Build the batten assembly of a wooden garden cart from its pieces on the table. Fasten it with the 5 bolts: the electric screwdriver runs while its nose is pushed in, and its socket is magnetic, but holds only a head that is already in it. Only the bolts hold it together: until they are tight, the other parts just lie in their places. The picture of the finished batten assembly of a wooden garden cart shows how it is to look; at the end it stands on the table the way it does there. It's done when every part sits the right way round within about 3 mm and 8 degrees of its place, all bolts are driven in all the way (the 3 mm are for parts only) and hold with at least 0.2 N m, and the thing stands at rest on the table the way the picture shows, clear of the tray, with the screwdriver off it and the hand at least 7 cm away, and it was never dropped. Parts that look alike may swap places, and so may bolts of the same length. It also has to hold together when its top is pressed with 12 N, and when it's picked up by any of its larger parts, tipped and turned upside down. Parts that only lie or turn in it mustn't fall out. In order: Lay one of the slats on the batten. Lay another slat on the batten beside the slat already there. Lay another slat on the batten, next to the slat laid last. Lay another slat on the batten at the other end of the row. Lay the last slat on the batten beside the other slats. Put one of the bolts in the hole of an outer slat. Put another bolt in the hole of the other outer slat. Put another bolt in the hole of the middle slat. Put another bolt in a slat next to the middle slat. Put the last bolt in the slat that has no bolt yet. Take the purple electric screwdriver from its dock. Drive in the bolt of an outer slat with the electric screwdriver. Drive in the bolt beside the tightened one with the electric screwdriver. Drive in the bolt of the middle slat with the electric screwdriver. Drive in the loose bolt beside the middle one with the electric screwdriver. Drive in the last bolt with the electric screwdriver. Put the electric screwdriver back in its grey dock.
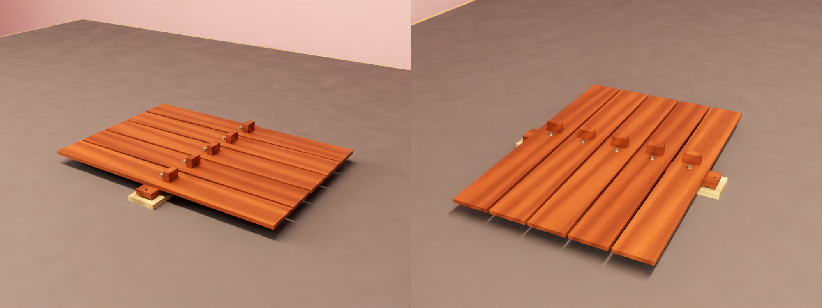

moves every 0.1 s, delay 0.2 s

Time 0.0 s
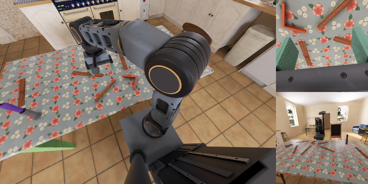C560 R453594337499600499409498459094e518534284 E476560

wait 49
R500498500
R500492500e500492500
R500483500e500482500
R500477500e500475500
R500474500e500473500
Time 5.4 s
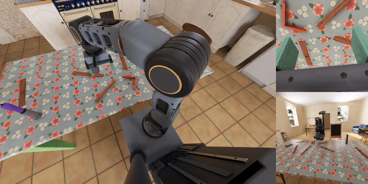C560 R453594337499600499409498459094e518535284 E476560

R500473500e500472500
R500477500e500473500
R500483500e499477500
R500491500
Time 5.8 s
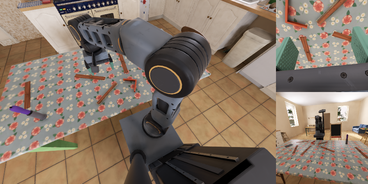C560 R453593337499600499409498459094e518535284 E476560

hold
hold
hold
hold
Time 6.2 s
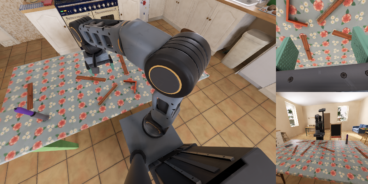C560 R453594337499600499409498459094e518534284 E476560

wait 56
E506499
E527495
E559489
E593482
E620477
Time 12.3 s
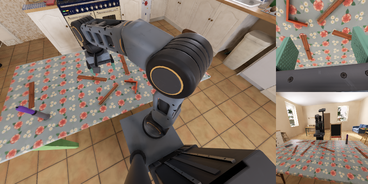C560 R456594338499600499408498462094e520534283 E478560

E634474
E634474
E619477
E592482
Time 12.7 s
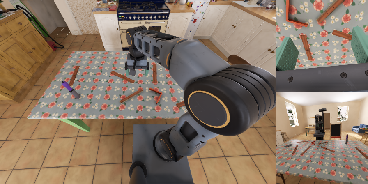C555 R507595346498600500400498507094e540536268 E504555

E556490
hold
hold
hold
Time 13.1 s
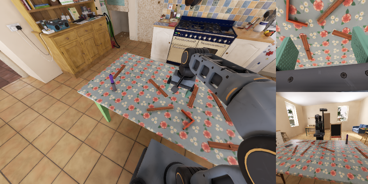C550 R555597330499600501413498549094e551537247 E529550

hold
hold
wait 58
B506500500
B519500501
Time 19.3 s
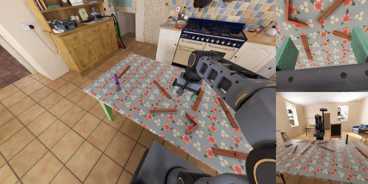C549 R559597328499600501415498552094e552537245 E531550

B534500502
R501501503 B546500502
B553500502
R499500500 B557500503
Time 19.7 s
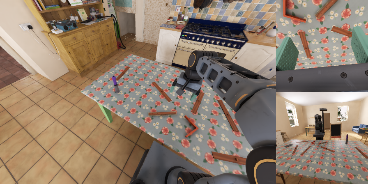C549 R559597328499600501415498552094e551537243 E531550

B555500503
B547500503
B536500502
B522500502
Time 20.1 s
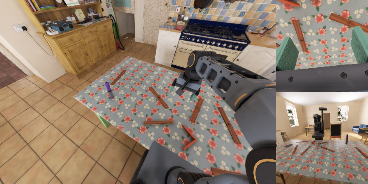C550 R558597328499600501415499552094e550537242 E531550

R500499499
R500499498
hold
R502500500
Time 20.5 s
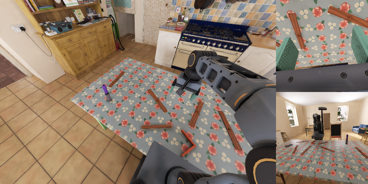C550 R558597328499600501415498552094e552537244 E531550

hold
hold
hold
hold
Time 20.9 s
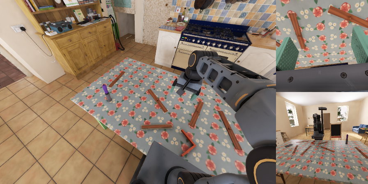C549 R559597328499600501415498552094e552537245 E531550

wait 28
R500498500
R500491500500501500500
R500487502500503500500
R499493506499507500500
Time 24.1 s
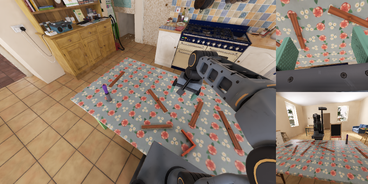C549 R559597328499600501415498552094e552537245 E531550

R497504512499512501464
R496518517499517501500
R496527519499521502500
R496532520498523502500
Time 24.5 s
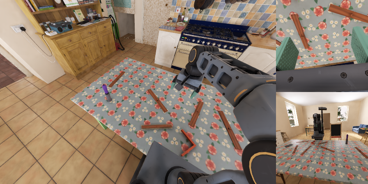C549 R558594331498600500421499561094e552538247 E531550

R496533521499524502500
R495533522499524502500
R496532522499524502500
R497532521500524502500
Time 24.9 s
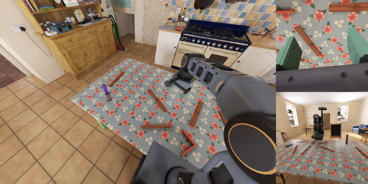C549 R556607340495600498446499584076e553540258 E531550

R496533520500525502500
R495533520500524502500
R494534522501524503500
R495533522501524503500
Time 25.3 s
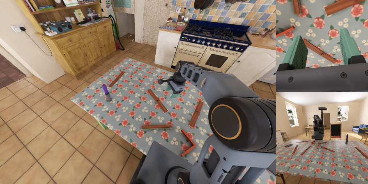C549 R554621349491600498480500598058e553545270 E531550

R496532521501524502500
R495531521501524502500
R495530522501524502500
R495531522501524502500
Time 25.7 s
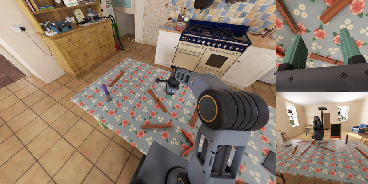C549 R552636358488599502517500599058e554552281 E531550

R495532522502524502500
R495532522502524502500
R496532522502524502500
R496532523502524502500
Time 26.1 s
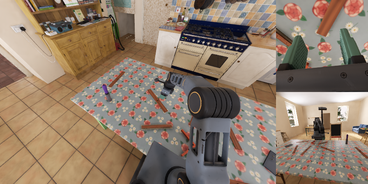C549 R550650368486599508551500586058e553560290 E531550

R496532523503523502500
R496531521503522501500
R497528517502519501500
R498523511502512500500
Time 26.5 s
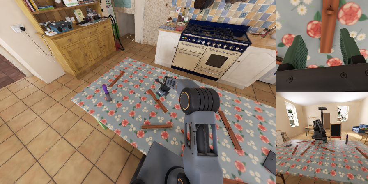C549 R548664378487598515579501562058e553570299 E531550

R500516506501506500500
R500508502
hold
hold
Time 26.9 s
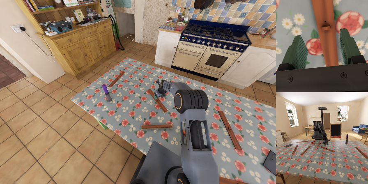C549 R547674383490598519589501545058e551578304 E531550

hold
hold
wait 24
R501504499498500499472
R503510498495500497500
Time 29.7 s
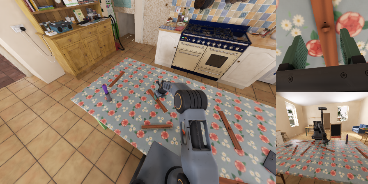C549 R547675383490598519589501545058e551578304 E531550

R504517497491500495500
R505525495488500494500
R505527496489500495500
R503523498494499497500
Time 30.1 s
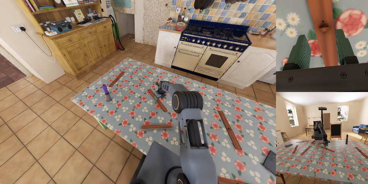C549 R548680382495599509589501545041e551583307 E531550

R501515499498499498500
hold
R500501501
hold
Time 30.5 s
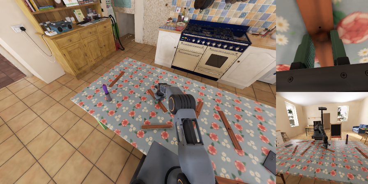C549 R549689381499600500589500545030e550593310 E531550

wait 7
R500500500500500500470
hold
hold
hold
hold
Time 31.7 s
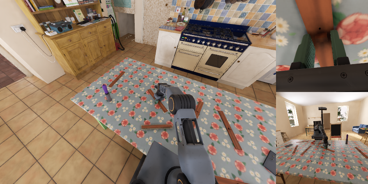C549 R549689382499600501589500545028e550593310 E531550

hold
R500497499
R501489499
R500482498500497500500
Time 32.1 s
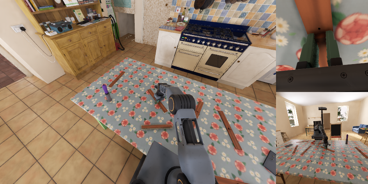C549 R549689382499600501589500545016e550593310 E531550

R499478492500490500500
R497479485500482500500
R496485479500474500500
R495493475499469500500
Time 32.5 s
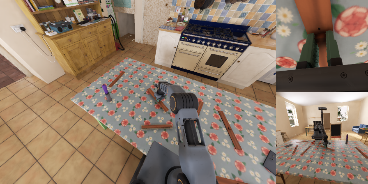C549 R549683380499600501586500551016e550587308 E531550

R495498473499467500500
R495499474499466500500
R495499475500467500500
R495500475500467500500
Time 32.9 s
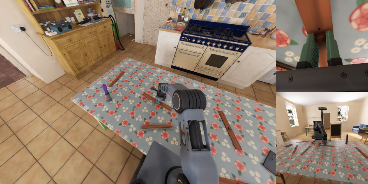C549 R547679369499600501555500583016e549576303 E531550

R495500473499467500500
R494499473499467500500
R494498474500466500500
R495498474500467500500
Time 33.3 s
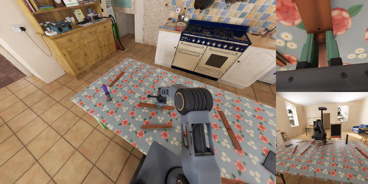C549 R545679358500600501508499600016e548569298 E531550

R495499474499467500500
R494499474499466500500
R495500473500466500500
R496500473500467500500
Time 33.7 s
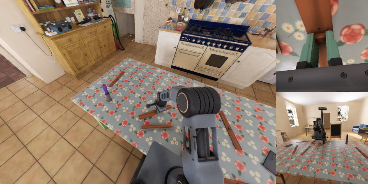C549 R543678347500600501459499591016e547563293 E531550

R495499473499467500500
R495498474499467500500
R495499474500467500500
R494501474500467500500
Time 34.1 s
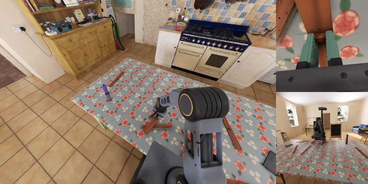C549 R541678335500600501419499559016e545558288 E531550

R495501475499469500500
R496503479499473500500
R497507486500482501500
R498509493500491500500
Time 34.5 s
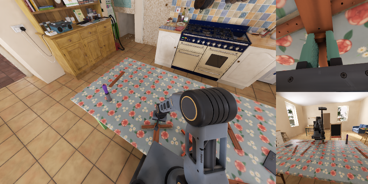C549 R539678324500600501401500514016e544554283 E531550

R500506498
hold
hold
hold
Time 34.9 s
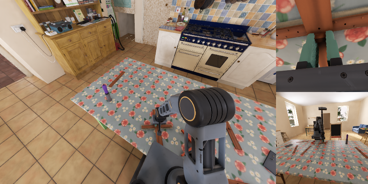C549 R538681320500600501400500496016e543554284 E531550

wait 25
R500500500
R500502502
R500503504500499500500
R500503505
R500503505
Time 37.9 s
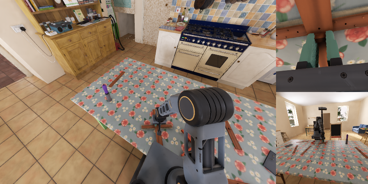C549 R538681321500600501400500496016e543555285 E531550

R500503504
R500503504
R500503504
R500503503500499500500
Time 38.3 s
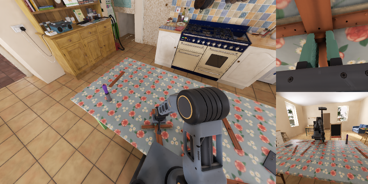C549 R538683323500600501400500496016e543556286 E531550

R501503501
R501503500
R500503500
R499503500
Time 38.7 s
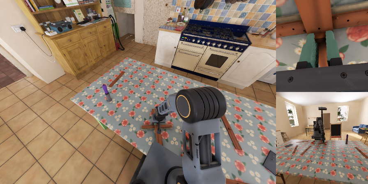C549 R538684324500600501400500495016e543558288 E531550

R500503500
R500503500
hold
hold
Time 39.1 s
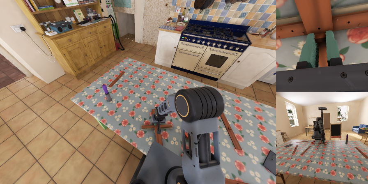C549 R538685324500600500400500495016e543559289 E531550

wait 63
R500502500500500501515
R500502500500500501513
hold
hold
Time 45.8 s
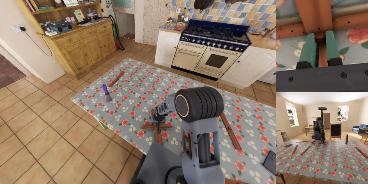C549 R538686324499600500400499495016e543559289 E531550

hold
hold
R501496500
R501489500
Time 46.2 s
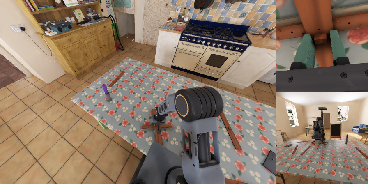C549 R538686324499600500400499495029e543559289 E531550

R505483500500502500528
R515482503499504500500
R526485507498506500500
R537491510497508500500
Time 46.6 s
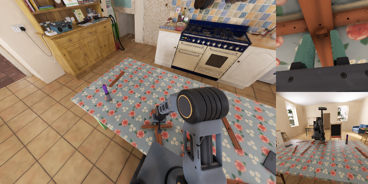C549 R539682324499600500400499496029e544556286 E531550

R544497511497509500500
R548498512497509500500
R548498512497510499500
R548498512497510499500
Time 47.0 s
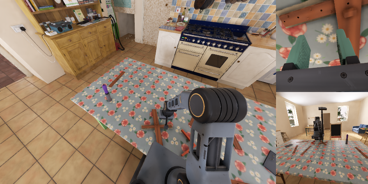C549 R554677328498600497400499507052e553555286 E531550

R548498512497510500500
R546496512498510500500
R545496512498510500500
R544497512497510500500
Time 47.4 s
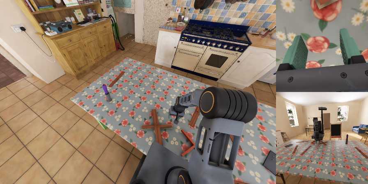C549 R575676333497600493402499522057e564559288 E531550

R544498512497510501500
R545497512498510501500
R546497512498510501500
R545497513497510501500
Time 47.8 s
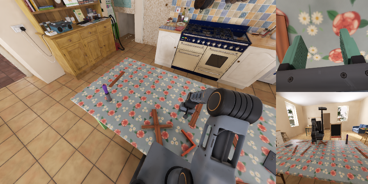C549 R592675338495599490406499535057e574564290 E531550

R545497514497510501500
R545497513498510501500
R544498512498510501500
R541499511498509501500
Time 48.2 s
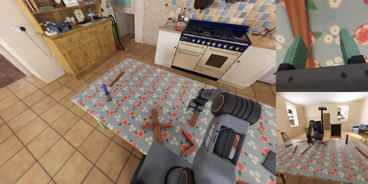C549 R614673344490599486413498550057e584573293 E531550

R535502510498507500500
R523507506499505500500
R511509504
hold
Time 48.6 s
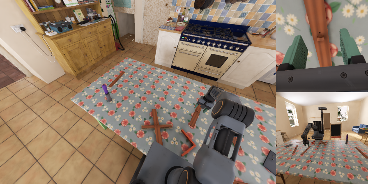C549 R631673349487598485421499561057e593587295 E531550

hold
hold
hold
hold
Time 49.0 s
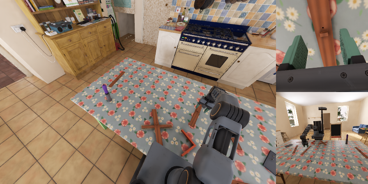C549 R634675350486598485422499563057e595591296 E531550

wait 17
R500500500500500500472
R501504501502500498500
R503511504505500496500
R505518507508500494500
R507525510511500492500
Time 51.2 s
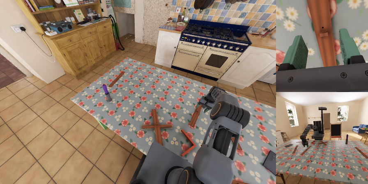C549 R634676350487598486422499563052e595591296 E531550

R505526509510500492500
R503522505506500495500
R501514502
hold
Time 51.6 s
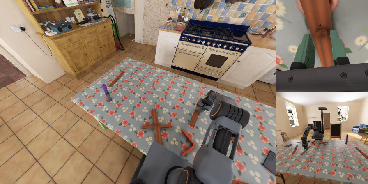C549 R637685354498600499422499563029e595592296 E531550

hold
hold
hold
hold
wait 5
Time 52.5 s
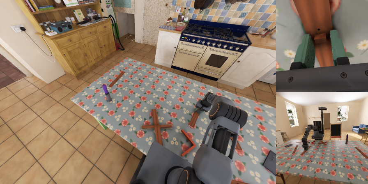C549 R637689354499600501422499563029e595593296 E531550

hold
R500500500500500500470
hold
hold
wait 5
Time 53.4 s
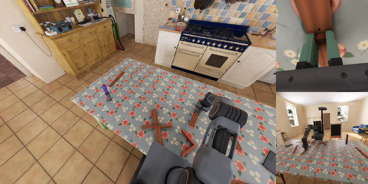C549 R637689354499600501422499563017e595593296 E531550

R500496500
R500487499
R495479497500498500500
R485477494500496500500
R473482490500494500500
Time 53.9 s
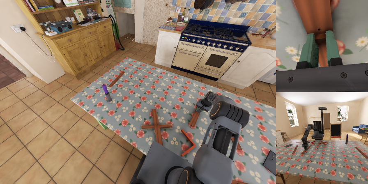C549 R637685354499600501422499562016e595591296 E531550

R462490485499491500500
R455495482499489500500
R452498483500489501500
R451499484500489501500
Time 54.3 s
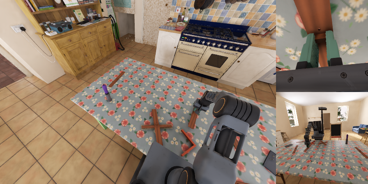C549 R624679349500600501415499553016e589578293 E531550

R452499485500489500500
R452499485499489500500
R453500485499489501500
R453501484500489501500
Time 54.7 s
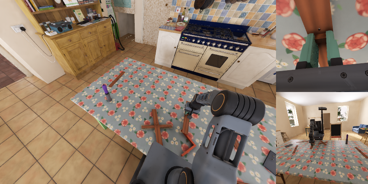C549 R603679342500600501408500539017e579567290 E531550

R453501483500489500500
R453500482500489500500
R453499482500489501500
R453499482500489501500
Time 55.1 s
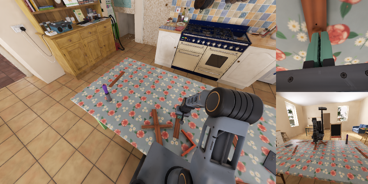C549 R582679335500600501403500523000e568560288 E531550

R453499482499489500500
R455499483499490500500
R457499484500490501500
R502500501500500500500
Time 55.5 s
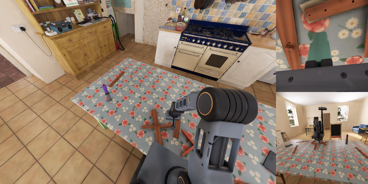C549 R561678326500600500400500506000e558555285 E531550

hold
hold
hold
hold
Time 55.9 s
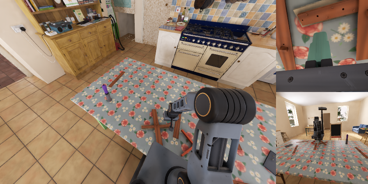C550 R559679326500600500400500504000e554554284 E531550

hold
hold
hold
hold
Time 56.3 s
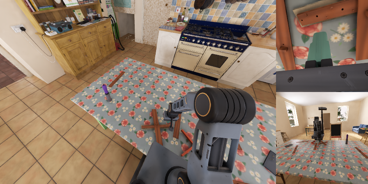C549 R559678326500600500400500504000e555554285 E531550

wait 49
R502500500500501500532
R507501503500503500500
R513501506500505500500
R521501510500507500500
R528502512500509500500
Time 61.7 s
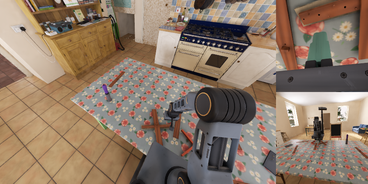C549 R562679327500600500400500507000e556555285 E531550

R532502513500511500500
R533502513500511500500
R533501513500511500500
R531502513500510500500
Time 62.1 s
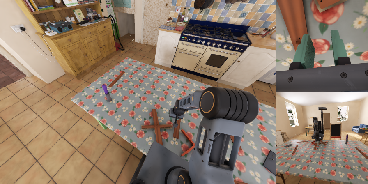C549 R574679332500600500402500522032e562558287 E531550

R528504512501509500500
R523509509501508500500
R513514505
R504518502
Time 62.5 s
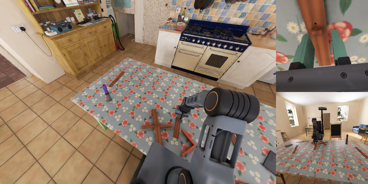C549 R587681337499600501407499536032e569562290 E531550

R501517500
R500513500
R500506500500501500500
hold
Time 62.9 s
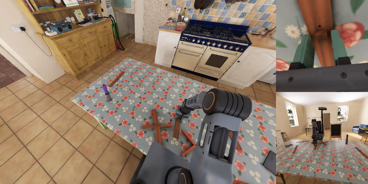C549 R589688338499600501407499538032e572567293 E531550

R500500500500500500500
hold
R500500500
hold
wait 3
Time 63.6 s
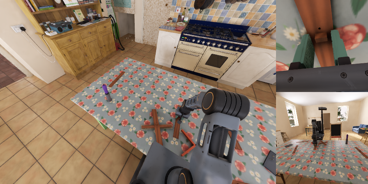C549 R589689338499600501408499538032e572568294 E531550

hold
R500500500500500500468
hold
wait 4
R500495500
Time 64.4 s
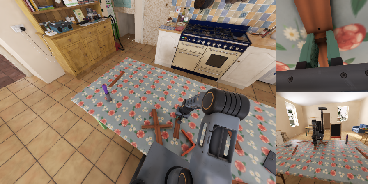C549 R589689338499600501408499538017e572568294 E531550

R500486499
R496479498500499500500
R491477496500497500500
R482481493500494500500
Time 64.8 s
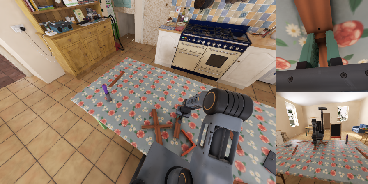C549 R589685338499600501408499538016e572566293 E531550

R472489488500491500500
R463495485499489500500
R457498482499487500500
R454499481500486500500
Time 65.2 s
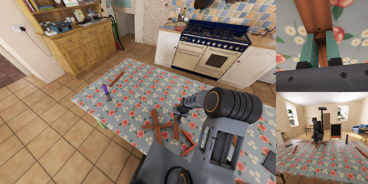C549 R579678334500600501404499528016e567559288 E531550

R454499481500486501500
R457499482500486501500
R463499485500488500500
R473502489500492500500
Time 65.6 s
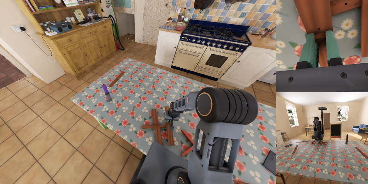C549 R562678327500600501401500510016e556555285 E531550

R485509494499495501500
R494510498
R499506500
R500501500501500500500
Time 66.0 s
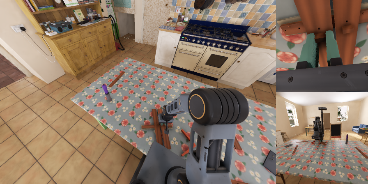C549 R549680322499600500400499496016e550554284 E531550

hold
hold
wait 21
R500502502
R500504503
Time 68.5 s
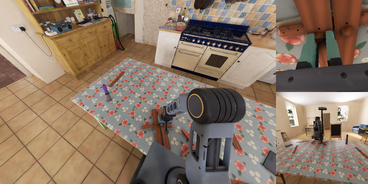C549 R549681322499600501400499496016e550555285 E531550

R500504504
R500503504
R500503503
R500503503
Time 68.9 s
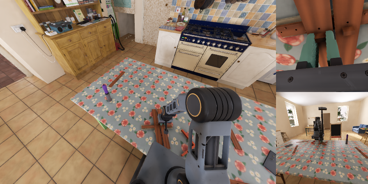C549 R549682323499600501400499496016e550556286 E531550

R499503502
R499503501
R500503501
R500503501
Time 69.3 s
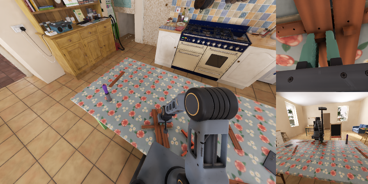C549 R549684324499600501400499496016e550557288 E531550

R500503500
R500503500
R500503500
R500502500
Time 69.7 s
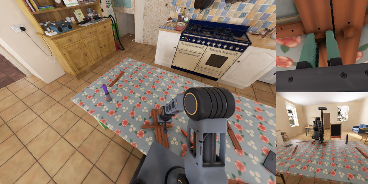C549 R549685324499600501400499496016e549558289 E531550

R500502500
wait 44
E490502
E468506
E444511
E435514
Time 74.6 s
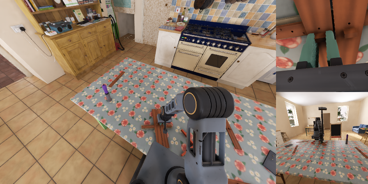C550 R548685325499600500400499496016e549558290 E531550

E449511
hold
hold
hold
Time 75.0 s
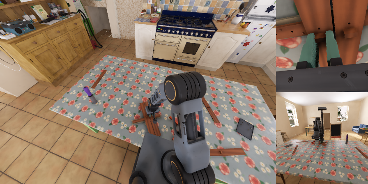C552 R525685334499600500404499472016e534558300 E517552

hold
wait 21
R500502500500501500515
R500502500500501500513
R500502500500500500500
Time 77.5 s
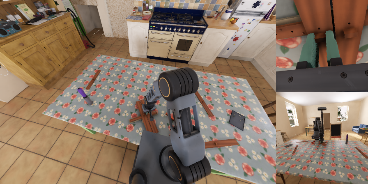C553 R521684335499600500405499468016e531557302 E515553

hold
hold
hold
R501497500
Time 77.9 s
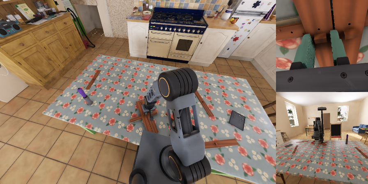C553 R521685335499600500405499469029e531558302 E515553

R502489500500501500500
R506483501500504500500
R516483503499512500500
R526487505499519500528
R533493507498524499500
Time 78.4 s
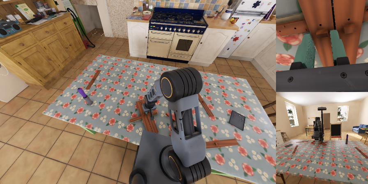C553 R522681335499600500404499471029e533555299 E515553

R537497507498526499500
R539499507498527500500
R539498507499527500500
R538498506498527500500
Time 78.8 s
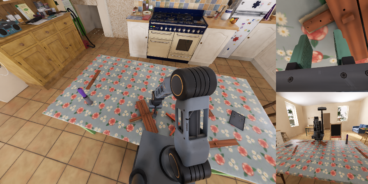C553 R535677338499600498400499505044e541553299 E515553

R537497507498527500500
R538497508499528500500
R538497508499527501500
R537498508499527501500
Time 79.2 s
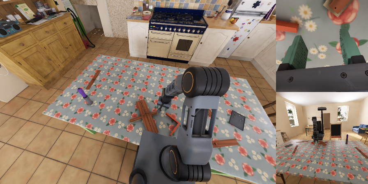C553 R552676341497600496411499545057e551553300 E515553

R536499508499527501500
R536499509499527501500
R536498509499527501500
R537498509499527501500
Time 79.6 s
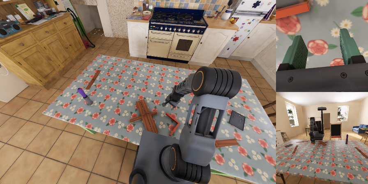C553 R566675344494600496433499574057e560555300 E515553

R538499508499527501500
R538499507499527501500
R538498506500527501500
R538498507500527501500
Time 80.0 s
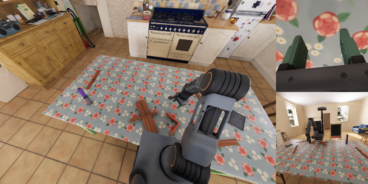C553 R584674348489599498473499596057e569558301 E515553

R538498508500527502500
R537499508500527502500
R538499508501527501500
R539498508501527501500
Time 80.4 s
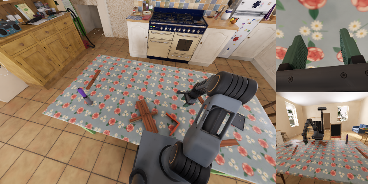C553 R601673351486599502515500599057e578562301 E515553

R539498509501527501500
R538498509501527501500
R536499508501527501500
R537499508501527501500
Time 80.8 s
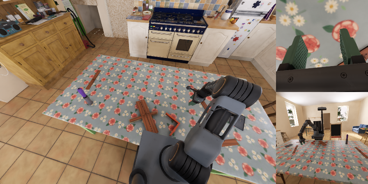C553 R618673355486599509553500585057e586568300 E515553

R539498509502527500500
R538497510502527500500
R537497510502527500500
R536500509502525500500
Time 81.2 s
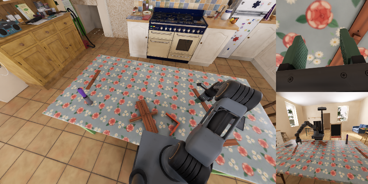C553 R634672359489598516583500556057e593574300 E515553

R532503506501522500500
R522506504501515500500
R511508502501508500500
R504505501
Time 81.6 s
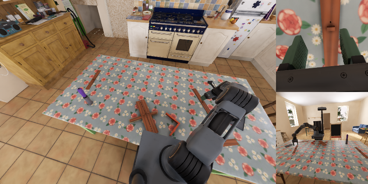C553 R649672363495598521598500522057e599583301 E515553

hold
hold
hold
hold
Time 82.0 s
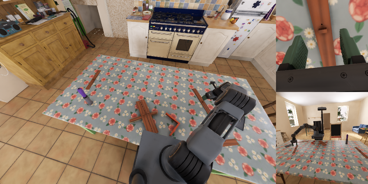C553 R653674364496598522599501514057e601586301 E515553

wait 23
R500500500500501500472
R501505499497501499500
R501512497493500499500
R501520494489499499500
R501526491486500498500
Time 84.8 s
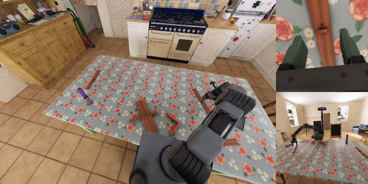C553 R653674363497598520599500514057e601586301 E515553

R501526493489500498500
R500522498494500498500
R499514500
hold
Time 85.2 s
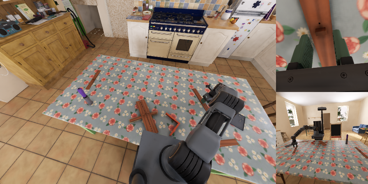C553 R653685360499600503599501514032e601596305 E515553

R500500500
hold
hold
hold
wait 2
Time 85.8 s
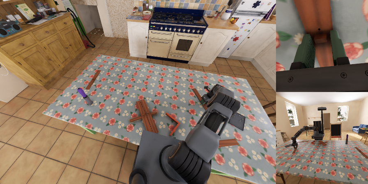C553 R653688360500600501599500514029e601599306 E515553

hold
hold
hold
R500500500500500500470
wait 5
R500498500
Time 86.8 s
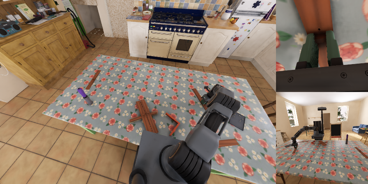C553 R653688360500600501599500514017e601599306 E515553

R499492500500499500500
R497484500500497500500
R489479499500492500500
R480479497500485500500
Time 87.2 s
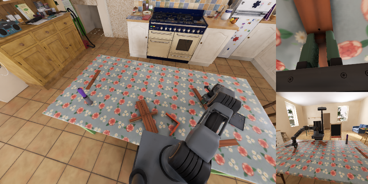C553 R652686360500600501599500516016e601598306 E515553

R472486494500479501500
R467493493499475501500
R466496494499473500500
R466496494500472500500
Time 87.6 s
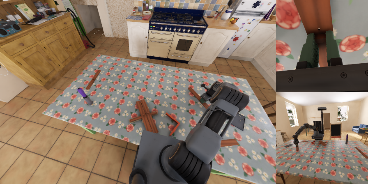C553 R643679359500600502592500540016e597585304 E515553

R465497493500472500500
R465499493500473501500
R464499493500473501500
R465499492500473500500
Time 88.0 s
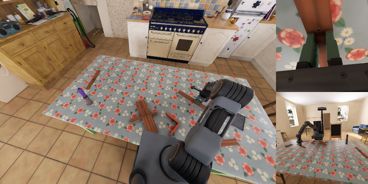C553 R628678355500600501567499574016e589574304 E515553

R465499493500472500500
R464499494499472500500
R464499493499472500500
R465500492500473501500
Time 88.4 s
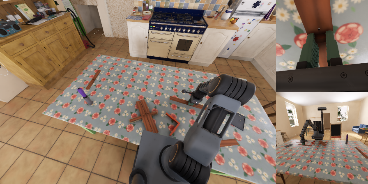C553 R612677352500600501531499595016e582567303 E515553

R465500492500473501500
R465500493500473500500
R465500494500472500500
R465500494500472501500
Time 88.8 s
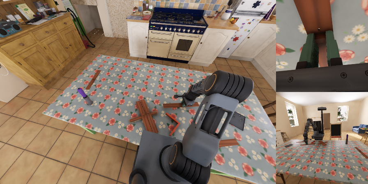C553 R597677349500600501490499599016e574561302 E515553

R466499494500473501500
R465499494500473500500
R464499493500473500500
R464500492499472500500
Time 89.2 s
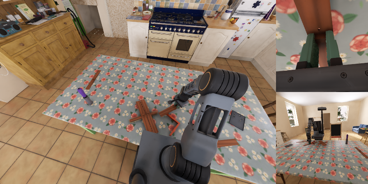C553 R584677346500600501454499589016e567558301 E515553

R465500492499472501500
R466501493500473501500
R466500494500473500500
R465498494500473500500
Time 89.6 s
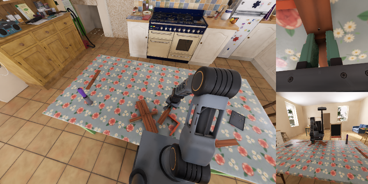C553 R567677343500600500419499558016e559555300 E515553

R464498493500473501500
R463498493500473501500
R463499492500472500500
R464499493500473500500
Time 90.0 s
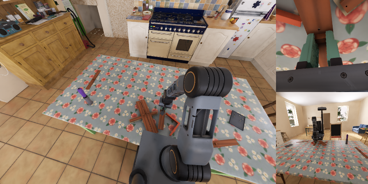C553 R551677340499600501402499520016e550553299 E515553

R467501493500474500500
R472503494500477501500
R481507496499484501500
R489510498499491500500
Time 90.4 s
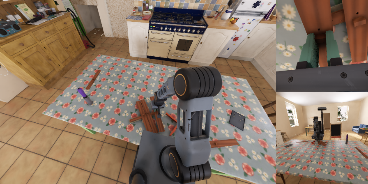C553 R536677337500600501402500480016e542552298 E515553

R495507499
hold
hold
hold
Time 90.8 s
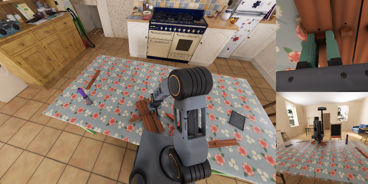C553 R532680336500600500405500468016e538554299 E515553

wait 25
R500501501
R500503503
R499504504
R498504503
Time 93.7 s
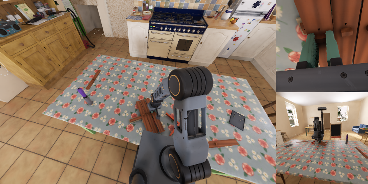C553 R532680336500600500405500468016e538554300 E515553

R498504503501499500500
R499504503
R500503502
R500503502
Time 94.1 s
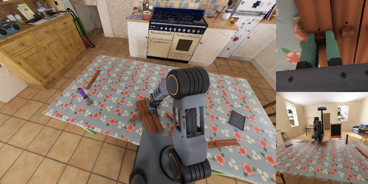C553 R531682338500600501405500468016e538556301 E515553

R500503501
R500503500
R500503500
R500503500
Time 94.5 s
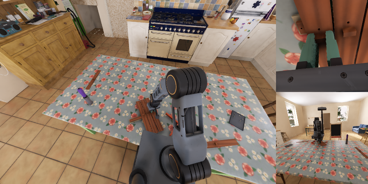C553 R531683339500600501405500468016e537557303 E515553

R501503500
R501504500
hold
hold
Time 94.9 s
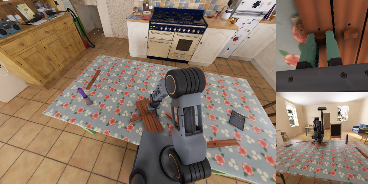C553 R531685339500600501405500467016e537558304 E515553

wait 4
R500503500
R499504501
R499504500
R500504500
hold
R501504501
hold
hold
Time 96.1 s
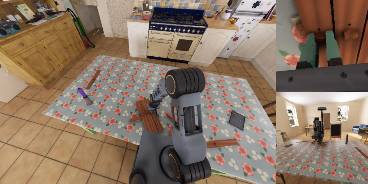C553 R531685339500600500405500468016e537558304 E515553

R500504501
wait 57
R500504500500500501515
R500504500500500501513
hold
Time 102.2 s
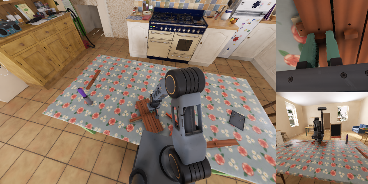C553 R531685339500600500405500467016e537558304 E515553

hold
hold
hold
R501498500
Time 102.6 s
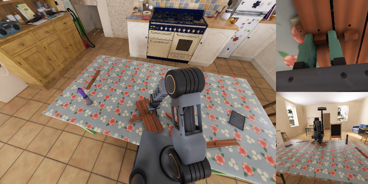C553 R531685339499600500405499468028e537558304 E515553

R501491500
R501484500
R500482500
R500486500
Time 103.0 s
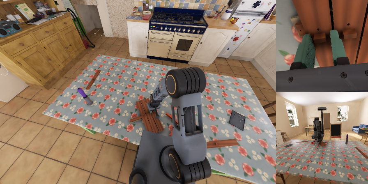C553 R531684339499600500405499467029e538557303 E515553

R500493500
hold
hold
hold
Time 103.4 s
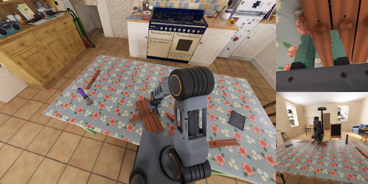C553 R531678339499600500405499467029e539553299 E515553

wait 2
B494500500
B480500498
R501499499 B465500496
R502499498501501499500 B455500495
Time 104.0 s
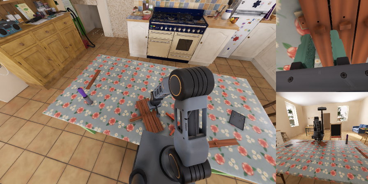C553 R531678338499600500405499467029e539553299 E515553

B455500496
R501500500500500500500 B462500496
B475500497
R500501501
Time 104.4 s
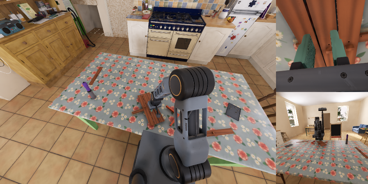C553 R532678339500600501405500468029e539553301 E515553

R498501502
hold
R498500499
hold
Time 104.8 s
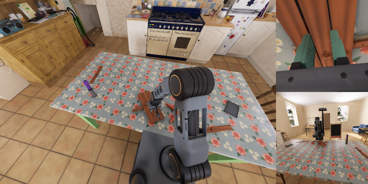C553 R531678339499600500405500468029e538553298 E515553

hold
hold
hold
hold
hold
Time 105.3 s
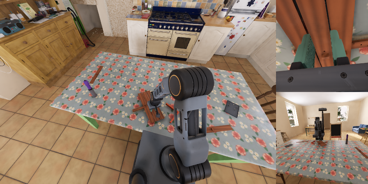C553 R531678339499600501405500468029e538553299 E515553

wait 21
R501495500
R502487499500499500500
R509483497500497500500
R519483493499493500528
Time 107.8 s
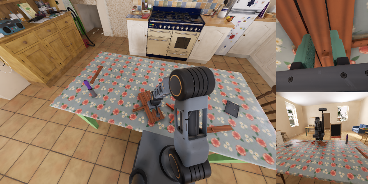C553 R531676339499600501405500468029e539553298 E515553

R530489489498489499500
R538496486498487499500
R543500485498486499500
R545501485498485498500
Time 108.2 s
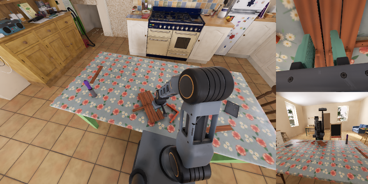C553 R541671335500600499410500456029e543548293 E515553

R546501485498484498500
R545501484498485498500
R545500484498485498500
R545499484498485497500
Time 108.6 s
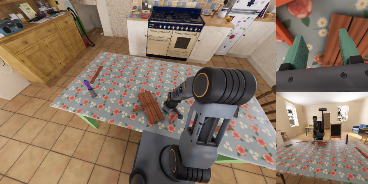C553 R561671329502600497422500437057e552547290 E515553

R545499485498485497500
R546500485498484497500
R546501484499484497500
R544501485499485498500
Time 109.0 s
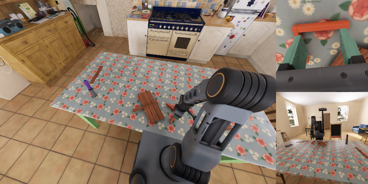C553 R580671322506600495438500421057e561546287 E515553

R544501485498485497500
R545502485499485497500
R546502485499485497500
R547500485499485497500
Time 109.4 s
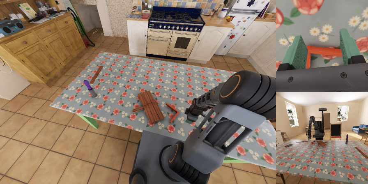C553 R599671315511599496458500409057e570547284 E515553

R547500486499485497500
R546500487499485497500
R546500487500484497500
R545500487500484497500
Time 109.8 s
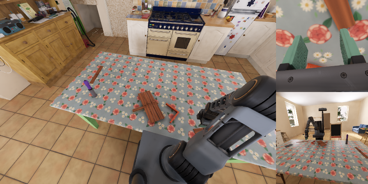C553 R619672309515599497480501402057e579549281 E515553

R544501486500486497500
R540502487500487497500
R532504490500489498500
R520507494500493498500
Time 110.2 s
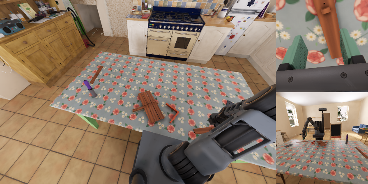C553 R638672303519598501502501400057e588552277 E515553

R509507497
hold
hold
R500500500
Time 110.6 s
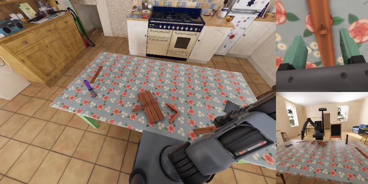C553 R646674301521598503511501401057e593555275 E515553

hold
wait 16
R500502501500500501472
R498508501499500505500
R495515501499500509500
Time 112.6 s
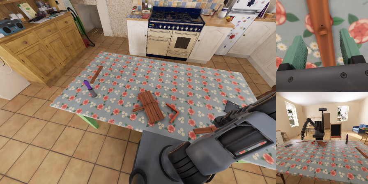C553 R646674301521598503511501401057e593555275 E515553

R493523501499500513500
R492527500498500514500
R494524500499500509500
R497517500500500503500
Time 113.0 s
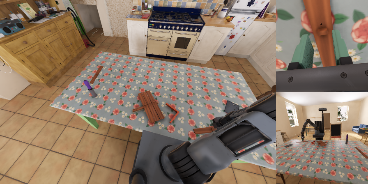C553 R643682301506600501511501401030e598560277 E515553

R498508499
R500502500500500500500
hold
hold
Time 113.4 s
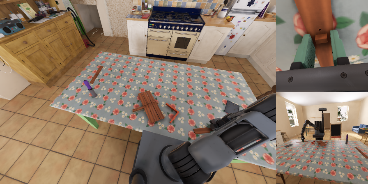C553 R642688301500600501511501401029e603566279 E515553

hold
hold
hold
hold
hold
hold
R500500500500500500470
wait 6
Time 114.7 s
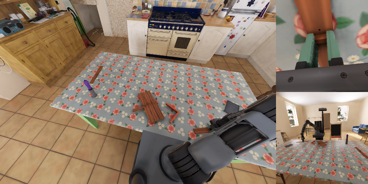C553 R642688301500600501510501401017e603566279 E515553

R499493500
R498485500
R489479504500503500500
R477478507500506500500
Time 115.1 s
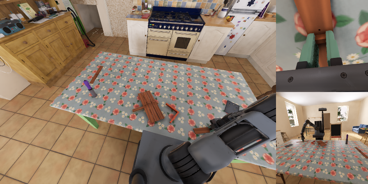C553 R642686301500600501511501401016e602565279 E515553

R466484511500509500500
R459492514500512501500
R456497516500513501500
R455497517500512500500
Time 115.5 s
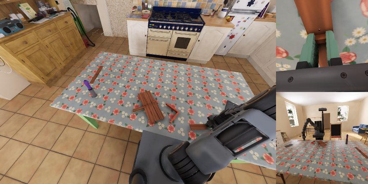C553 R631678305500600501500501400016e594557279 E515553

R454498517500512500500
R454500516500513501500
R454500515500513501500
R454499515500513500500
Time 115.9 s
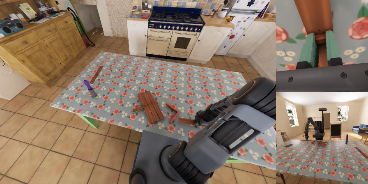C553 R611678312500600500480500402016e584553283 E515553

R455499516501513500500
R455500517501513501500
R455500517500512501500
R454499517500512501500
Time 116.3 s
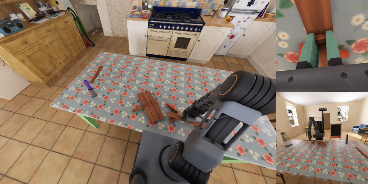C553 R593677317500600500464501407016e573550288 E515553

R454499517500513500500
R454500516500513500500
R454501516500513501500
R455501516500513501500
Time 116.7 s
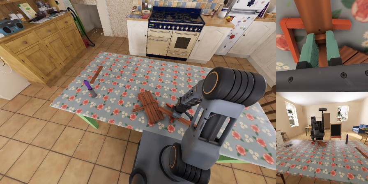C553 R571677325500600500444500417016e562549292 E515553

R456500517500513501500
R456499517501512501500
R456499517501512501500
R454500516500513500500
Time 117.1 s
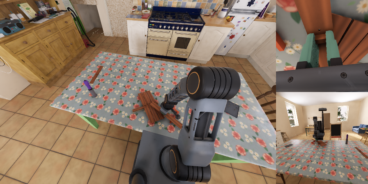C553 R551677332500600500429500429016e551550296 E515553

R453500516500513500500
R453499517500513501500
R454499518500513501500
R454499519500512501500
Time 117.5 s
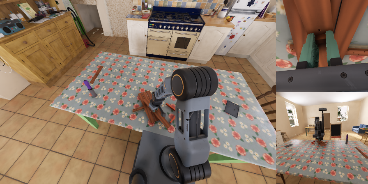C553 R532677338500600500417500444016e540552298 E515553

R456501518500512501500
R459503516500511500500
R470506512500508500500
R483509507500505501500
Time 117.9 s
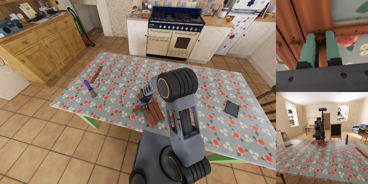C553 R512677346499600500408499461016e530557300 E515553

R494507503
R499503501
hold
hold
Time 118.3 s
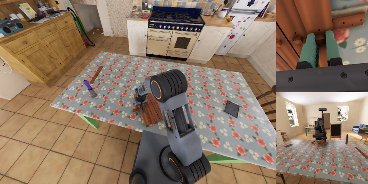C553 R505680348499600500406499467016e525561303 E515553

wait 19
R500501501
R500503503
R500504504
R500504504
R500504503
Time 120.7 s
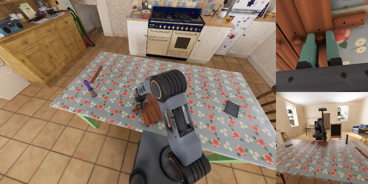C553 R505680349499600500406499467016e525562304 E515553

R500504503501499500500
R500503502
R500503501500500500500
R500503500
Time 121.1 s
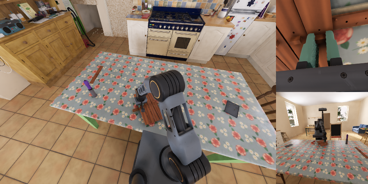C553 R505683350499600500406499466016e524563305 E515553

R500504500
R500504500
R500503500
hold
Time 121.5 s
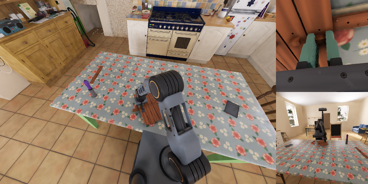C553 R505684351499600500406499466016e524565306 E515553

hold
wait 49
R500502500500500500514
hold
hold
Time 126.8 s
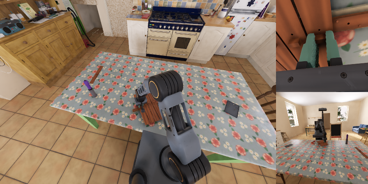C553 R505685351499600500406499466016e524565306 E515553

hold
hold
hold
R500498500
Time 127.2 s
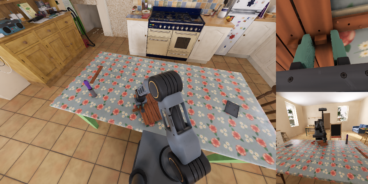C553 R505685351499600500406499466030e524565307 E515553

R501492500
R503485500500501500500
R511483502500503500500
R521485505500505500500
R534490506500509500500
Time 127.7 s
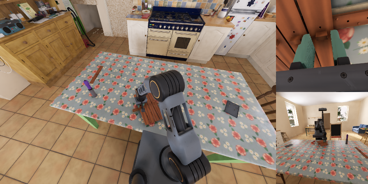C553 R505683351499600500406499466030e525563305 E515553

R544494507500511500500
R548496508500512500500
R549496509500513500500
R549497509500513499500
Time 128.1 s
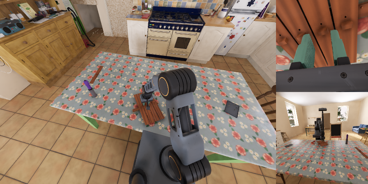C553 R520677353499600501402499478030e533559304 E515553

R550497508500513499500
R550497507500513500500
R549496507500513500500
R549496508500512499500
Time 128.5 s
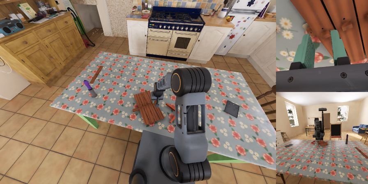C553 R541675357499600501400499498030e544558305 E515553

R548496509500512499500
R546497509500512500500
R544497509500512500500
R535497507500509499500
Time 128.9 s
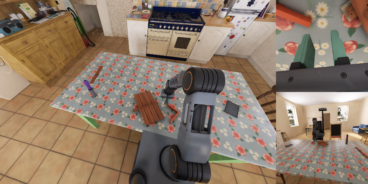C553 R562674360499600501401499517030e555559306 E515553

R523497504500506499500
R511499502
R504500501500501500500
hold
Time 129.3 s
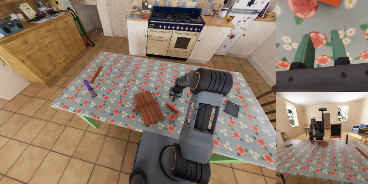C553 R577673363499600501404499530030e562561306 E515553

hold
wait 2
B500500503
R497500501 B500500508
R492500502500499500500 B500500515
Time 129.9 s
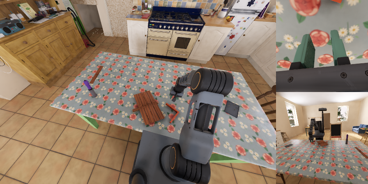C553 R579672364499600501405499531030e563562306 E515553

R488500503500497500500 B500500523
R487499503500497500500 B500500530
R486499503500497500500 B500500536
R487500503500497500500 B500500541
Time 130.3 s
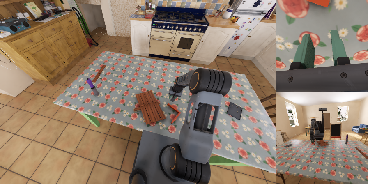C553 R576672364499600501404499529030e562562307 E515553

R488500502500497500500 B500500547
R488500502500497500500 B500500552
R488500502500498500500 B500500558
R488500502500498500500 B500500563
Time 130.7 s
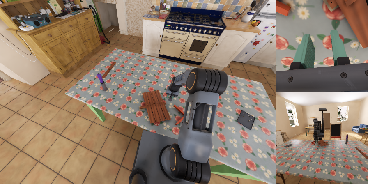C553 R570672366499600501403499525030e559562307 E515553

R489500502500497500500 B500500568
R490500502 B500500571
R491500501500498500500 B500500574
R492500501500498500500 B500500577
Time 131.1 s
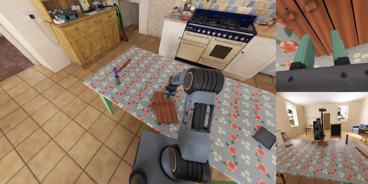C553 R565672366499600501402499521030e556562308 E515553

R493500501 B500500581
R494500501500499500500 B500500583
R495500501500498500500 B500500585
R496500500 B500500584
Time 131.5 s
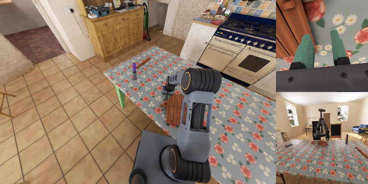C553 R561672367499600500402499519030e554562308 E515553

B500500585
R499499500 B500500585
B500500585
R501500500 B500500582
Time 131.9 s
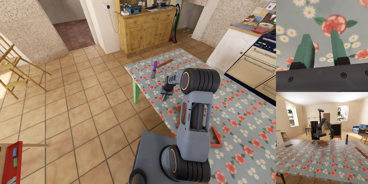C553 R560672367499600500401499517030e553562308 E515553

R503500500 B500500581
R503500500 B500500578
R504500499501501500500 B500500575
R506500499500502500500 B500500572
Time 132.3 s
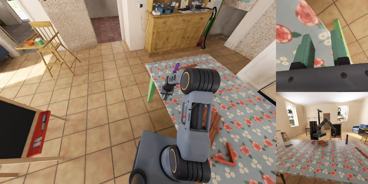C553 R560672367499600500401499517030e554562308 E515553

R506500499500502500500 B501500568
R508500499 B501500563
R509500499500502500500 B500500559
R510500498 B499500553
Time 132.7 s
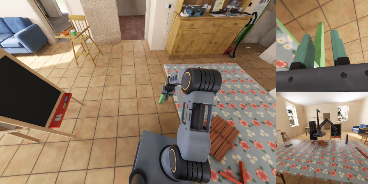C553 R562672367499600501402499519030e555562308 E515553

R510500498500502500500 B500500548
R511500498500503500500 B500500542
R512500498500503500500 B500500535
R513500497500503500500 B500500529
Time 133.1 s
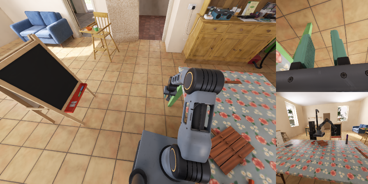C553 R566672366499600501402499522030e557562308 E515553

R513500498500503500500 B500500522
R513500498500503500500 B500500515
R514499497500503500500 B500500509
R514500497500503500500 B502500504
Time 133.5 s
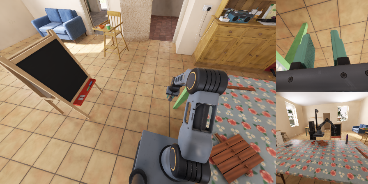C553 R572672365499600501404499526030e559562307 E515553

R511500497500502500500 B511500503
R506500499500501500500 B526500506
R501501502 B540500510
R496501503500499500500 B550500513
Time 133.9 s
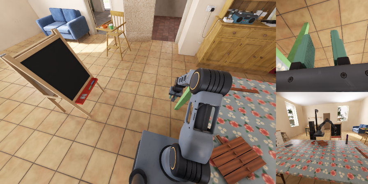C553 R577672364499600501405499530030e562562307 E515553

R494500501 B556501516
R495500501500499500500 B559501517
R496501501 B556501515
R500500500 B550500512
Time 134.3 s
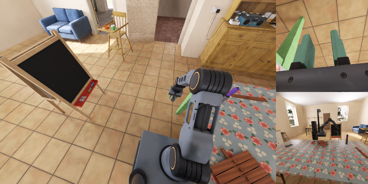C553 R576672364499600502405499530030e562561307 E515553

R502500499 B540500511
R504499498500501500500 B527500508
R504499497 B513500504
R507499497500502500500 B506500496
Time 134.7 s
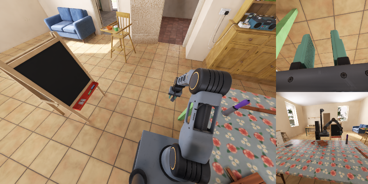C553 R576673364499600501404499529030e561562306 E515553

R512499496500503500500 B509500486
R517500496500504500500 B516499475
R519501496500504500500 B524499465
R519501495500504500500 B531499458
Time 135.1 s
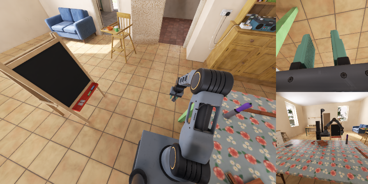C553 R579672364499600501405499532030e564562307 E515553

R516500495500504500500 B537498452
R515500496500503500500 B543498443
R514500495500503500500 B547497437
R513501495500503500500 B552497431
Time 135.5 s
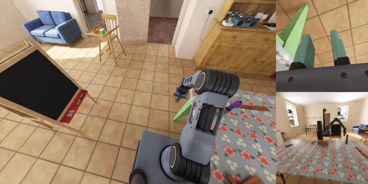C553 R587672361499600501407499538030e567561305 E515553

R512501496500503500500 B555496427
R509500496500503500500 B558496424
R508500497 B560495420
R506500498500501500500 B561495421
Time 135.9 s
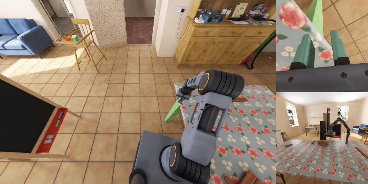C553 R592672359499600501409499541030e573562306 E515553

R504500499 B560495422
R500500500 B558496424
R498499500 B556496426
R497500501500499500500 B553496429
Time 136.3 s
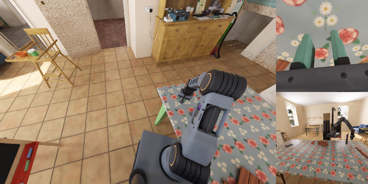C553 R595672358499600501410499544030e571562303 E515553

R496500501 B549496435
R493500503500498500500 B545497443
R489499504500497500500 B539498451
R486499505500497500500 B533498457
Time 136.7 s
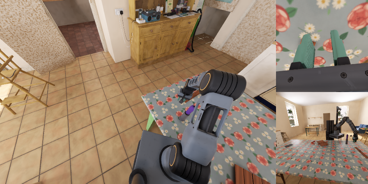C553 R594672358499600501410499543030e573562305 E515553

R487500504500497500500 B526498465
R486499504500496500500 B519499476
R483500506500496500500 B512499486
R481499506500496500500
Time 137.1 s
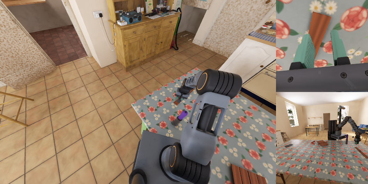C553 R588672361499600501408499539030e568562305 E515553

R483499504500496500500
R488499502501497500500
R494500502
hold
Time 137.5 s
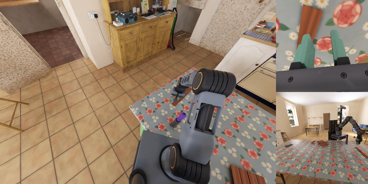C553 R581672363499600500406499533030e564562306 E515553

hold
R499500500
hold
R499500500500499500500
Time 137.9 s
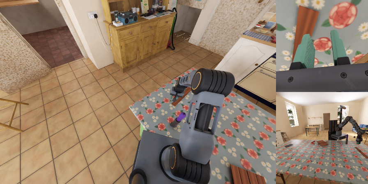C553 R579672363499600501405499532030e563561306 E515553

R499500500
R500500500500500500500
E499500
E488501
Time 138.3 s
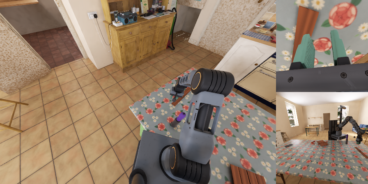C553 R579672364499600501405499531030e563561306 E515553

E462504
E429507
E400510
E385512
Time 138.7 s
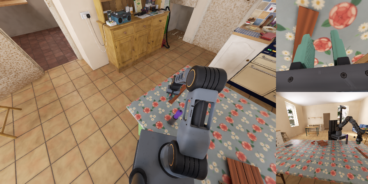C553 R567672370499600501403499523030e557561312 E510553

E388511
E409509
E443506
hold
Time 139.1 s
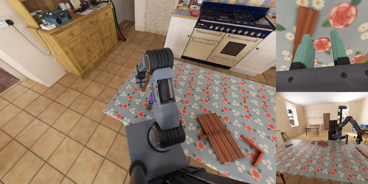C556 R498671386499600501403499477030e514560329 E483556

hold
hold
hold
hold
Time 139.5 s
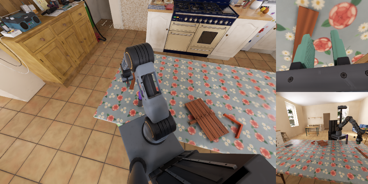C557 R476671384499600500407499463030e500560330 E475557

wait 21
R500498500
R501491500
R501484501500497500527
R502484504499489500500
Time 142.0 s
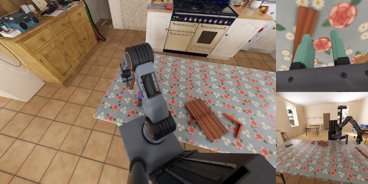C557 R476671384499600500407499463030e500560330 E475557

R504488508498482499500
R506495511498474498500
R506501513498468498500
R506503514498465498500
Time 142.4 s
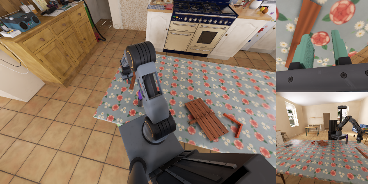C557 R476664386499600499414499449037e502558329 E475557

R507503514499464498500
R507502515499464498500
R507503514499465497500
R508503515500465497500
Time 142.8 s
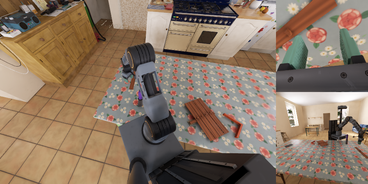C557 R479665392503600498450499413057e502561332 E475557

R508503516500465497500
R507502516500465497500
R506503516501464497500
R506503515501464497500
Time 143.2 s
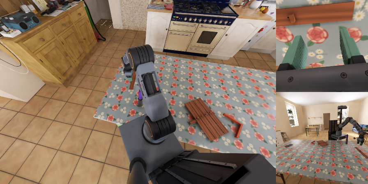C557 R482666399508600500501500400057e502565336 E475557

R507503515501464497500
R507503516502464498500
R506502515502465498500
R505502516503465498500
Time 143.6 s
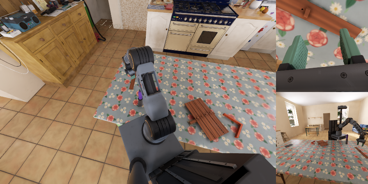C557 R485668406511599507553500415057e503568338 E475557

R505502517503465499500
R505504515503467499500
R504506512502471499500
R502508508501480499500
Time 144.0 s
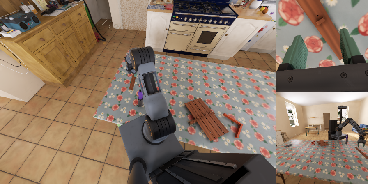C557 R487669413507598516589501454057e505569340 E475557

R502509504501489500500
R501507501
hold
hold
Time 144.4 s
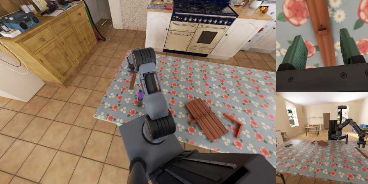C557 R488672416502598520599501485057e506571342 E475557

R500499500
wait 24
R500501500499500500472
R499507497496500501500
R498515494492500501500
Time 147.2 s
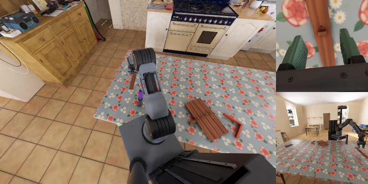C557 R488673416502598520599501485057e506572342 E475557

R498523492488500502500
R498527491486500502500
R498525493490500501500
R499519496496500501500
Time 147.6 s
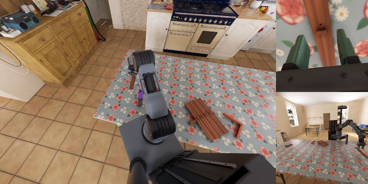C557 R488679414500600509599501485044e506577345 E475557

R500509499
R500502500
hold
hold
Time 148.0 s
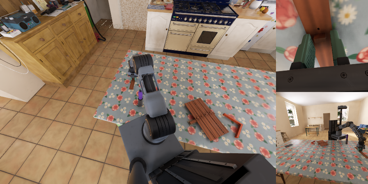C557 R487687412499600500599501485029e505584348 E475557

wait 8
R500500500500500500470
hold
hold
hold
hold
hold
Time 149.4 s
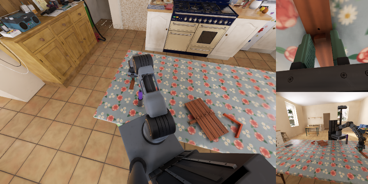C557 R487687412499600500599501485029e505584348 E475557

hold
hold
hold
R501493500
R504485499500501500500
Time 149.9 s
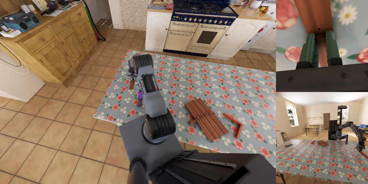C557 R487687412499600500599501485016e505584348 E475557

R513479496500505500500
R523479491500510500500
R532484488500515500500
R538492485499518500500
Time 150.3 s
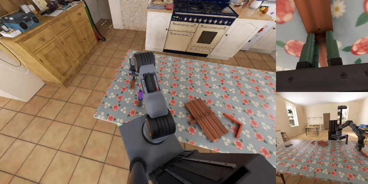C557 R491680411499600500598501480016e507579346 E475557

R541498483499520500500
R541499481500520499500
R540498480500520499500
R540498480500521500500
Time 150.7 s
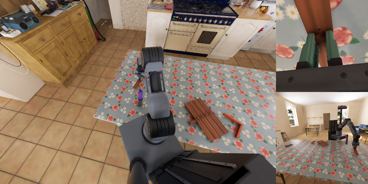C557 R508677404499600500589501454016e515570343 E475557

R540498479500521500500
R539499478499520500500
R538500477499520500500
R539501476500521499500
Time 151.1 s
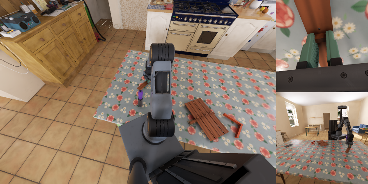C557 R525676395499600501570501428016e524564339 E475557

R539500475500521499500
R538499474500520500500
R536499473500520500500
R534499473499521500500
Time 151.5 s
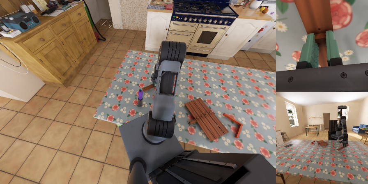C557 R543676385499600501544501410016e533559334 E475557

R533499472499521499500
R534498471500521499500
R533499469500521500500
R532499468499521500500
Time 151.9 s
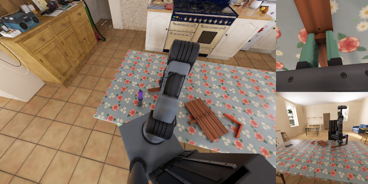C557 R558676373499600501513501401016e542556329 E475557

R532499467499520499500
R531499467500520499500
R529499466500521500500
R528498465500521500500
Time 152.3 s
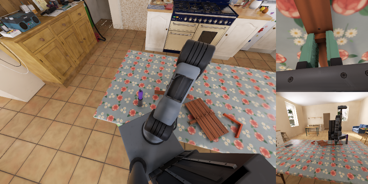C557 R572676359500600501482501402016e549553322 E475557

R528498463499521500500
R527498462499520500500
R526499462499520499500
R525499463500520499500
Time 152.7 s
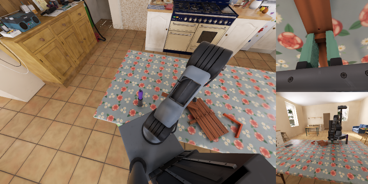C557 R585675343499600501451500413016e557551314 E475557

R525500463500520500500
R525500462499521500500
R524500462499520500500
R522500462499520500500
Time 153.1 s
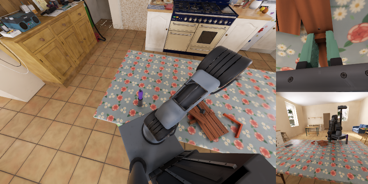C557 R596675327499600501427501431016e563550305 E475557

R521501463499519499500
R520503465500517499500
R514507474500513500500
R508511485499508500500
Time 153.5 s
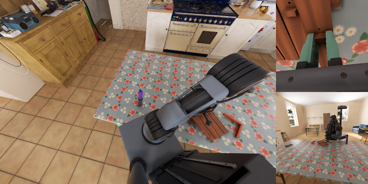C557 R606675310500600501410501456016e568550296 E475557

R503508495499503500500
R501503499
hold
hold
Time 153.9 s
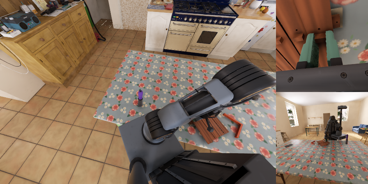C557 R609678304500600501406500465016e573552292 E475557

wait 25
R500501500
R499502502
R499503503
R498504503
R498504502
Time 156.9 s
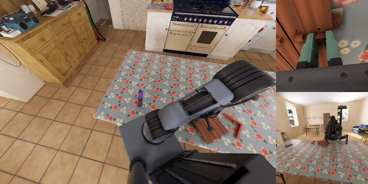C557 R609679305500600501406500465016e573553293 E475557

R498504502
R499504502
R500504501
R500504500
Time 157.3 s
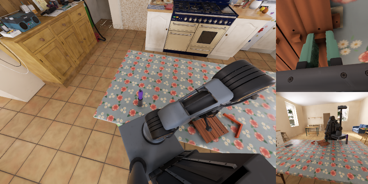C557 R608681306500600500406500465016e574554294 E475557

R500503500
R500503500
R500503500
R500503500
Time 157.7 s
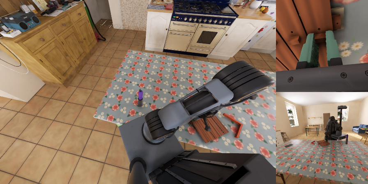C557 R608682306500600501406500465016e575555294 E475557

hold
hold
hold
hold
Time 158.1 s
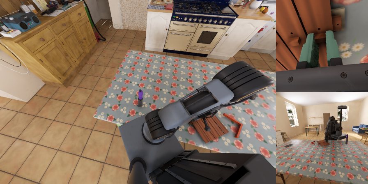C557 R608683306500600500406500465016e576555295 E475557

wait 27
R500502500500500500514
hold
hold
hold
hold
hold
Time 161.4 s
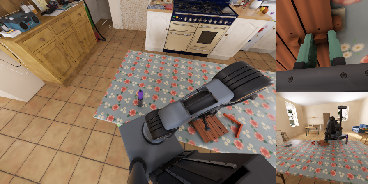C557 R608684306500600500406500465027e576555295 E475557

R500497500
R500491500
R500485500
R500483501
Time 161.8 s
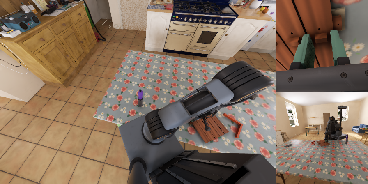C557 R608683306500600500406500465030e576555295 E475557

R501486501
R500493500
hold
R500500500
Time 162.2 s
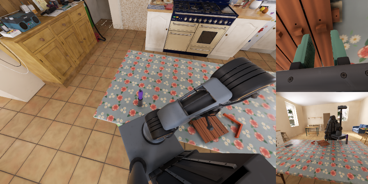C557 R608676306500600501406501465030e571551293 E475557

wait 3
B499500501
R499500501 B495500505
R498500503 B488500510
R498500504500499500500 B481500513
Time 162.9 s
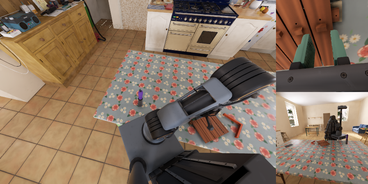C557 R608676306500600500406500465030e571551293 E475557

R498500503500498500500 B476500513
R498500502 B470500517
R497500503501498500500 B464500522
R497500503501498500500 B459500527
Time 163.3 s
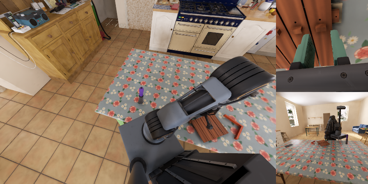C557 R607676307500600500407500464030e571551293 E475557

R496500505500498500500 B454500534
R496500506500498500500 B449500539
R495500506500498500500 B444499545
R495500505500497500500 B441499550
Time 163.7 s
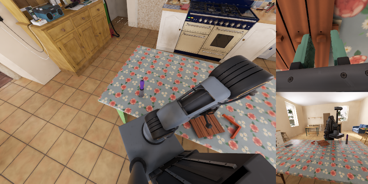C557 R606676309500600501408501461030e570551295 E475557

R495500506500497500500 B438498554
R496500505500498500500 B434498557
R497500504 B432498560
R498500503500499500500 B430497562
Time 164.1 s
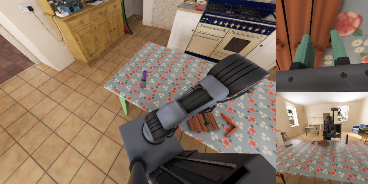C557 R604676312500600501409501458030e569550296 E475557

R497500503500498500500 B428497566
R498500502 B429496565
B429496565
R500500502 B428496565
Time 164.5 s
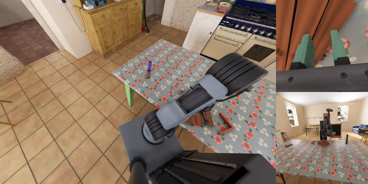C557 R602676313501600501410501456030e568550297 E475557

R501500500 B428496563
B429496563
R501500500 B432496560
R502500499 B435497558
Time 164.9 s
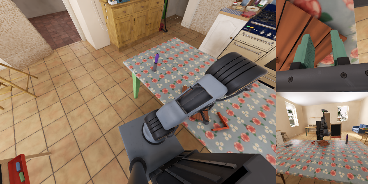C557 R602676314501600501410501456030e568550298 E475557

R503500498500501501500 B438497555
R503500498 B441497552
R503500497500501500500 B445497550
R503500496500502499500 B450498544
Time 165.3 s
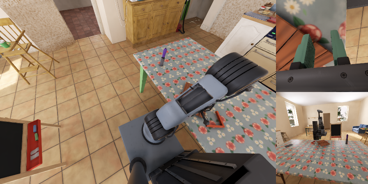C557 R603676314500600501410500456030e568550297 E475557

R504500497500502500500 B455498539
R505500496500502500500 B460498535
R504500496500502500500 B465498530
R504500495500502500500 B471499523
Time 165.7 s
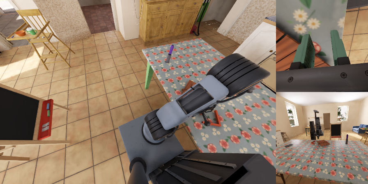C557 R604676312500600501409500458030e569550296 E475557

R504500494500503500500 B477499518
R504500494 B484499514
R503500495499502500500 B490499510
R503500495499502500500
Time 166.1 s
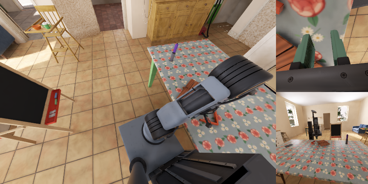C557 R606676310500600501408500462030e570551295 E475557

R503500495500503500500 B497499498
R504500494500503500500 B493499489
R506500490500503500500 B487500478
R507500488500504500500 B481500466
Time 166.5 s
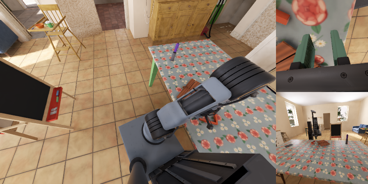C557 R608676307500600501406500465030e571551293 E475557

R506500487500505500500 B476500457
R506500487500505500500 B471501448
R506500488500505500500 B467502437
R506500488500504500500 B463502431
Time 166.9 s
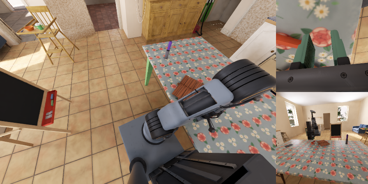C557 R610676302500600501405500470030e572551291 E475557

R505500490500503500500 B460503427
R504500491500503500500 B456504421
R503500492500503499500 B454504417
R502499494500502499500 B452504416
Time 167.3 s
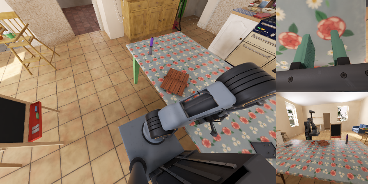C557 R613676297500600501403500476030e573552288 E475557

R501499497500501500500 B452505416
R501500499 B451505415
R500500499 B451505417
R499500501 B452505421
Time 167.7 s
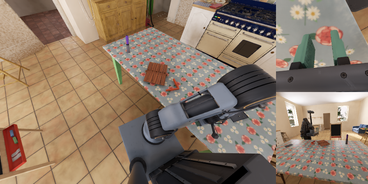C557 R614676295500600501402500479030e573552287 E475557

R498500503 B454504425
R498500504500498500500 B456504430
R497499505 B459504434
R496499505500498500500 B463503440
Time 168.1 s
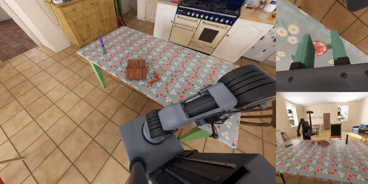C557 R614676295500600501402500479030e573552287 E475557

R496500507500497500500 B467503449
R496500509500497500500 B471502455
R495500508500497500500 B476502462
R494500509500497500500 B481502471
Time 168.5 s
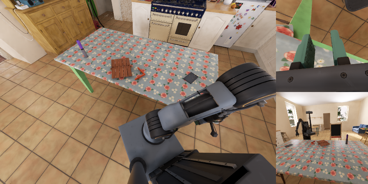C557 R612676298500600501403500476030e573552288 E475557

R495500510500497500500 B487502478
R495500511500496500500 B493501488
R494500510500496500500 B498501494
R495500508500497500500 B506501491
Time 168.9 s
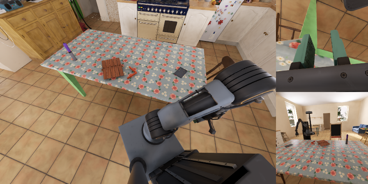C557 R610676302500600501404500471030e572551291 E475557

R499500502 B515501482
R502500496500502500500 B524501469
R505500489500504500500 B533500456
R505500487500505500500 B541499445
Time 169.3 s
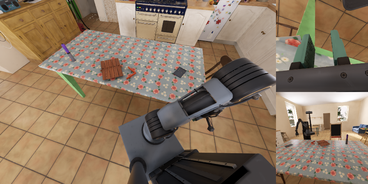C557 R609676305500600501406500467030e571551292 E475557

R505500487500505500500 B549498438
R504500489500504500500 B555497432
R503500491499503500500 B560496427
R503500492499503499500 B565495423
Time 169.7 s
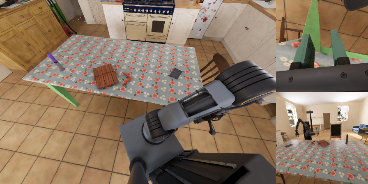C557 R611676299500600501403500474030e572551289 E475557

R502500495500502499500 B567494422
R502500496500502500500 B569493421
B569493423
R500500501 B569493426
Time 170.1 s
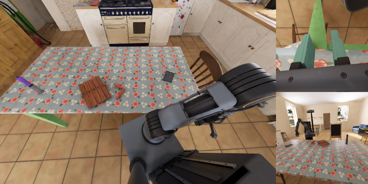C557 R612676296501600501403501478030e573551287 E475557

R499500503500499500500 B567494430
R500500504500498500500 B564494435
R499500506500498500500 B558495441
R499500507500498500500 B553496448
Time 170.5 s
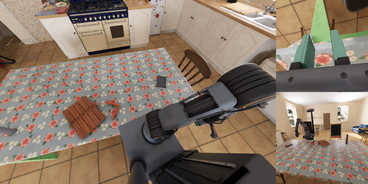C557 R612676295500600501402500478030e573551287 E475557

R498500508500497500500 B546496456
R498500509500497500500 B538497463
R497500509500497500500 B529497472
R497500510500496500500 B521498483
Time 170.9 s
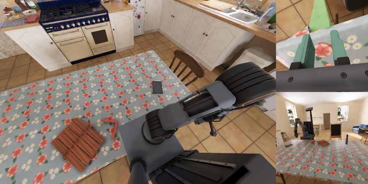C557 R612676298500600500403501475030e572551289 E475557

R496500512500495500500 B512498492
R495500512501495500500
R496500509
R498500505500499500500
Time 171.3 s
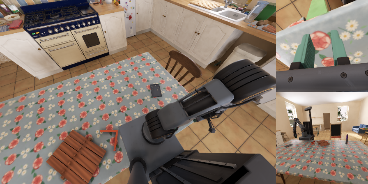C557 R610676303501600500405501469030e572551291 E475557

R499500502
hold
hold
hold
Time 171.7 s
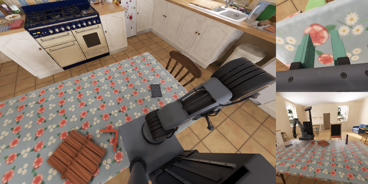C557 R609676306501600500406501466030e571551293 E475557

hold
R500500501
R499500501500499500500
R500500500500500500500 B500500500
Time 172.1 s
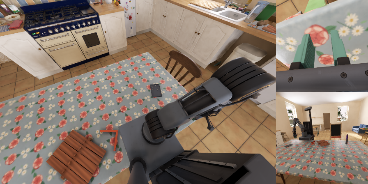C557 R609676306501600501406501466030e571551293 E475557

hold
hold
hold
hold
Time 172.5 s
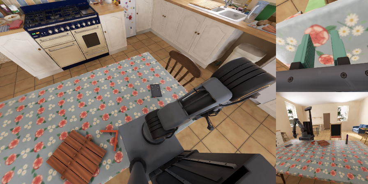C557 R609676306501600501406501466030e571551293 E475557

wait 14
R500499500
R499493500
R497484501500501500540
R491481508500502501540
R482483517499504502540
R473489526498506503540
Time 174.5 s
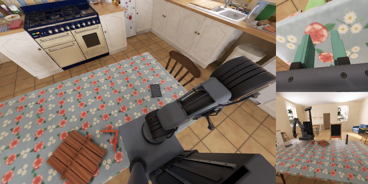C557 R608673306501600501406501467030e568549292 E475557

R466493532496507505540
R463495534495508506540
R463496535494507506533
R463496535493506506500
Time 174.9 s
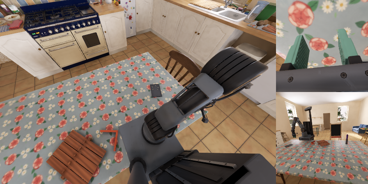C557 R597667317496600498403495475056e560545297 E475557

R463495534492506505500
R463495533491506503500
R463496533491506502500
R464497534491506501500
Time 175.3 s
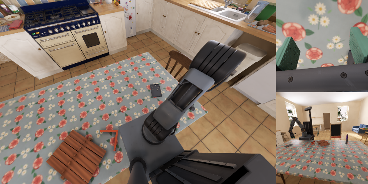C557 R581665331487598488402485486089e553545305 E475557

R465497535492506499500
R465496536492507498500
R465496537492507497500
R465495537492507495500
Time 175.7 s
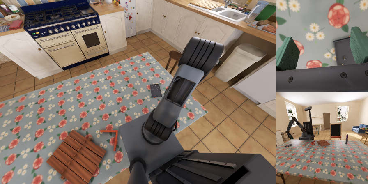C557 R565664346485596476401484497089e546547315 E475557

R465495534493508494500
R467496532493508494500
R470498529494508495500
R477502522496506496500
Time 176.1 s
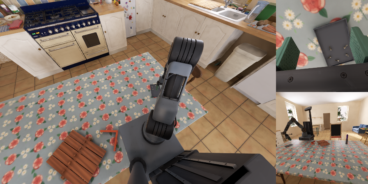C557 R550661361489593465401491509089e539551324 E475557

R486507513497504497500
R495506506
R499503503
hold
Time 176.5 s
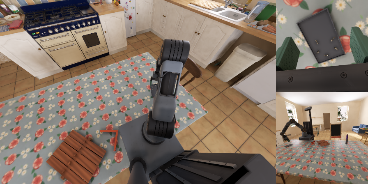C557 R539662370491591459402499519089e534557332 E475557

hold
hold
hold
hold
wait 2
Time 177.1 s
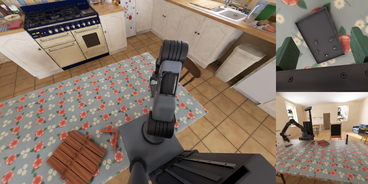C557 R539663371491591459402499519089e533557332 E475557

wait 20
R499501500499502501460
R499503501497507502460
R498508502494514504460
R496513504490521507500
R495516506486526510500
R495516508484528512460
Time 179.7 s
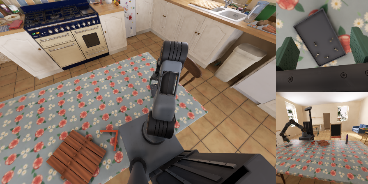C557 R539664372484588456405497530089e535560335 E475557

R495516508483528514460
R495515507483527515460
R496515508484524514467
R497514507486519512500
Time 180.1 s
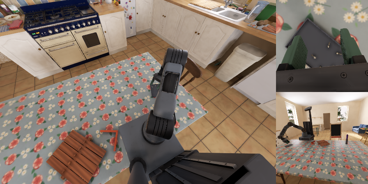C557 R536671375450571450425493566054e544574343 E475557

R497513505489514509500
R498515502494508506500
R499514500
R500508500
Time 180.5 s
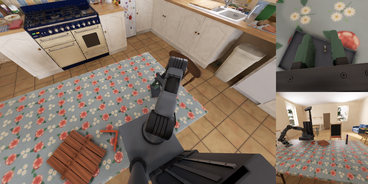C557 R535677378425549456449499586023e551589347 E475557

R500502500500500500500
hold
hold
hold
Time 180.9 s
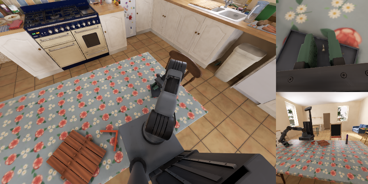C557 R535681378423547457451499587021e553593348 E475557

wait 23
R500500500500500500491
R500501499
R500503499
R500504499
R499505499
R499504499
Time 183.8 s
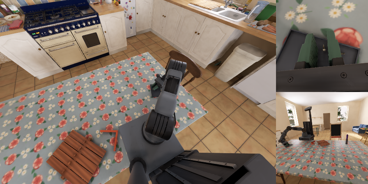C557 R535682378423547457451499587015e553593348 E475557

R500504500
R501503501
R500503500
R500500500
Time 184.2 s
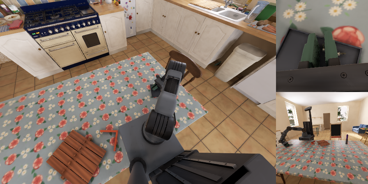C557 R534684377423547457451499587012e553595349 E475557

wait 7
R500501500500500500487
hold
hold
hold
hold
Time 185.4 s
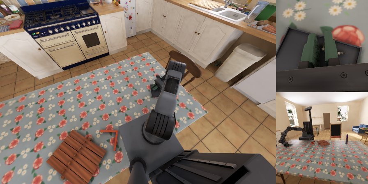C557 R535684378423547457451499587012e553595349 E475557

hold
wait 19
R498495499
R495488497500499499500
R486483490499495498500
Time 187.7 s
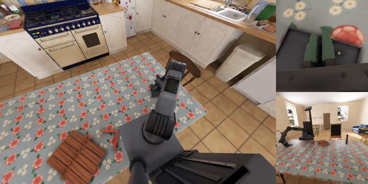C557 R535684377423547457451499587006e553595349 E475557

R475483482497491496500
R467486477495489495500
R463490474495488494500
R462492473496486494500
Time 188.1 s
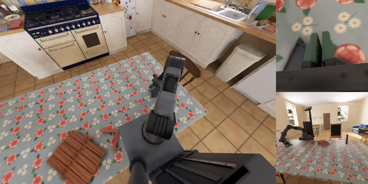C557 R527677372429549449443504582006e548587348 E475557

R462492472496485493500
R462494472497485493500
R463497471498484493500
R464498470499483493500
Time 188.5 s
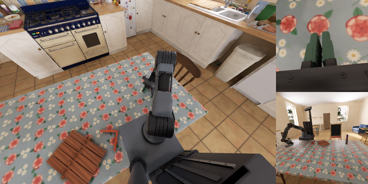C557 R510673359447552433428515568006e533578347 E475557

R465498470500482494500
R465499470502482494500
R466499471503481494500
R468499472503481495500
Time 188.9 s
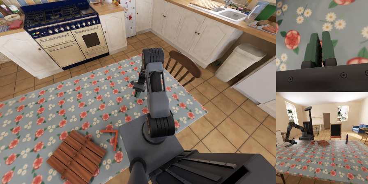C557 R494673346472555421415524547006e516572344 E475557

R471500474504481495500
R472501474505481496500
R472501474506481497500
R472501474506481498500
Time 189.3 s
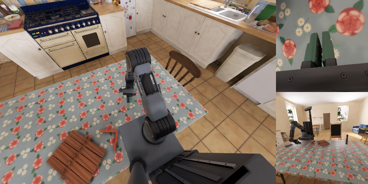C557 R480673334500561421407529522006e499569337 E475557

R472502473507481499500
R472501471508481499500
R473499471508481500500
R472499471508481502500
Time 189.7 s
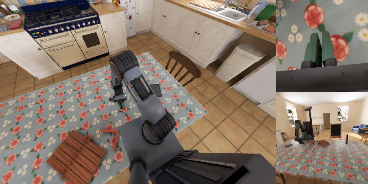C557 R468673322524568431405531497006e485566326 E475557

R473500472507482503500
R472501471508483503500
R472501470508483504500
R473501469507483505500
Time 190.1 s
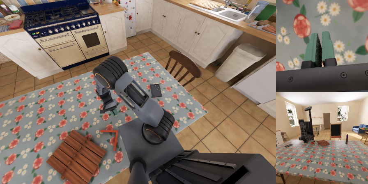C557 R456673309540576449408531474006e474563312 E475557

R474502470507483506500
R473502470507484507500
R473501469507485508500
R473501467506486508500
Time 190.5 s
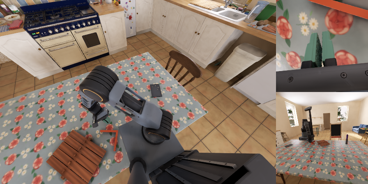C557 R444674295544585470416528455006e468562297 E475557

R473501466505486508500
R472501464505486509500
R472501464504487510500
R473501462503487510500
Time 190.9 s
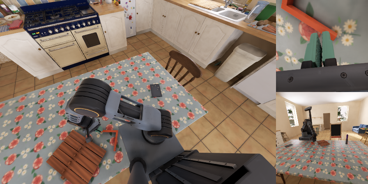C557 R433675281539591488424524439006e465562284 E475557

R474500461503488510500
R474500460503489511500
R473500460502489511500
R473501460501490511500
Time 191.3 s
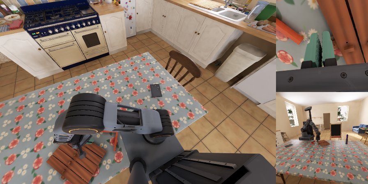C557 R421675264526597499434517427006e464564272 E475557

R475501459501490511500
R476501458500490511500
R477502458499491511500
R478503460499492511500
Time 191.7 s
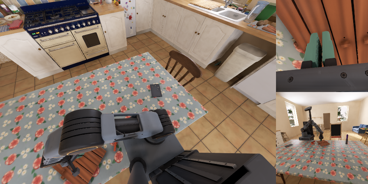C557 R409675246509599504444509417006e463567261 E475557

R479504462499492510500
R484507471499494507500
R491511484499497504500
R497509494
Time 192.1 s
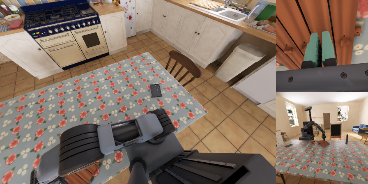C557 R400677229494600504454500411006e463572252 E475557

R500503499500499501500
hold
R500500501500500500500
hold
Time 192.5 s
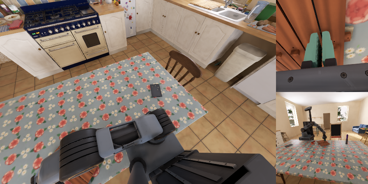C557 R399679226491600503456499410006e462575250 E475557

hold
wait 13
R498500498
R496500497
R496501497
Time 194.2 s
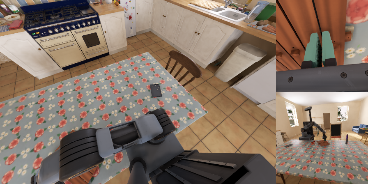C557 R399680226491600503456499410006e462575250 E475557

R496501498
R496502497
R495502497
R496501497
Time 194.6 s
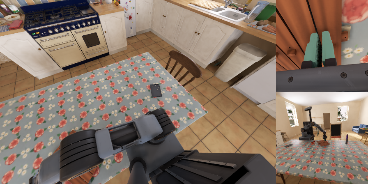C557 R397680225491600503456499410006e461577249 E475557

R496501497500501500500
R496501496
R496502497
R497502498
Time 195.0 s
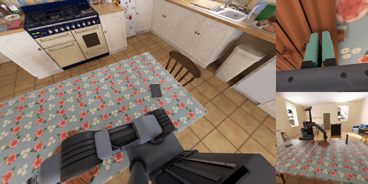C557 R395681223491600503456499410006e460579249 E475557

R499503499
R500502500
R500502500
R499501499
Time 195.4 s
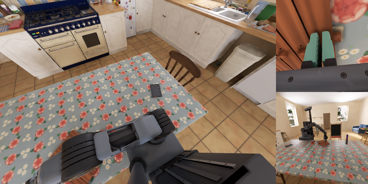C557 R394682222492600503455499411006e459581248 E475557

hold
R501501500
R502501502
R501501502
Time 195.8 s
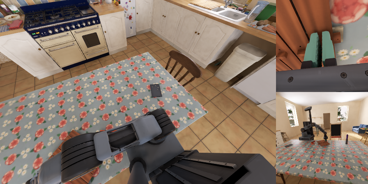C557 R394682222491600503455499411006e459582248 E475557

R498501501
R500500499
R502499499
R501500500
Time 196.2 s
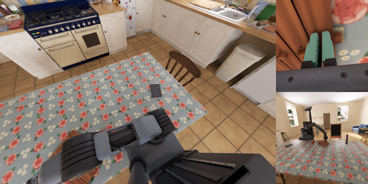C557 R394683223492600503455499410006e459582248 E475557

R499500502
R499500500
R499500498
R500501499
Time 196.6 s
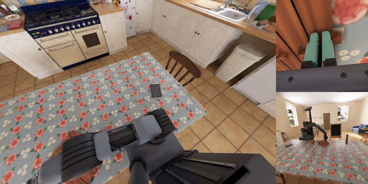C557 R394682223491600503455499410006e459582248 E475557

R501501500
hold
hold
hold
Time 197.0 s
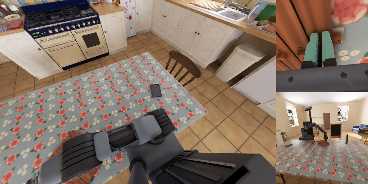C557 R394683222491600503455499411006e459582248 E475557

hold
hold
R500499500500500500516
hold
R500500500
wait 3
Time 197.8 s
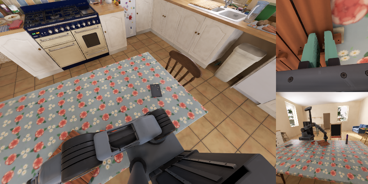C557 R394683222491600503455499411016e459582248 E475557

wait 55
R500499500
R501492502
R503485505500500499500
R510484517502500496500
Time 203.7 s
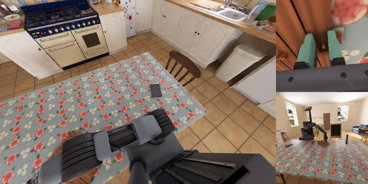C557 R394682222491600503455499410022e459582248 E475557

R517488530503500493500
R522493539504500491500
R525497543505499489500
R528499542505499488500
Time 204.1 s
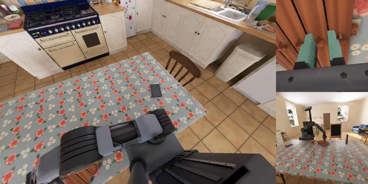C557 R399676232498600506456504410022e461575252 E475557

R529498542504500488500
R529498542503501488500
R528498542503501488500
R528498541503501487500
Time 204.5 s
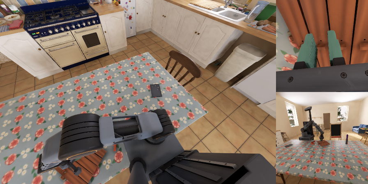C557 R411675250515598512458517411022e462569259 E475557

R529498541502501486500
R529499540501502487500
R529498540500503487500
R530498539500504487500
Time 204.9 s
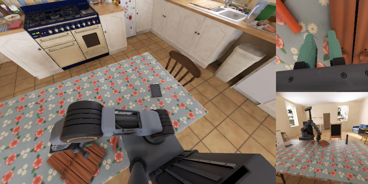C557 R423675268533593514461527412022e463566267 E475557

R531499538499504487500
R532499538498504487500
R533498538497505487500
R533498537497506488500
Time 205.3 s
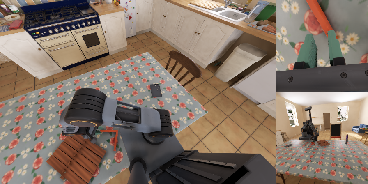C557 R436674285551585510462533414022e463565277 E475557

R534498536496507488500
R534498534495508488500
R533498532494508489500
R533498532493509490500
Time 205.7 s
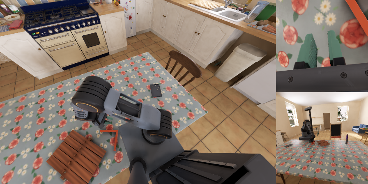C557 R451673301566575500460535415022e463566289 E475557

R532499531493510491500
R533500531493511492500
R535501531492511493500
R535501530492512494500
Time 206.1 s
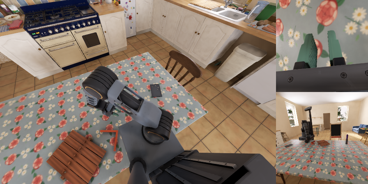C557 R465673315575564482452532418022e466568303 E475557

R535500529492512495500
R535499529492513496500
R535499528492513497500
R534499528492513499500
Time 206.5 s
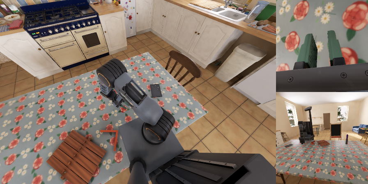C557 R480673328574554460440526424022e473571319 E475557

R536499528493514499500
R537500528494514500500
R537501528494514501500
R537501526494513502500
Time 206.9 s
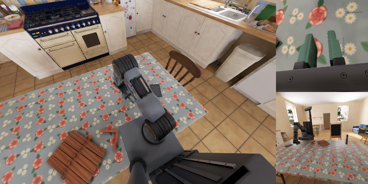C557 R496673340564547439425519436022e485575333 E475557

R537500526495513503500
R537501526497513503500
R538503526498513503500
R539504526498512504500
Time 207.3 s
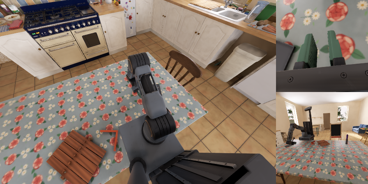C557 R512673352548544424413511452022e500580344 E475557

R541505526499511504500
R541505526500510504500
R541505526501510504500
R539506524502509504500
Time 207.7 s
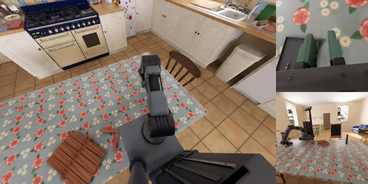C557 R530675364530544416405505469022e516586351 E475557

R536508521502508504500
R524512514501505502500
R512515507501502501500
R504510503
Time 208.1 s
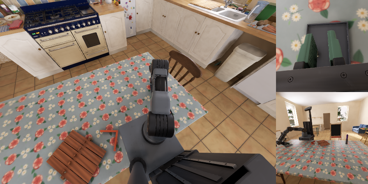C557 R546678374516547413402499482022e530596354 E475557

R501503501500500500500
hold
hold
hold
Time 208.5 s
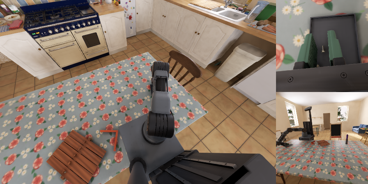C557 R548681375514548413401499483022e533601355 E475557

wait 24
R500501500500500500491
R501502500500499500500
R501504500
R501504501500498500500
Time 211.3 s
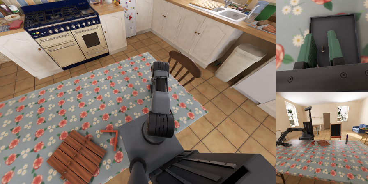C557 R548681375515548413402499483022e533601355 E475557

R501504501
R501504500
R501504500
R500503500
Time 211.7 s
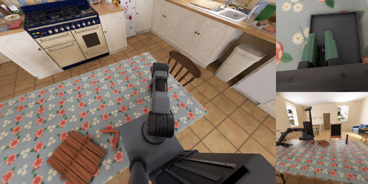C557 R548683375517548414402499481013e533603355 E475557

R500500500
hold
hold
hold
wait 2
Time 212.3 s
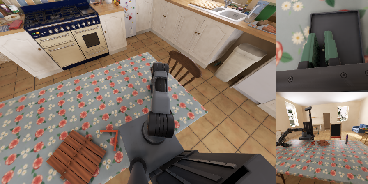C557 R549684375517548414402499481013e533603355 E475557

hold
hold
R500501500500500500487
hold
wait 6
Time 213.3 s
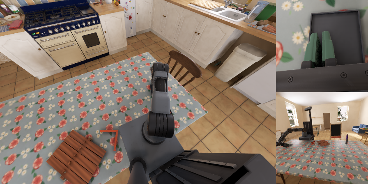C557 R549684375517548414402499480006e533603355 E475557

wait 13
R498497499500499500500
R496490497
R490484491500498499500
R479483481500496498500
R470486473501493497500
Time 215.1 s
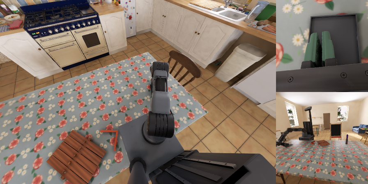C557 R547681374518548414402499479006e532601355 E475557

R465489469501491497500
R463491467501491497500
R462494467502490497500
R461496467503489497500
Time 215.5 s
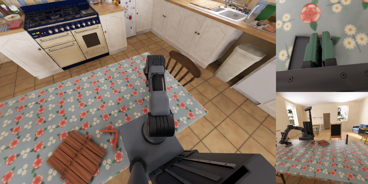C557 R534675362530547417405504468006e523586352 E475557

R461497467504488498500
R462498468505488499500
R463500468506487499500
R464501469507486499500
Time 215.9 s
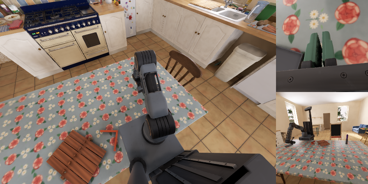C557 R518674347545550426412510453006e508576345 E475557

R464501471508486501500
R463500471509485502500
R463500472510485503500
R463500472510485505500
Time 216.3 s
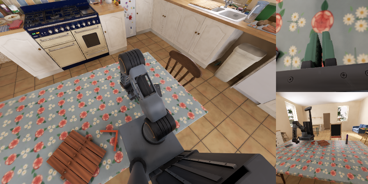C557 R502674334559557444424516437006e492569334 E475557

R463500472509486506500
R463501472509486507500
R463501472510486509500
R462501473509487511500
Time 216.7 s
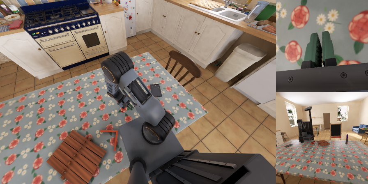C557 R486674322565568467438522424006e480563318 E475557

R463501473508489512500
R463502473508490513500
R463502472507490514500
R462502471506491514500
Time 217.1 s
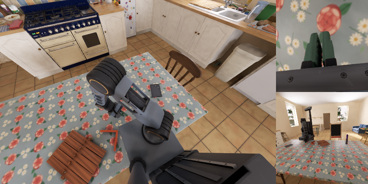C557 R471674310558581489450525417006e474558302 E475557

R461502471505493515500
R460501470504494516500
R459500470502495516500
R458500469501496517500
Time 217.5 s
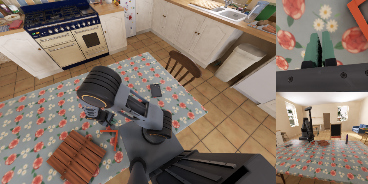C557 R454675297540592503455523413006e473555289 E475557

R458499468501497517500
R459498467500498516500
R458498467498498516500
R459500467498499515500
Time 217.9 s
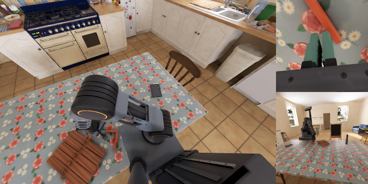C557 R439675285520598507456516412006e473554279 E475557

R461503470498500514500
R468507476497500512500
R479512484498500508500
R489511492499500504500
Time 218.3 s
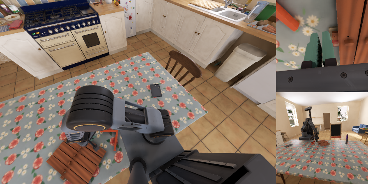C557 R421675270496600505455503411006e471556272 E475557

R496506497
hold
hold
hold
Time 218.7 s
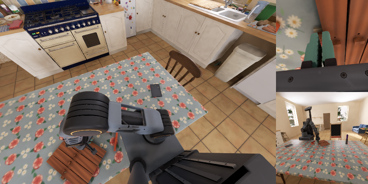C557 R417679267491600504455499411006e468559270 E475557

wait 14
R499501498
R498502496
R497503496
R497502496
R497502496
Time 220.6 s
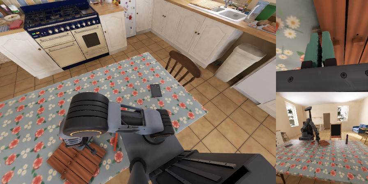C557 R416679266491600504455499411006e468560270 E475557

R498502495
R498502495500499500500
R497502495
R497502496
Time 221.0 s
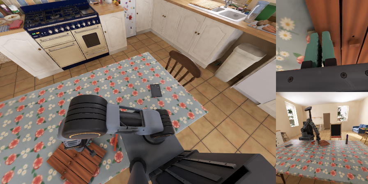C557 R415680264491600504455499411006e467561269 E475557

R498502497
R499502498
R499503499
R500503500
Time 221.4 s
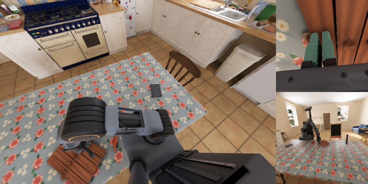C557 R414681262491600504456499410006e466562268 E475557

R500503500
R500502499
hold
R501500500
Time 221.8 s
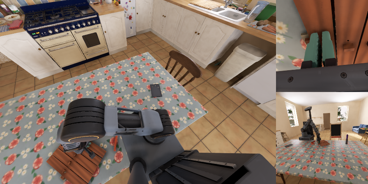C557 R414682262491600504456499410006e465563267 E475557

R502500501
R500501501
R499501500
R500500499
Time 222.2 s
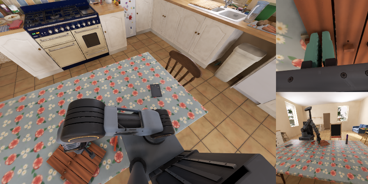C557 R414683262491600504456499410006e465563267 E475557

R501500499
R501500501
R500500502
R499500500
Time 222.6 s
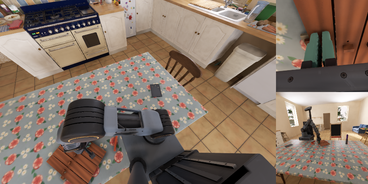C557 R414683262491600504456499410006e465563267 E475557

R500500499
hold
R501500500
hold
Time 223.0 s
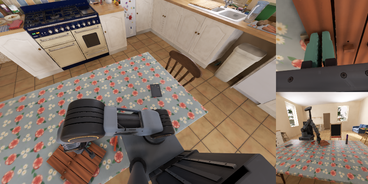C557 R414683262491600504456499410006e465564267 E475557

hold
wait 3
R500500500500500500516
hold
hold
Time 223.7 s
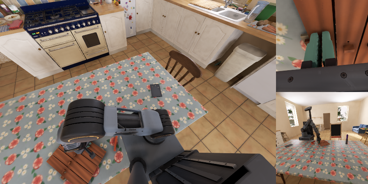C557 R414683262491600504456499410006e465563267 E475557

hold
hold
hold
hold
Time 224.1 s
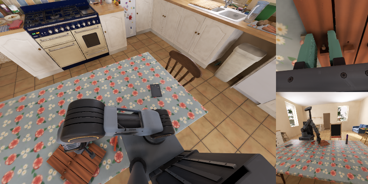C557 R414683262491600504456499410022e465564267 E475557

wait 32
R501496501
R501489503
R506485511502498499500
R514486524505494496500
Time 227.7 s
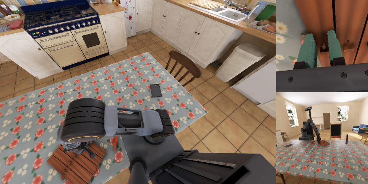C557 R414682262491600504456499410022e465563267 E475557

R520490535506492494500
R523495540507491493500
R525497543508490492500
R528497544509490491500
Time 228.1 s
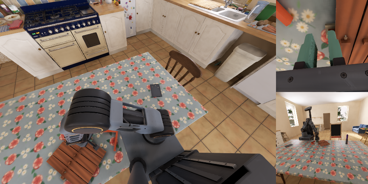C557 R420677273496599510464508407022e469558271 E475557

R529497543508490491500
R530498542508490490500
R530498542508490489500
R533499542507490488500
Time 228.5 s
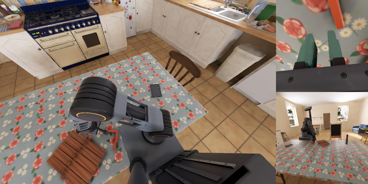C557 R432675292507597521481522404022e472555278 E475557

R535499541506490488500
R534498540506491488500
R533497539506491487500
R534498539505491487500
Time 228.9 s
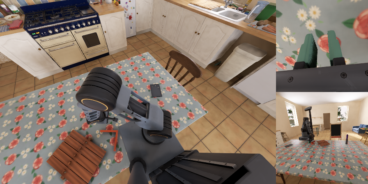C557 R446675310519593532500533406022e474553285 E475557

R535498539504492487500
R535497537504492486500
R536498536503493486500
R537499536502493487500
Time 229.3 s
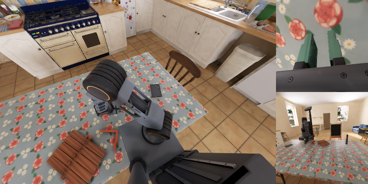C557 R461674327531586541518537409022e476553293 E475557

R538499535502493487500
R539499534501494487500
R540500532500495487500
R541501532500495487500
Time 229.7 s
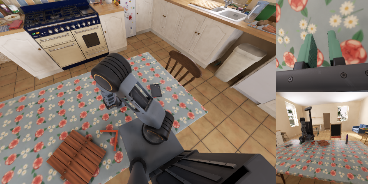C557 R477673342543577547535534413022e479555303 E475557

R541501531500496488500
R543501529500497489500
R543501527499497489500
R544501526499497489500
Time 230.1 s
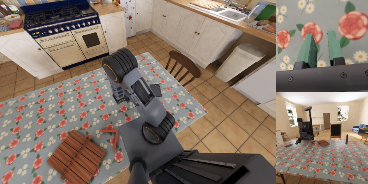C557 R495674356553569549546526415022e484557314 E475557

R545500525499497490500
R546500524499498491500
R546501523499498491500
R545502523499498491500
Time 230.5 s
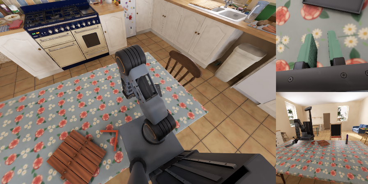C557 R514674367561562550553516417022e492560325 E475557

R546503522499498491500
R546503521499499491500
R545504519499499492500
R542508517499499493500
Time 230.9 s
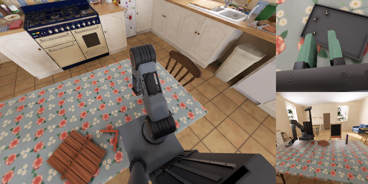C557 R534675377567554551556507418022e504564335 E475557

R535511514500499494500
R521514509500499496500
R510512505
R503507502
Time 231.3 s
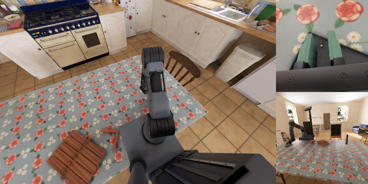C557 R551679384571548551558501418022e516570343 E475557

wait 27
R500500500500500500491
hold
hold
hold
hold
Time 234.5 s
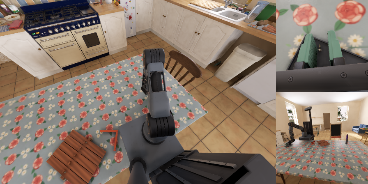C557 R552681384572548551558500419022e518574345 E475557

hold
hold
R500500501500499500500
R499502502500498500500
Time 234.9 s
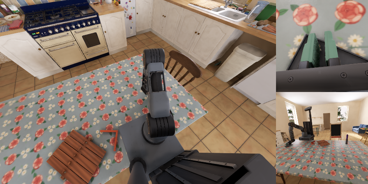C557 R552681384572548551558500419013e518574345 E475557

R499503503500498500500
R499503504500498500500
R499503504500498500500
R499503503500497500500
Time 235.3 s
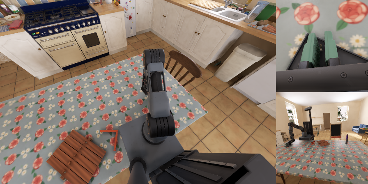C557 R552682385570548553560500420013e518574346 E475557

R499503502
R499503500
R499503500
R499503500
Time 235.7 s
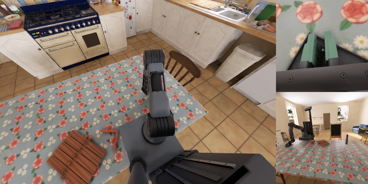C557 R552683387569548555562500422013e518576346 E475557

R500500500
hold
hold
hold
hold
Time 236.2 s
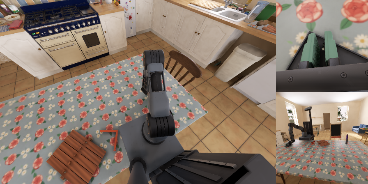C557 R551684386569548555562500422013e518576347 E475557

hold
hold
hold
R500501501500500500487
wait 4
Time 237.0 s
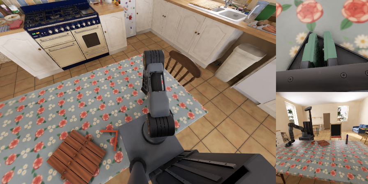C557 R551684387569547555562500422006e518576347 E475557

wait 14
R498496499
R496488498
R486483493500500502500
R474484486500500504500
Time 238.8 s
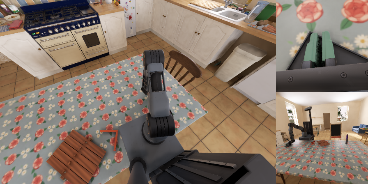C557 R551683386569548555562500422006e518576346 E475557

R464487481501501505500
R460489480501501506500
R458493478501501506500
R456497476501501507500
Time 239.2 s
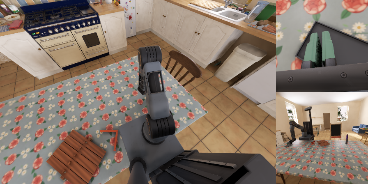C557 R541676381566551555562504422006e510568340 E475557

R455499475501500507500
R455499475501500507500
R457500474501500507500
R458500474501501507500
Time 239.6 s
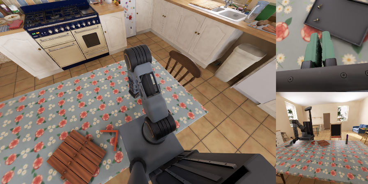C557 R522674371562556556561511421006e497563331 E475557

R459500472501501508500
R459499471501501509500
R460499472501501509500
R460500473501501509500
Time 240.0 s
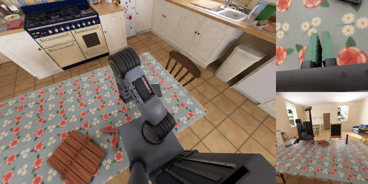C557 R504674359556561557559519421006e485560320 E475557

R460501472501502510500
R460501469501503511500
R462501468501503512500
R463501468500504512500
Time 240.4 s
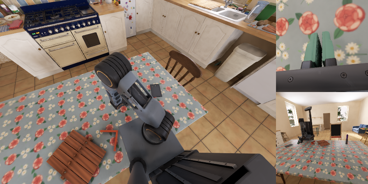C557 R486674347548567557554529421006e478558308 E475557

R464501468499505512500
R464501467499505513500
R464500466499506513500
R465501465498507513500
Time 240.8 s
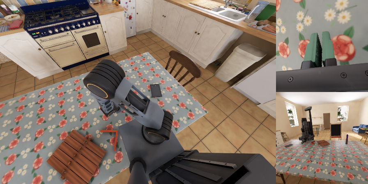C557 R470674332539574555543538418006e474556296 E475557

R465501464496507513500
R466501463496507513500
R467500462496508513500
R468500462495509513500
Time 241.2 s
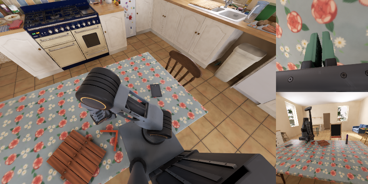C557 R455674317529582550528543414006e473555286 E475557

R468501462494510513500
R468503461493510512500
R470503461493509511500
R471502460493510512500
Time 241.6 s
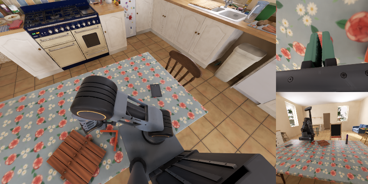C557 R441674300519589541508540409006e472555278 E475557

R472501459492510511500
R473501460491510510500
R473502459491511510500
R474502458491511509500
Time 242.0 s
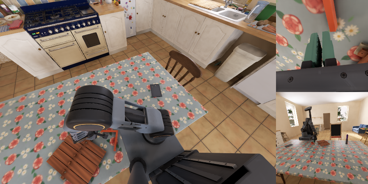C557 R429675283509595530489530405006e471556272 E475557

R474502457490510508500
R475501457490510508500
R477502458491510507500
R479504461491510506500
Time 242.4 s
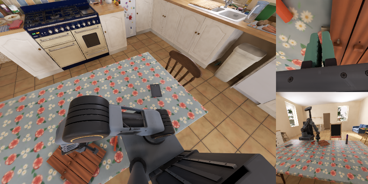C557 R418675265500599516471515406006e469559266 E475557

R484508471493507505500
R490512484496504503500
R496510493
R498504498499501501500
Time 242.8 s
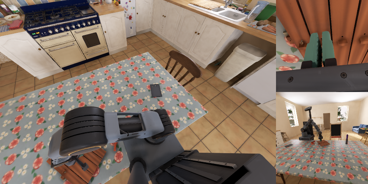C557 R410677249492600505457501410006e466563261 E475557

R500501500
hold
hold
hold
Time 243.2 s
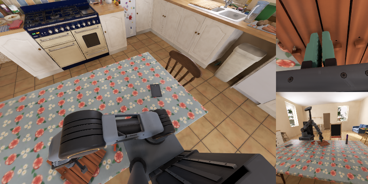C557 R409680247491600503456499410006e465565260 E475557

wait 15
R499500499
R497501498
R496501497
R495501496
R495501496
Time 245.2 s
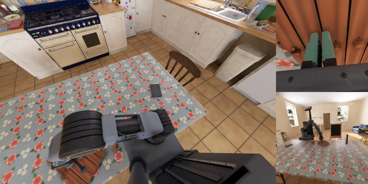C557 R408680246491600503456499410006e465566260 E475557

R496501496
R496501496
R496501496
R496502496
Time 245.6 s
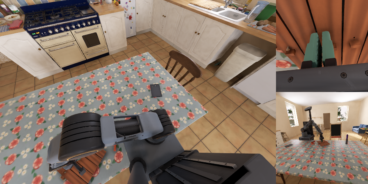C557 R406680245491600503456499410006e464567259 E475557

R496502496
R497502497
R498502498
R499502499
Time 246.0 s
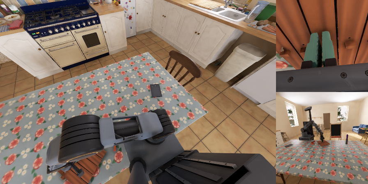C557 R404681243491600503456499410006e463569258 E475557

R500503499
hold
R499501499
R500501499
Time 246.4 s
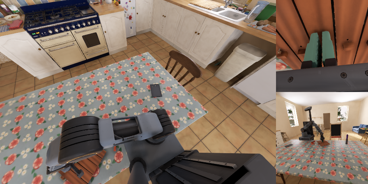C557 R404682242491600503456499410006e462570257 E475557

R501501500
R501501501
R499500501
hold
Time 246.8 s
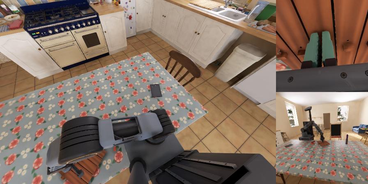C557 R404683242491600503456499410006e462570257 E475557

R501500499
R501501500
R500501502
hold
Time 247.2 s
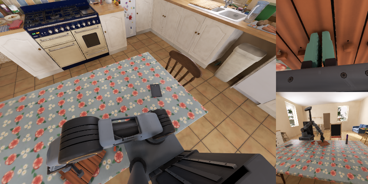C557 R404683242491600503456499410006e462571257 E475557

R499500499
hold
R500501499
hold
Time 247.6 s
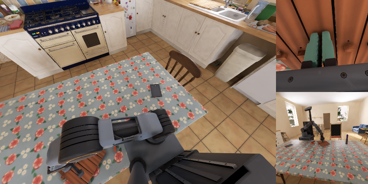C557 R404683242491600503456499410006e462571257 E475557

hold
R500500500
hold
hold
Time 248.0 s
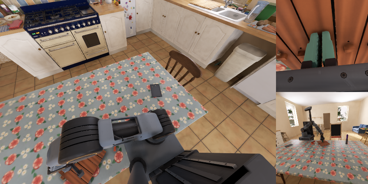C557 R404683242491600503456499410006e462571257 E475557

hold
R500500500500500500516
hold
hold
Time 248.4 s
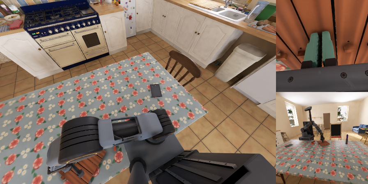C557 R404683242491600503456499410006e462571257 E475557

hold
hold
hold
hold
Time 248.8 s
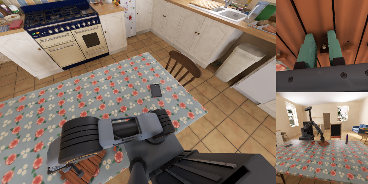C557 R404683242491600503456499410022e462571257 E475557

hold
hold
hold
hold
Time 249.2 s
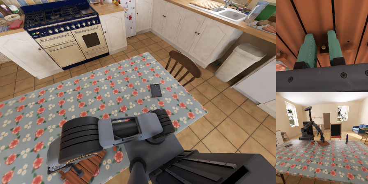C557 R404683242491600503456499410022e462571257 E475557

hold
hold
hold
hold
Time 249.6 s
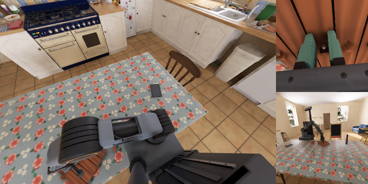C557 R404683242491600503456499410022e462571257 E475557

hold
hold
hold
hold
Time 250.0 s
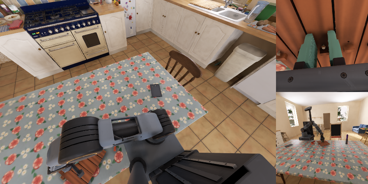C557 R404683242491600503456499410022e462571257 E475557

hold
hold
hold
hold
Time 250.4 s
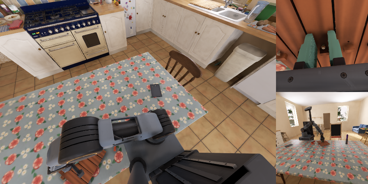C557 R404683242491600503456499410022e462571257 E475557

hold
hold
hold
hold
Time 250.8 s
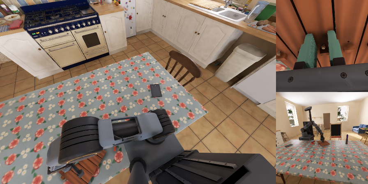C557 R404683242491600503456499410022e462571257 E475557

hold
hold
hold
hold
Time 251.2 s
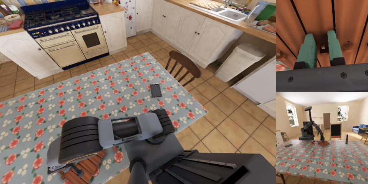C557 R404683242491600503456499410022e462571257 E475557

hold
hold
hold
hold
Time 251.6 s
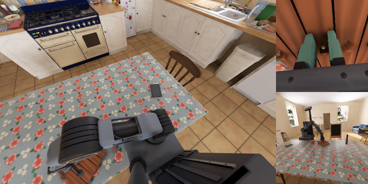C557 R404683242491600503456499410022e462571257 E475557

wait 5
R502493502500501500500
R504486504499502499500
R513484512498506496500
R523488521496511493500
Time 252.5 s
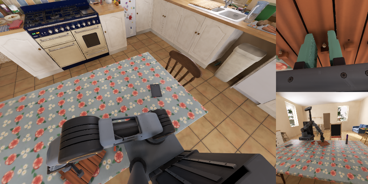C557 R404681243491600503455499411022e462570258 E475557

R529493527495515491500
R532496529494517490500
R533497530493518490500
R533497530493519490500
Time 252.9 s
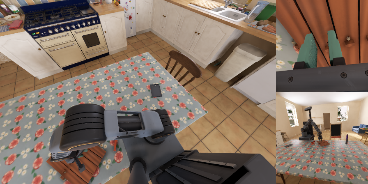C557 R414677252502600497440499420022e466563263 E475557

R531498529492519491500
R530499530492520491500
R529500530492521491500
R529501529492521491500
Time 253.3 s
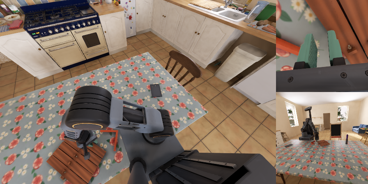C557 R428676265513598483419500441022e469558274 E475557

R528500528492522492500
R527499527491523493500
R526498527491523494500
R525498526492524495500
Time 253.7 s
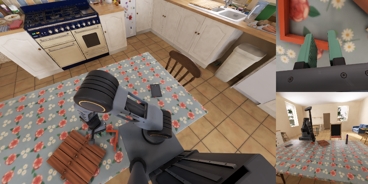C557 R441676277516593466405506470022e472556285 E475557

R524498525492524496500
R523498525491524496500
R522499525491525496500
R522500524492526497500
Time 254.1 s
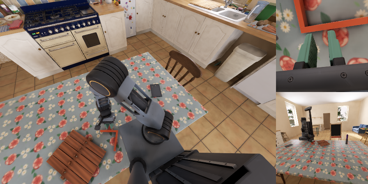C557 R451675289507586449401511505022e477554298 E475557

R522500524493526498500
R521499523493526499500
R519499523493526500500
R519499524493526500500
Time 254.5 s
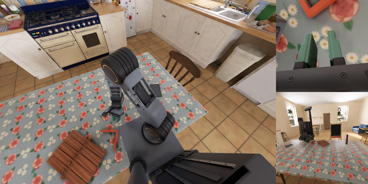C557 R461674300487579440411517541022e484554311 E475557

R520499524493526501500
R520499524494526502500
R519499525495527502500
R519499525496527502500
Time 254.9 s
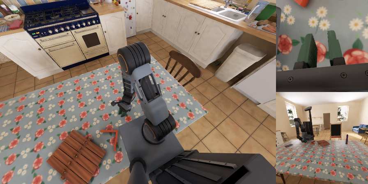C557 R469674310462572442433522571022e495555322 E475557

R519499526496527502500
R520500527497527502500
R521500529498527503500
R523500530499527504500
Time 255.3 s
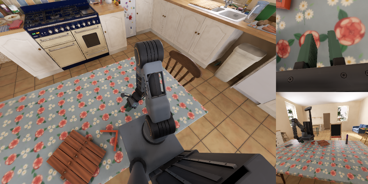C557 R478673322439567458467526591022e509556330 E475557

R524500532500526504500
R525500533501526503500
R526500535502526502500
R527500535503525502500
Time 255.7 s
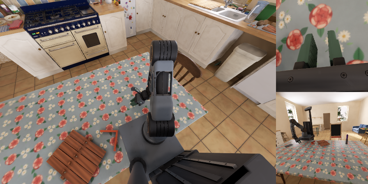C557 R488673335423563486503526596022e524558334 E475557

R528500536505525502500
R530500536506524502500
R532501538506523501500
R534501540507522500500
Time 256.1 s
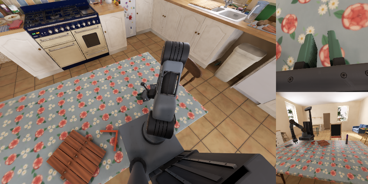C557 R498673349421560515535523591022e536559334 E475557

R535502540508521499500
R535502540509520499500
R535503539509519498500
R535503538509518498500
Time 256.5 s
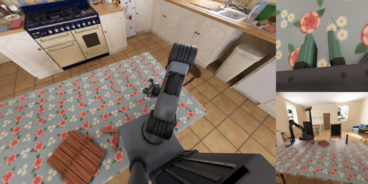C557 R515674368433556549566513574022e545562334 E475557

R533505537508517498500
R531508534507515497500
R521511524506510498500
R511513512504506499500
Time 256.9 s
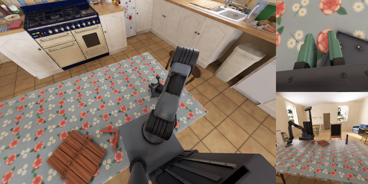C557 R530676384450550571583503556022e550567336 E475557

R503510505
R500504501
hold
hold
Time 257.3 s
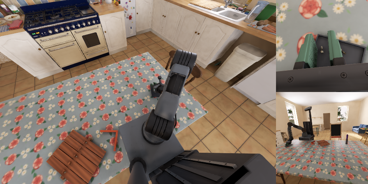C557 R535681389457547577587500549022e552573340 E475557

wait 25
R500500500500500500491
hold
hold
hold
hold
R499502500
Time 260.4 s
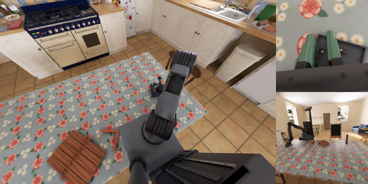C557 R535681389457547577587500549014e552573340 E475557

R498504499
R498505499500501500500
R498505498
R498504499
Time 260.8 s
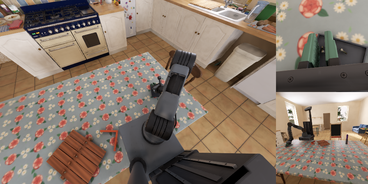C557 R534681389457547577587500549013e552574340 E475557

R499504500
R500504500
R500503500
R500500500
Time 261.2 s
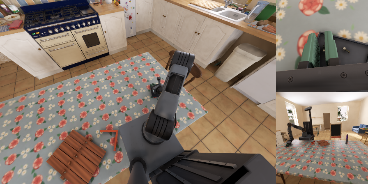C557 R534683388457547577587500549013e552576341 E475557

hold
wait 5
R501501500
R501501500500500500487
hold
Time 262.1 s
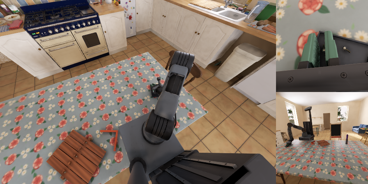C557 R534684388457547577587500549013e552576342 E475557

hold
hold
hold
hold
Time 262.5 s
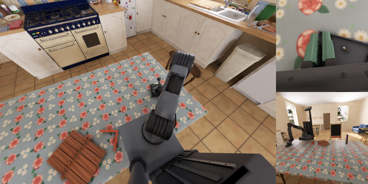C557 R534684388457547577587500549006e552576342 E475557

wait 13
R499498499
R497490498499499500500
R490484491498495500500
R480484480495490501500
R472486471493486502500
R467488466493482502500
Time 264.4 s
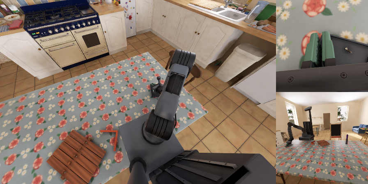C557 R532680386455548575586500551006e551572339 E475557

R465491464493480501500
R465494464492479500500
R465496464492478500500
R466499463492477500500
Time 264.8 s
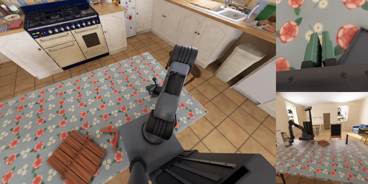C557 R519675372438554557571508570006e546564335 E475557

R468500462493477499500
R469500463494476498500
R470500465495475497500
R471500466497474497500
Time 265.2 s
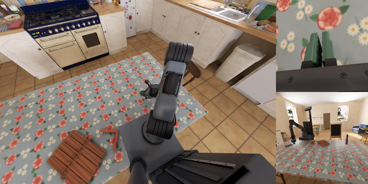C557 R504674356425560527545516588006e539560334 E475557

R472499467498474496500
R473500469498474496500
R474501470499473496500
R476501471501473496500
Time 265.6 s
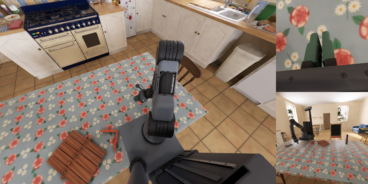C557 R491674342424565495511520597006e528558333 E475557

R478500472502473496500
R478500473503473496500
R479500473504473496500
R480501474504473496500
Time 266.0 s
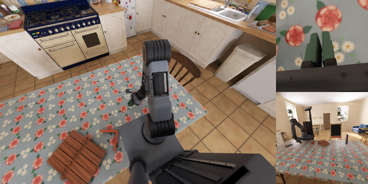C557 R481674329436569467472520594006e515556331 E475557

R481501476505473497500
R481501476506473498500
R482500476506474498500
R481500477507473498500
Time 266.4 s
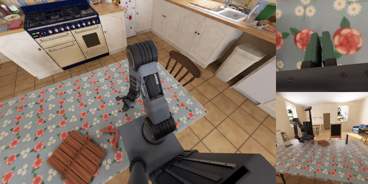C557 R472674317458576449437516576006e501555324 E475557

R481501477508473499500
R481501477508473500500
R480500477508474500500
R479500477508474501500
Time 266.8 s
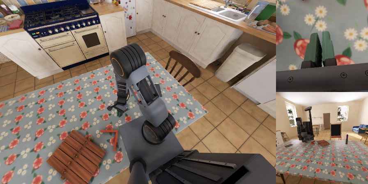C557 R464675307483582446412512546006e490553315 E475557

R478501478508474502500
R478501478509474503500
R478501478509475503500
R478501477509475504500
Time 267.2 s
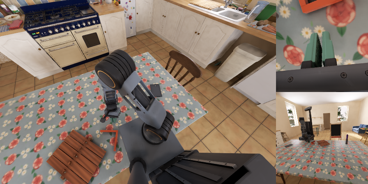C557 R454675297502589454401507509006e481553303 E475557

R477501476509475505500
R476501476509476506500
R474501476509477507500
R473501474508477507500
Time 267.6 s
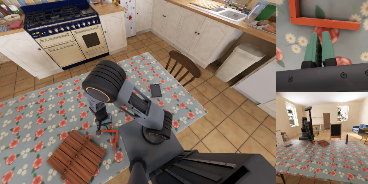C557 R445676287512595470404503472006e476553291 E475557

R473501473508478507500
R472501473508478508500
R470500472508479509500
R470499471507479509500
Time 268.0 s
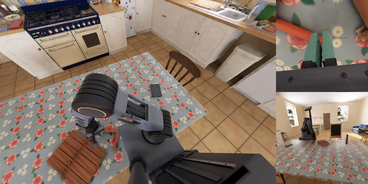C557 R433676275510599487420500441006e472555280 E475557

R471500472506481509500
R472502474506482508500
R477505478505485507500
R485509486502491505500
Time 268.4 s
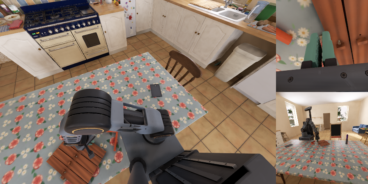C557 R420676263499600499442499419006e470558270 E475557

R493509494501496503500
R497505498
hold
hold
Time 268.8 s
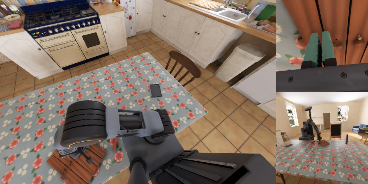C557 R413679256491600504455499410006e467562265 E475557

hold
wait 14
R499501499
R498502498
R497502497
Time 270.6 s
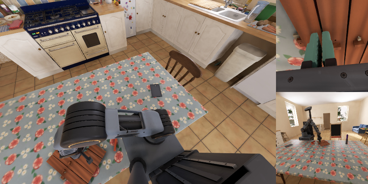C557 R413680256491600504456499410006e466562265 E475557

R496501496
R496501496
R497502496
R497502496
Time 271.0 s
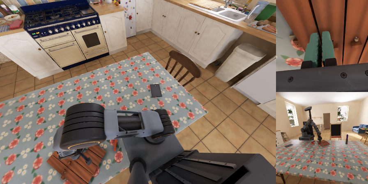C557 R411680255491600504456499410006e466563264 E475557

R496501496
R496501496
R497502496
R498503497
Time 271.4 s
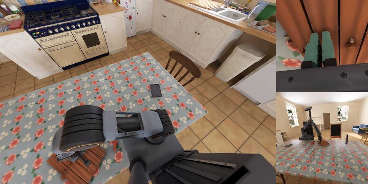C557 R410681253491600504456499410006e465565263 E475557

R499503499
R499503500499501500500
R499502500
R499502499500500500500
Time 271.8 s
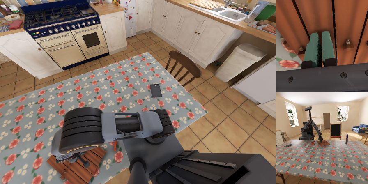C557 R409682252491600504456499410006e464566262 E475557

hold
R501500500
R501500501
R500500501
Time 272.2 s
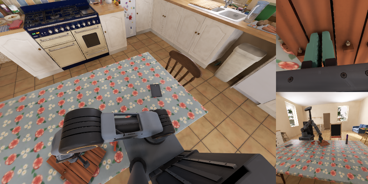C557 R409683252491600503455499411006e463567262 E475557

R498500501
R499500499
R501500498
R501500500
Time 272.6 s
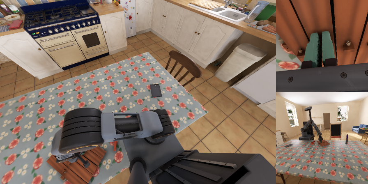C557 R408683252491600503455499411006e463567262 E475557

R500500502
R499500501
R499500499
R500500499
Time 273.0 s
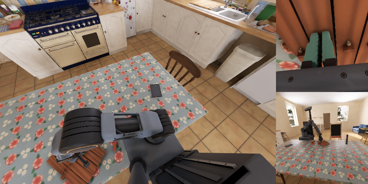C557 R409683252491600503455499411006e463567262 E475557

R500501500
hold
hold
hold
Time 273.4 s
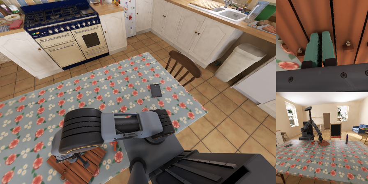C557 R408683252491600503455499411006e463567262 E475557

hold
hold
hold
R500500500500500500516
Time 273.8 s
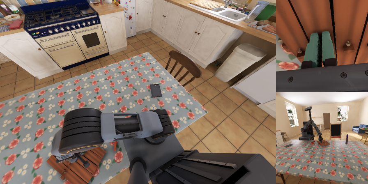C557 R408683252491600503455499411006e463567262 E475557

hold
hold
hold
hold
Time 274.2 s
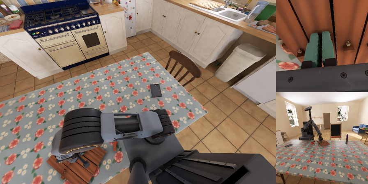C557 R408683252491600503455499411006e463567262 E475557

hold
hold
hold
hold
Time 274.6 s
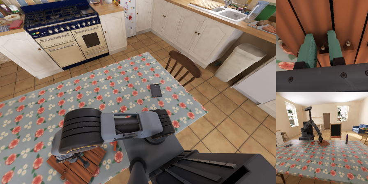C557 R408683252491600503455499411022e463567262 E475557

hold
hold
hold
hold
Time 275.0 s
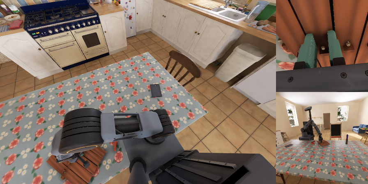C557 R408683252491600503455499411022e463567262 E475557

hold
hold
hold
hold
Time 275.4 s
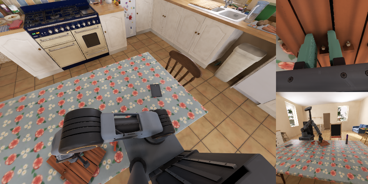C557 R408683252491600503455499411022e463567262 E475557

hold
hold
hold
hold
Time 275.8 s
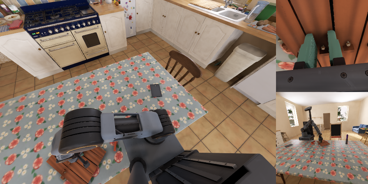C557 R408683252491600503455499411022e463567262 E475557

hold
hold
hold
hold
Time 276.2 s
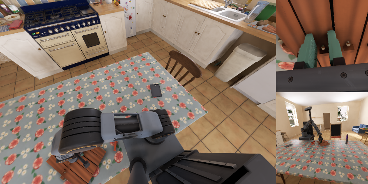C557 R408683252491600503455499411022e463567262 E475557

hold
hold
hold
hold
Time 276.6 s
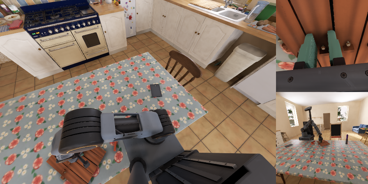C557 R408683252491600503455499411022e463567262 E475557

hold
hold
hold
hold
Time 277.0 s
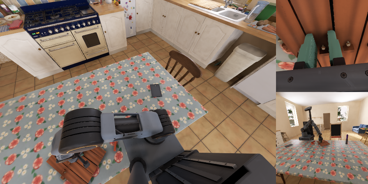C557 R408683252491600503455499411022e463567262 E475557

hold
hold
hold
hold
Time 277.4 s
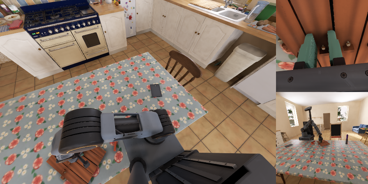C557 R408683252491600503455499411022e463567262 E475557

hold
hold
R501498501
R502490502
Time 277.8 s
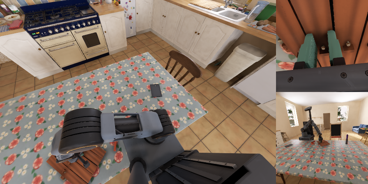C557 R408683252491600503455499411022e463567262 E475557

R505482505501499499500
R513477513502497497500
R521476522503495496500
R529478530505493495500
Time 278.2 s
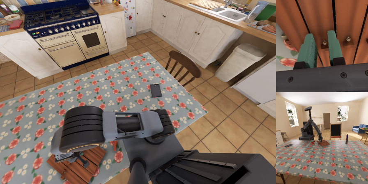C557 R410679253492600504456500410022e465564263 E475557

R533481534506492494500
R535484536505492493500
R535487536505493492500
R536489537506494490500
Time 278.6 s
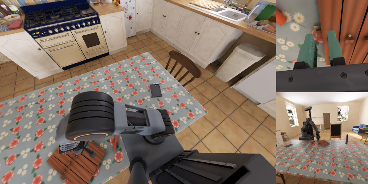C557 R421670265498600510465508407022e474554268 E475557

R536491538505494489500
R537493538504494489500
R537495538504495489500
R537497538504496488500
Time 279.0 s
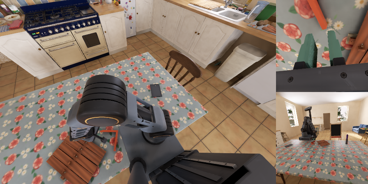C557 R434665279508598516475518405022e481548275 E475557

R537499538503497487500
R537499538502498487500
R536498537502499487500
R536498536501499486500
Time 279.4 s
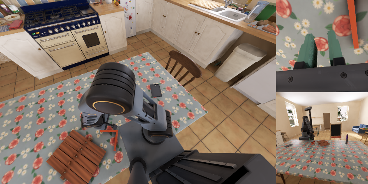C557 R452663297525594522486526404022e485545281 E475557

R536499535500500486500
R536499535499502487500
R537499535498503488500
R537500536497503488500
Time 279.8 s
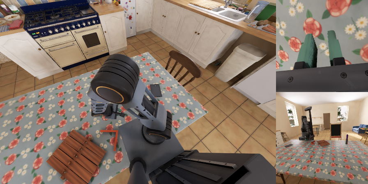C557 R468663313542588523493528404022e487545289 E475557

R537500536497504488500
R537500536497505489500
R537500536496505490500
R536500535495505490500
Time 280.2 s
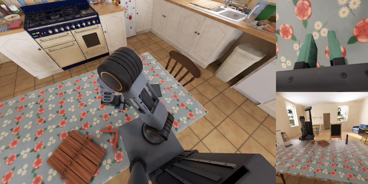C557 R484662328558580516493525403022e488547299 E475557

R535501535495505491500
R536502535495505492500
R537503535495505492500
R536503536495505492500
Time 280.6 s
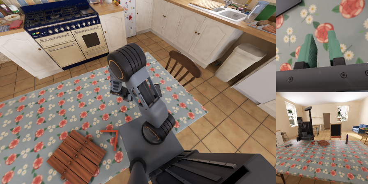C557 R500663343569572506488519403022e491551312 E475557

R535504536495504493500
R535506536495504494500
R535508537495504494500
R535511536495503494500
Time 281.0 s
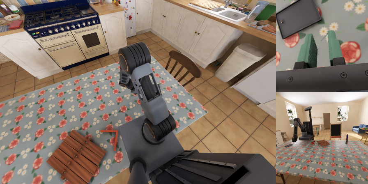C557 R513664356576565496483513402022e497557325 E475557

R535514535495502494500
R534515535495502494500
R531516533495501494500
R530520530495501495500
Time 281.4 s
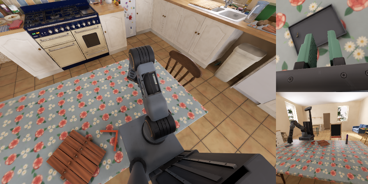C557 R530668374581557485478506403022e504568338 E475557

R526522525496501496500
R517522517498500497500
R507518509
R502511503500500499500
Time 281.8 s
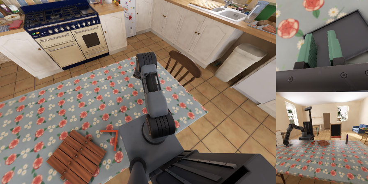C557 R543676386584550479476500403022e510582348 E475557

hold
hold
hold
hold
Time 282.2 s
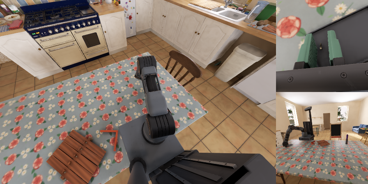C557 R545681388585548479476500403022e511588351 E475557

hold
hold
hold
hold
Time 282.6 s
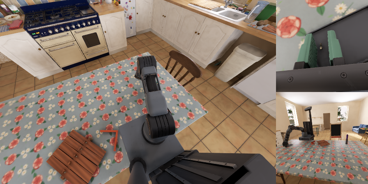C557 R545681389585548479476500403022e511588351 E475557

hold
hold
hold
hold
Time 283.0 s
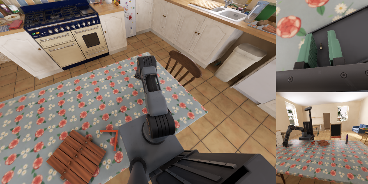C557 R545681389585548479476500403022e511588351 E475557

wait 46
R500500500500500500489
hold
hold
hold
hold
hold
hold
R502501501500499500500
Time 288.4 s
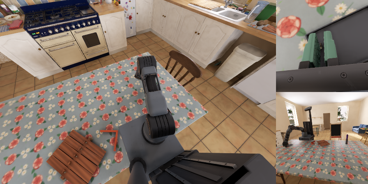C557 R545681389585548479476500403011e511588351 E475557

R504503502500498500500
R504503502500498500500
R503503502500498500500
R502503501
R501503501500499500500
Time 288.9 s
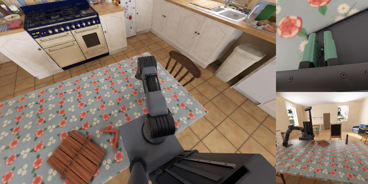C557 R546682389586548481478500402011e511588351 E475557

R501503501
R500503501
R500503500
R500503500
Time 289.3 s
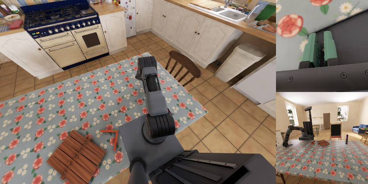C557 R546683390586548482480500402011e512589351 E475557

R500500500
hold
hold
hold
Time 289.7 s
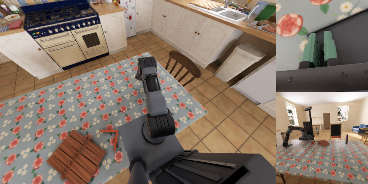C557 R546684390586548482480500402011e511590351 E475557

hold
hold
hold
R500501500
R500501500500500500489
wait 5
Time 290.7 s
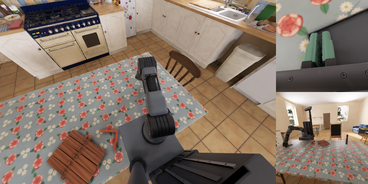C557 R546684390586548482480500402006e512590352 E475557

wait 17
R498497499
R495490498500500501500
R487484492501499502500
R475484484503498502500
R464486479504497503500
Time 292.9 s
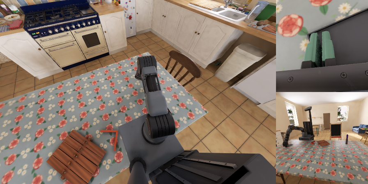C557 R545681389586549482480500402006e511588351 E475557

R459490476504497504500
R457493474504497504500
R457495473504497504500
R457497472504497505500
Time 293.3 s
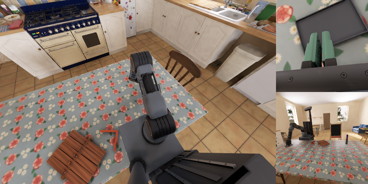C557 R529676379584554490485505401006e503577344 E475557

R457499471504497505500
R457500470505496505500
R458499469505496505500
R459499468505496506500
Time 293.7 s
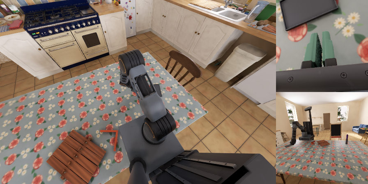C557 R510674367581559498490511401006e492570335 E475557

R460500468505497506500
R461500468505497507500
R461500468505497507500
R461500467505497508500
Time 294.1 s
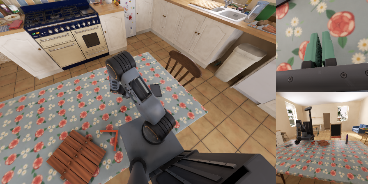C557 R493674353575565508494518402006e482566323 E475557

R461500467505497508500
R461500466505497509500
R462502466504497510500
R463503465504498510500
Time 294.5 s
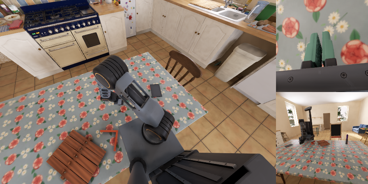C557 R476674339567572517497526403006e475562311 E475557

R464502464503499510500
R464500463503499511500
R464500463503500511500
R465501462502500511500
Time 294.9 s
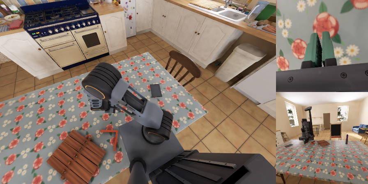C557 R460674323555580524496531405006e471560299 E475557

R466500462501501512500
R467500461500501512500
R467501460500502512500
R468502458499503512500
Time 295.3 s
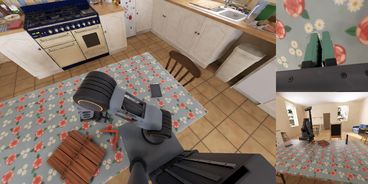C557 R446674307541587526490533406006e469559287 E475557

R470502457498503512500
R471502458498503512500
R471502458497504512500
R471502457496504512500
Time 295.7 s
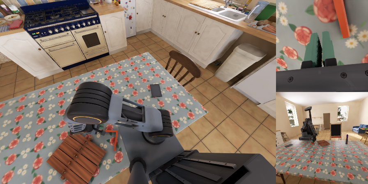C557 R433675288526593524481530406006e468559278 E475557

R471502456496505512500
R472501455495505511500
R473501454494505510500
R474501454494506510500
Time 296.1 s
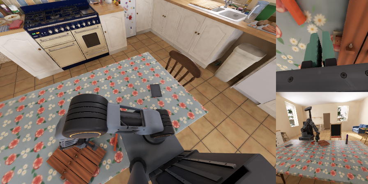C557 R421675269511598518470521407006e467560269 E475557

R475501453494506509500
R476501454493505509500
R477503457493505508500
R482506466495505507500
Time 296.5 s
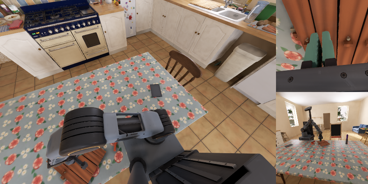C557 R410676249499600510461509408006e466564261 E475557

R489511479497503504500
R495510491498501502500
R497505498
R499501500
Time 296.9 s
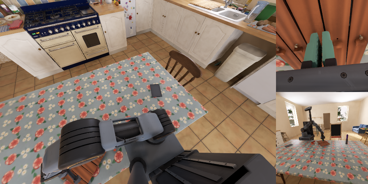C557 R404679237492600504455500411006e464569255 E475557

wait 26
R500500500
R498501498
R496502496
R496502496
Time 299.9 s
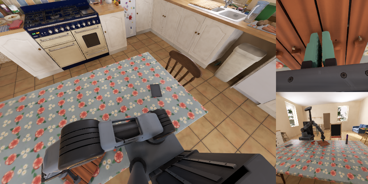C557 R403680237491600503455499411006e463570255 E475557

R496502496
R496501496
R497501496
R497501496
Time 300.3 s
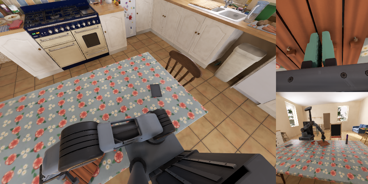C557 R401681235491600503455499411006e462572254 E475557

R496502496
R496502496
R497502497
R499502498
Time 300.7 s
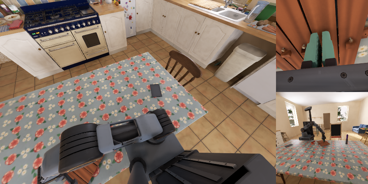C557 R400681233491600503455499411006e461574253 E475557

R499502499
R499503500
R500503500
R500501499
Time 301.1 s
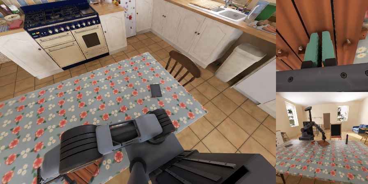C557 R399682232491600503455499411006e461575253 E475557

hold
R501500500
R501501501
R500500501
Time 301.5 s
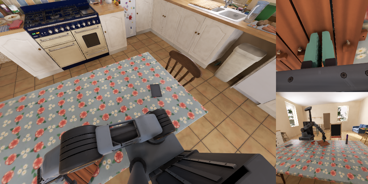C557 R399683232491600503455499411006e461576252 E475557

R499500500
R501500499
hold
R500500501
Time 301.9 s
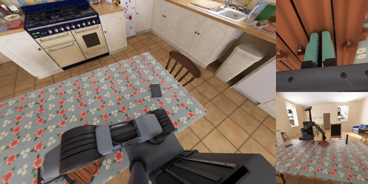C557 R399683232491600503455499411006e461576252 E475557

R499501502
R499501500
R499501499
R500501499
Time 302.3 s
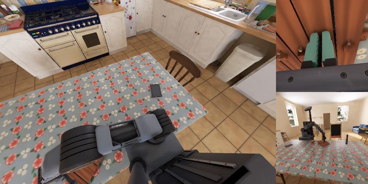C557 R399683232491600503455499411006e460576253 E475557

R501500500
hold
hold
hold
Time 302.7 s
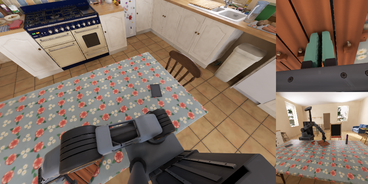C557 R399683232491600503455499411006e460576252 E475557

hold
hold
hold
R500500500500500500516
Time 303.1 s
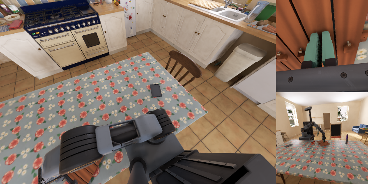C557 R399683232491600503455499411006e460576252 E475557

hold
hold
hold
hold
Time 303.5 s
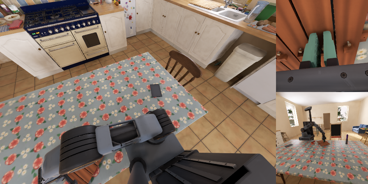C557 R399683232491600503455499411014e460576252 E475557

hold
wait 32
R500497501
R501489502
R506482508500502500500
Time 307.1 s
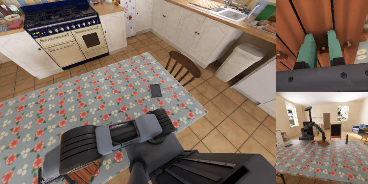C557 R399683232491600503455499411022e460576252 E475557

R514482519500506500500
R521486530500510500500
R526493537500512500500
R529497540500513500500
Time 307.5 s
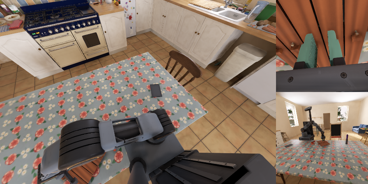C557 R403677238491600504450499414022e463570255 E475557

R530498542500513500500
R530498543500513500500
R529498542501514499500
R528498541501514499500
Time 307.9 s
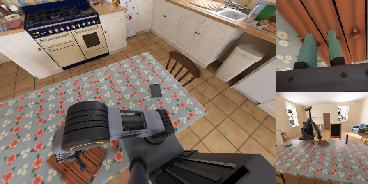C557 R416675256492600505434498425022e469560263 E475557

R528498541500513500500
R529499540500513500500
R529499540500513499500
R528499539501513500500
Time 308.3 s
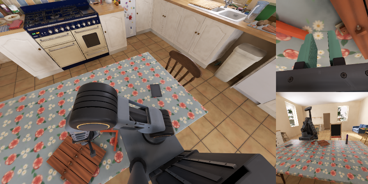C557 R428674274493600506420498440022e474553272 E475557

R530499539501513500500
R531499540500513500500
R530499541500514499500
R529499542501514499500
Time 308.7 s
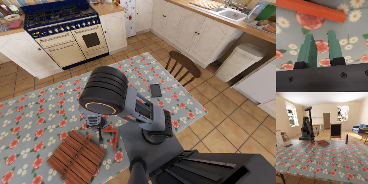C557 R441674291495600508410499457022e480549281 E475557

R528499541501513500500
R529499542500513500500
R529498543500513500500
R529498544501513499500
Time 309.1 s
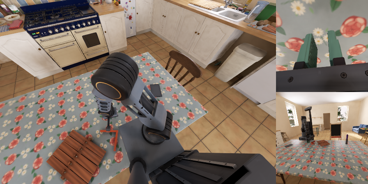C557 R454674309497600509403499476022e485546291 E475557

R529498544501513499500
R528499543501513500500
R529498543501514500500
R530497542500514499500
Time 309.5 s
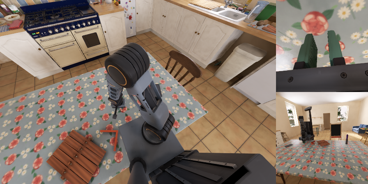C557 R467673327498600509400499496022e492545301 E475557

R529497542500513499500
R529499541501513499500
R529500541501513499500
R529499541501513500500
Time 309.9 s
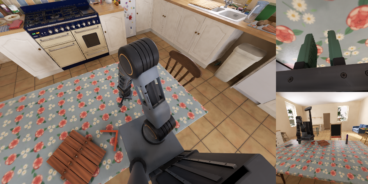C557 R479672345500600509401499516022e499546310 E475557

R529499541500513500500
R529498543500513499500
R528498544500513499500
R528498543501513500500
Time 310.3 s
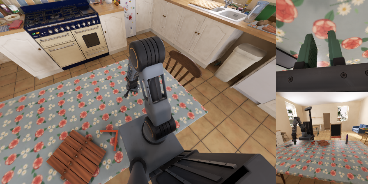C557 R492672363502600509407499536022e506548318 E475557

R529499543501514500500
R529499543500513499500
R528499540500512499500
R525499535501511500500
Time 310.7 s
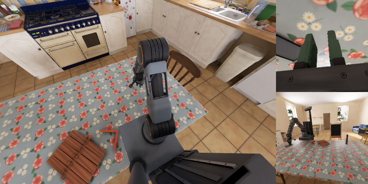C557 R505671381504600508416499554022e513553327 E475557

R518500525501508500500
R511499516500505500500
R505499507
hold
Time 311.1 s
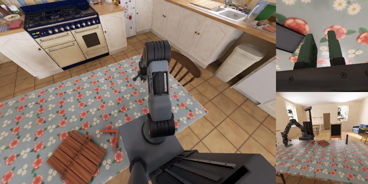C557 R514671394505600508424499565022e518558333 E475557

hold
hold
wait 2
R499500500 B497500503
R496500500 B492500510
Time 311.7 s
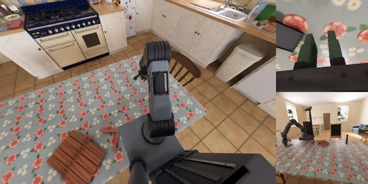C557 R515671395505600507425499566022e518559334 E475557

R490500498500498500500 B485500519
R485500497500497499500 B478499529
R483500496501496500500 B471499537
R483499496501496500500 B465499543
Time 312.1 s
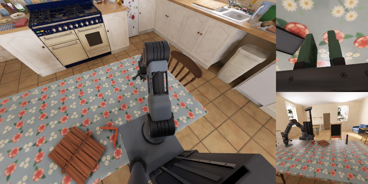C557 R512671395505600507424499565022e517559335 E475557

R485499497500497500500 B459498550
R485499497500497500500 B453497558
R484500496500496500500 B448497563
R487499495 B444497566
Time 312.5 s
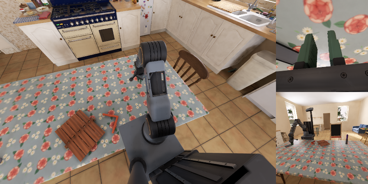C557 R505671394505600508420499561022e514559336 E475557

R489500497500498500500 B441496571
R489500498500497500500 B437495577
R490499497 B436495578
R494500498500499501500 B434495579
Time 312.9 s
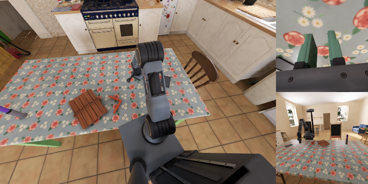C557 R499671392505600508418499557022e511559336 E475557

R497500498500499501500 B433495579
R497500500 B432495581
B433495581
R500500500 B436495578
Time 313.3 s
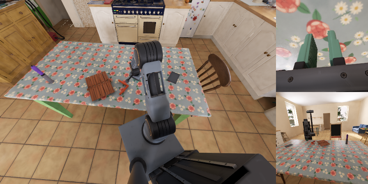C557 R496671391504600508417499555022e510559336 E475557

R503501501 B437495576
R505500501500501500500 B440495572
R507500503 B443496568
R509500503500502500500 B448496562
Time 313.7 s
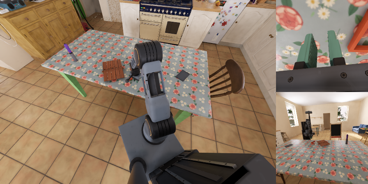C557 R497671392504600508417499555022e510559336 E475557

R511500503500502500500 B453497555
R512500504500502500500 B458497549
R514500504500503500500 B464498542
R514500504500503500500 B470498536
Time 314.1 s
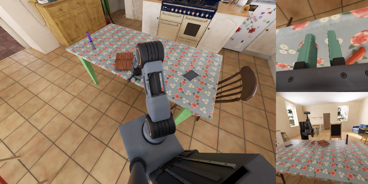C557 R501671393505600508418499558022e511559335 E475557

R516501504500503500500 B476498527
R516500504500503500500 B483499519
R517500504500504500500 B490499509
R518501504500504500500
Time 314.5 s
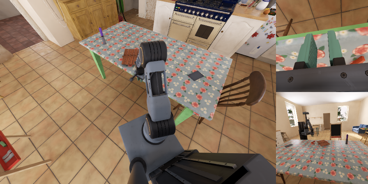C557 R506671394505600508421499561022e514559334 E475557

R515501502500503500500 B504499503
R508500502500502500500 B510499504
R501501502 B515499508
R497500499 B519499511
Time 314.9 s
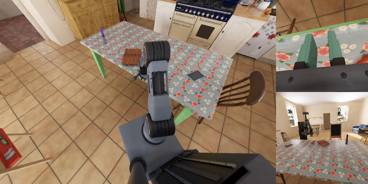C557 R514671395505600508424498565022e517559334 E475557

R495500499500499500500 B525500513
R495500500 B530500514
R496500501499499499500 B535500514
R498500500 B540500516
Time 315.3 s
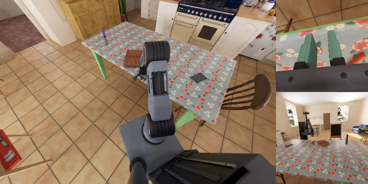C557 R512671395505600508424498565022e518559333 E475557

R497500499500499500500 B545501518
R496501499 B548501519
R497500499 B552501518
B556502518
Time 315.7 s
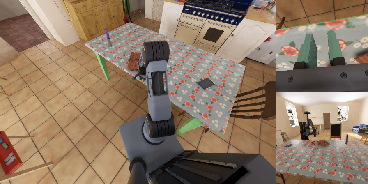C557 R511671395505600508423499564022e518559332 E475557

B560502519
R499500500 B563502518
R500500500 B566502517
B568502517
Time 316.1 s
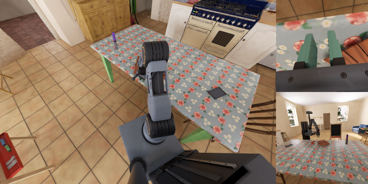C557 R511671395505600508423499564022e518559331 E475557

B570502516
R501500500 B571503516
B572503516
R501499500 B574502514
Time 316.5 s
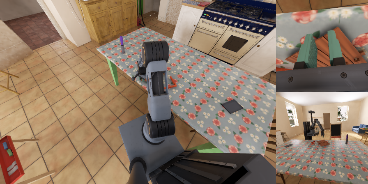C557 R511671395505600508423499564022e518559331 E475557

R502500501 B574502512
B574502514
B575502515
B573502514
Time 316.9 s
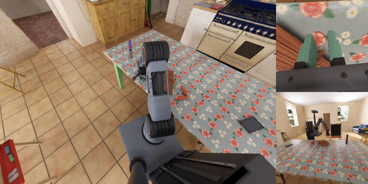C557 R511671395505600508423499564022e518559330 E475557

B571502514
R501500500 B569502513
R501500500500501500500 B569501512
R501500501 B566501512
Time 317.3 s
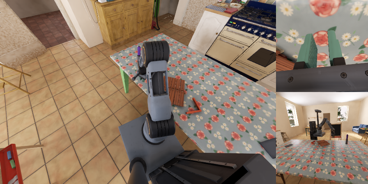C557 R511671395505600508423499564022e518559331 E475557

B564501513
B560501513
B557501512
R501500500 B552501511
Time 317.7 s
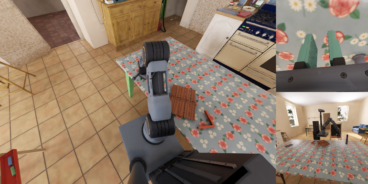C557 R512671395505600508424499565022e518559331 E475557

B549501510
R502500500 B544501508
R503500500 B539501507
R503500499500501500500 B535501506
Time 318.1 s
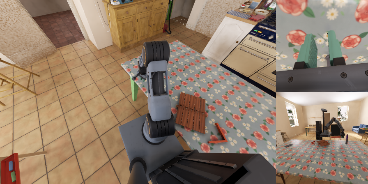C557 R512671395505600508424499565022e518559332 E475557

R502500500 B531501505
R503500500 B526500503
R504499500 B520500501
R504499500500501500500 B515500501
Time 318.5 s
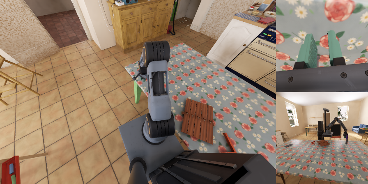C557 R513671395506600507424499565022e518559333 E475557

B509500502
R500500500
hold
hold
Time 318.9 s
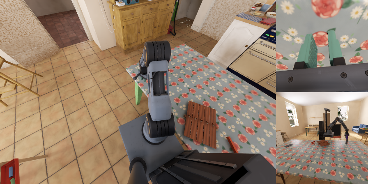C557 R514671395506600507425499566022e518559334 E475557

hold
hold
hold
hold
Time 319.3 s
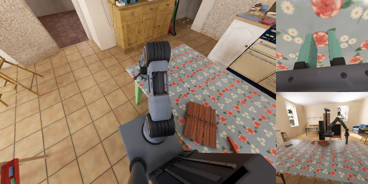C557 R514671395506600507425499566022e518559334 E475557

hold
R501500500
R502500500
R500500500
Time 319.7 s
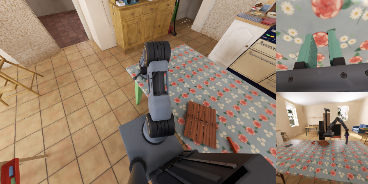C557 R514671395506600507425499566022e518559334 E475557

hold
hold
hold
R500497500
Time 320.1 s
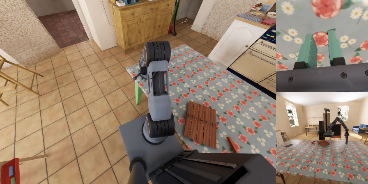C557 R514671395506600507425499566022e518559334 E475557

R500490499
R501481499
R504470501499499501500
R508462503498498502540
R512458505497496503540
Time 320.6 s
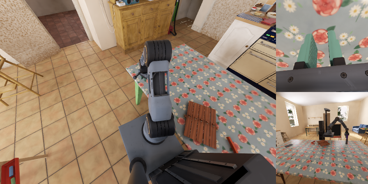C557 R515666395506600507425499566022e518557332 E475557

R516457506495495503540
R519457506494494504540
R523460506494493505540
R527464506493492505534
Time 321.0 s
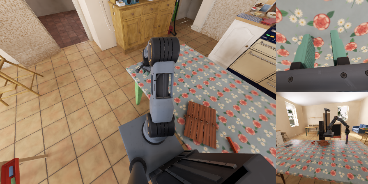C557 R519649397501600503421499562034e522551326 E475557

R529468507491492505500
R530469509490491505500
R531470509491490505500
R533475508490491505500
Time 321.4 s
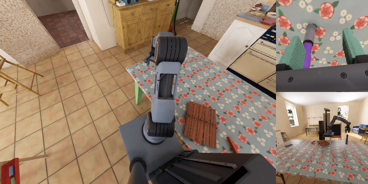C557 R530632400494600493415498552070e528551325 E475557

R533484507490491504500
R531498508491491503500
R526512507492493503500
R518526505494496502500
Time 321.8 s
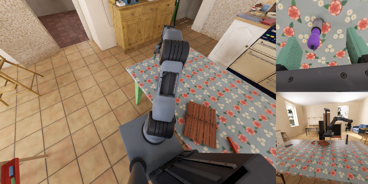C557 R544621403489597478408498539077e535558333 E475557

R510533503497497500500
R504528501
R501519500
R500509500
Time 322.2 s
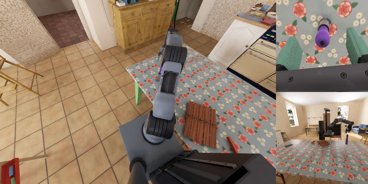C557 R552630406488594468405498531077e539568340 E475557

hold
hold
R500500500
hold
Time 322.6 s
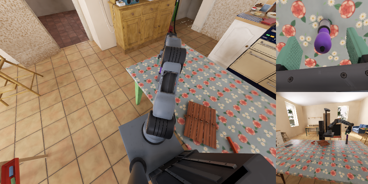C557 R553635406488594468405499531077e539569341 E475557

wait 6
R501503501
R503509503
R504517504500500500476
R503523502
R501523501
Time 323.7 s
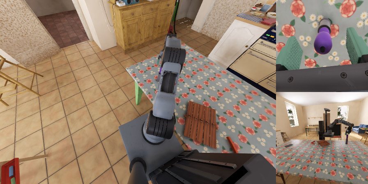C557 R554638407488594468405499531077e540570342 E475557

R501518501
R501511500
R500505500
R500501500
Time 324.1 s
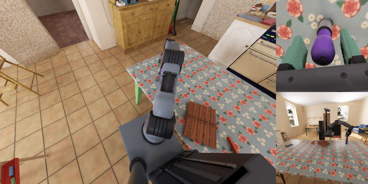C557 R554647407488594468405499531054e541574344 E475557

hold
R500500500500500500460
R500500500500500500460
R500500500500500500460
hold
R500499500500500500460
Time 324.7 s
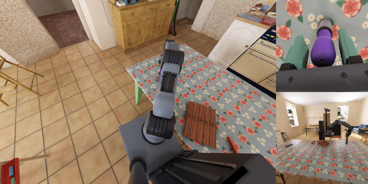C557 R554647407488594469405499531053e541575344 E475557

R500499500500500500460
R500500500500500500490
R500500500500500500490
R500500500500500500490
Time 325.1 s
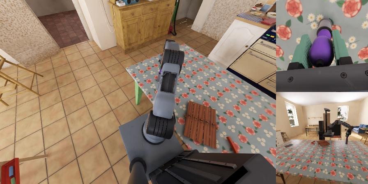C557 R554647407488594469405499531035e541575344 E475557

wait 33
R500494500
R499485500
R500473500
R500463500
R501457500
R500455500
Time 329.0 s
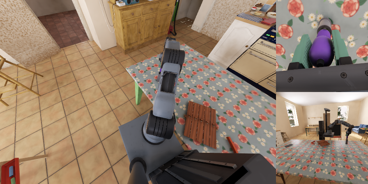C557 R554641407488594469405499531034e540572343 E475557

R500456500
R500460500
R503471494
R508486485
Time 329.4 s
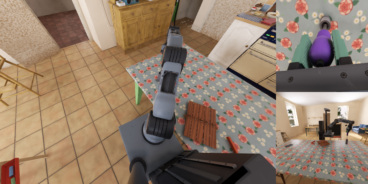C557 R554622407488594469405499531034e540568341 E475557

R514498473500501500500
R519506464
R522509457500501500500
R523509454499501500500
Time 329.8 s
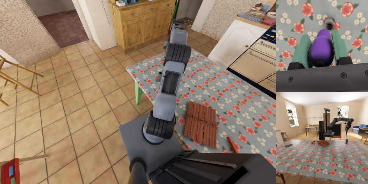C557 R558615401488594469405499532034e540562335 E475557

R523508454499502500500
R523508453
R523508453500501500500
R523508454500501500500
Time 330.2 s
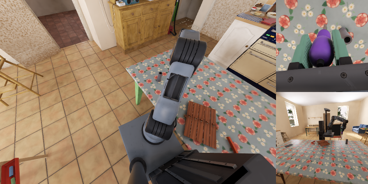C557 R567620381487594469406499534034e542550321 E475557

R523508455
R524508454499501500500
R524507454
R524508454500501500500
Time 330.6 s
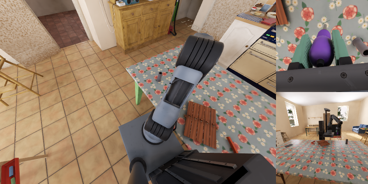C557 R578624361487594470406499535034e544544309 E475557

R525508454500502500500
R526508453
R526508453
R525508453499501500500
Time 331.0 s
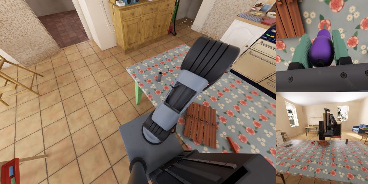C557 R588628341486594470407498538034e545540300 E475557

R524509455
R523512458500501499500
R517514468500501499500
R510515482
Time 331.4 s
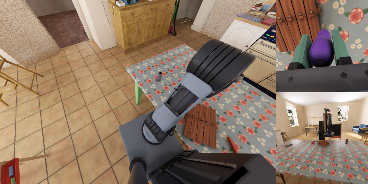C557 R599632320486594470408498539034e548540294 E475557

R505512494
hold
hold
R501499501
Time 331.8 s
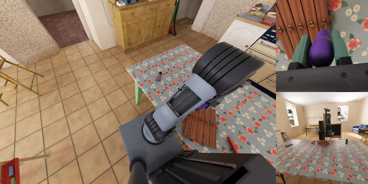C557 R604639311486594470408499540034e551541293 E475557

hold
hold
hold
hold
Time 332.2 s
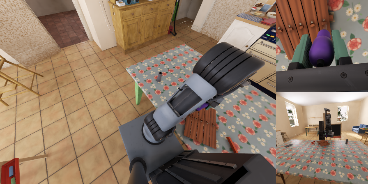C557 R604639311486594470408499540034e552541293 E475557

R500499500
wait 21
R499500499499500500500
R499501497498500500500
R499502496497500500500
R498503496496500501500
R498504497497500501500
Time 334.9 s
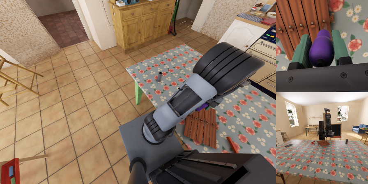C557 R604639311486594469408500540034e552541293 E475557

R499504498498500500500
R499504499
R499503500
R500502501
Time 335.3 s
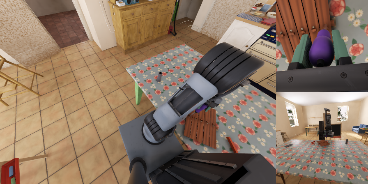C557 R604641309486592464408501540034e553542294 E475557

R500503501
R500504500
R500503499
R500502500
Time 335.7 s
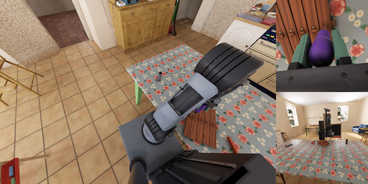C557 R604642310486592464408501540034e554542295 E475557

R500503500
hold
hold
R500503500
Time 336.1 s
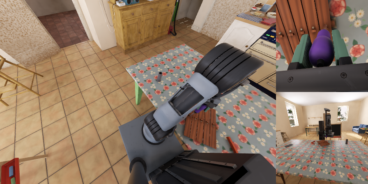C557 R604643309486592464408501540034e554542295 E475557

hold
R500503500
R500504500
hold
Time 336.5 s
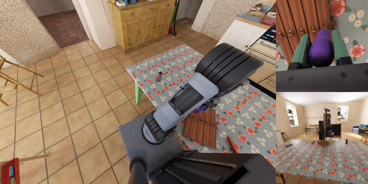C557 R604643310486592464408501540034e555542295 E475557

hold
R500504500
hold
R500504500
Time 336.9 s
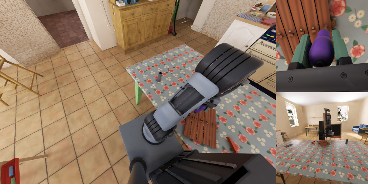C557 R604644310485592464408501540034e555542295 E475557

R500505500
hold
R499506500
R499507500
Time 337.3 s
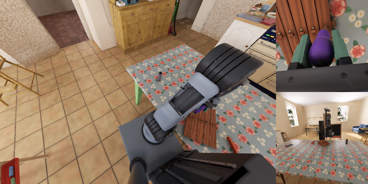C557 R604644310485592464408501540034e555543295 E475557

R500508500
R500508500
hold
hold
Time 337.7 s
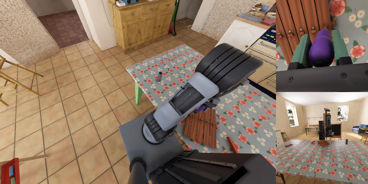C557 R604644310486592463408501540034e556543296 E475557

R500508499
hold
R500509499
hold
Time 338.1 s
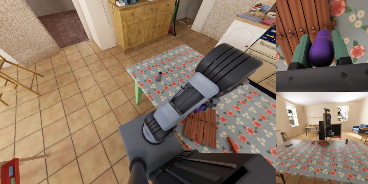C557 R604644310485592463408501540034e556543296 E475557

hold
hold
hold
R499508500
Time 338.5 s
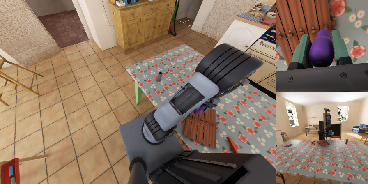C557 R604644310485592464408501540034e556543296 E475557

hold
hold
R500508499
hold
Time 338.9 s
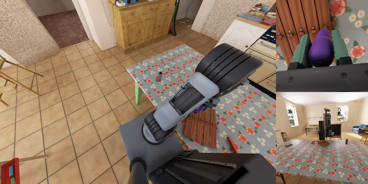C557 R604645310486592463408501540034e556543296 E475557

hold
R500509500
hold
hold
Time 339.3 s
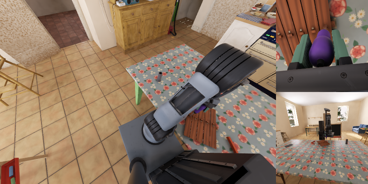C557 R604645310485592464408501540034e556543296 E475557

hold
hold
R499509499
hold
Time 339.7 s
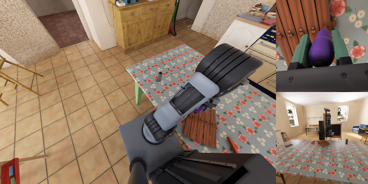C557 R604645310485592463408501540034e556543296 E475557

hold
hold
hold
hold
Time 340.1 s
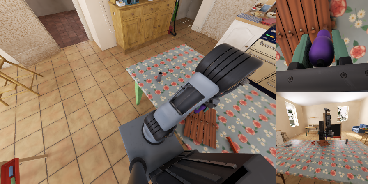C557 R604645310486592463408501540034e556543296 E475557

hold
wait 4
R499507499
R499504499
R499501500
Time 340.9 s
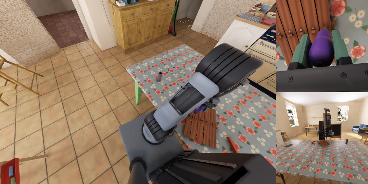C557 R604645310486592463408501540034e556543296 E475557

R500498500
R503498497503500503500
R508501493506501506500
R513503489508501510500
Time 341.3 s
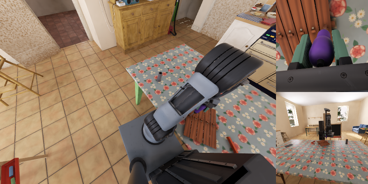C557 R604644310486592464408502540034e555542295 E475557

R517503487509500513500
R518504488509500513500
R518505489507500512500
R517505491506500511500
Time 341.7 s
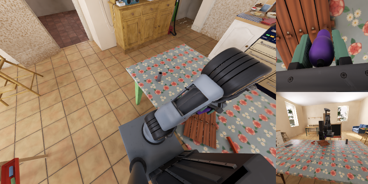C557 R609644305472593474410484540034e561545293 E475557

R516505493505500510500
R511500495502500507500
R505494497
R499489501499500496500
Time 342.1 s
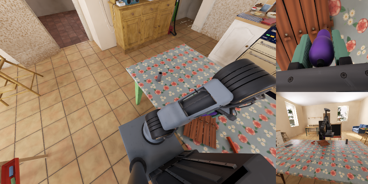C557 R616646302455588484414463537034e572552291 E475557

R496487505497500489500
R495487508494500484500
R495488510491500480500
R496491509492500482500
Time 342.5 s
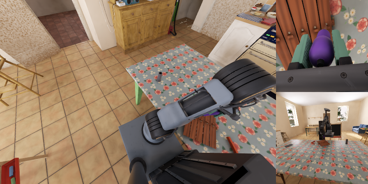C557 R617643301458589483414466537034e569550291 E475557

R497493507494500487500
R499495504497500493500
hold
hold
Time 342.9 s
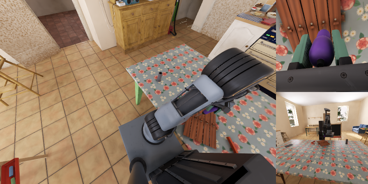C557 R615639305484594471408496540034e559543292 E475557

R499500500500500500500
hold
hold
hold
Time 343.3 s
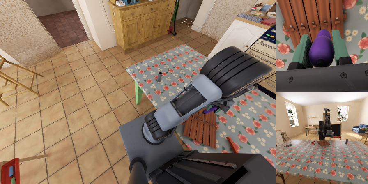C557 R615638306486594470408499540034e557543292 E475557

hold
hold
hold
hold
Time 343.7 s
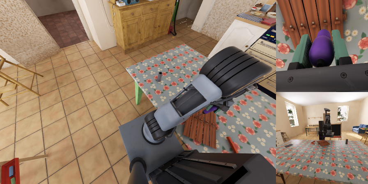C557 R615638306486594470408499540034e557543292 E475557

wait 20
R499501499498500500500
R498503498496500501500
R498504499496500501500
R499504499497500501500
R499503499498500501500
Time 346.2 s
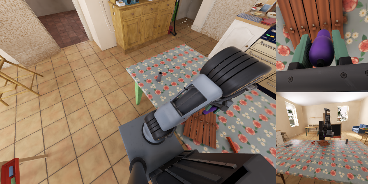C557 R614639305485593467408500540034e558543293 E475557

R499503500
R500504501
R500503501
R500502501
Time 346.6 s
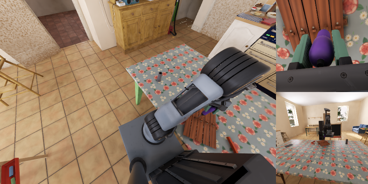C557 R614641305484592465408500540034e559544294 E475557

R500503500
R500504500
hold
R500503499
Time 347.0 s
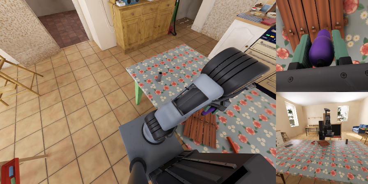C557 R614642305485592465408500540034e560545294 E475557

hold
R500502500
hold
hold
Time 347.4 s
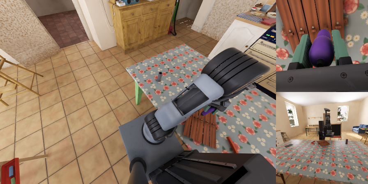C557 R614643305484592465408500540034e561545294 E475557

R500503499
hold
R499503500
R499504500
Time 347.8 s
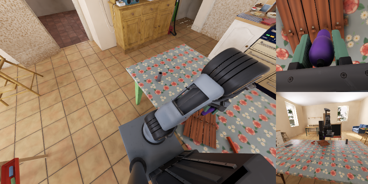C557 R614643305484592465408499540034e561545295 E475557

hold
R500504499
R500504499
R500505499
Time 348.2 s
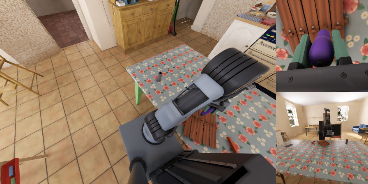C557 R614644305484592465408500540034e561545295 E475557

R500505500
R500506500
hold
hold
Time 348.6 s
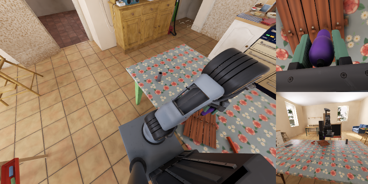C557 R614644305484592464408500540034e561545295 E475557

R499506499
hold
hold
R500506499500500500500
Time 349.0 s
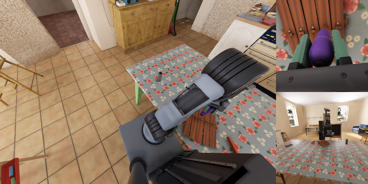C557 R614644305484592464408500540034e562546295 E475557

hold
hold
hold
R500506499
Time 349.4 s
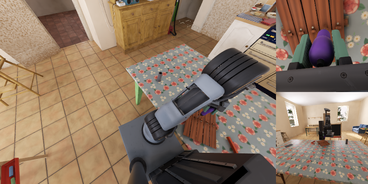C557 R614644305484592464408499540034e562546295 E475557

hold
hold
R499506499
hold
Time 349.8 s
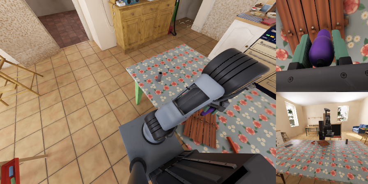C557 R614644305484592464408499540034e562546295 E475557

hold
hold
R500506500
hold
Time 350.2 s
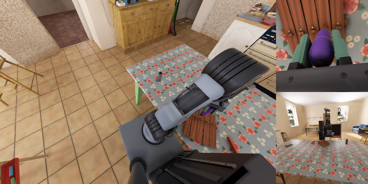C557 R614644305484592464408500540034e562546295 E475557

hold
R499506499
hold
hold
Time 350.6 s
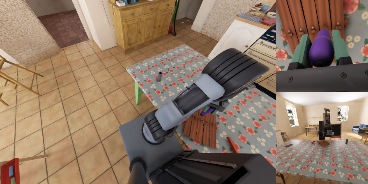C557 R614645306484592464408500540034e562546295 E475557

hold
hold
hold
hold
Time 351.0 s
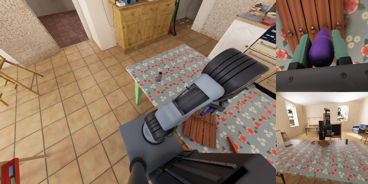C557 R614645305484592464408500539034e562546295 E475557

hold
hold
hold
hold
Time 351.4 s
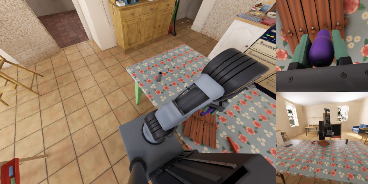C557 R614645305484592464408500540034e562546295 E475557

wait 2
R500502499
R501500499
R502499497502500502500
R505500494504500504500
R510501489507501508500
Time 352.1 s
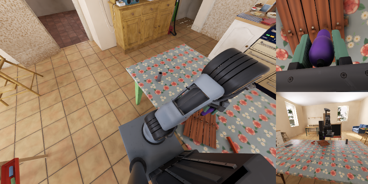C557 R614644305484592465408499540034e562545295 E475557

R515503486509501511500
R517504486509500512500
R516504489507500511500
R517505491505500512500
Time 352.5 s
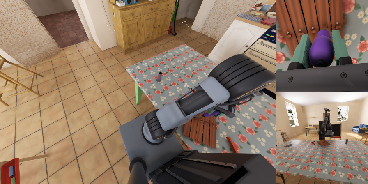C557 R619644301471593476410482539034e566548292 E475557

R516505492505500512500
R511501494503500508500
R505494498
R499488503498500495500
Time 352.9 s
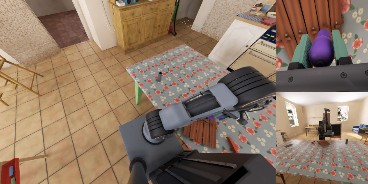C557 R626647297454588484415462536034e577556290 E475557

R497485506496500489500
R495486509493500483500
R495488511491501479500
R495491510492501482500
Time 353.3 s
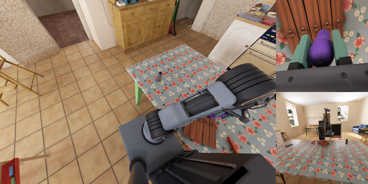C557 R626642298464591480411473538034e575553290 E475557

R497493506494500488500
R499496503497500494500
hold
hold
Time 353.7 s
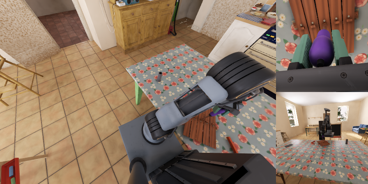C557 R624638302486594470408499540034e564546292 E475557

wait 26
R499500500
R498501499499500500500
R497501497498500499500
R496501497498500499500
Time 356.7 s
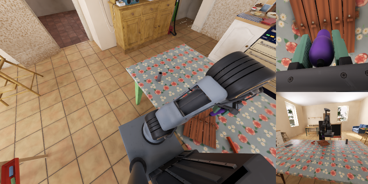C557 R624638302486594470409499540034e563546292 E475557

R496502497498500500500
R497503497498500500500
R498504498
R498504499
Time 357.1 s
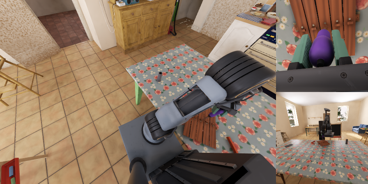C557 R623639300487594467409501540034e563546292 E475557

R499504500
R500503500
R500502500
R500502500
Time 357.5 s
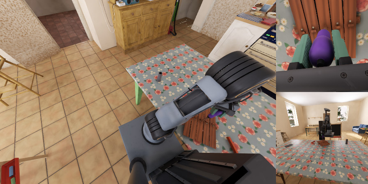C557 R622642300487593467409502540034e563546292 E475557

R499502501
R500503500
R500503500
R500503500
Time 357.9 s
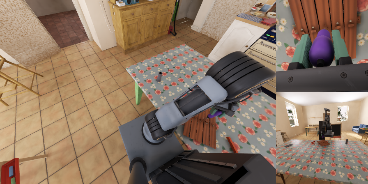C557 R622642300487593467409502540034e564546292 E475557

hold
R499503500
R500504500
hold
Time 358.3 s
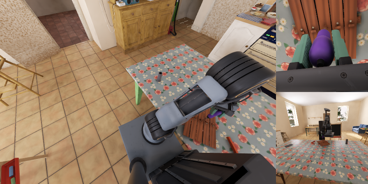C557 R622643300487593467409502540034e564546292 E475557

R500504498
hold
R499504500
R500504499
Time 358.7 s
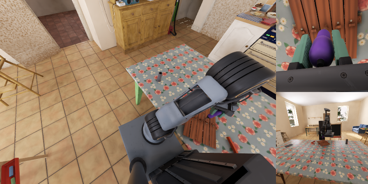C557 R622643300487593467409502540034e564546292 E475557

hold
R499505499
R500506499
R500507498
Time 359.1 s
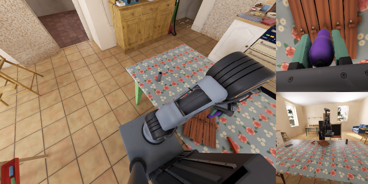C557 R622643300487593467409501540034e564547293 E475557

R498508499
hold
hold
R499509497
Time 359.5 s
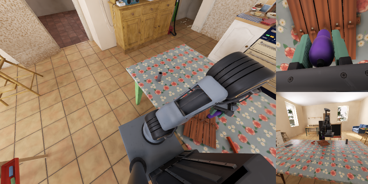C557 R622643300486593467408500540034e565547293 E475557

R498509499
hold
hold
hold
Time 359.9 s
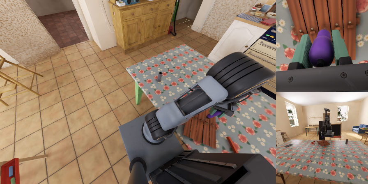C557 R622643300485593467408500540034e565547293 E475557

hold
R501510500
hold
hold
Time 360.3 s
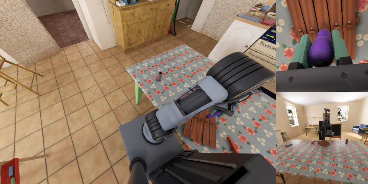C557 R622643300486594468408500540034e565547292 E475557

R498510500
hold
hold
R498510498
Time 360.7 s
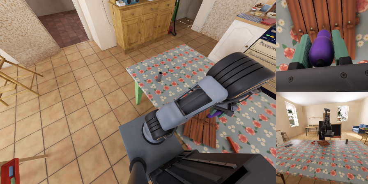C557 R622643300486593467408500540034e565547293 E475557

hold
R502511500
hold
hold
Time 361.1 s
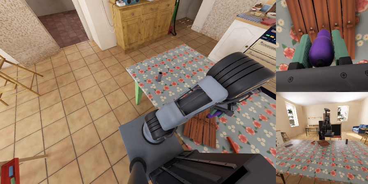C557 R623643300486594468408500540034e565547292 E475557

hold
R502500500500500500500
hold
hold
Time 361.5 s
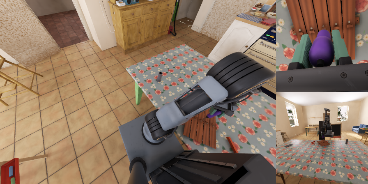C557 R623643301486594468408500540034e565547293 E475557

R498503500
hold
hold
hold
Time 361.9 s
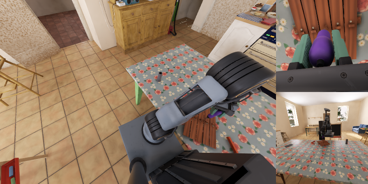C557 R623643300486593466408502540034e564547293 E475557

hold
R498503500499500501500
R497503503497500500500
R496504503497500499500
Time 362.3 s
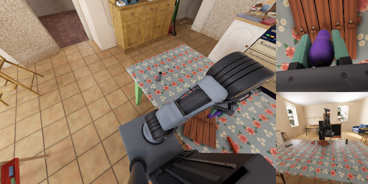C557 R622643300487593466408502540034e564547293 E475557

R493504498501500497500
R492503491505500496500
R496503486508500499500
R502502486509500504500
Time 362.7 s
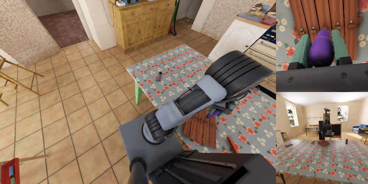C557 R621643301490593464409506540034e563546293 E475557

R508503490506500508500
R512503497501499510500
R512503505495499510500
R508502510492500507500
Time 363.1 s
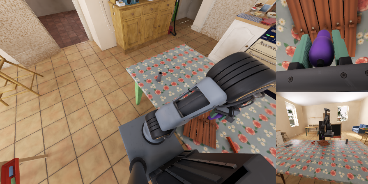C557 R622643296487596476409498540034e562545289 E475557

R501502513490500502500
R494502512491500497500
R488503507494500493500
R486503501498499492500
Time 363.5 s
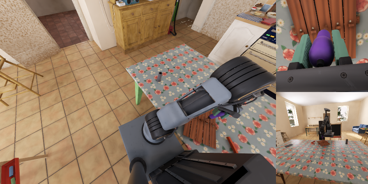C557 R626643300479592467409494540034e569550293 E475557

R490502495502500495500
R496502493504500500500
R502502493504500504500
R504502494503500505500
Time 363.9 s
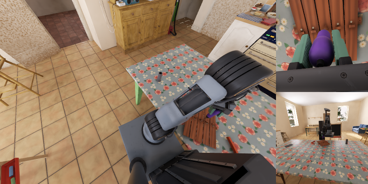C557 R621644301490593464409505540034e564546293 E475557

R502502496502500504500
R500502499
hold
hold
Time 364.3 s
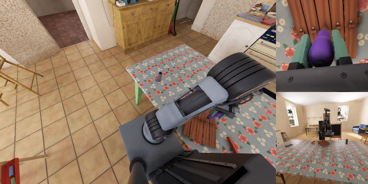C557 R623643298486594470408499540034e564546291 E475557

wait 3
R499503500
R499503500499500502500
R499503500
R499504499
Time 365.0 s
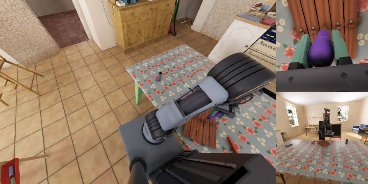C557 R623644299486594469408499540034e565547291 E475557

hold
R498504499
R498504500
R498505500
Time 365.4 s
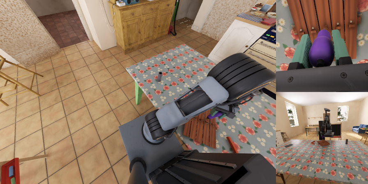C557 R623644299485594469408499540034e565547292 E475557

R498506500
R498506499
R499506499
hold
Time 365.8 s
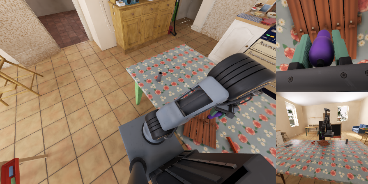C557 R623644299486594469408499540034e565547292 E475557

R499507499
hold
hold
hold
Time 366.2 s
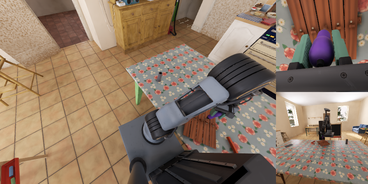C557 R623645299485594469408499540034e566547292 E475557

hold
hold
hold
hold
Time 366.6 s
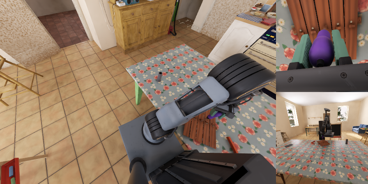C557 R623645299485594469408499540034e566547292 E475557

hold
hold
R498507500
hold
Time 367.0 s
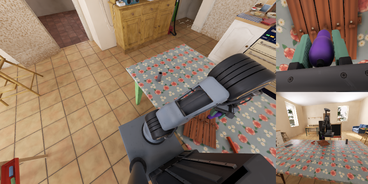C557 R623645299485594469408499540034e566547292 E475557

R498507499
R499507499500500501500
hold
R499507499
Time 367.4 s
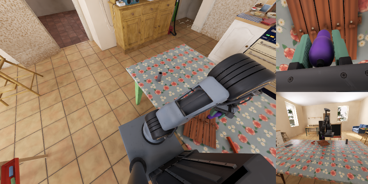C557 R623645299485594469408499540034e566547292 E475557

hold
R498507499
hold
hold
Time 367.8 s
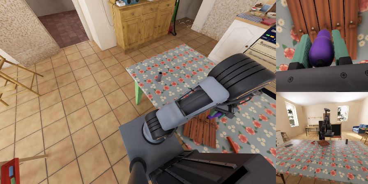C557 R623645299485594469408499540034e566547292 E475557

hold
hold
hold
hold
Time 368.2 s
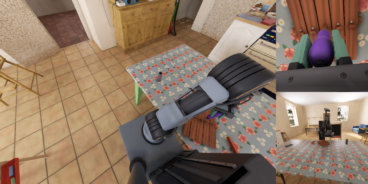C557 R623645299486594469408499540034e566547292 E475557

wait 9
R499504499
R499501499500500502500
R502500498501500504500
R506502496502500507500
R514504493504500511500
R519505491506500515500
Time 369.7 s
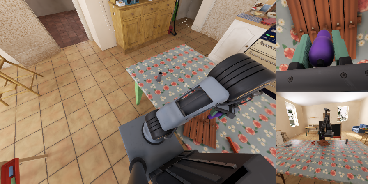C557 R624644298484594469408498540034e566547292 E475557

R519507490506500515500
R518508491506500514500
R515507492505500513500
R513505494504500511500
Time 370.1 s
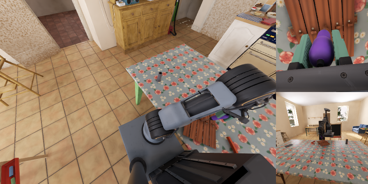C557 R631645295466591477411476539034e577556290 E475557

R506499496
R501492499500499500500
R498487503497499493500
R497488507495500488500
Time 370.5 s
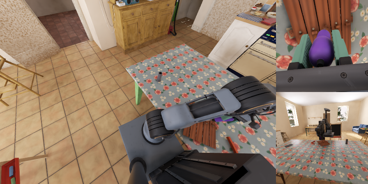C557 R636647293452586483416461537034e585564288 E475557

R496489510493500483500
R495490511491500480500
R496491509492500483500
R497494506495500489500
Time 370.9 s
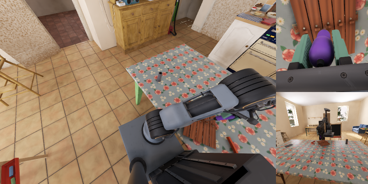C557 R635642295468592476410478539034e578556290 E475557

R499497502
hold
hold
hold
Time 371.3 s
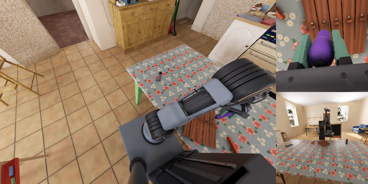C557 R634639298485594469408498540034e571551292 E475557

hold
hold
hold
hold
R500499501
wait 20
R499500498
R498500496500500499500
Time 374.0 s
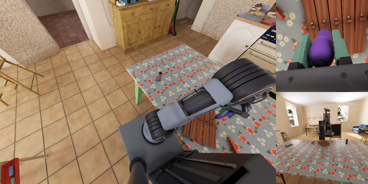C557 R634639298484594469408498540034e571551292 E475557

R498501495
R498501496
R498501496499500500500
R498501496
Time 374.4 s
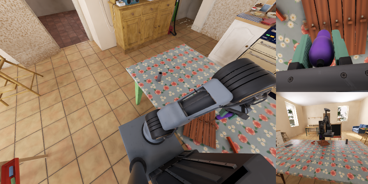C557 R633640296485594469408499540034e570550291 E475557

R498502497
R498504498
R499504499
R500503500
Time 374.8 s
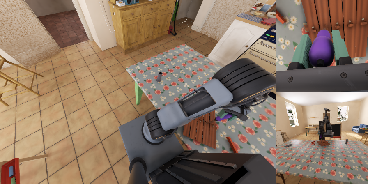C557 R633641295485594468408499540034e570550291 E475557

R500503501
R500503501
R500504501
R500504500
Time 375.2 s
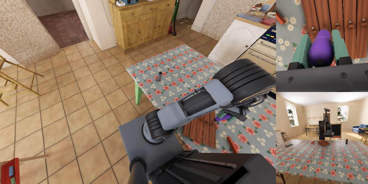C557 R633643294485593468408499540034e571550291 E475557

R499504500
R499504500
R500504499
hold
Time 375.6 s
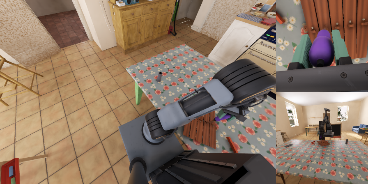C557 R633643295485594469408499540034e571551291 E475557

R499505499
hold
hold
R499505498
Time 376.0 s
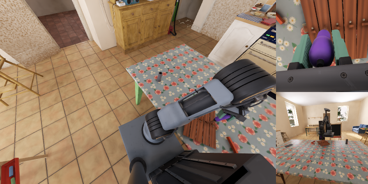C557 R633643295485594468408499540034e571551291 E475557

hold
hold
R500506499
hold
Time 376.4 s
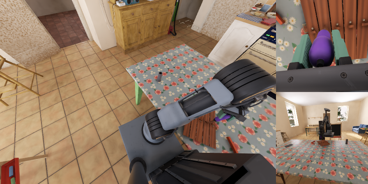C557 R633643294485593468408499540034e572551291 E475557

R498507498
R499509500
R501510500
hold
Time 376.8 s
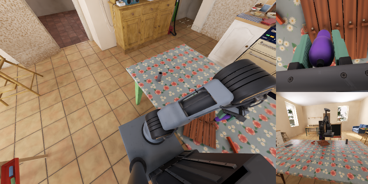C557 R633643295485594469408498540034e572551291 E475557

hold
R498511501
hold
hold
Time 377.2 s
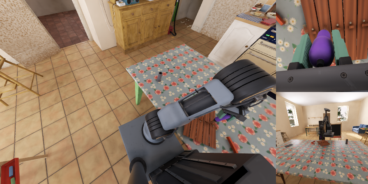C557 R633643295484593468408498540034e572551291 E475557

hold
hold
hold
hold
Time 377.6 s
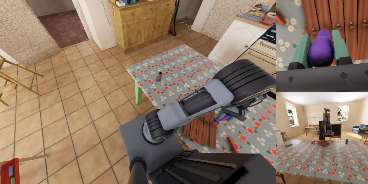C557 R633643295484593467408499540034e572551291 E475557

R498511497
hold
hold
hold
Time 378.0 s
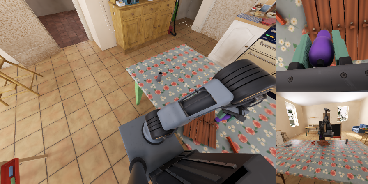C557 R633643294485593467408499540034e572551291 E475557

R499512497
hold
hold
R502500500501500498500
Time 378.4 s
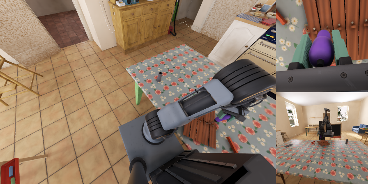C557 R633644294485593466408500540034e572551291 E475557

R501500497498500498500
hold
hold
hold
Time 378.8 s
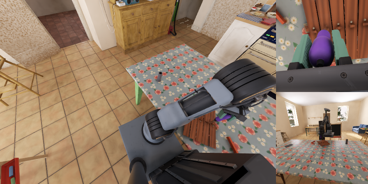C557 R633643294486593467408500540034e571550291 E475557

hold
hold
R499503501
R499503504499500501500
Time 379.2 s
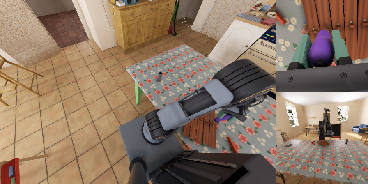C557 R633643294485593467408500540034e571551291 E475557

R499503507497500501500
R496504507496500499500
R493504504497500496500
R492504497502500494500
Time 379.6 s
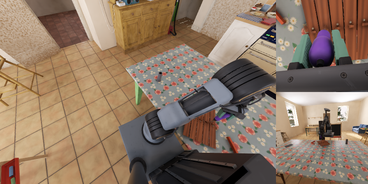C557 R633643296485592464408501540034e571551292 E475557

R493504490506500494500
R497504485508500498500
R503504487509499504500
R509503491506500508500
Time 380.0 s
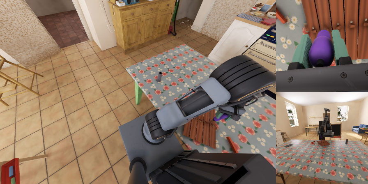C557 R630644294493595469409506540034e567548291 E475557

R511503496502500509500
R511503503497500509500
R509502508493499507500
R503502512491499503500
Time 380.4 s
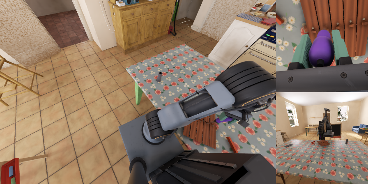C557 R633644291484596476408495540034e571550288 E475557

R497502513491500499500
R491503510493500495500
R488504505496500493500
R490503499501500495500
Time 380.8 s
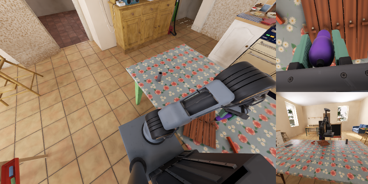C557 R635644296480592465409495540034e575554293 E475557

R495503494504500498500
R499503492505500502500
R502502492505500503500
hold
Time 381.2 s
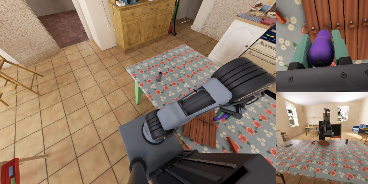C557 R632644296488593466408503540034e570550292 E475557

R500502498
hold
R499502499500500501500
hold
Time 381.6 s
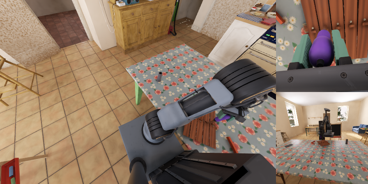C557 R633644294486594469408500540034e571550290 E475557

hold
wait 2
R499503500
hold
R499503500
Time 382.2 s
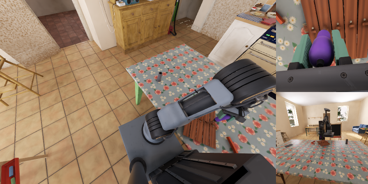C557 R633644294486594469408499540034e571550290 E475557

hold
R499503500
R500504500
hold
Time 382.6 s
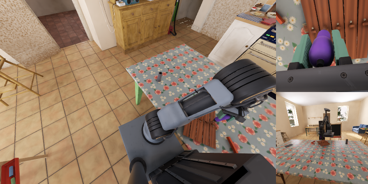C557 R633644294486594469408499540034e571550290 E475557

R499504500
R499505499
R499506499
R500506499
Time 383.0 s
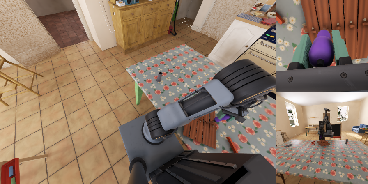C557 R633644294486594469408499540034e571551291 E475557

R500506500499500501500
R499506500
R499506499
hold
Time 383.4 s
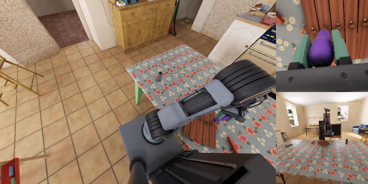C557 R633645294485594469408499540034e572551291 E475557

R499506499
hold
R499506500
hold
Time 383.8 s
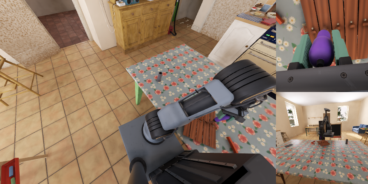C557 R633645294485594469408499540034e572551291 E475557

R499507500
hold
R499507499
hold
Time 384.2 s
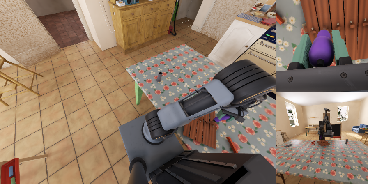C557 R633645294486594469408499540034e572551291 E475557

hold
hold
hold
hold
hold
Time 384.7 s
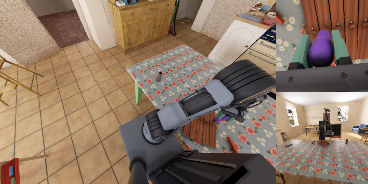C557 R633645294486594469408499540034e572551291 E475557

R499508499
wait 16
R499506499
R499503499
R501501498501500502500
R504501497502500504500
R510503495503500509500
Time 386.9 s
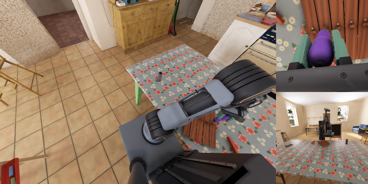C557 R633645294485594469408499540034e572551291 E475557

R516504493505500513500
R519506492506500515500
R519508491507500515500
R517508492506500514500
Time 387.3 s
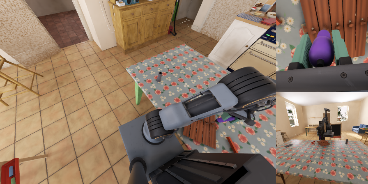C557 R639645292471592475410483539034e578556289 E475557

R515508493505500512500
R510503496503500508500
R504496498
R499490501499500496500
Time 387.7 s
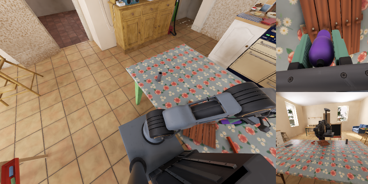C557 R646647288453587483415462537034e590570287 E475557

R496487505497500489500
R495488508494500484500
R495489510491500480500
R496490509492500482500
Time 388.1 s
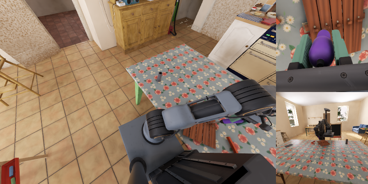C557 R646643290462590480412472538034e588567287 E475557

R497492507494500487500
R499496504496500493500
R500498502
hold
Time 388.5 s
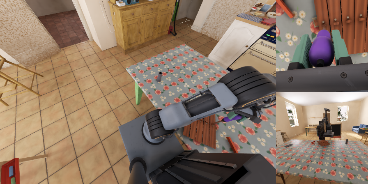C557 R644640293484594470408497540034e578556290 E475557

R500499500
hold
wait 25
R500500498
R500501496499500501500
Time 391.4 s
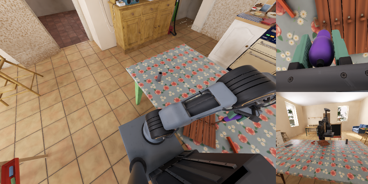C557 R644640293485594469408498540034e577556290 E475557

R500502495499500503500
R501502496
R500503496499500502500
R500503497
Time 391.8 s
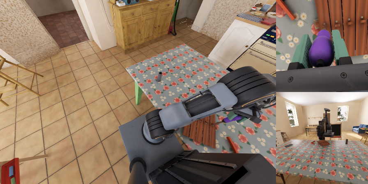C557 R644641291482593468408496540034e578556290 E475557

R500504498
R500503499
R500503500
R500503500
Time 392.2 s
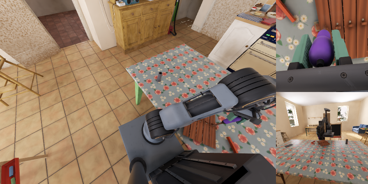C557 R644642290481593467408496540034e579558290 E475557

R499504500
R499504500
R499504500
hold
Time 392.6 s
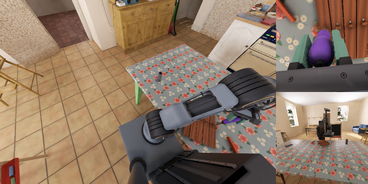C557 R644643290481593467408496540034e580558290 E475557

R500504499
R500504498
R499505499
hold
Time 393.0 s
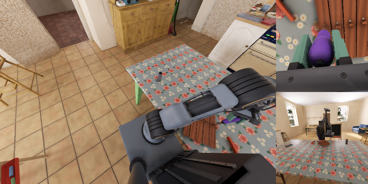C557 R645643290482593468408496540034e580558290 E475557

R500504499
R500504499
R499505499
hold
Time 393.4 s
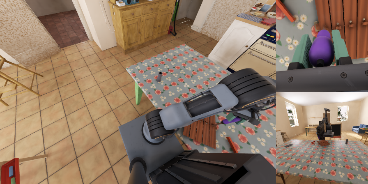C557 R645644290482593468408496540034e580558290 E475557

hold
R500505499
hold
R500506500
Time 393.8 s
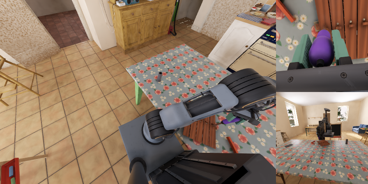C557 R645644290481593468408496540034e580558290 E475557

hold
R499507500
R499508499
R499509499
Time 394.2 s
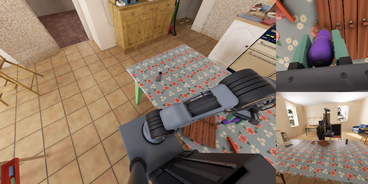C557 R645644290481593468408495540034e581559290 E475557

R500509499
hold
R500510499
hold
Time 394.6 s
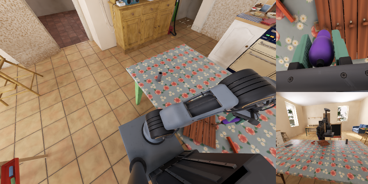C557 R645644290481593468408495540034e581559290 E475557

hold
R499509500
hold
R499509499
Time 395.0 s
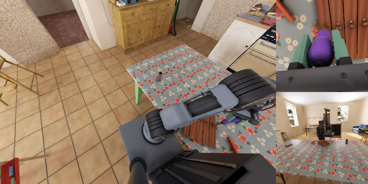C557 R645645290481593468408495540034e581559290 E475557

hold
hold
R500510499
hold
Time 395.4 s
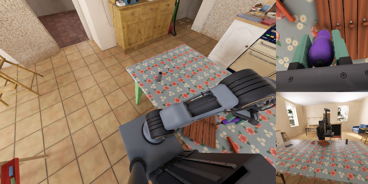C557 R645645290481593468408495540034e581559290 E475557

hold
hold
hold
hold
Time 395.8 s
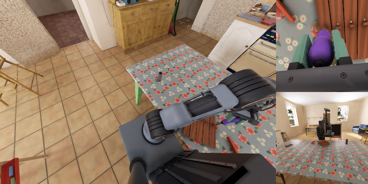C557 R645645290481593468408495540034e581559290 E475557

hold
R499509499
hold
hold
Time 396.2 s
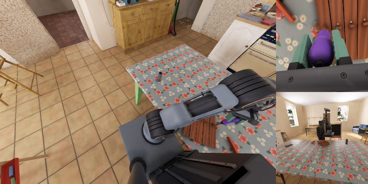C557 R645645290481593468408495540034e581559290 E475557

hold
hold
R499509499
hold
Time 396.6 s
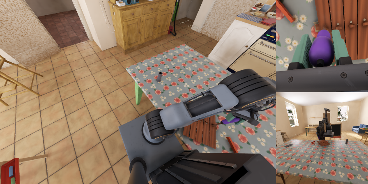C557 R645645290481593468408495540034e581559290 E475557

hold
hold
hold
hold
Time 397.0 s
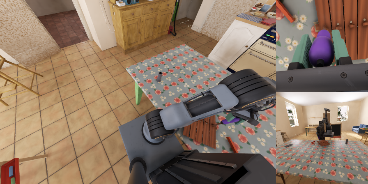C557 R645645290481593468408495540034e581559290 E475557

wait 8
R499508499
R499505499
R500502499500500501500
R501501498
R504501496502500504500
R509503492505500508500
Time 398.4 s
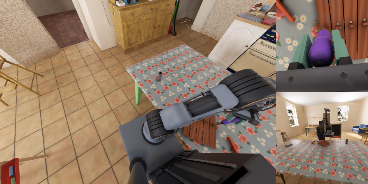C557 R645645290481593468408495540034e580559290 E475557

R514505489507501511500
R515505489507501513500
R516506490506500513500
R517507491506499513500
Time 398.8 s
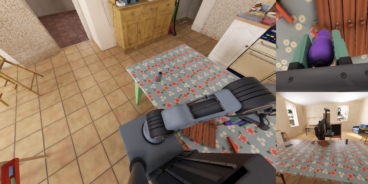C557 R650645287469592476410480539034e586564288 E475557

R514505493504500510500
R508499496502500505500
R502491499
R499483501
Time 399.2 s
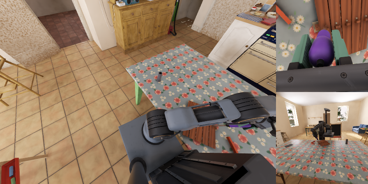C557 R656647284453587484415461537034e596581284 E475557

R496480505500499500500
R490484513500497499500
R482488522499494498500
R476490530499492498500
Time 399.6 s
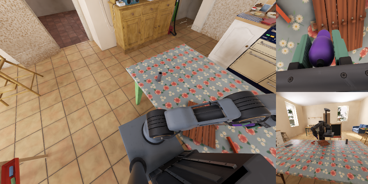C557 R655640285454587483415462535034e595579285 E475557

R472491536499491497500
R469492538499490497500
R469491537500490497500
R469491537500490497500
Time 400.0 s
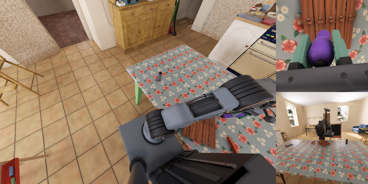C557 R644637298461589476409467525034e586566291 E475557

R470492537500490497500
R470491537500490497500
R469490537500490497500
R469490537500490497500
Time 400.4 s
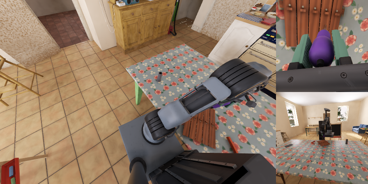C557 R630633315469590470405471511034e575556298 E475557

R469491537500490497500
R469492538500490497500
R468492539501490497500
R469491540501490497500
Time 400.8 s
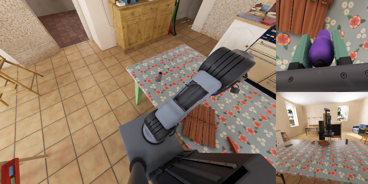C557 R616629331479592465403477496034e564550303 E475557

R470491539501490498500
R470490540501490497500
R469491540501490497500
R469492540501490497500
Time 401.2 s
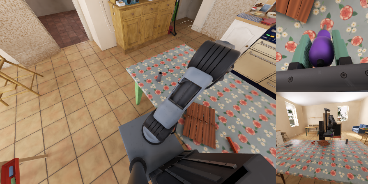C557 R603626348489593464404481481034e555547308 E475557

R469492539501490497500
R469492539501490497500
R468491540501490497500
R468491540501490497500
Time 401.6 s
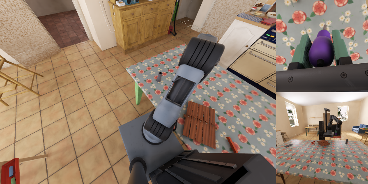C557 R589622365500593464407486466034e548547314 E475557

R469491540502490497500
R470491540502490498500
R470492540502490498500
R470492540502490497500
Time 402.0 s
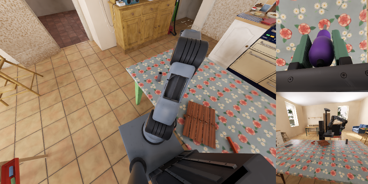C557 R575618383509594466413491452034e542550321 E475557

R470492537502490497500
R472494535502490497500
R476497530502492498500
R484501521501495499500
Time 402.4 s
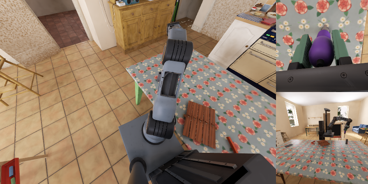C557 R562615400518594471421496439034e536556330 E475557

R492503512501497499500
hold
hold
R500499500
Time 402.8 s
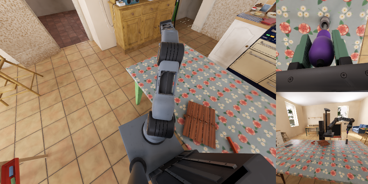C557 R555616408522594474426499433034e533562336 E475557

hold
hold
hold
hold
hold
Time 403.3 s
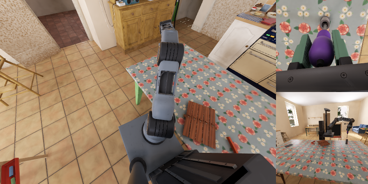C557 R555616408522594474426499433034e533562337 E475557

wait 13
R501505499
R502512498
R502520499
R501526500
R501530501
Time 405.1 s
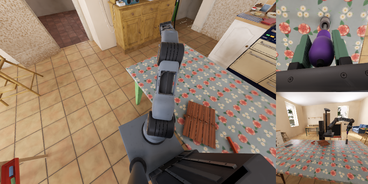C557 R556619407522594474426499433034e533562337 E475557

R501531501
R500532501
R499531500
R499527499
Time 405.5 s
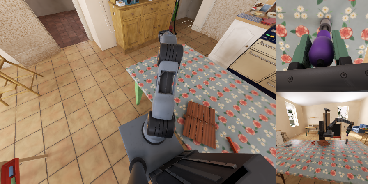C557 R556632408522594474425499433034e533564339 E475557

R500520500
R500511500
R500503500
hold
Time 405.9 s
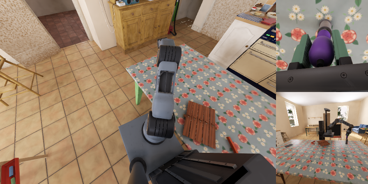C557 R556644408522594474425499433034e534568341 E475557

hold
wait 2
R500500500
R500502500
R499504500
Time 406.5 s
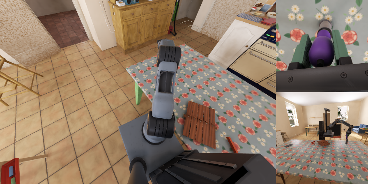C557 R556645408522594474425499433034e534568342 E475557

R499505500
R500499500
hold
hold
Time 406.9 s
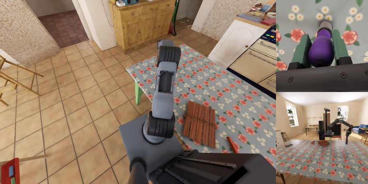C557 R556645408523594474425499433034e534569342 E475557

hold
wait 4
R500500500
R501502501
R502503502501500501500
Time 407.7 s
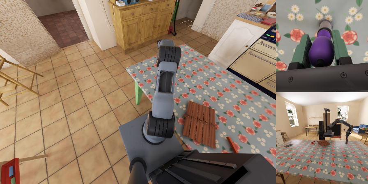C557 R556645408522594474425499433034e534568342 E475557

R500503502
R498503502
R497503501
R497503499
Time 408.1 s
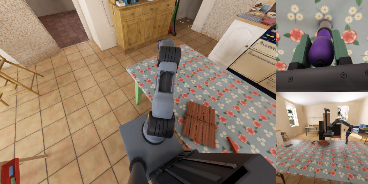C557 R556645408521594474425498434034e534569342 E475557

R498499496
R500498496
R501499497
R503499497
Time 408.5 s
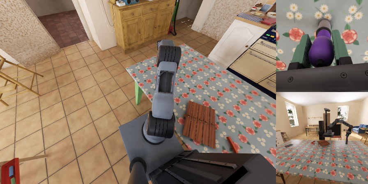C557 R556646407521594475425499433034e534568341 E475557

R504499498
R504499500498500499500
R503500501
R501500501
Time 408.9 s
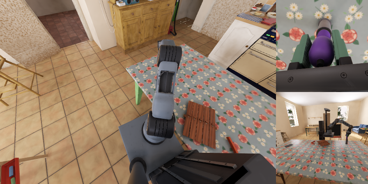C557 R556646407521595476425499433034e534567341 E475557

R500500500
R500499499
hold
R500499499
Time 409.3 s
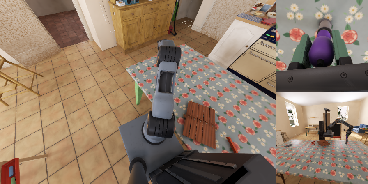C557 R556646408521594474425499433034e534569342 E475557

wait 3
R500500499
R500501499
R500503499
R500504499
R500504499
R501504498
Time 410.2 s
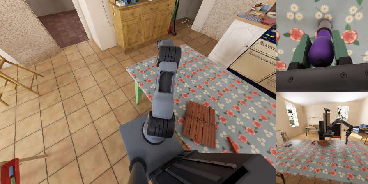C557 R556646408521594475425499433034e534568342 E475557

R501504498
R501504498
R501498499499500500500
hold
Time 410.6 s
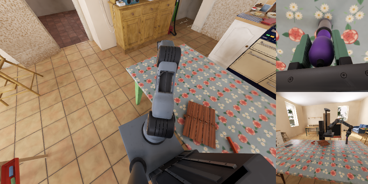C557 R556647408521595475425499433034e534569342 E475557

hold
hold
hold
hold
hold
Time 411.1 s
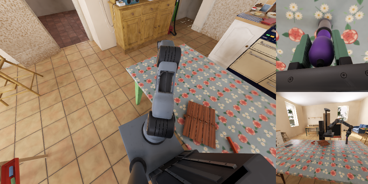C557 R556647408521595475425499433034e534569342 E475557

R501501498499500499525
hold
hold
hold
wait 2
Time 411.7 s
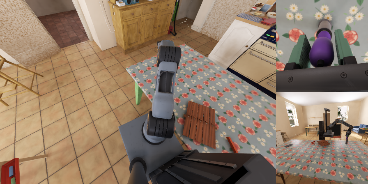C557 R556647408521594475425499433047e534568342 E475557

R500498500
R500491500
R500482500
R500471500
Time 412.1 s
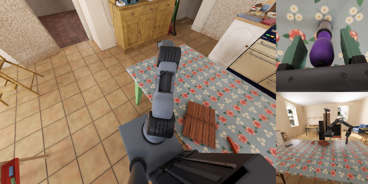C557 R556646407522594474425499433059e534569342 E475557

R501462501
R501458500
R500460499
R500468499
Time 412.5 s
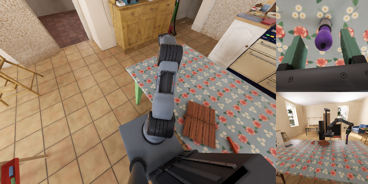C557 R556633408522594475426499433059e534565339 E475557

R499477500
R500488500
R500496500
hold
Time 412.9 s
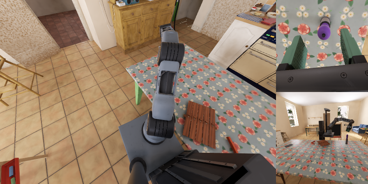C557 R556620407522594475426499433059e533562337 E475557

hold
hold
hold
hold
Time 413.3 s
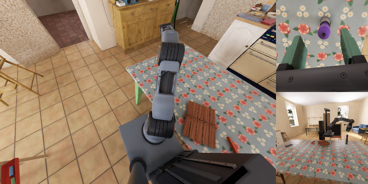C557 R556620407522594474426499433059e533562337 E475557

hold
hold
hold
hold
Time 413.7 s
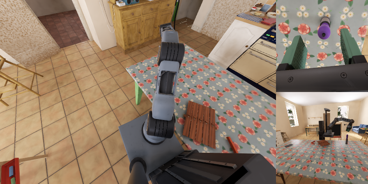C557 R556620407522594474426499433059e533562337 E475557

done
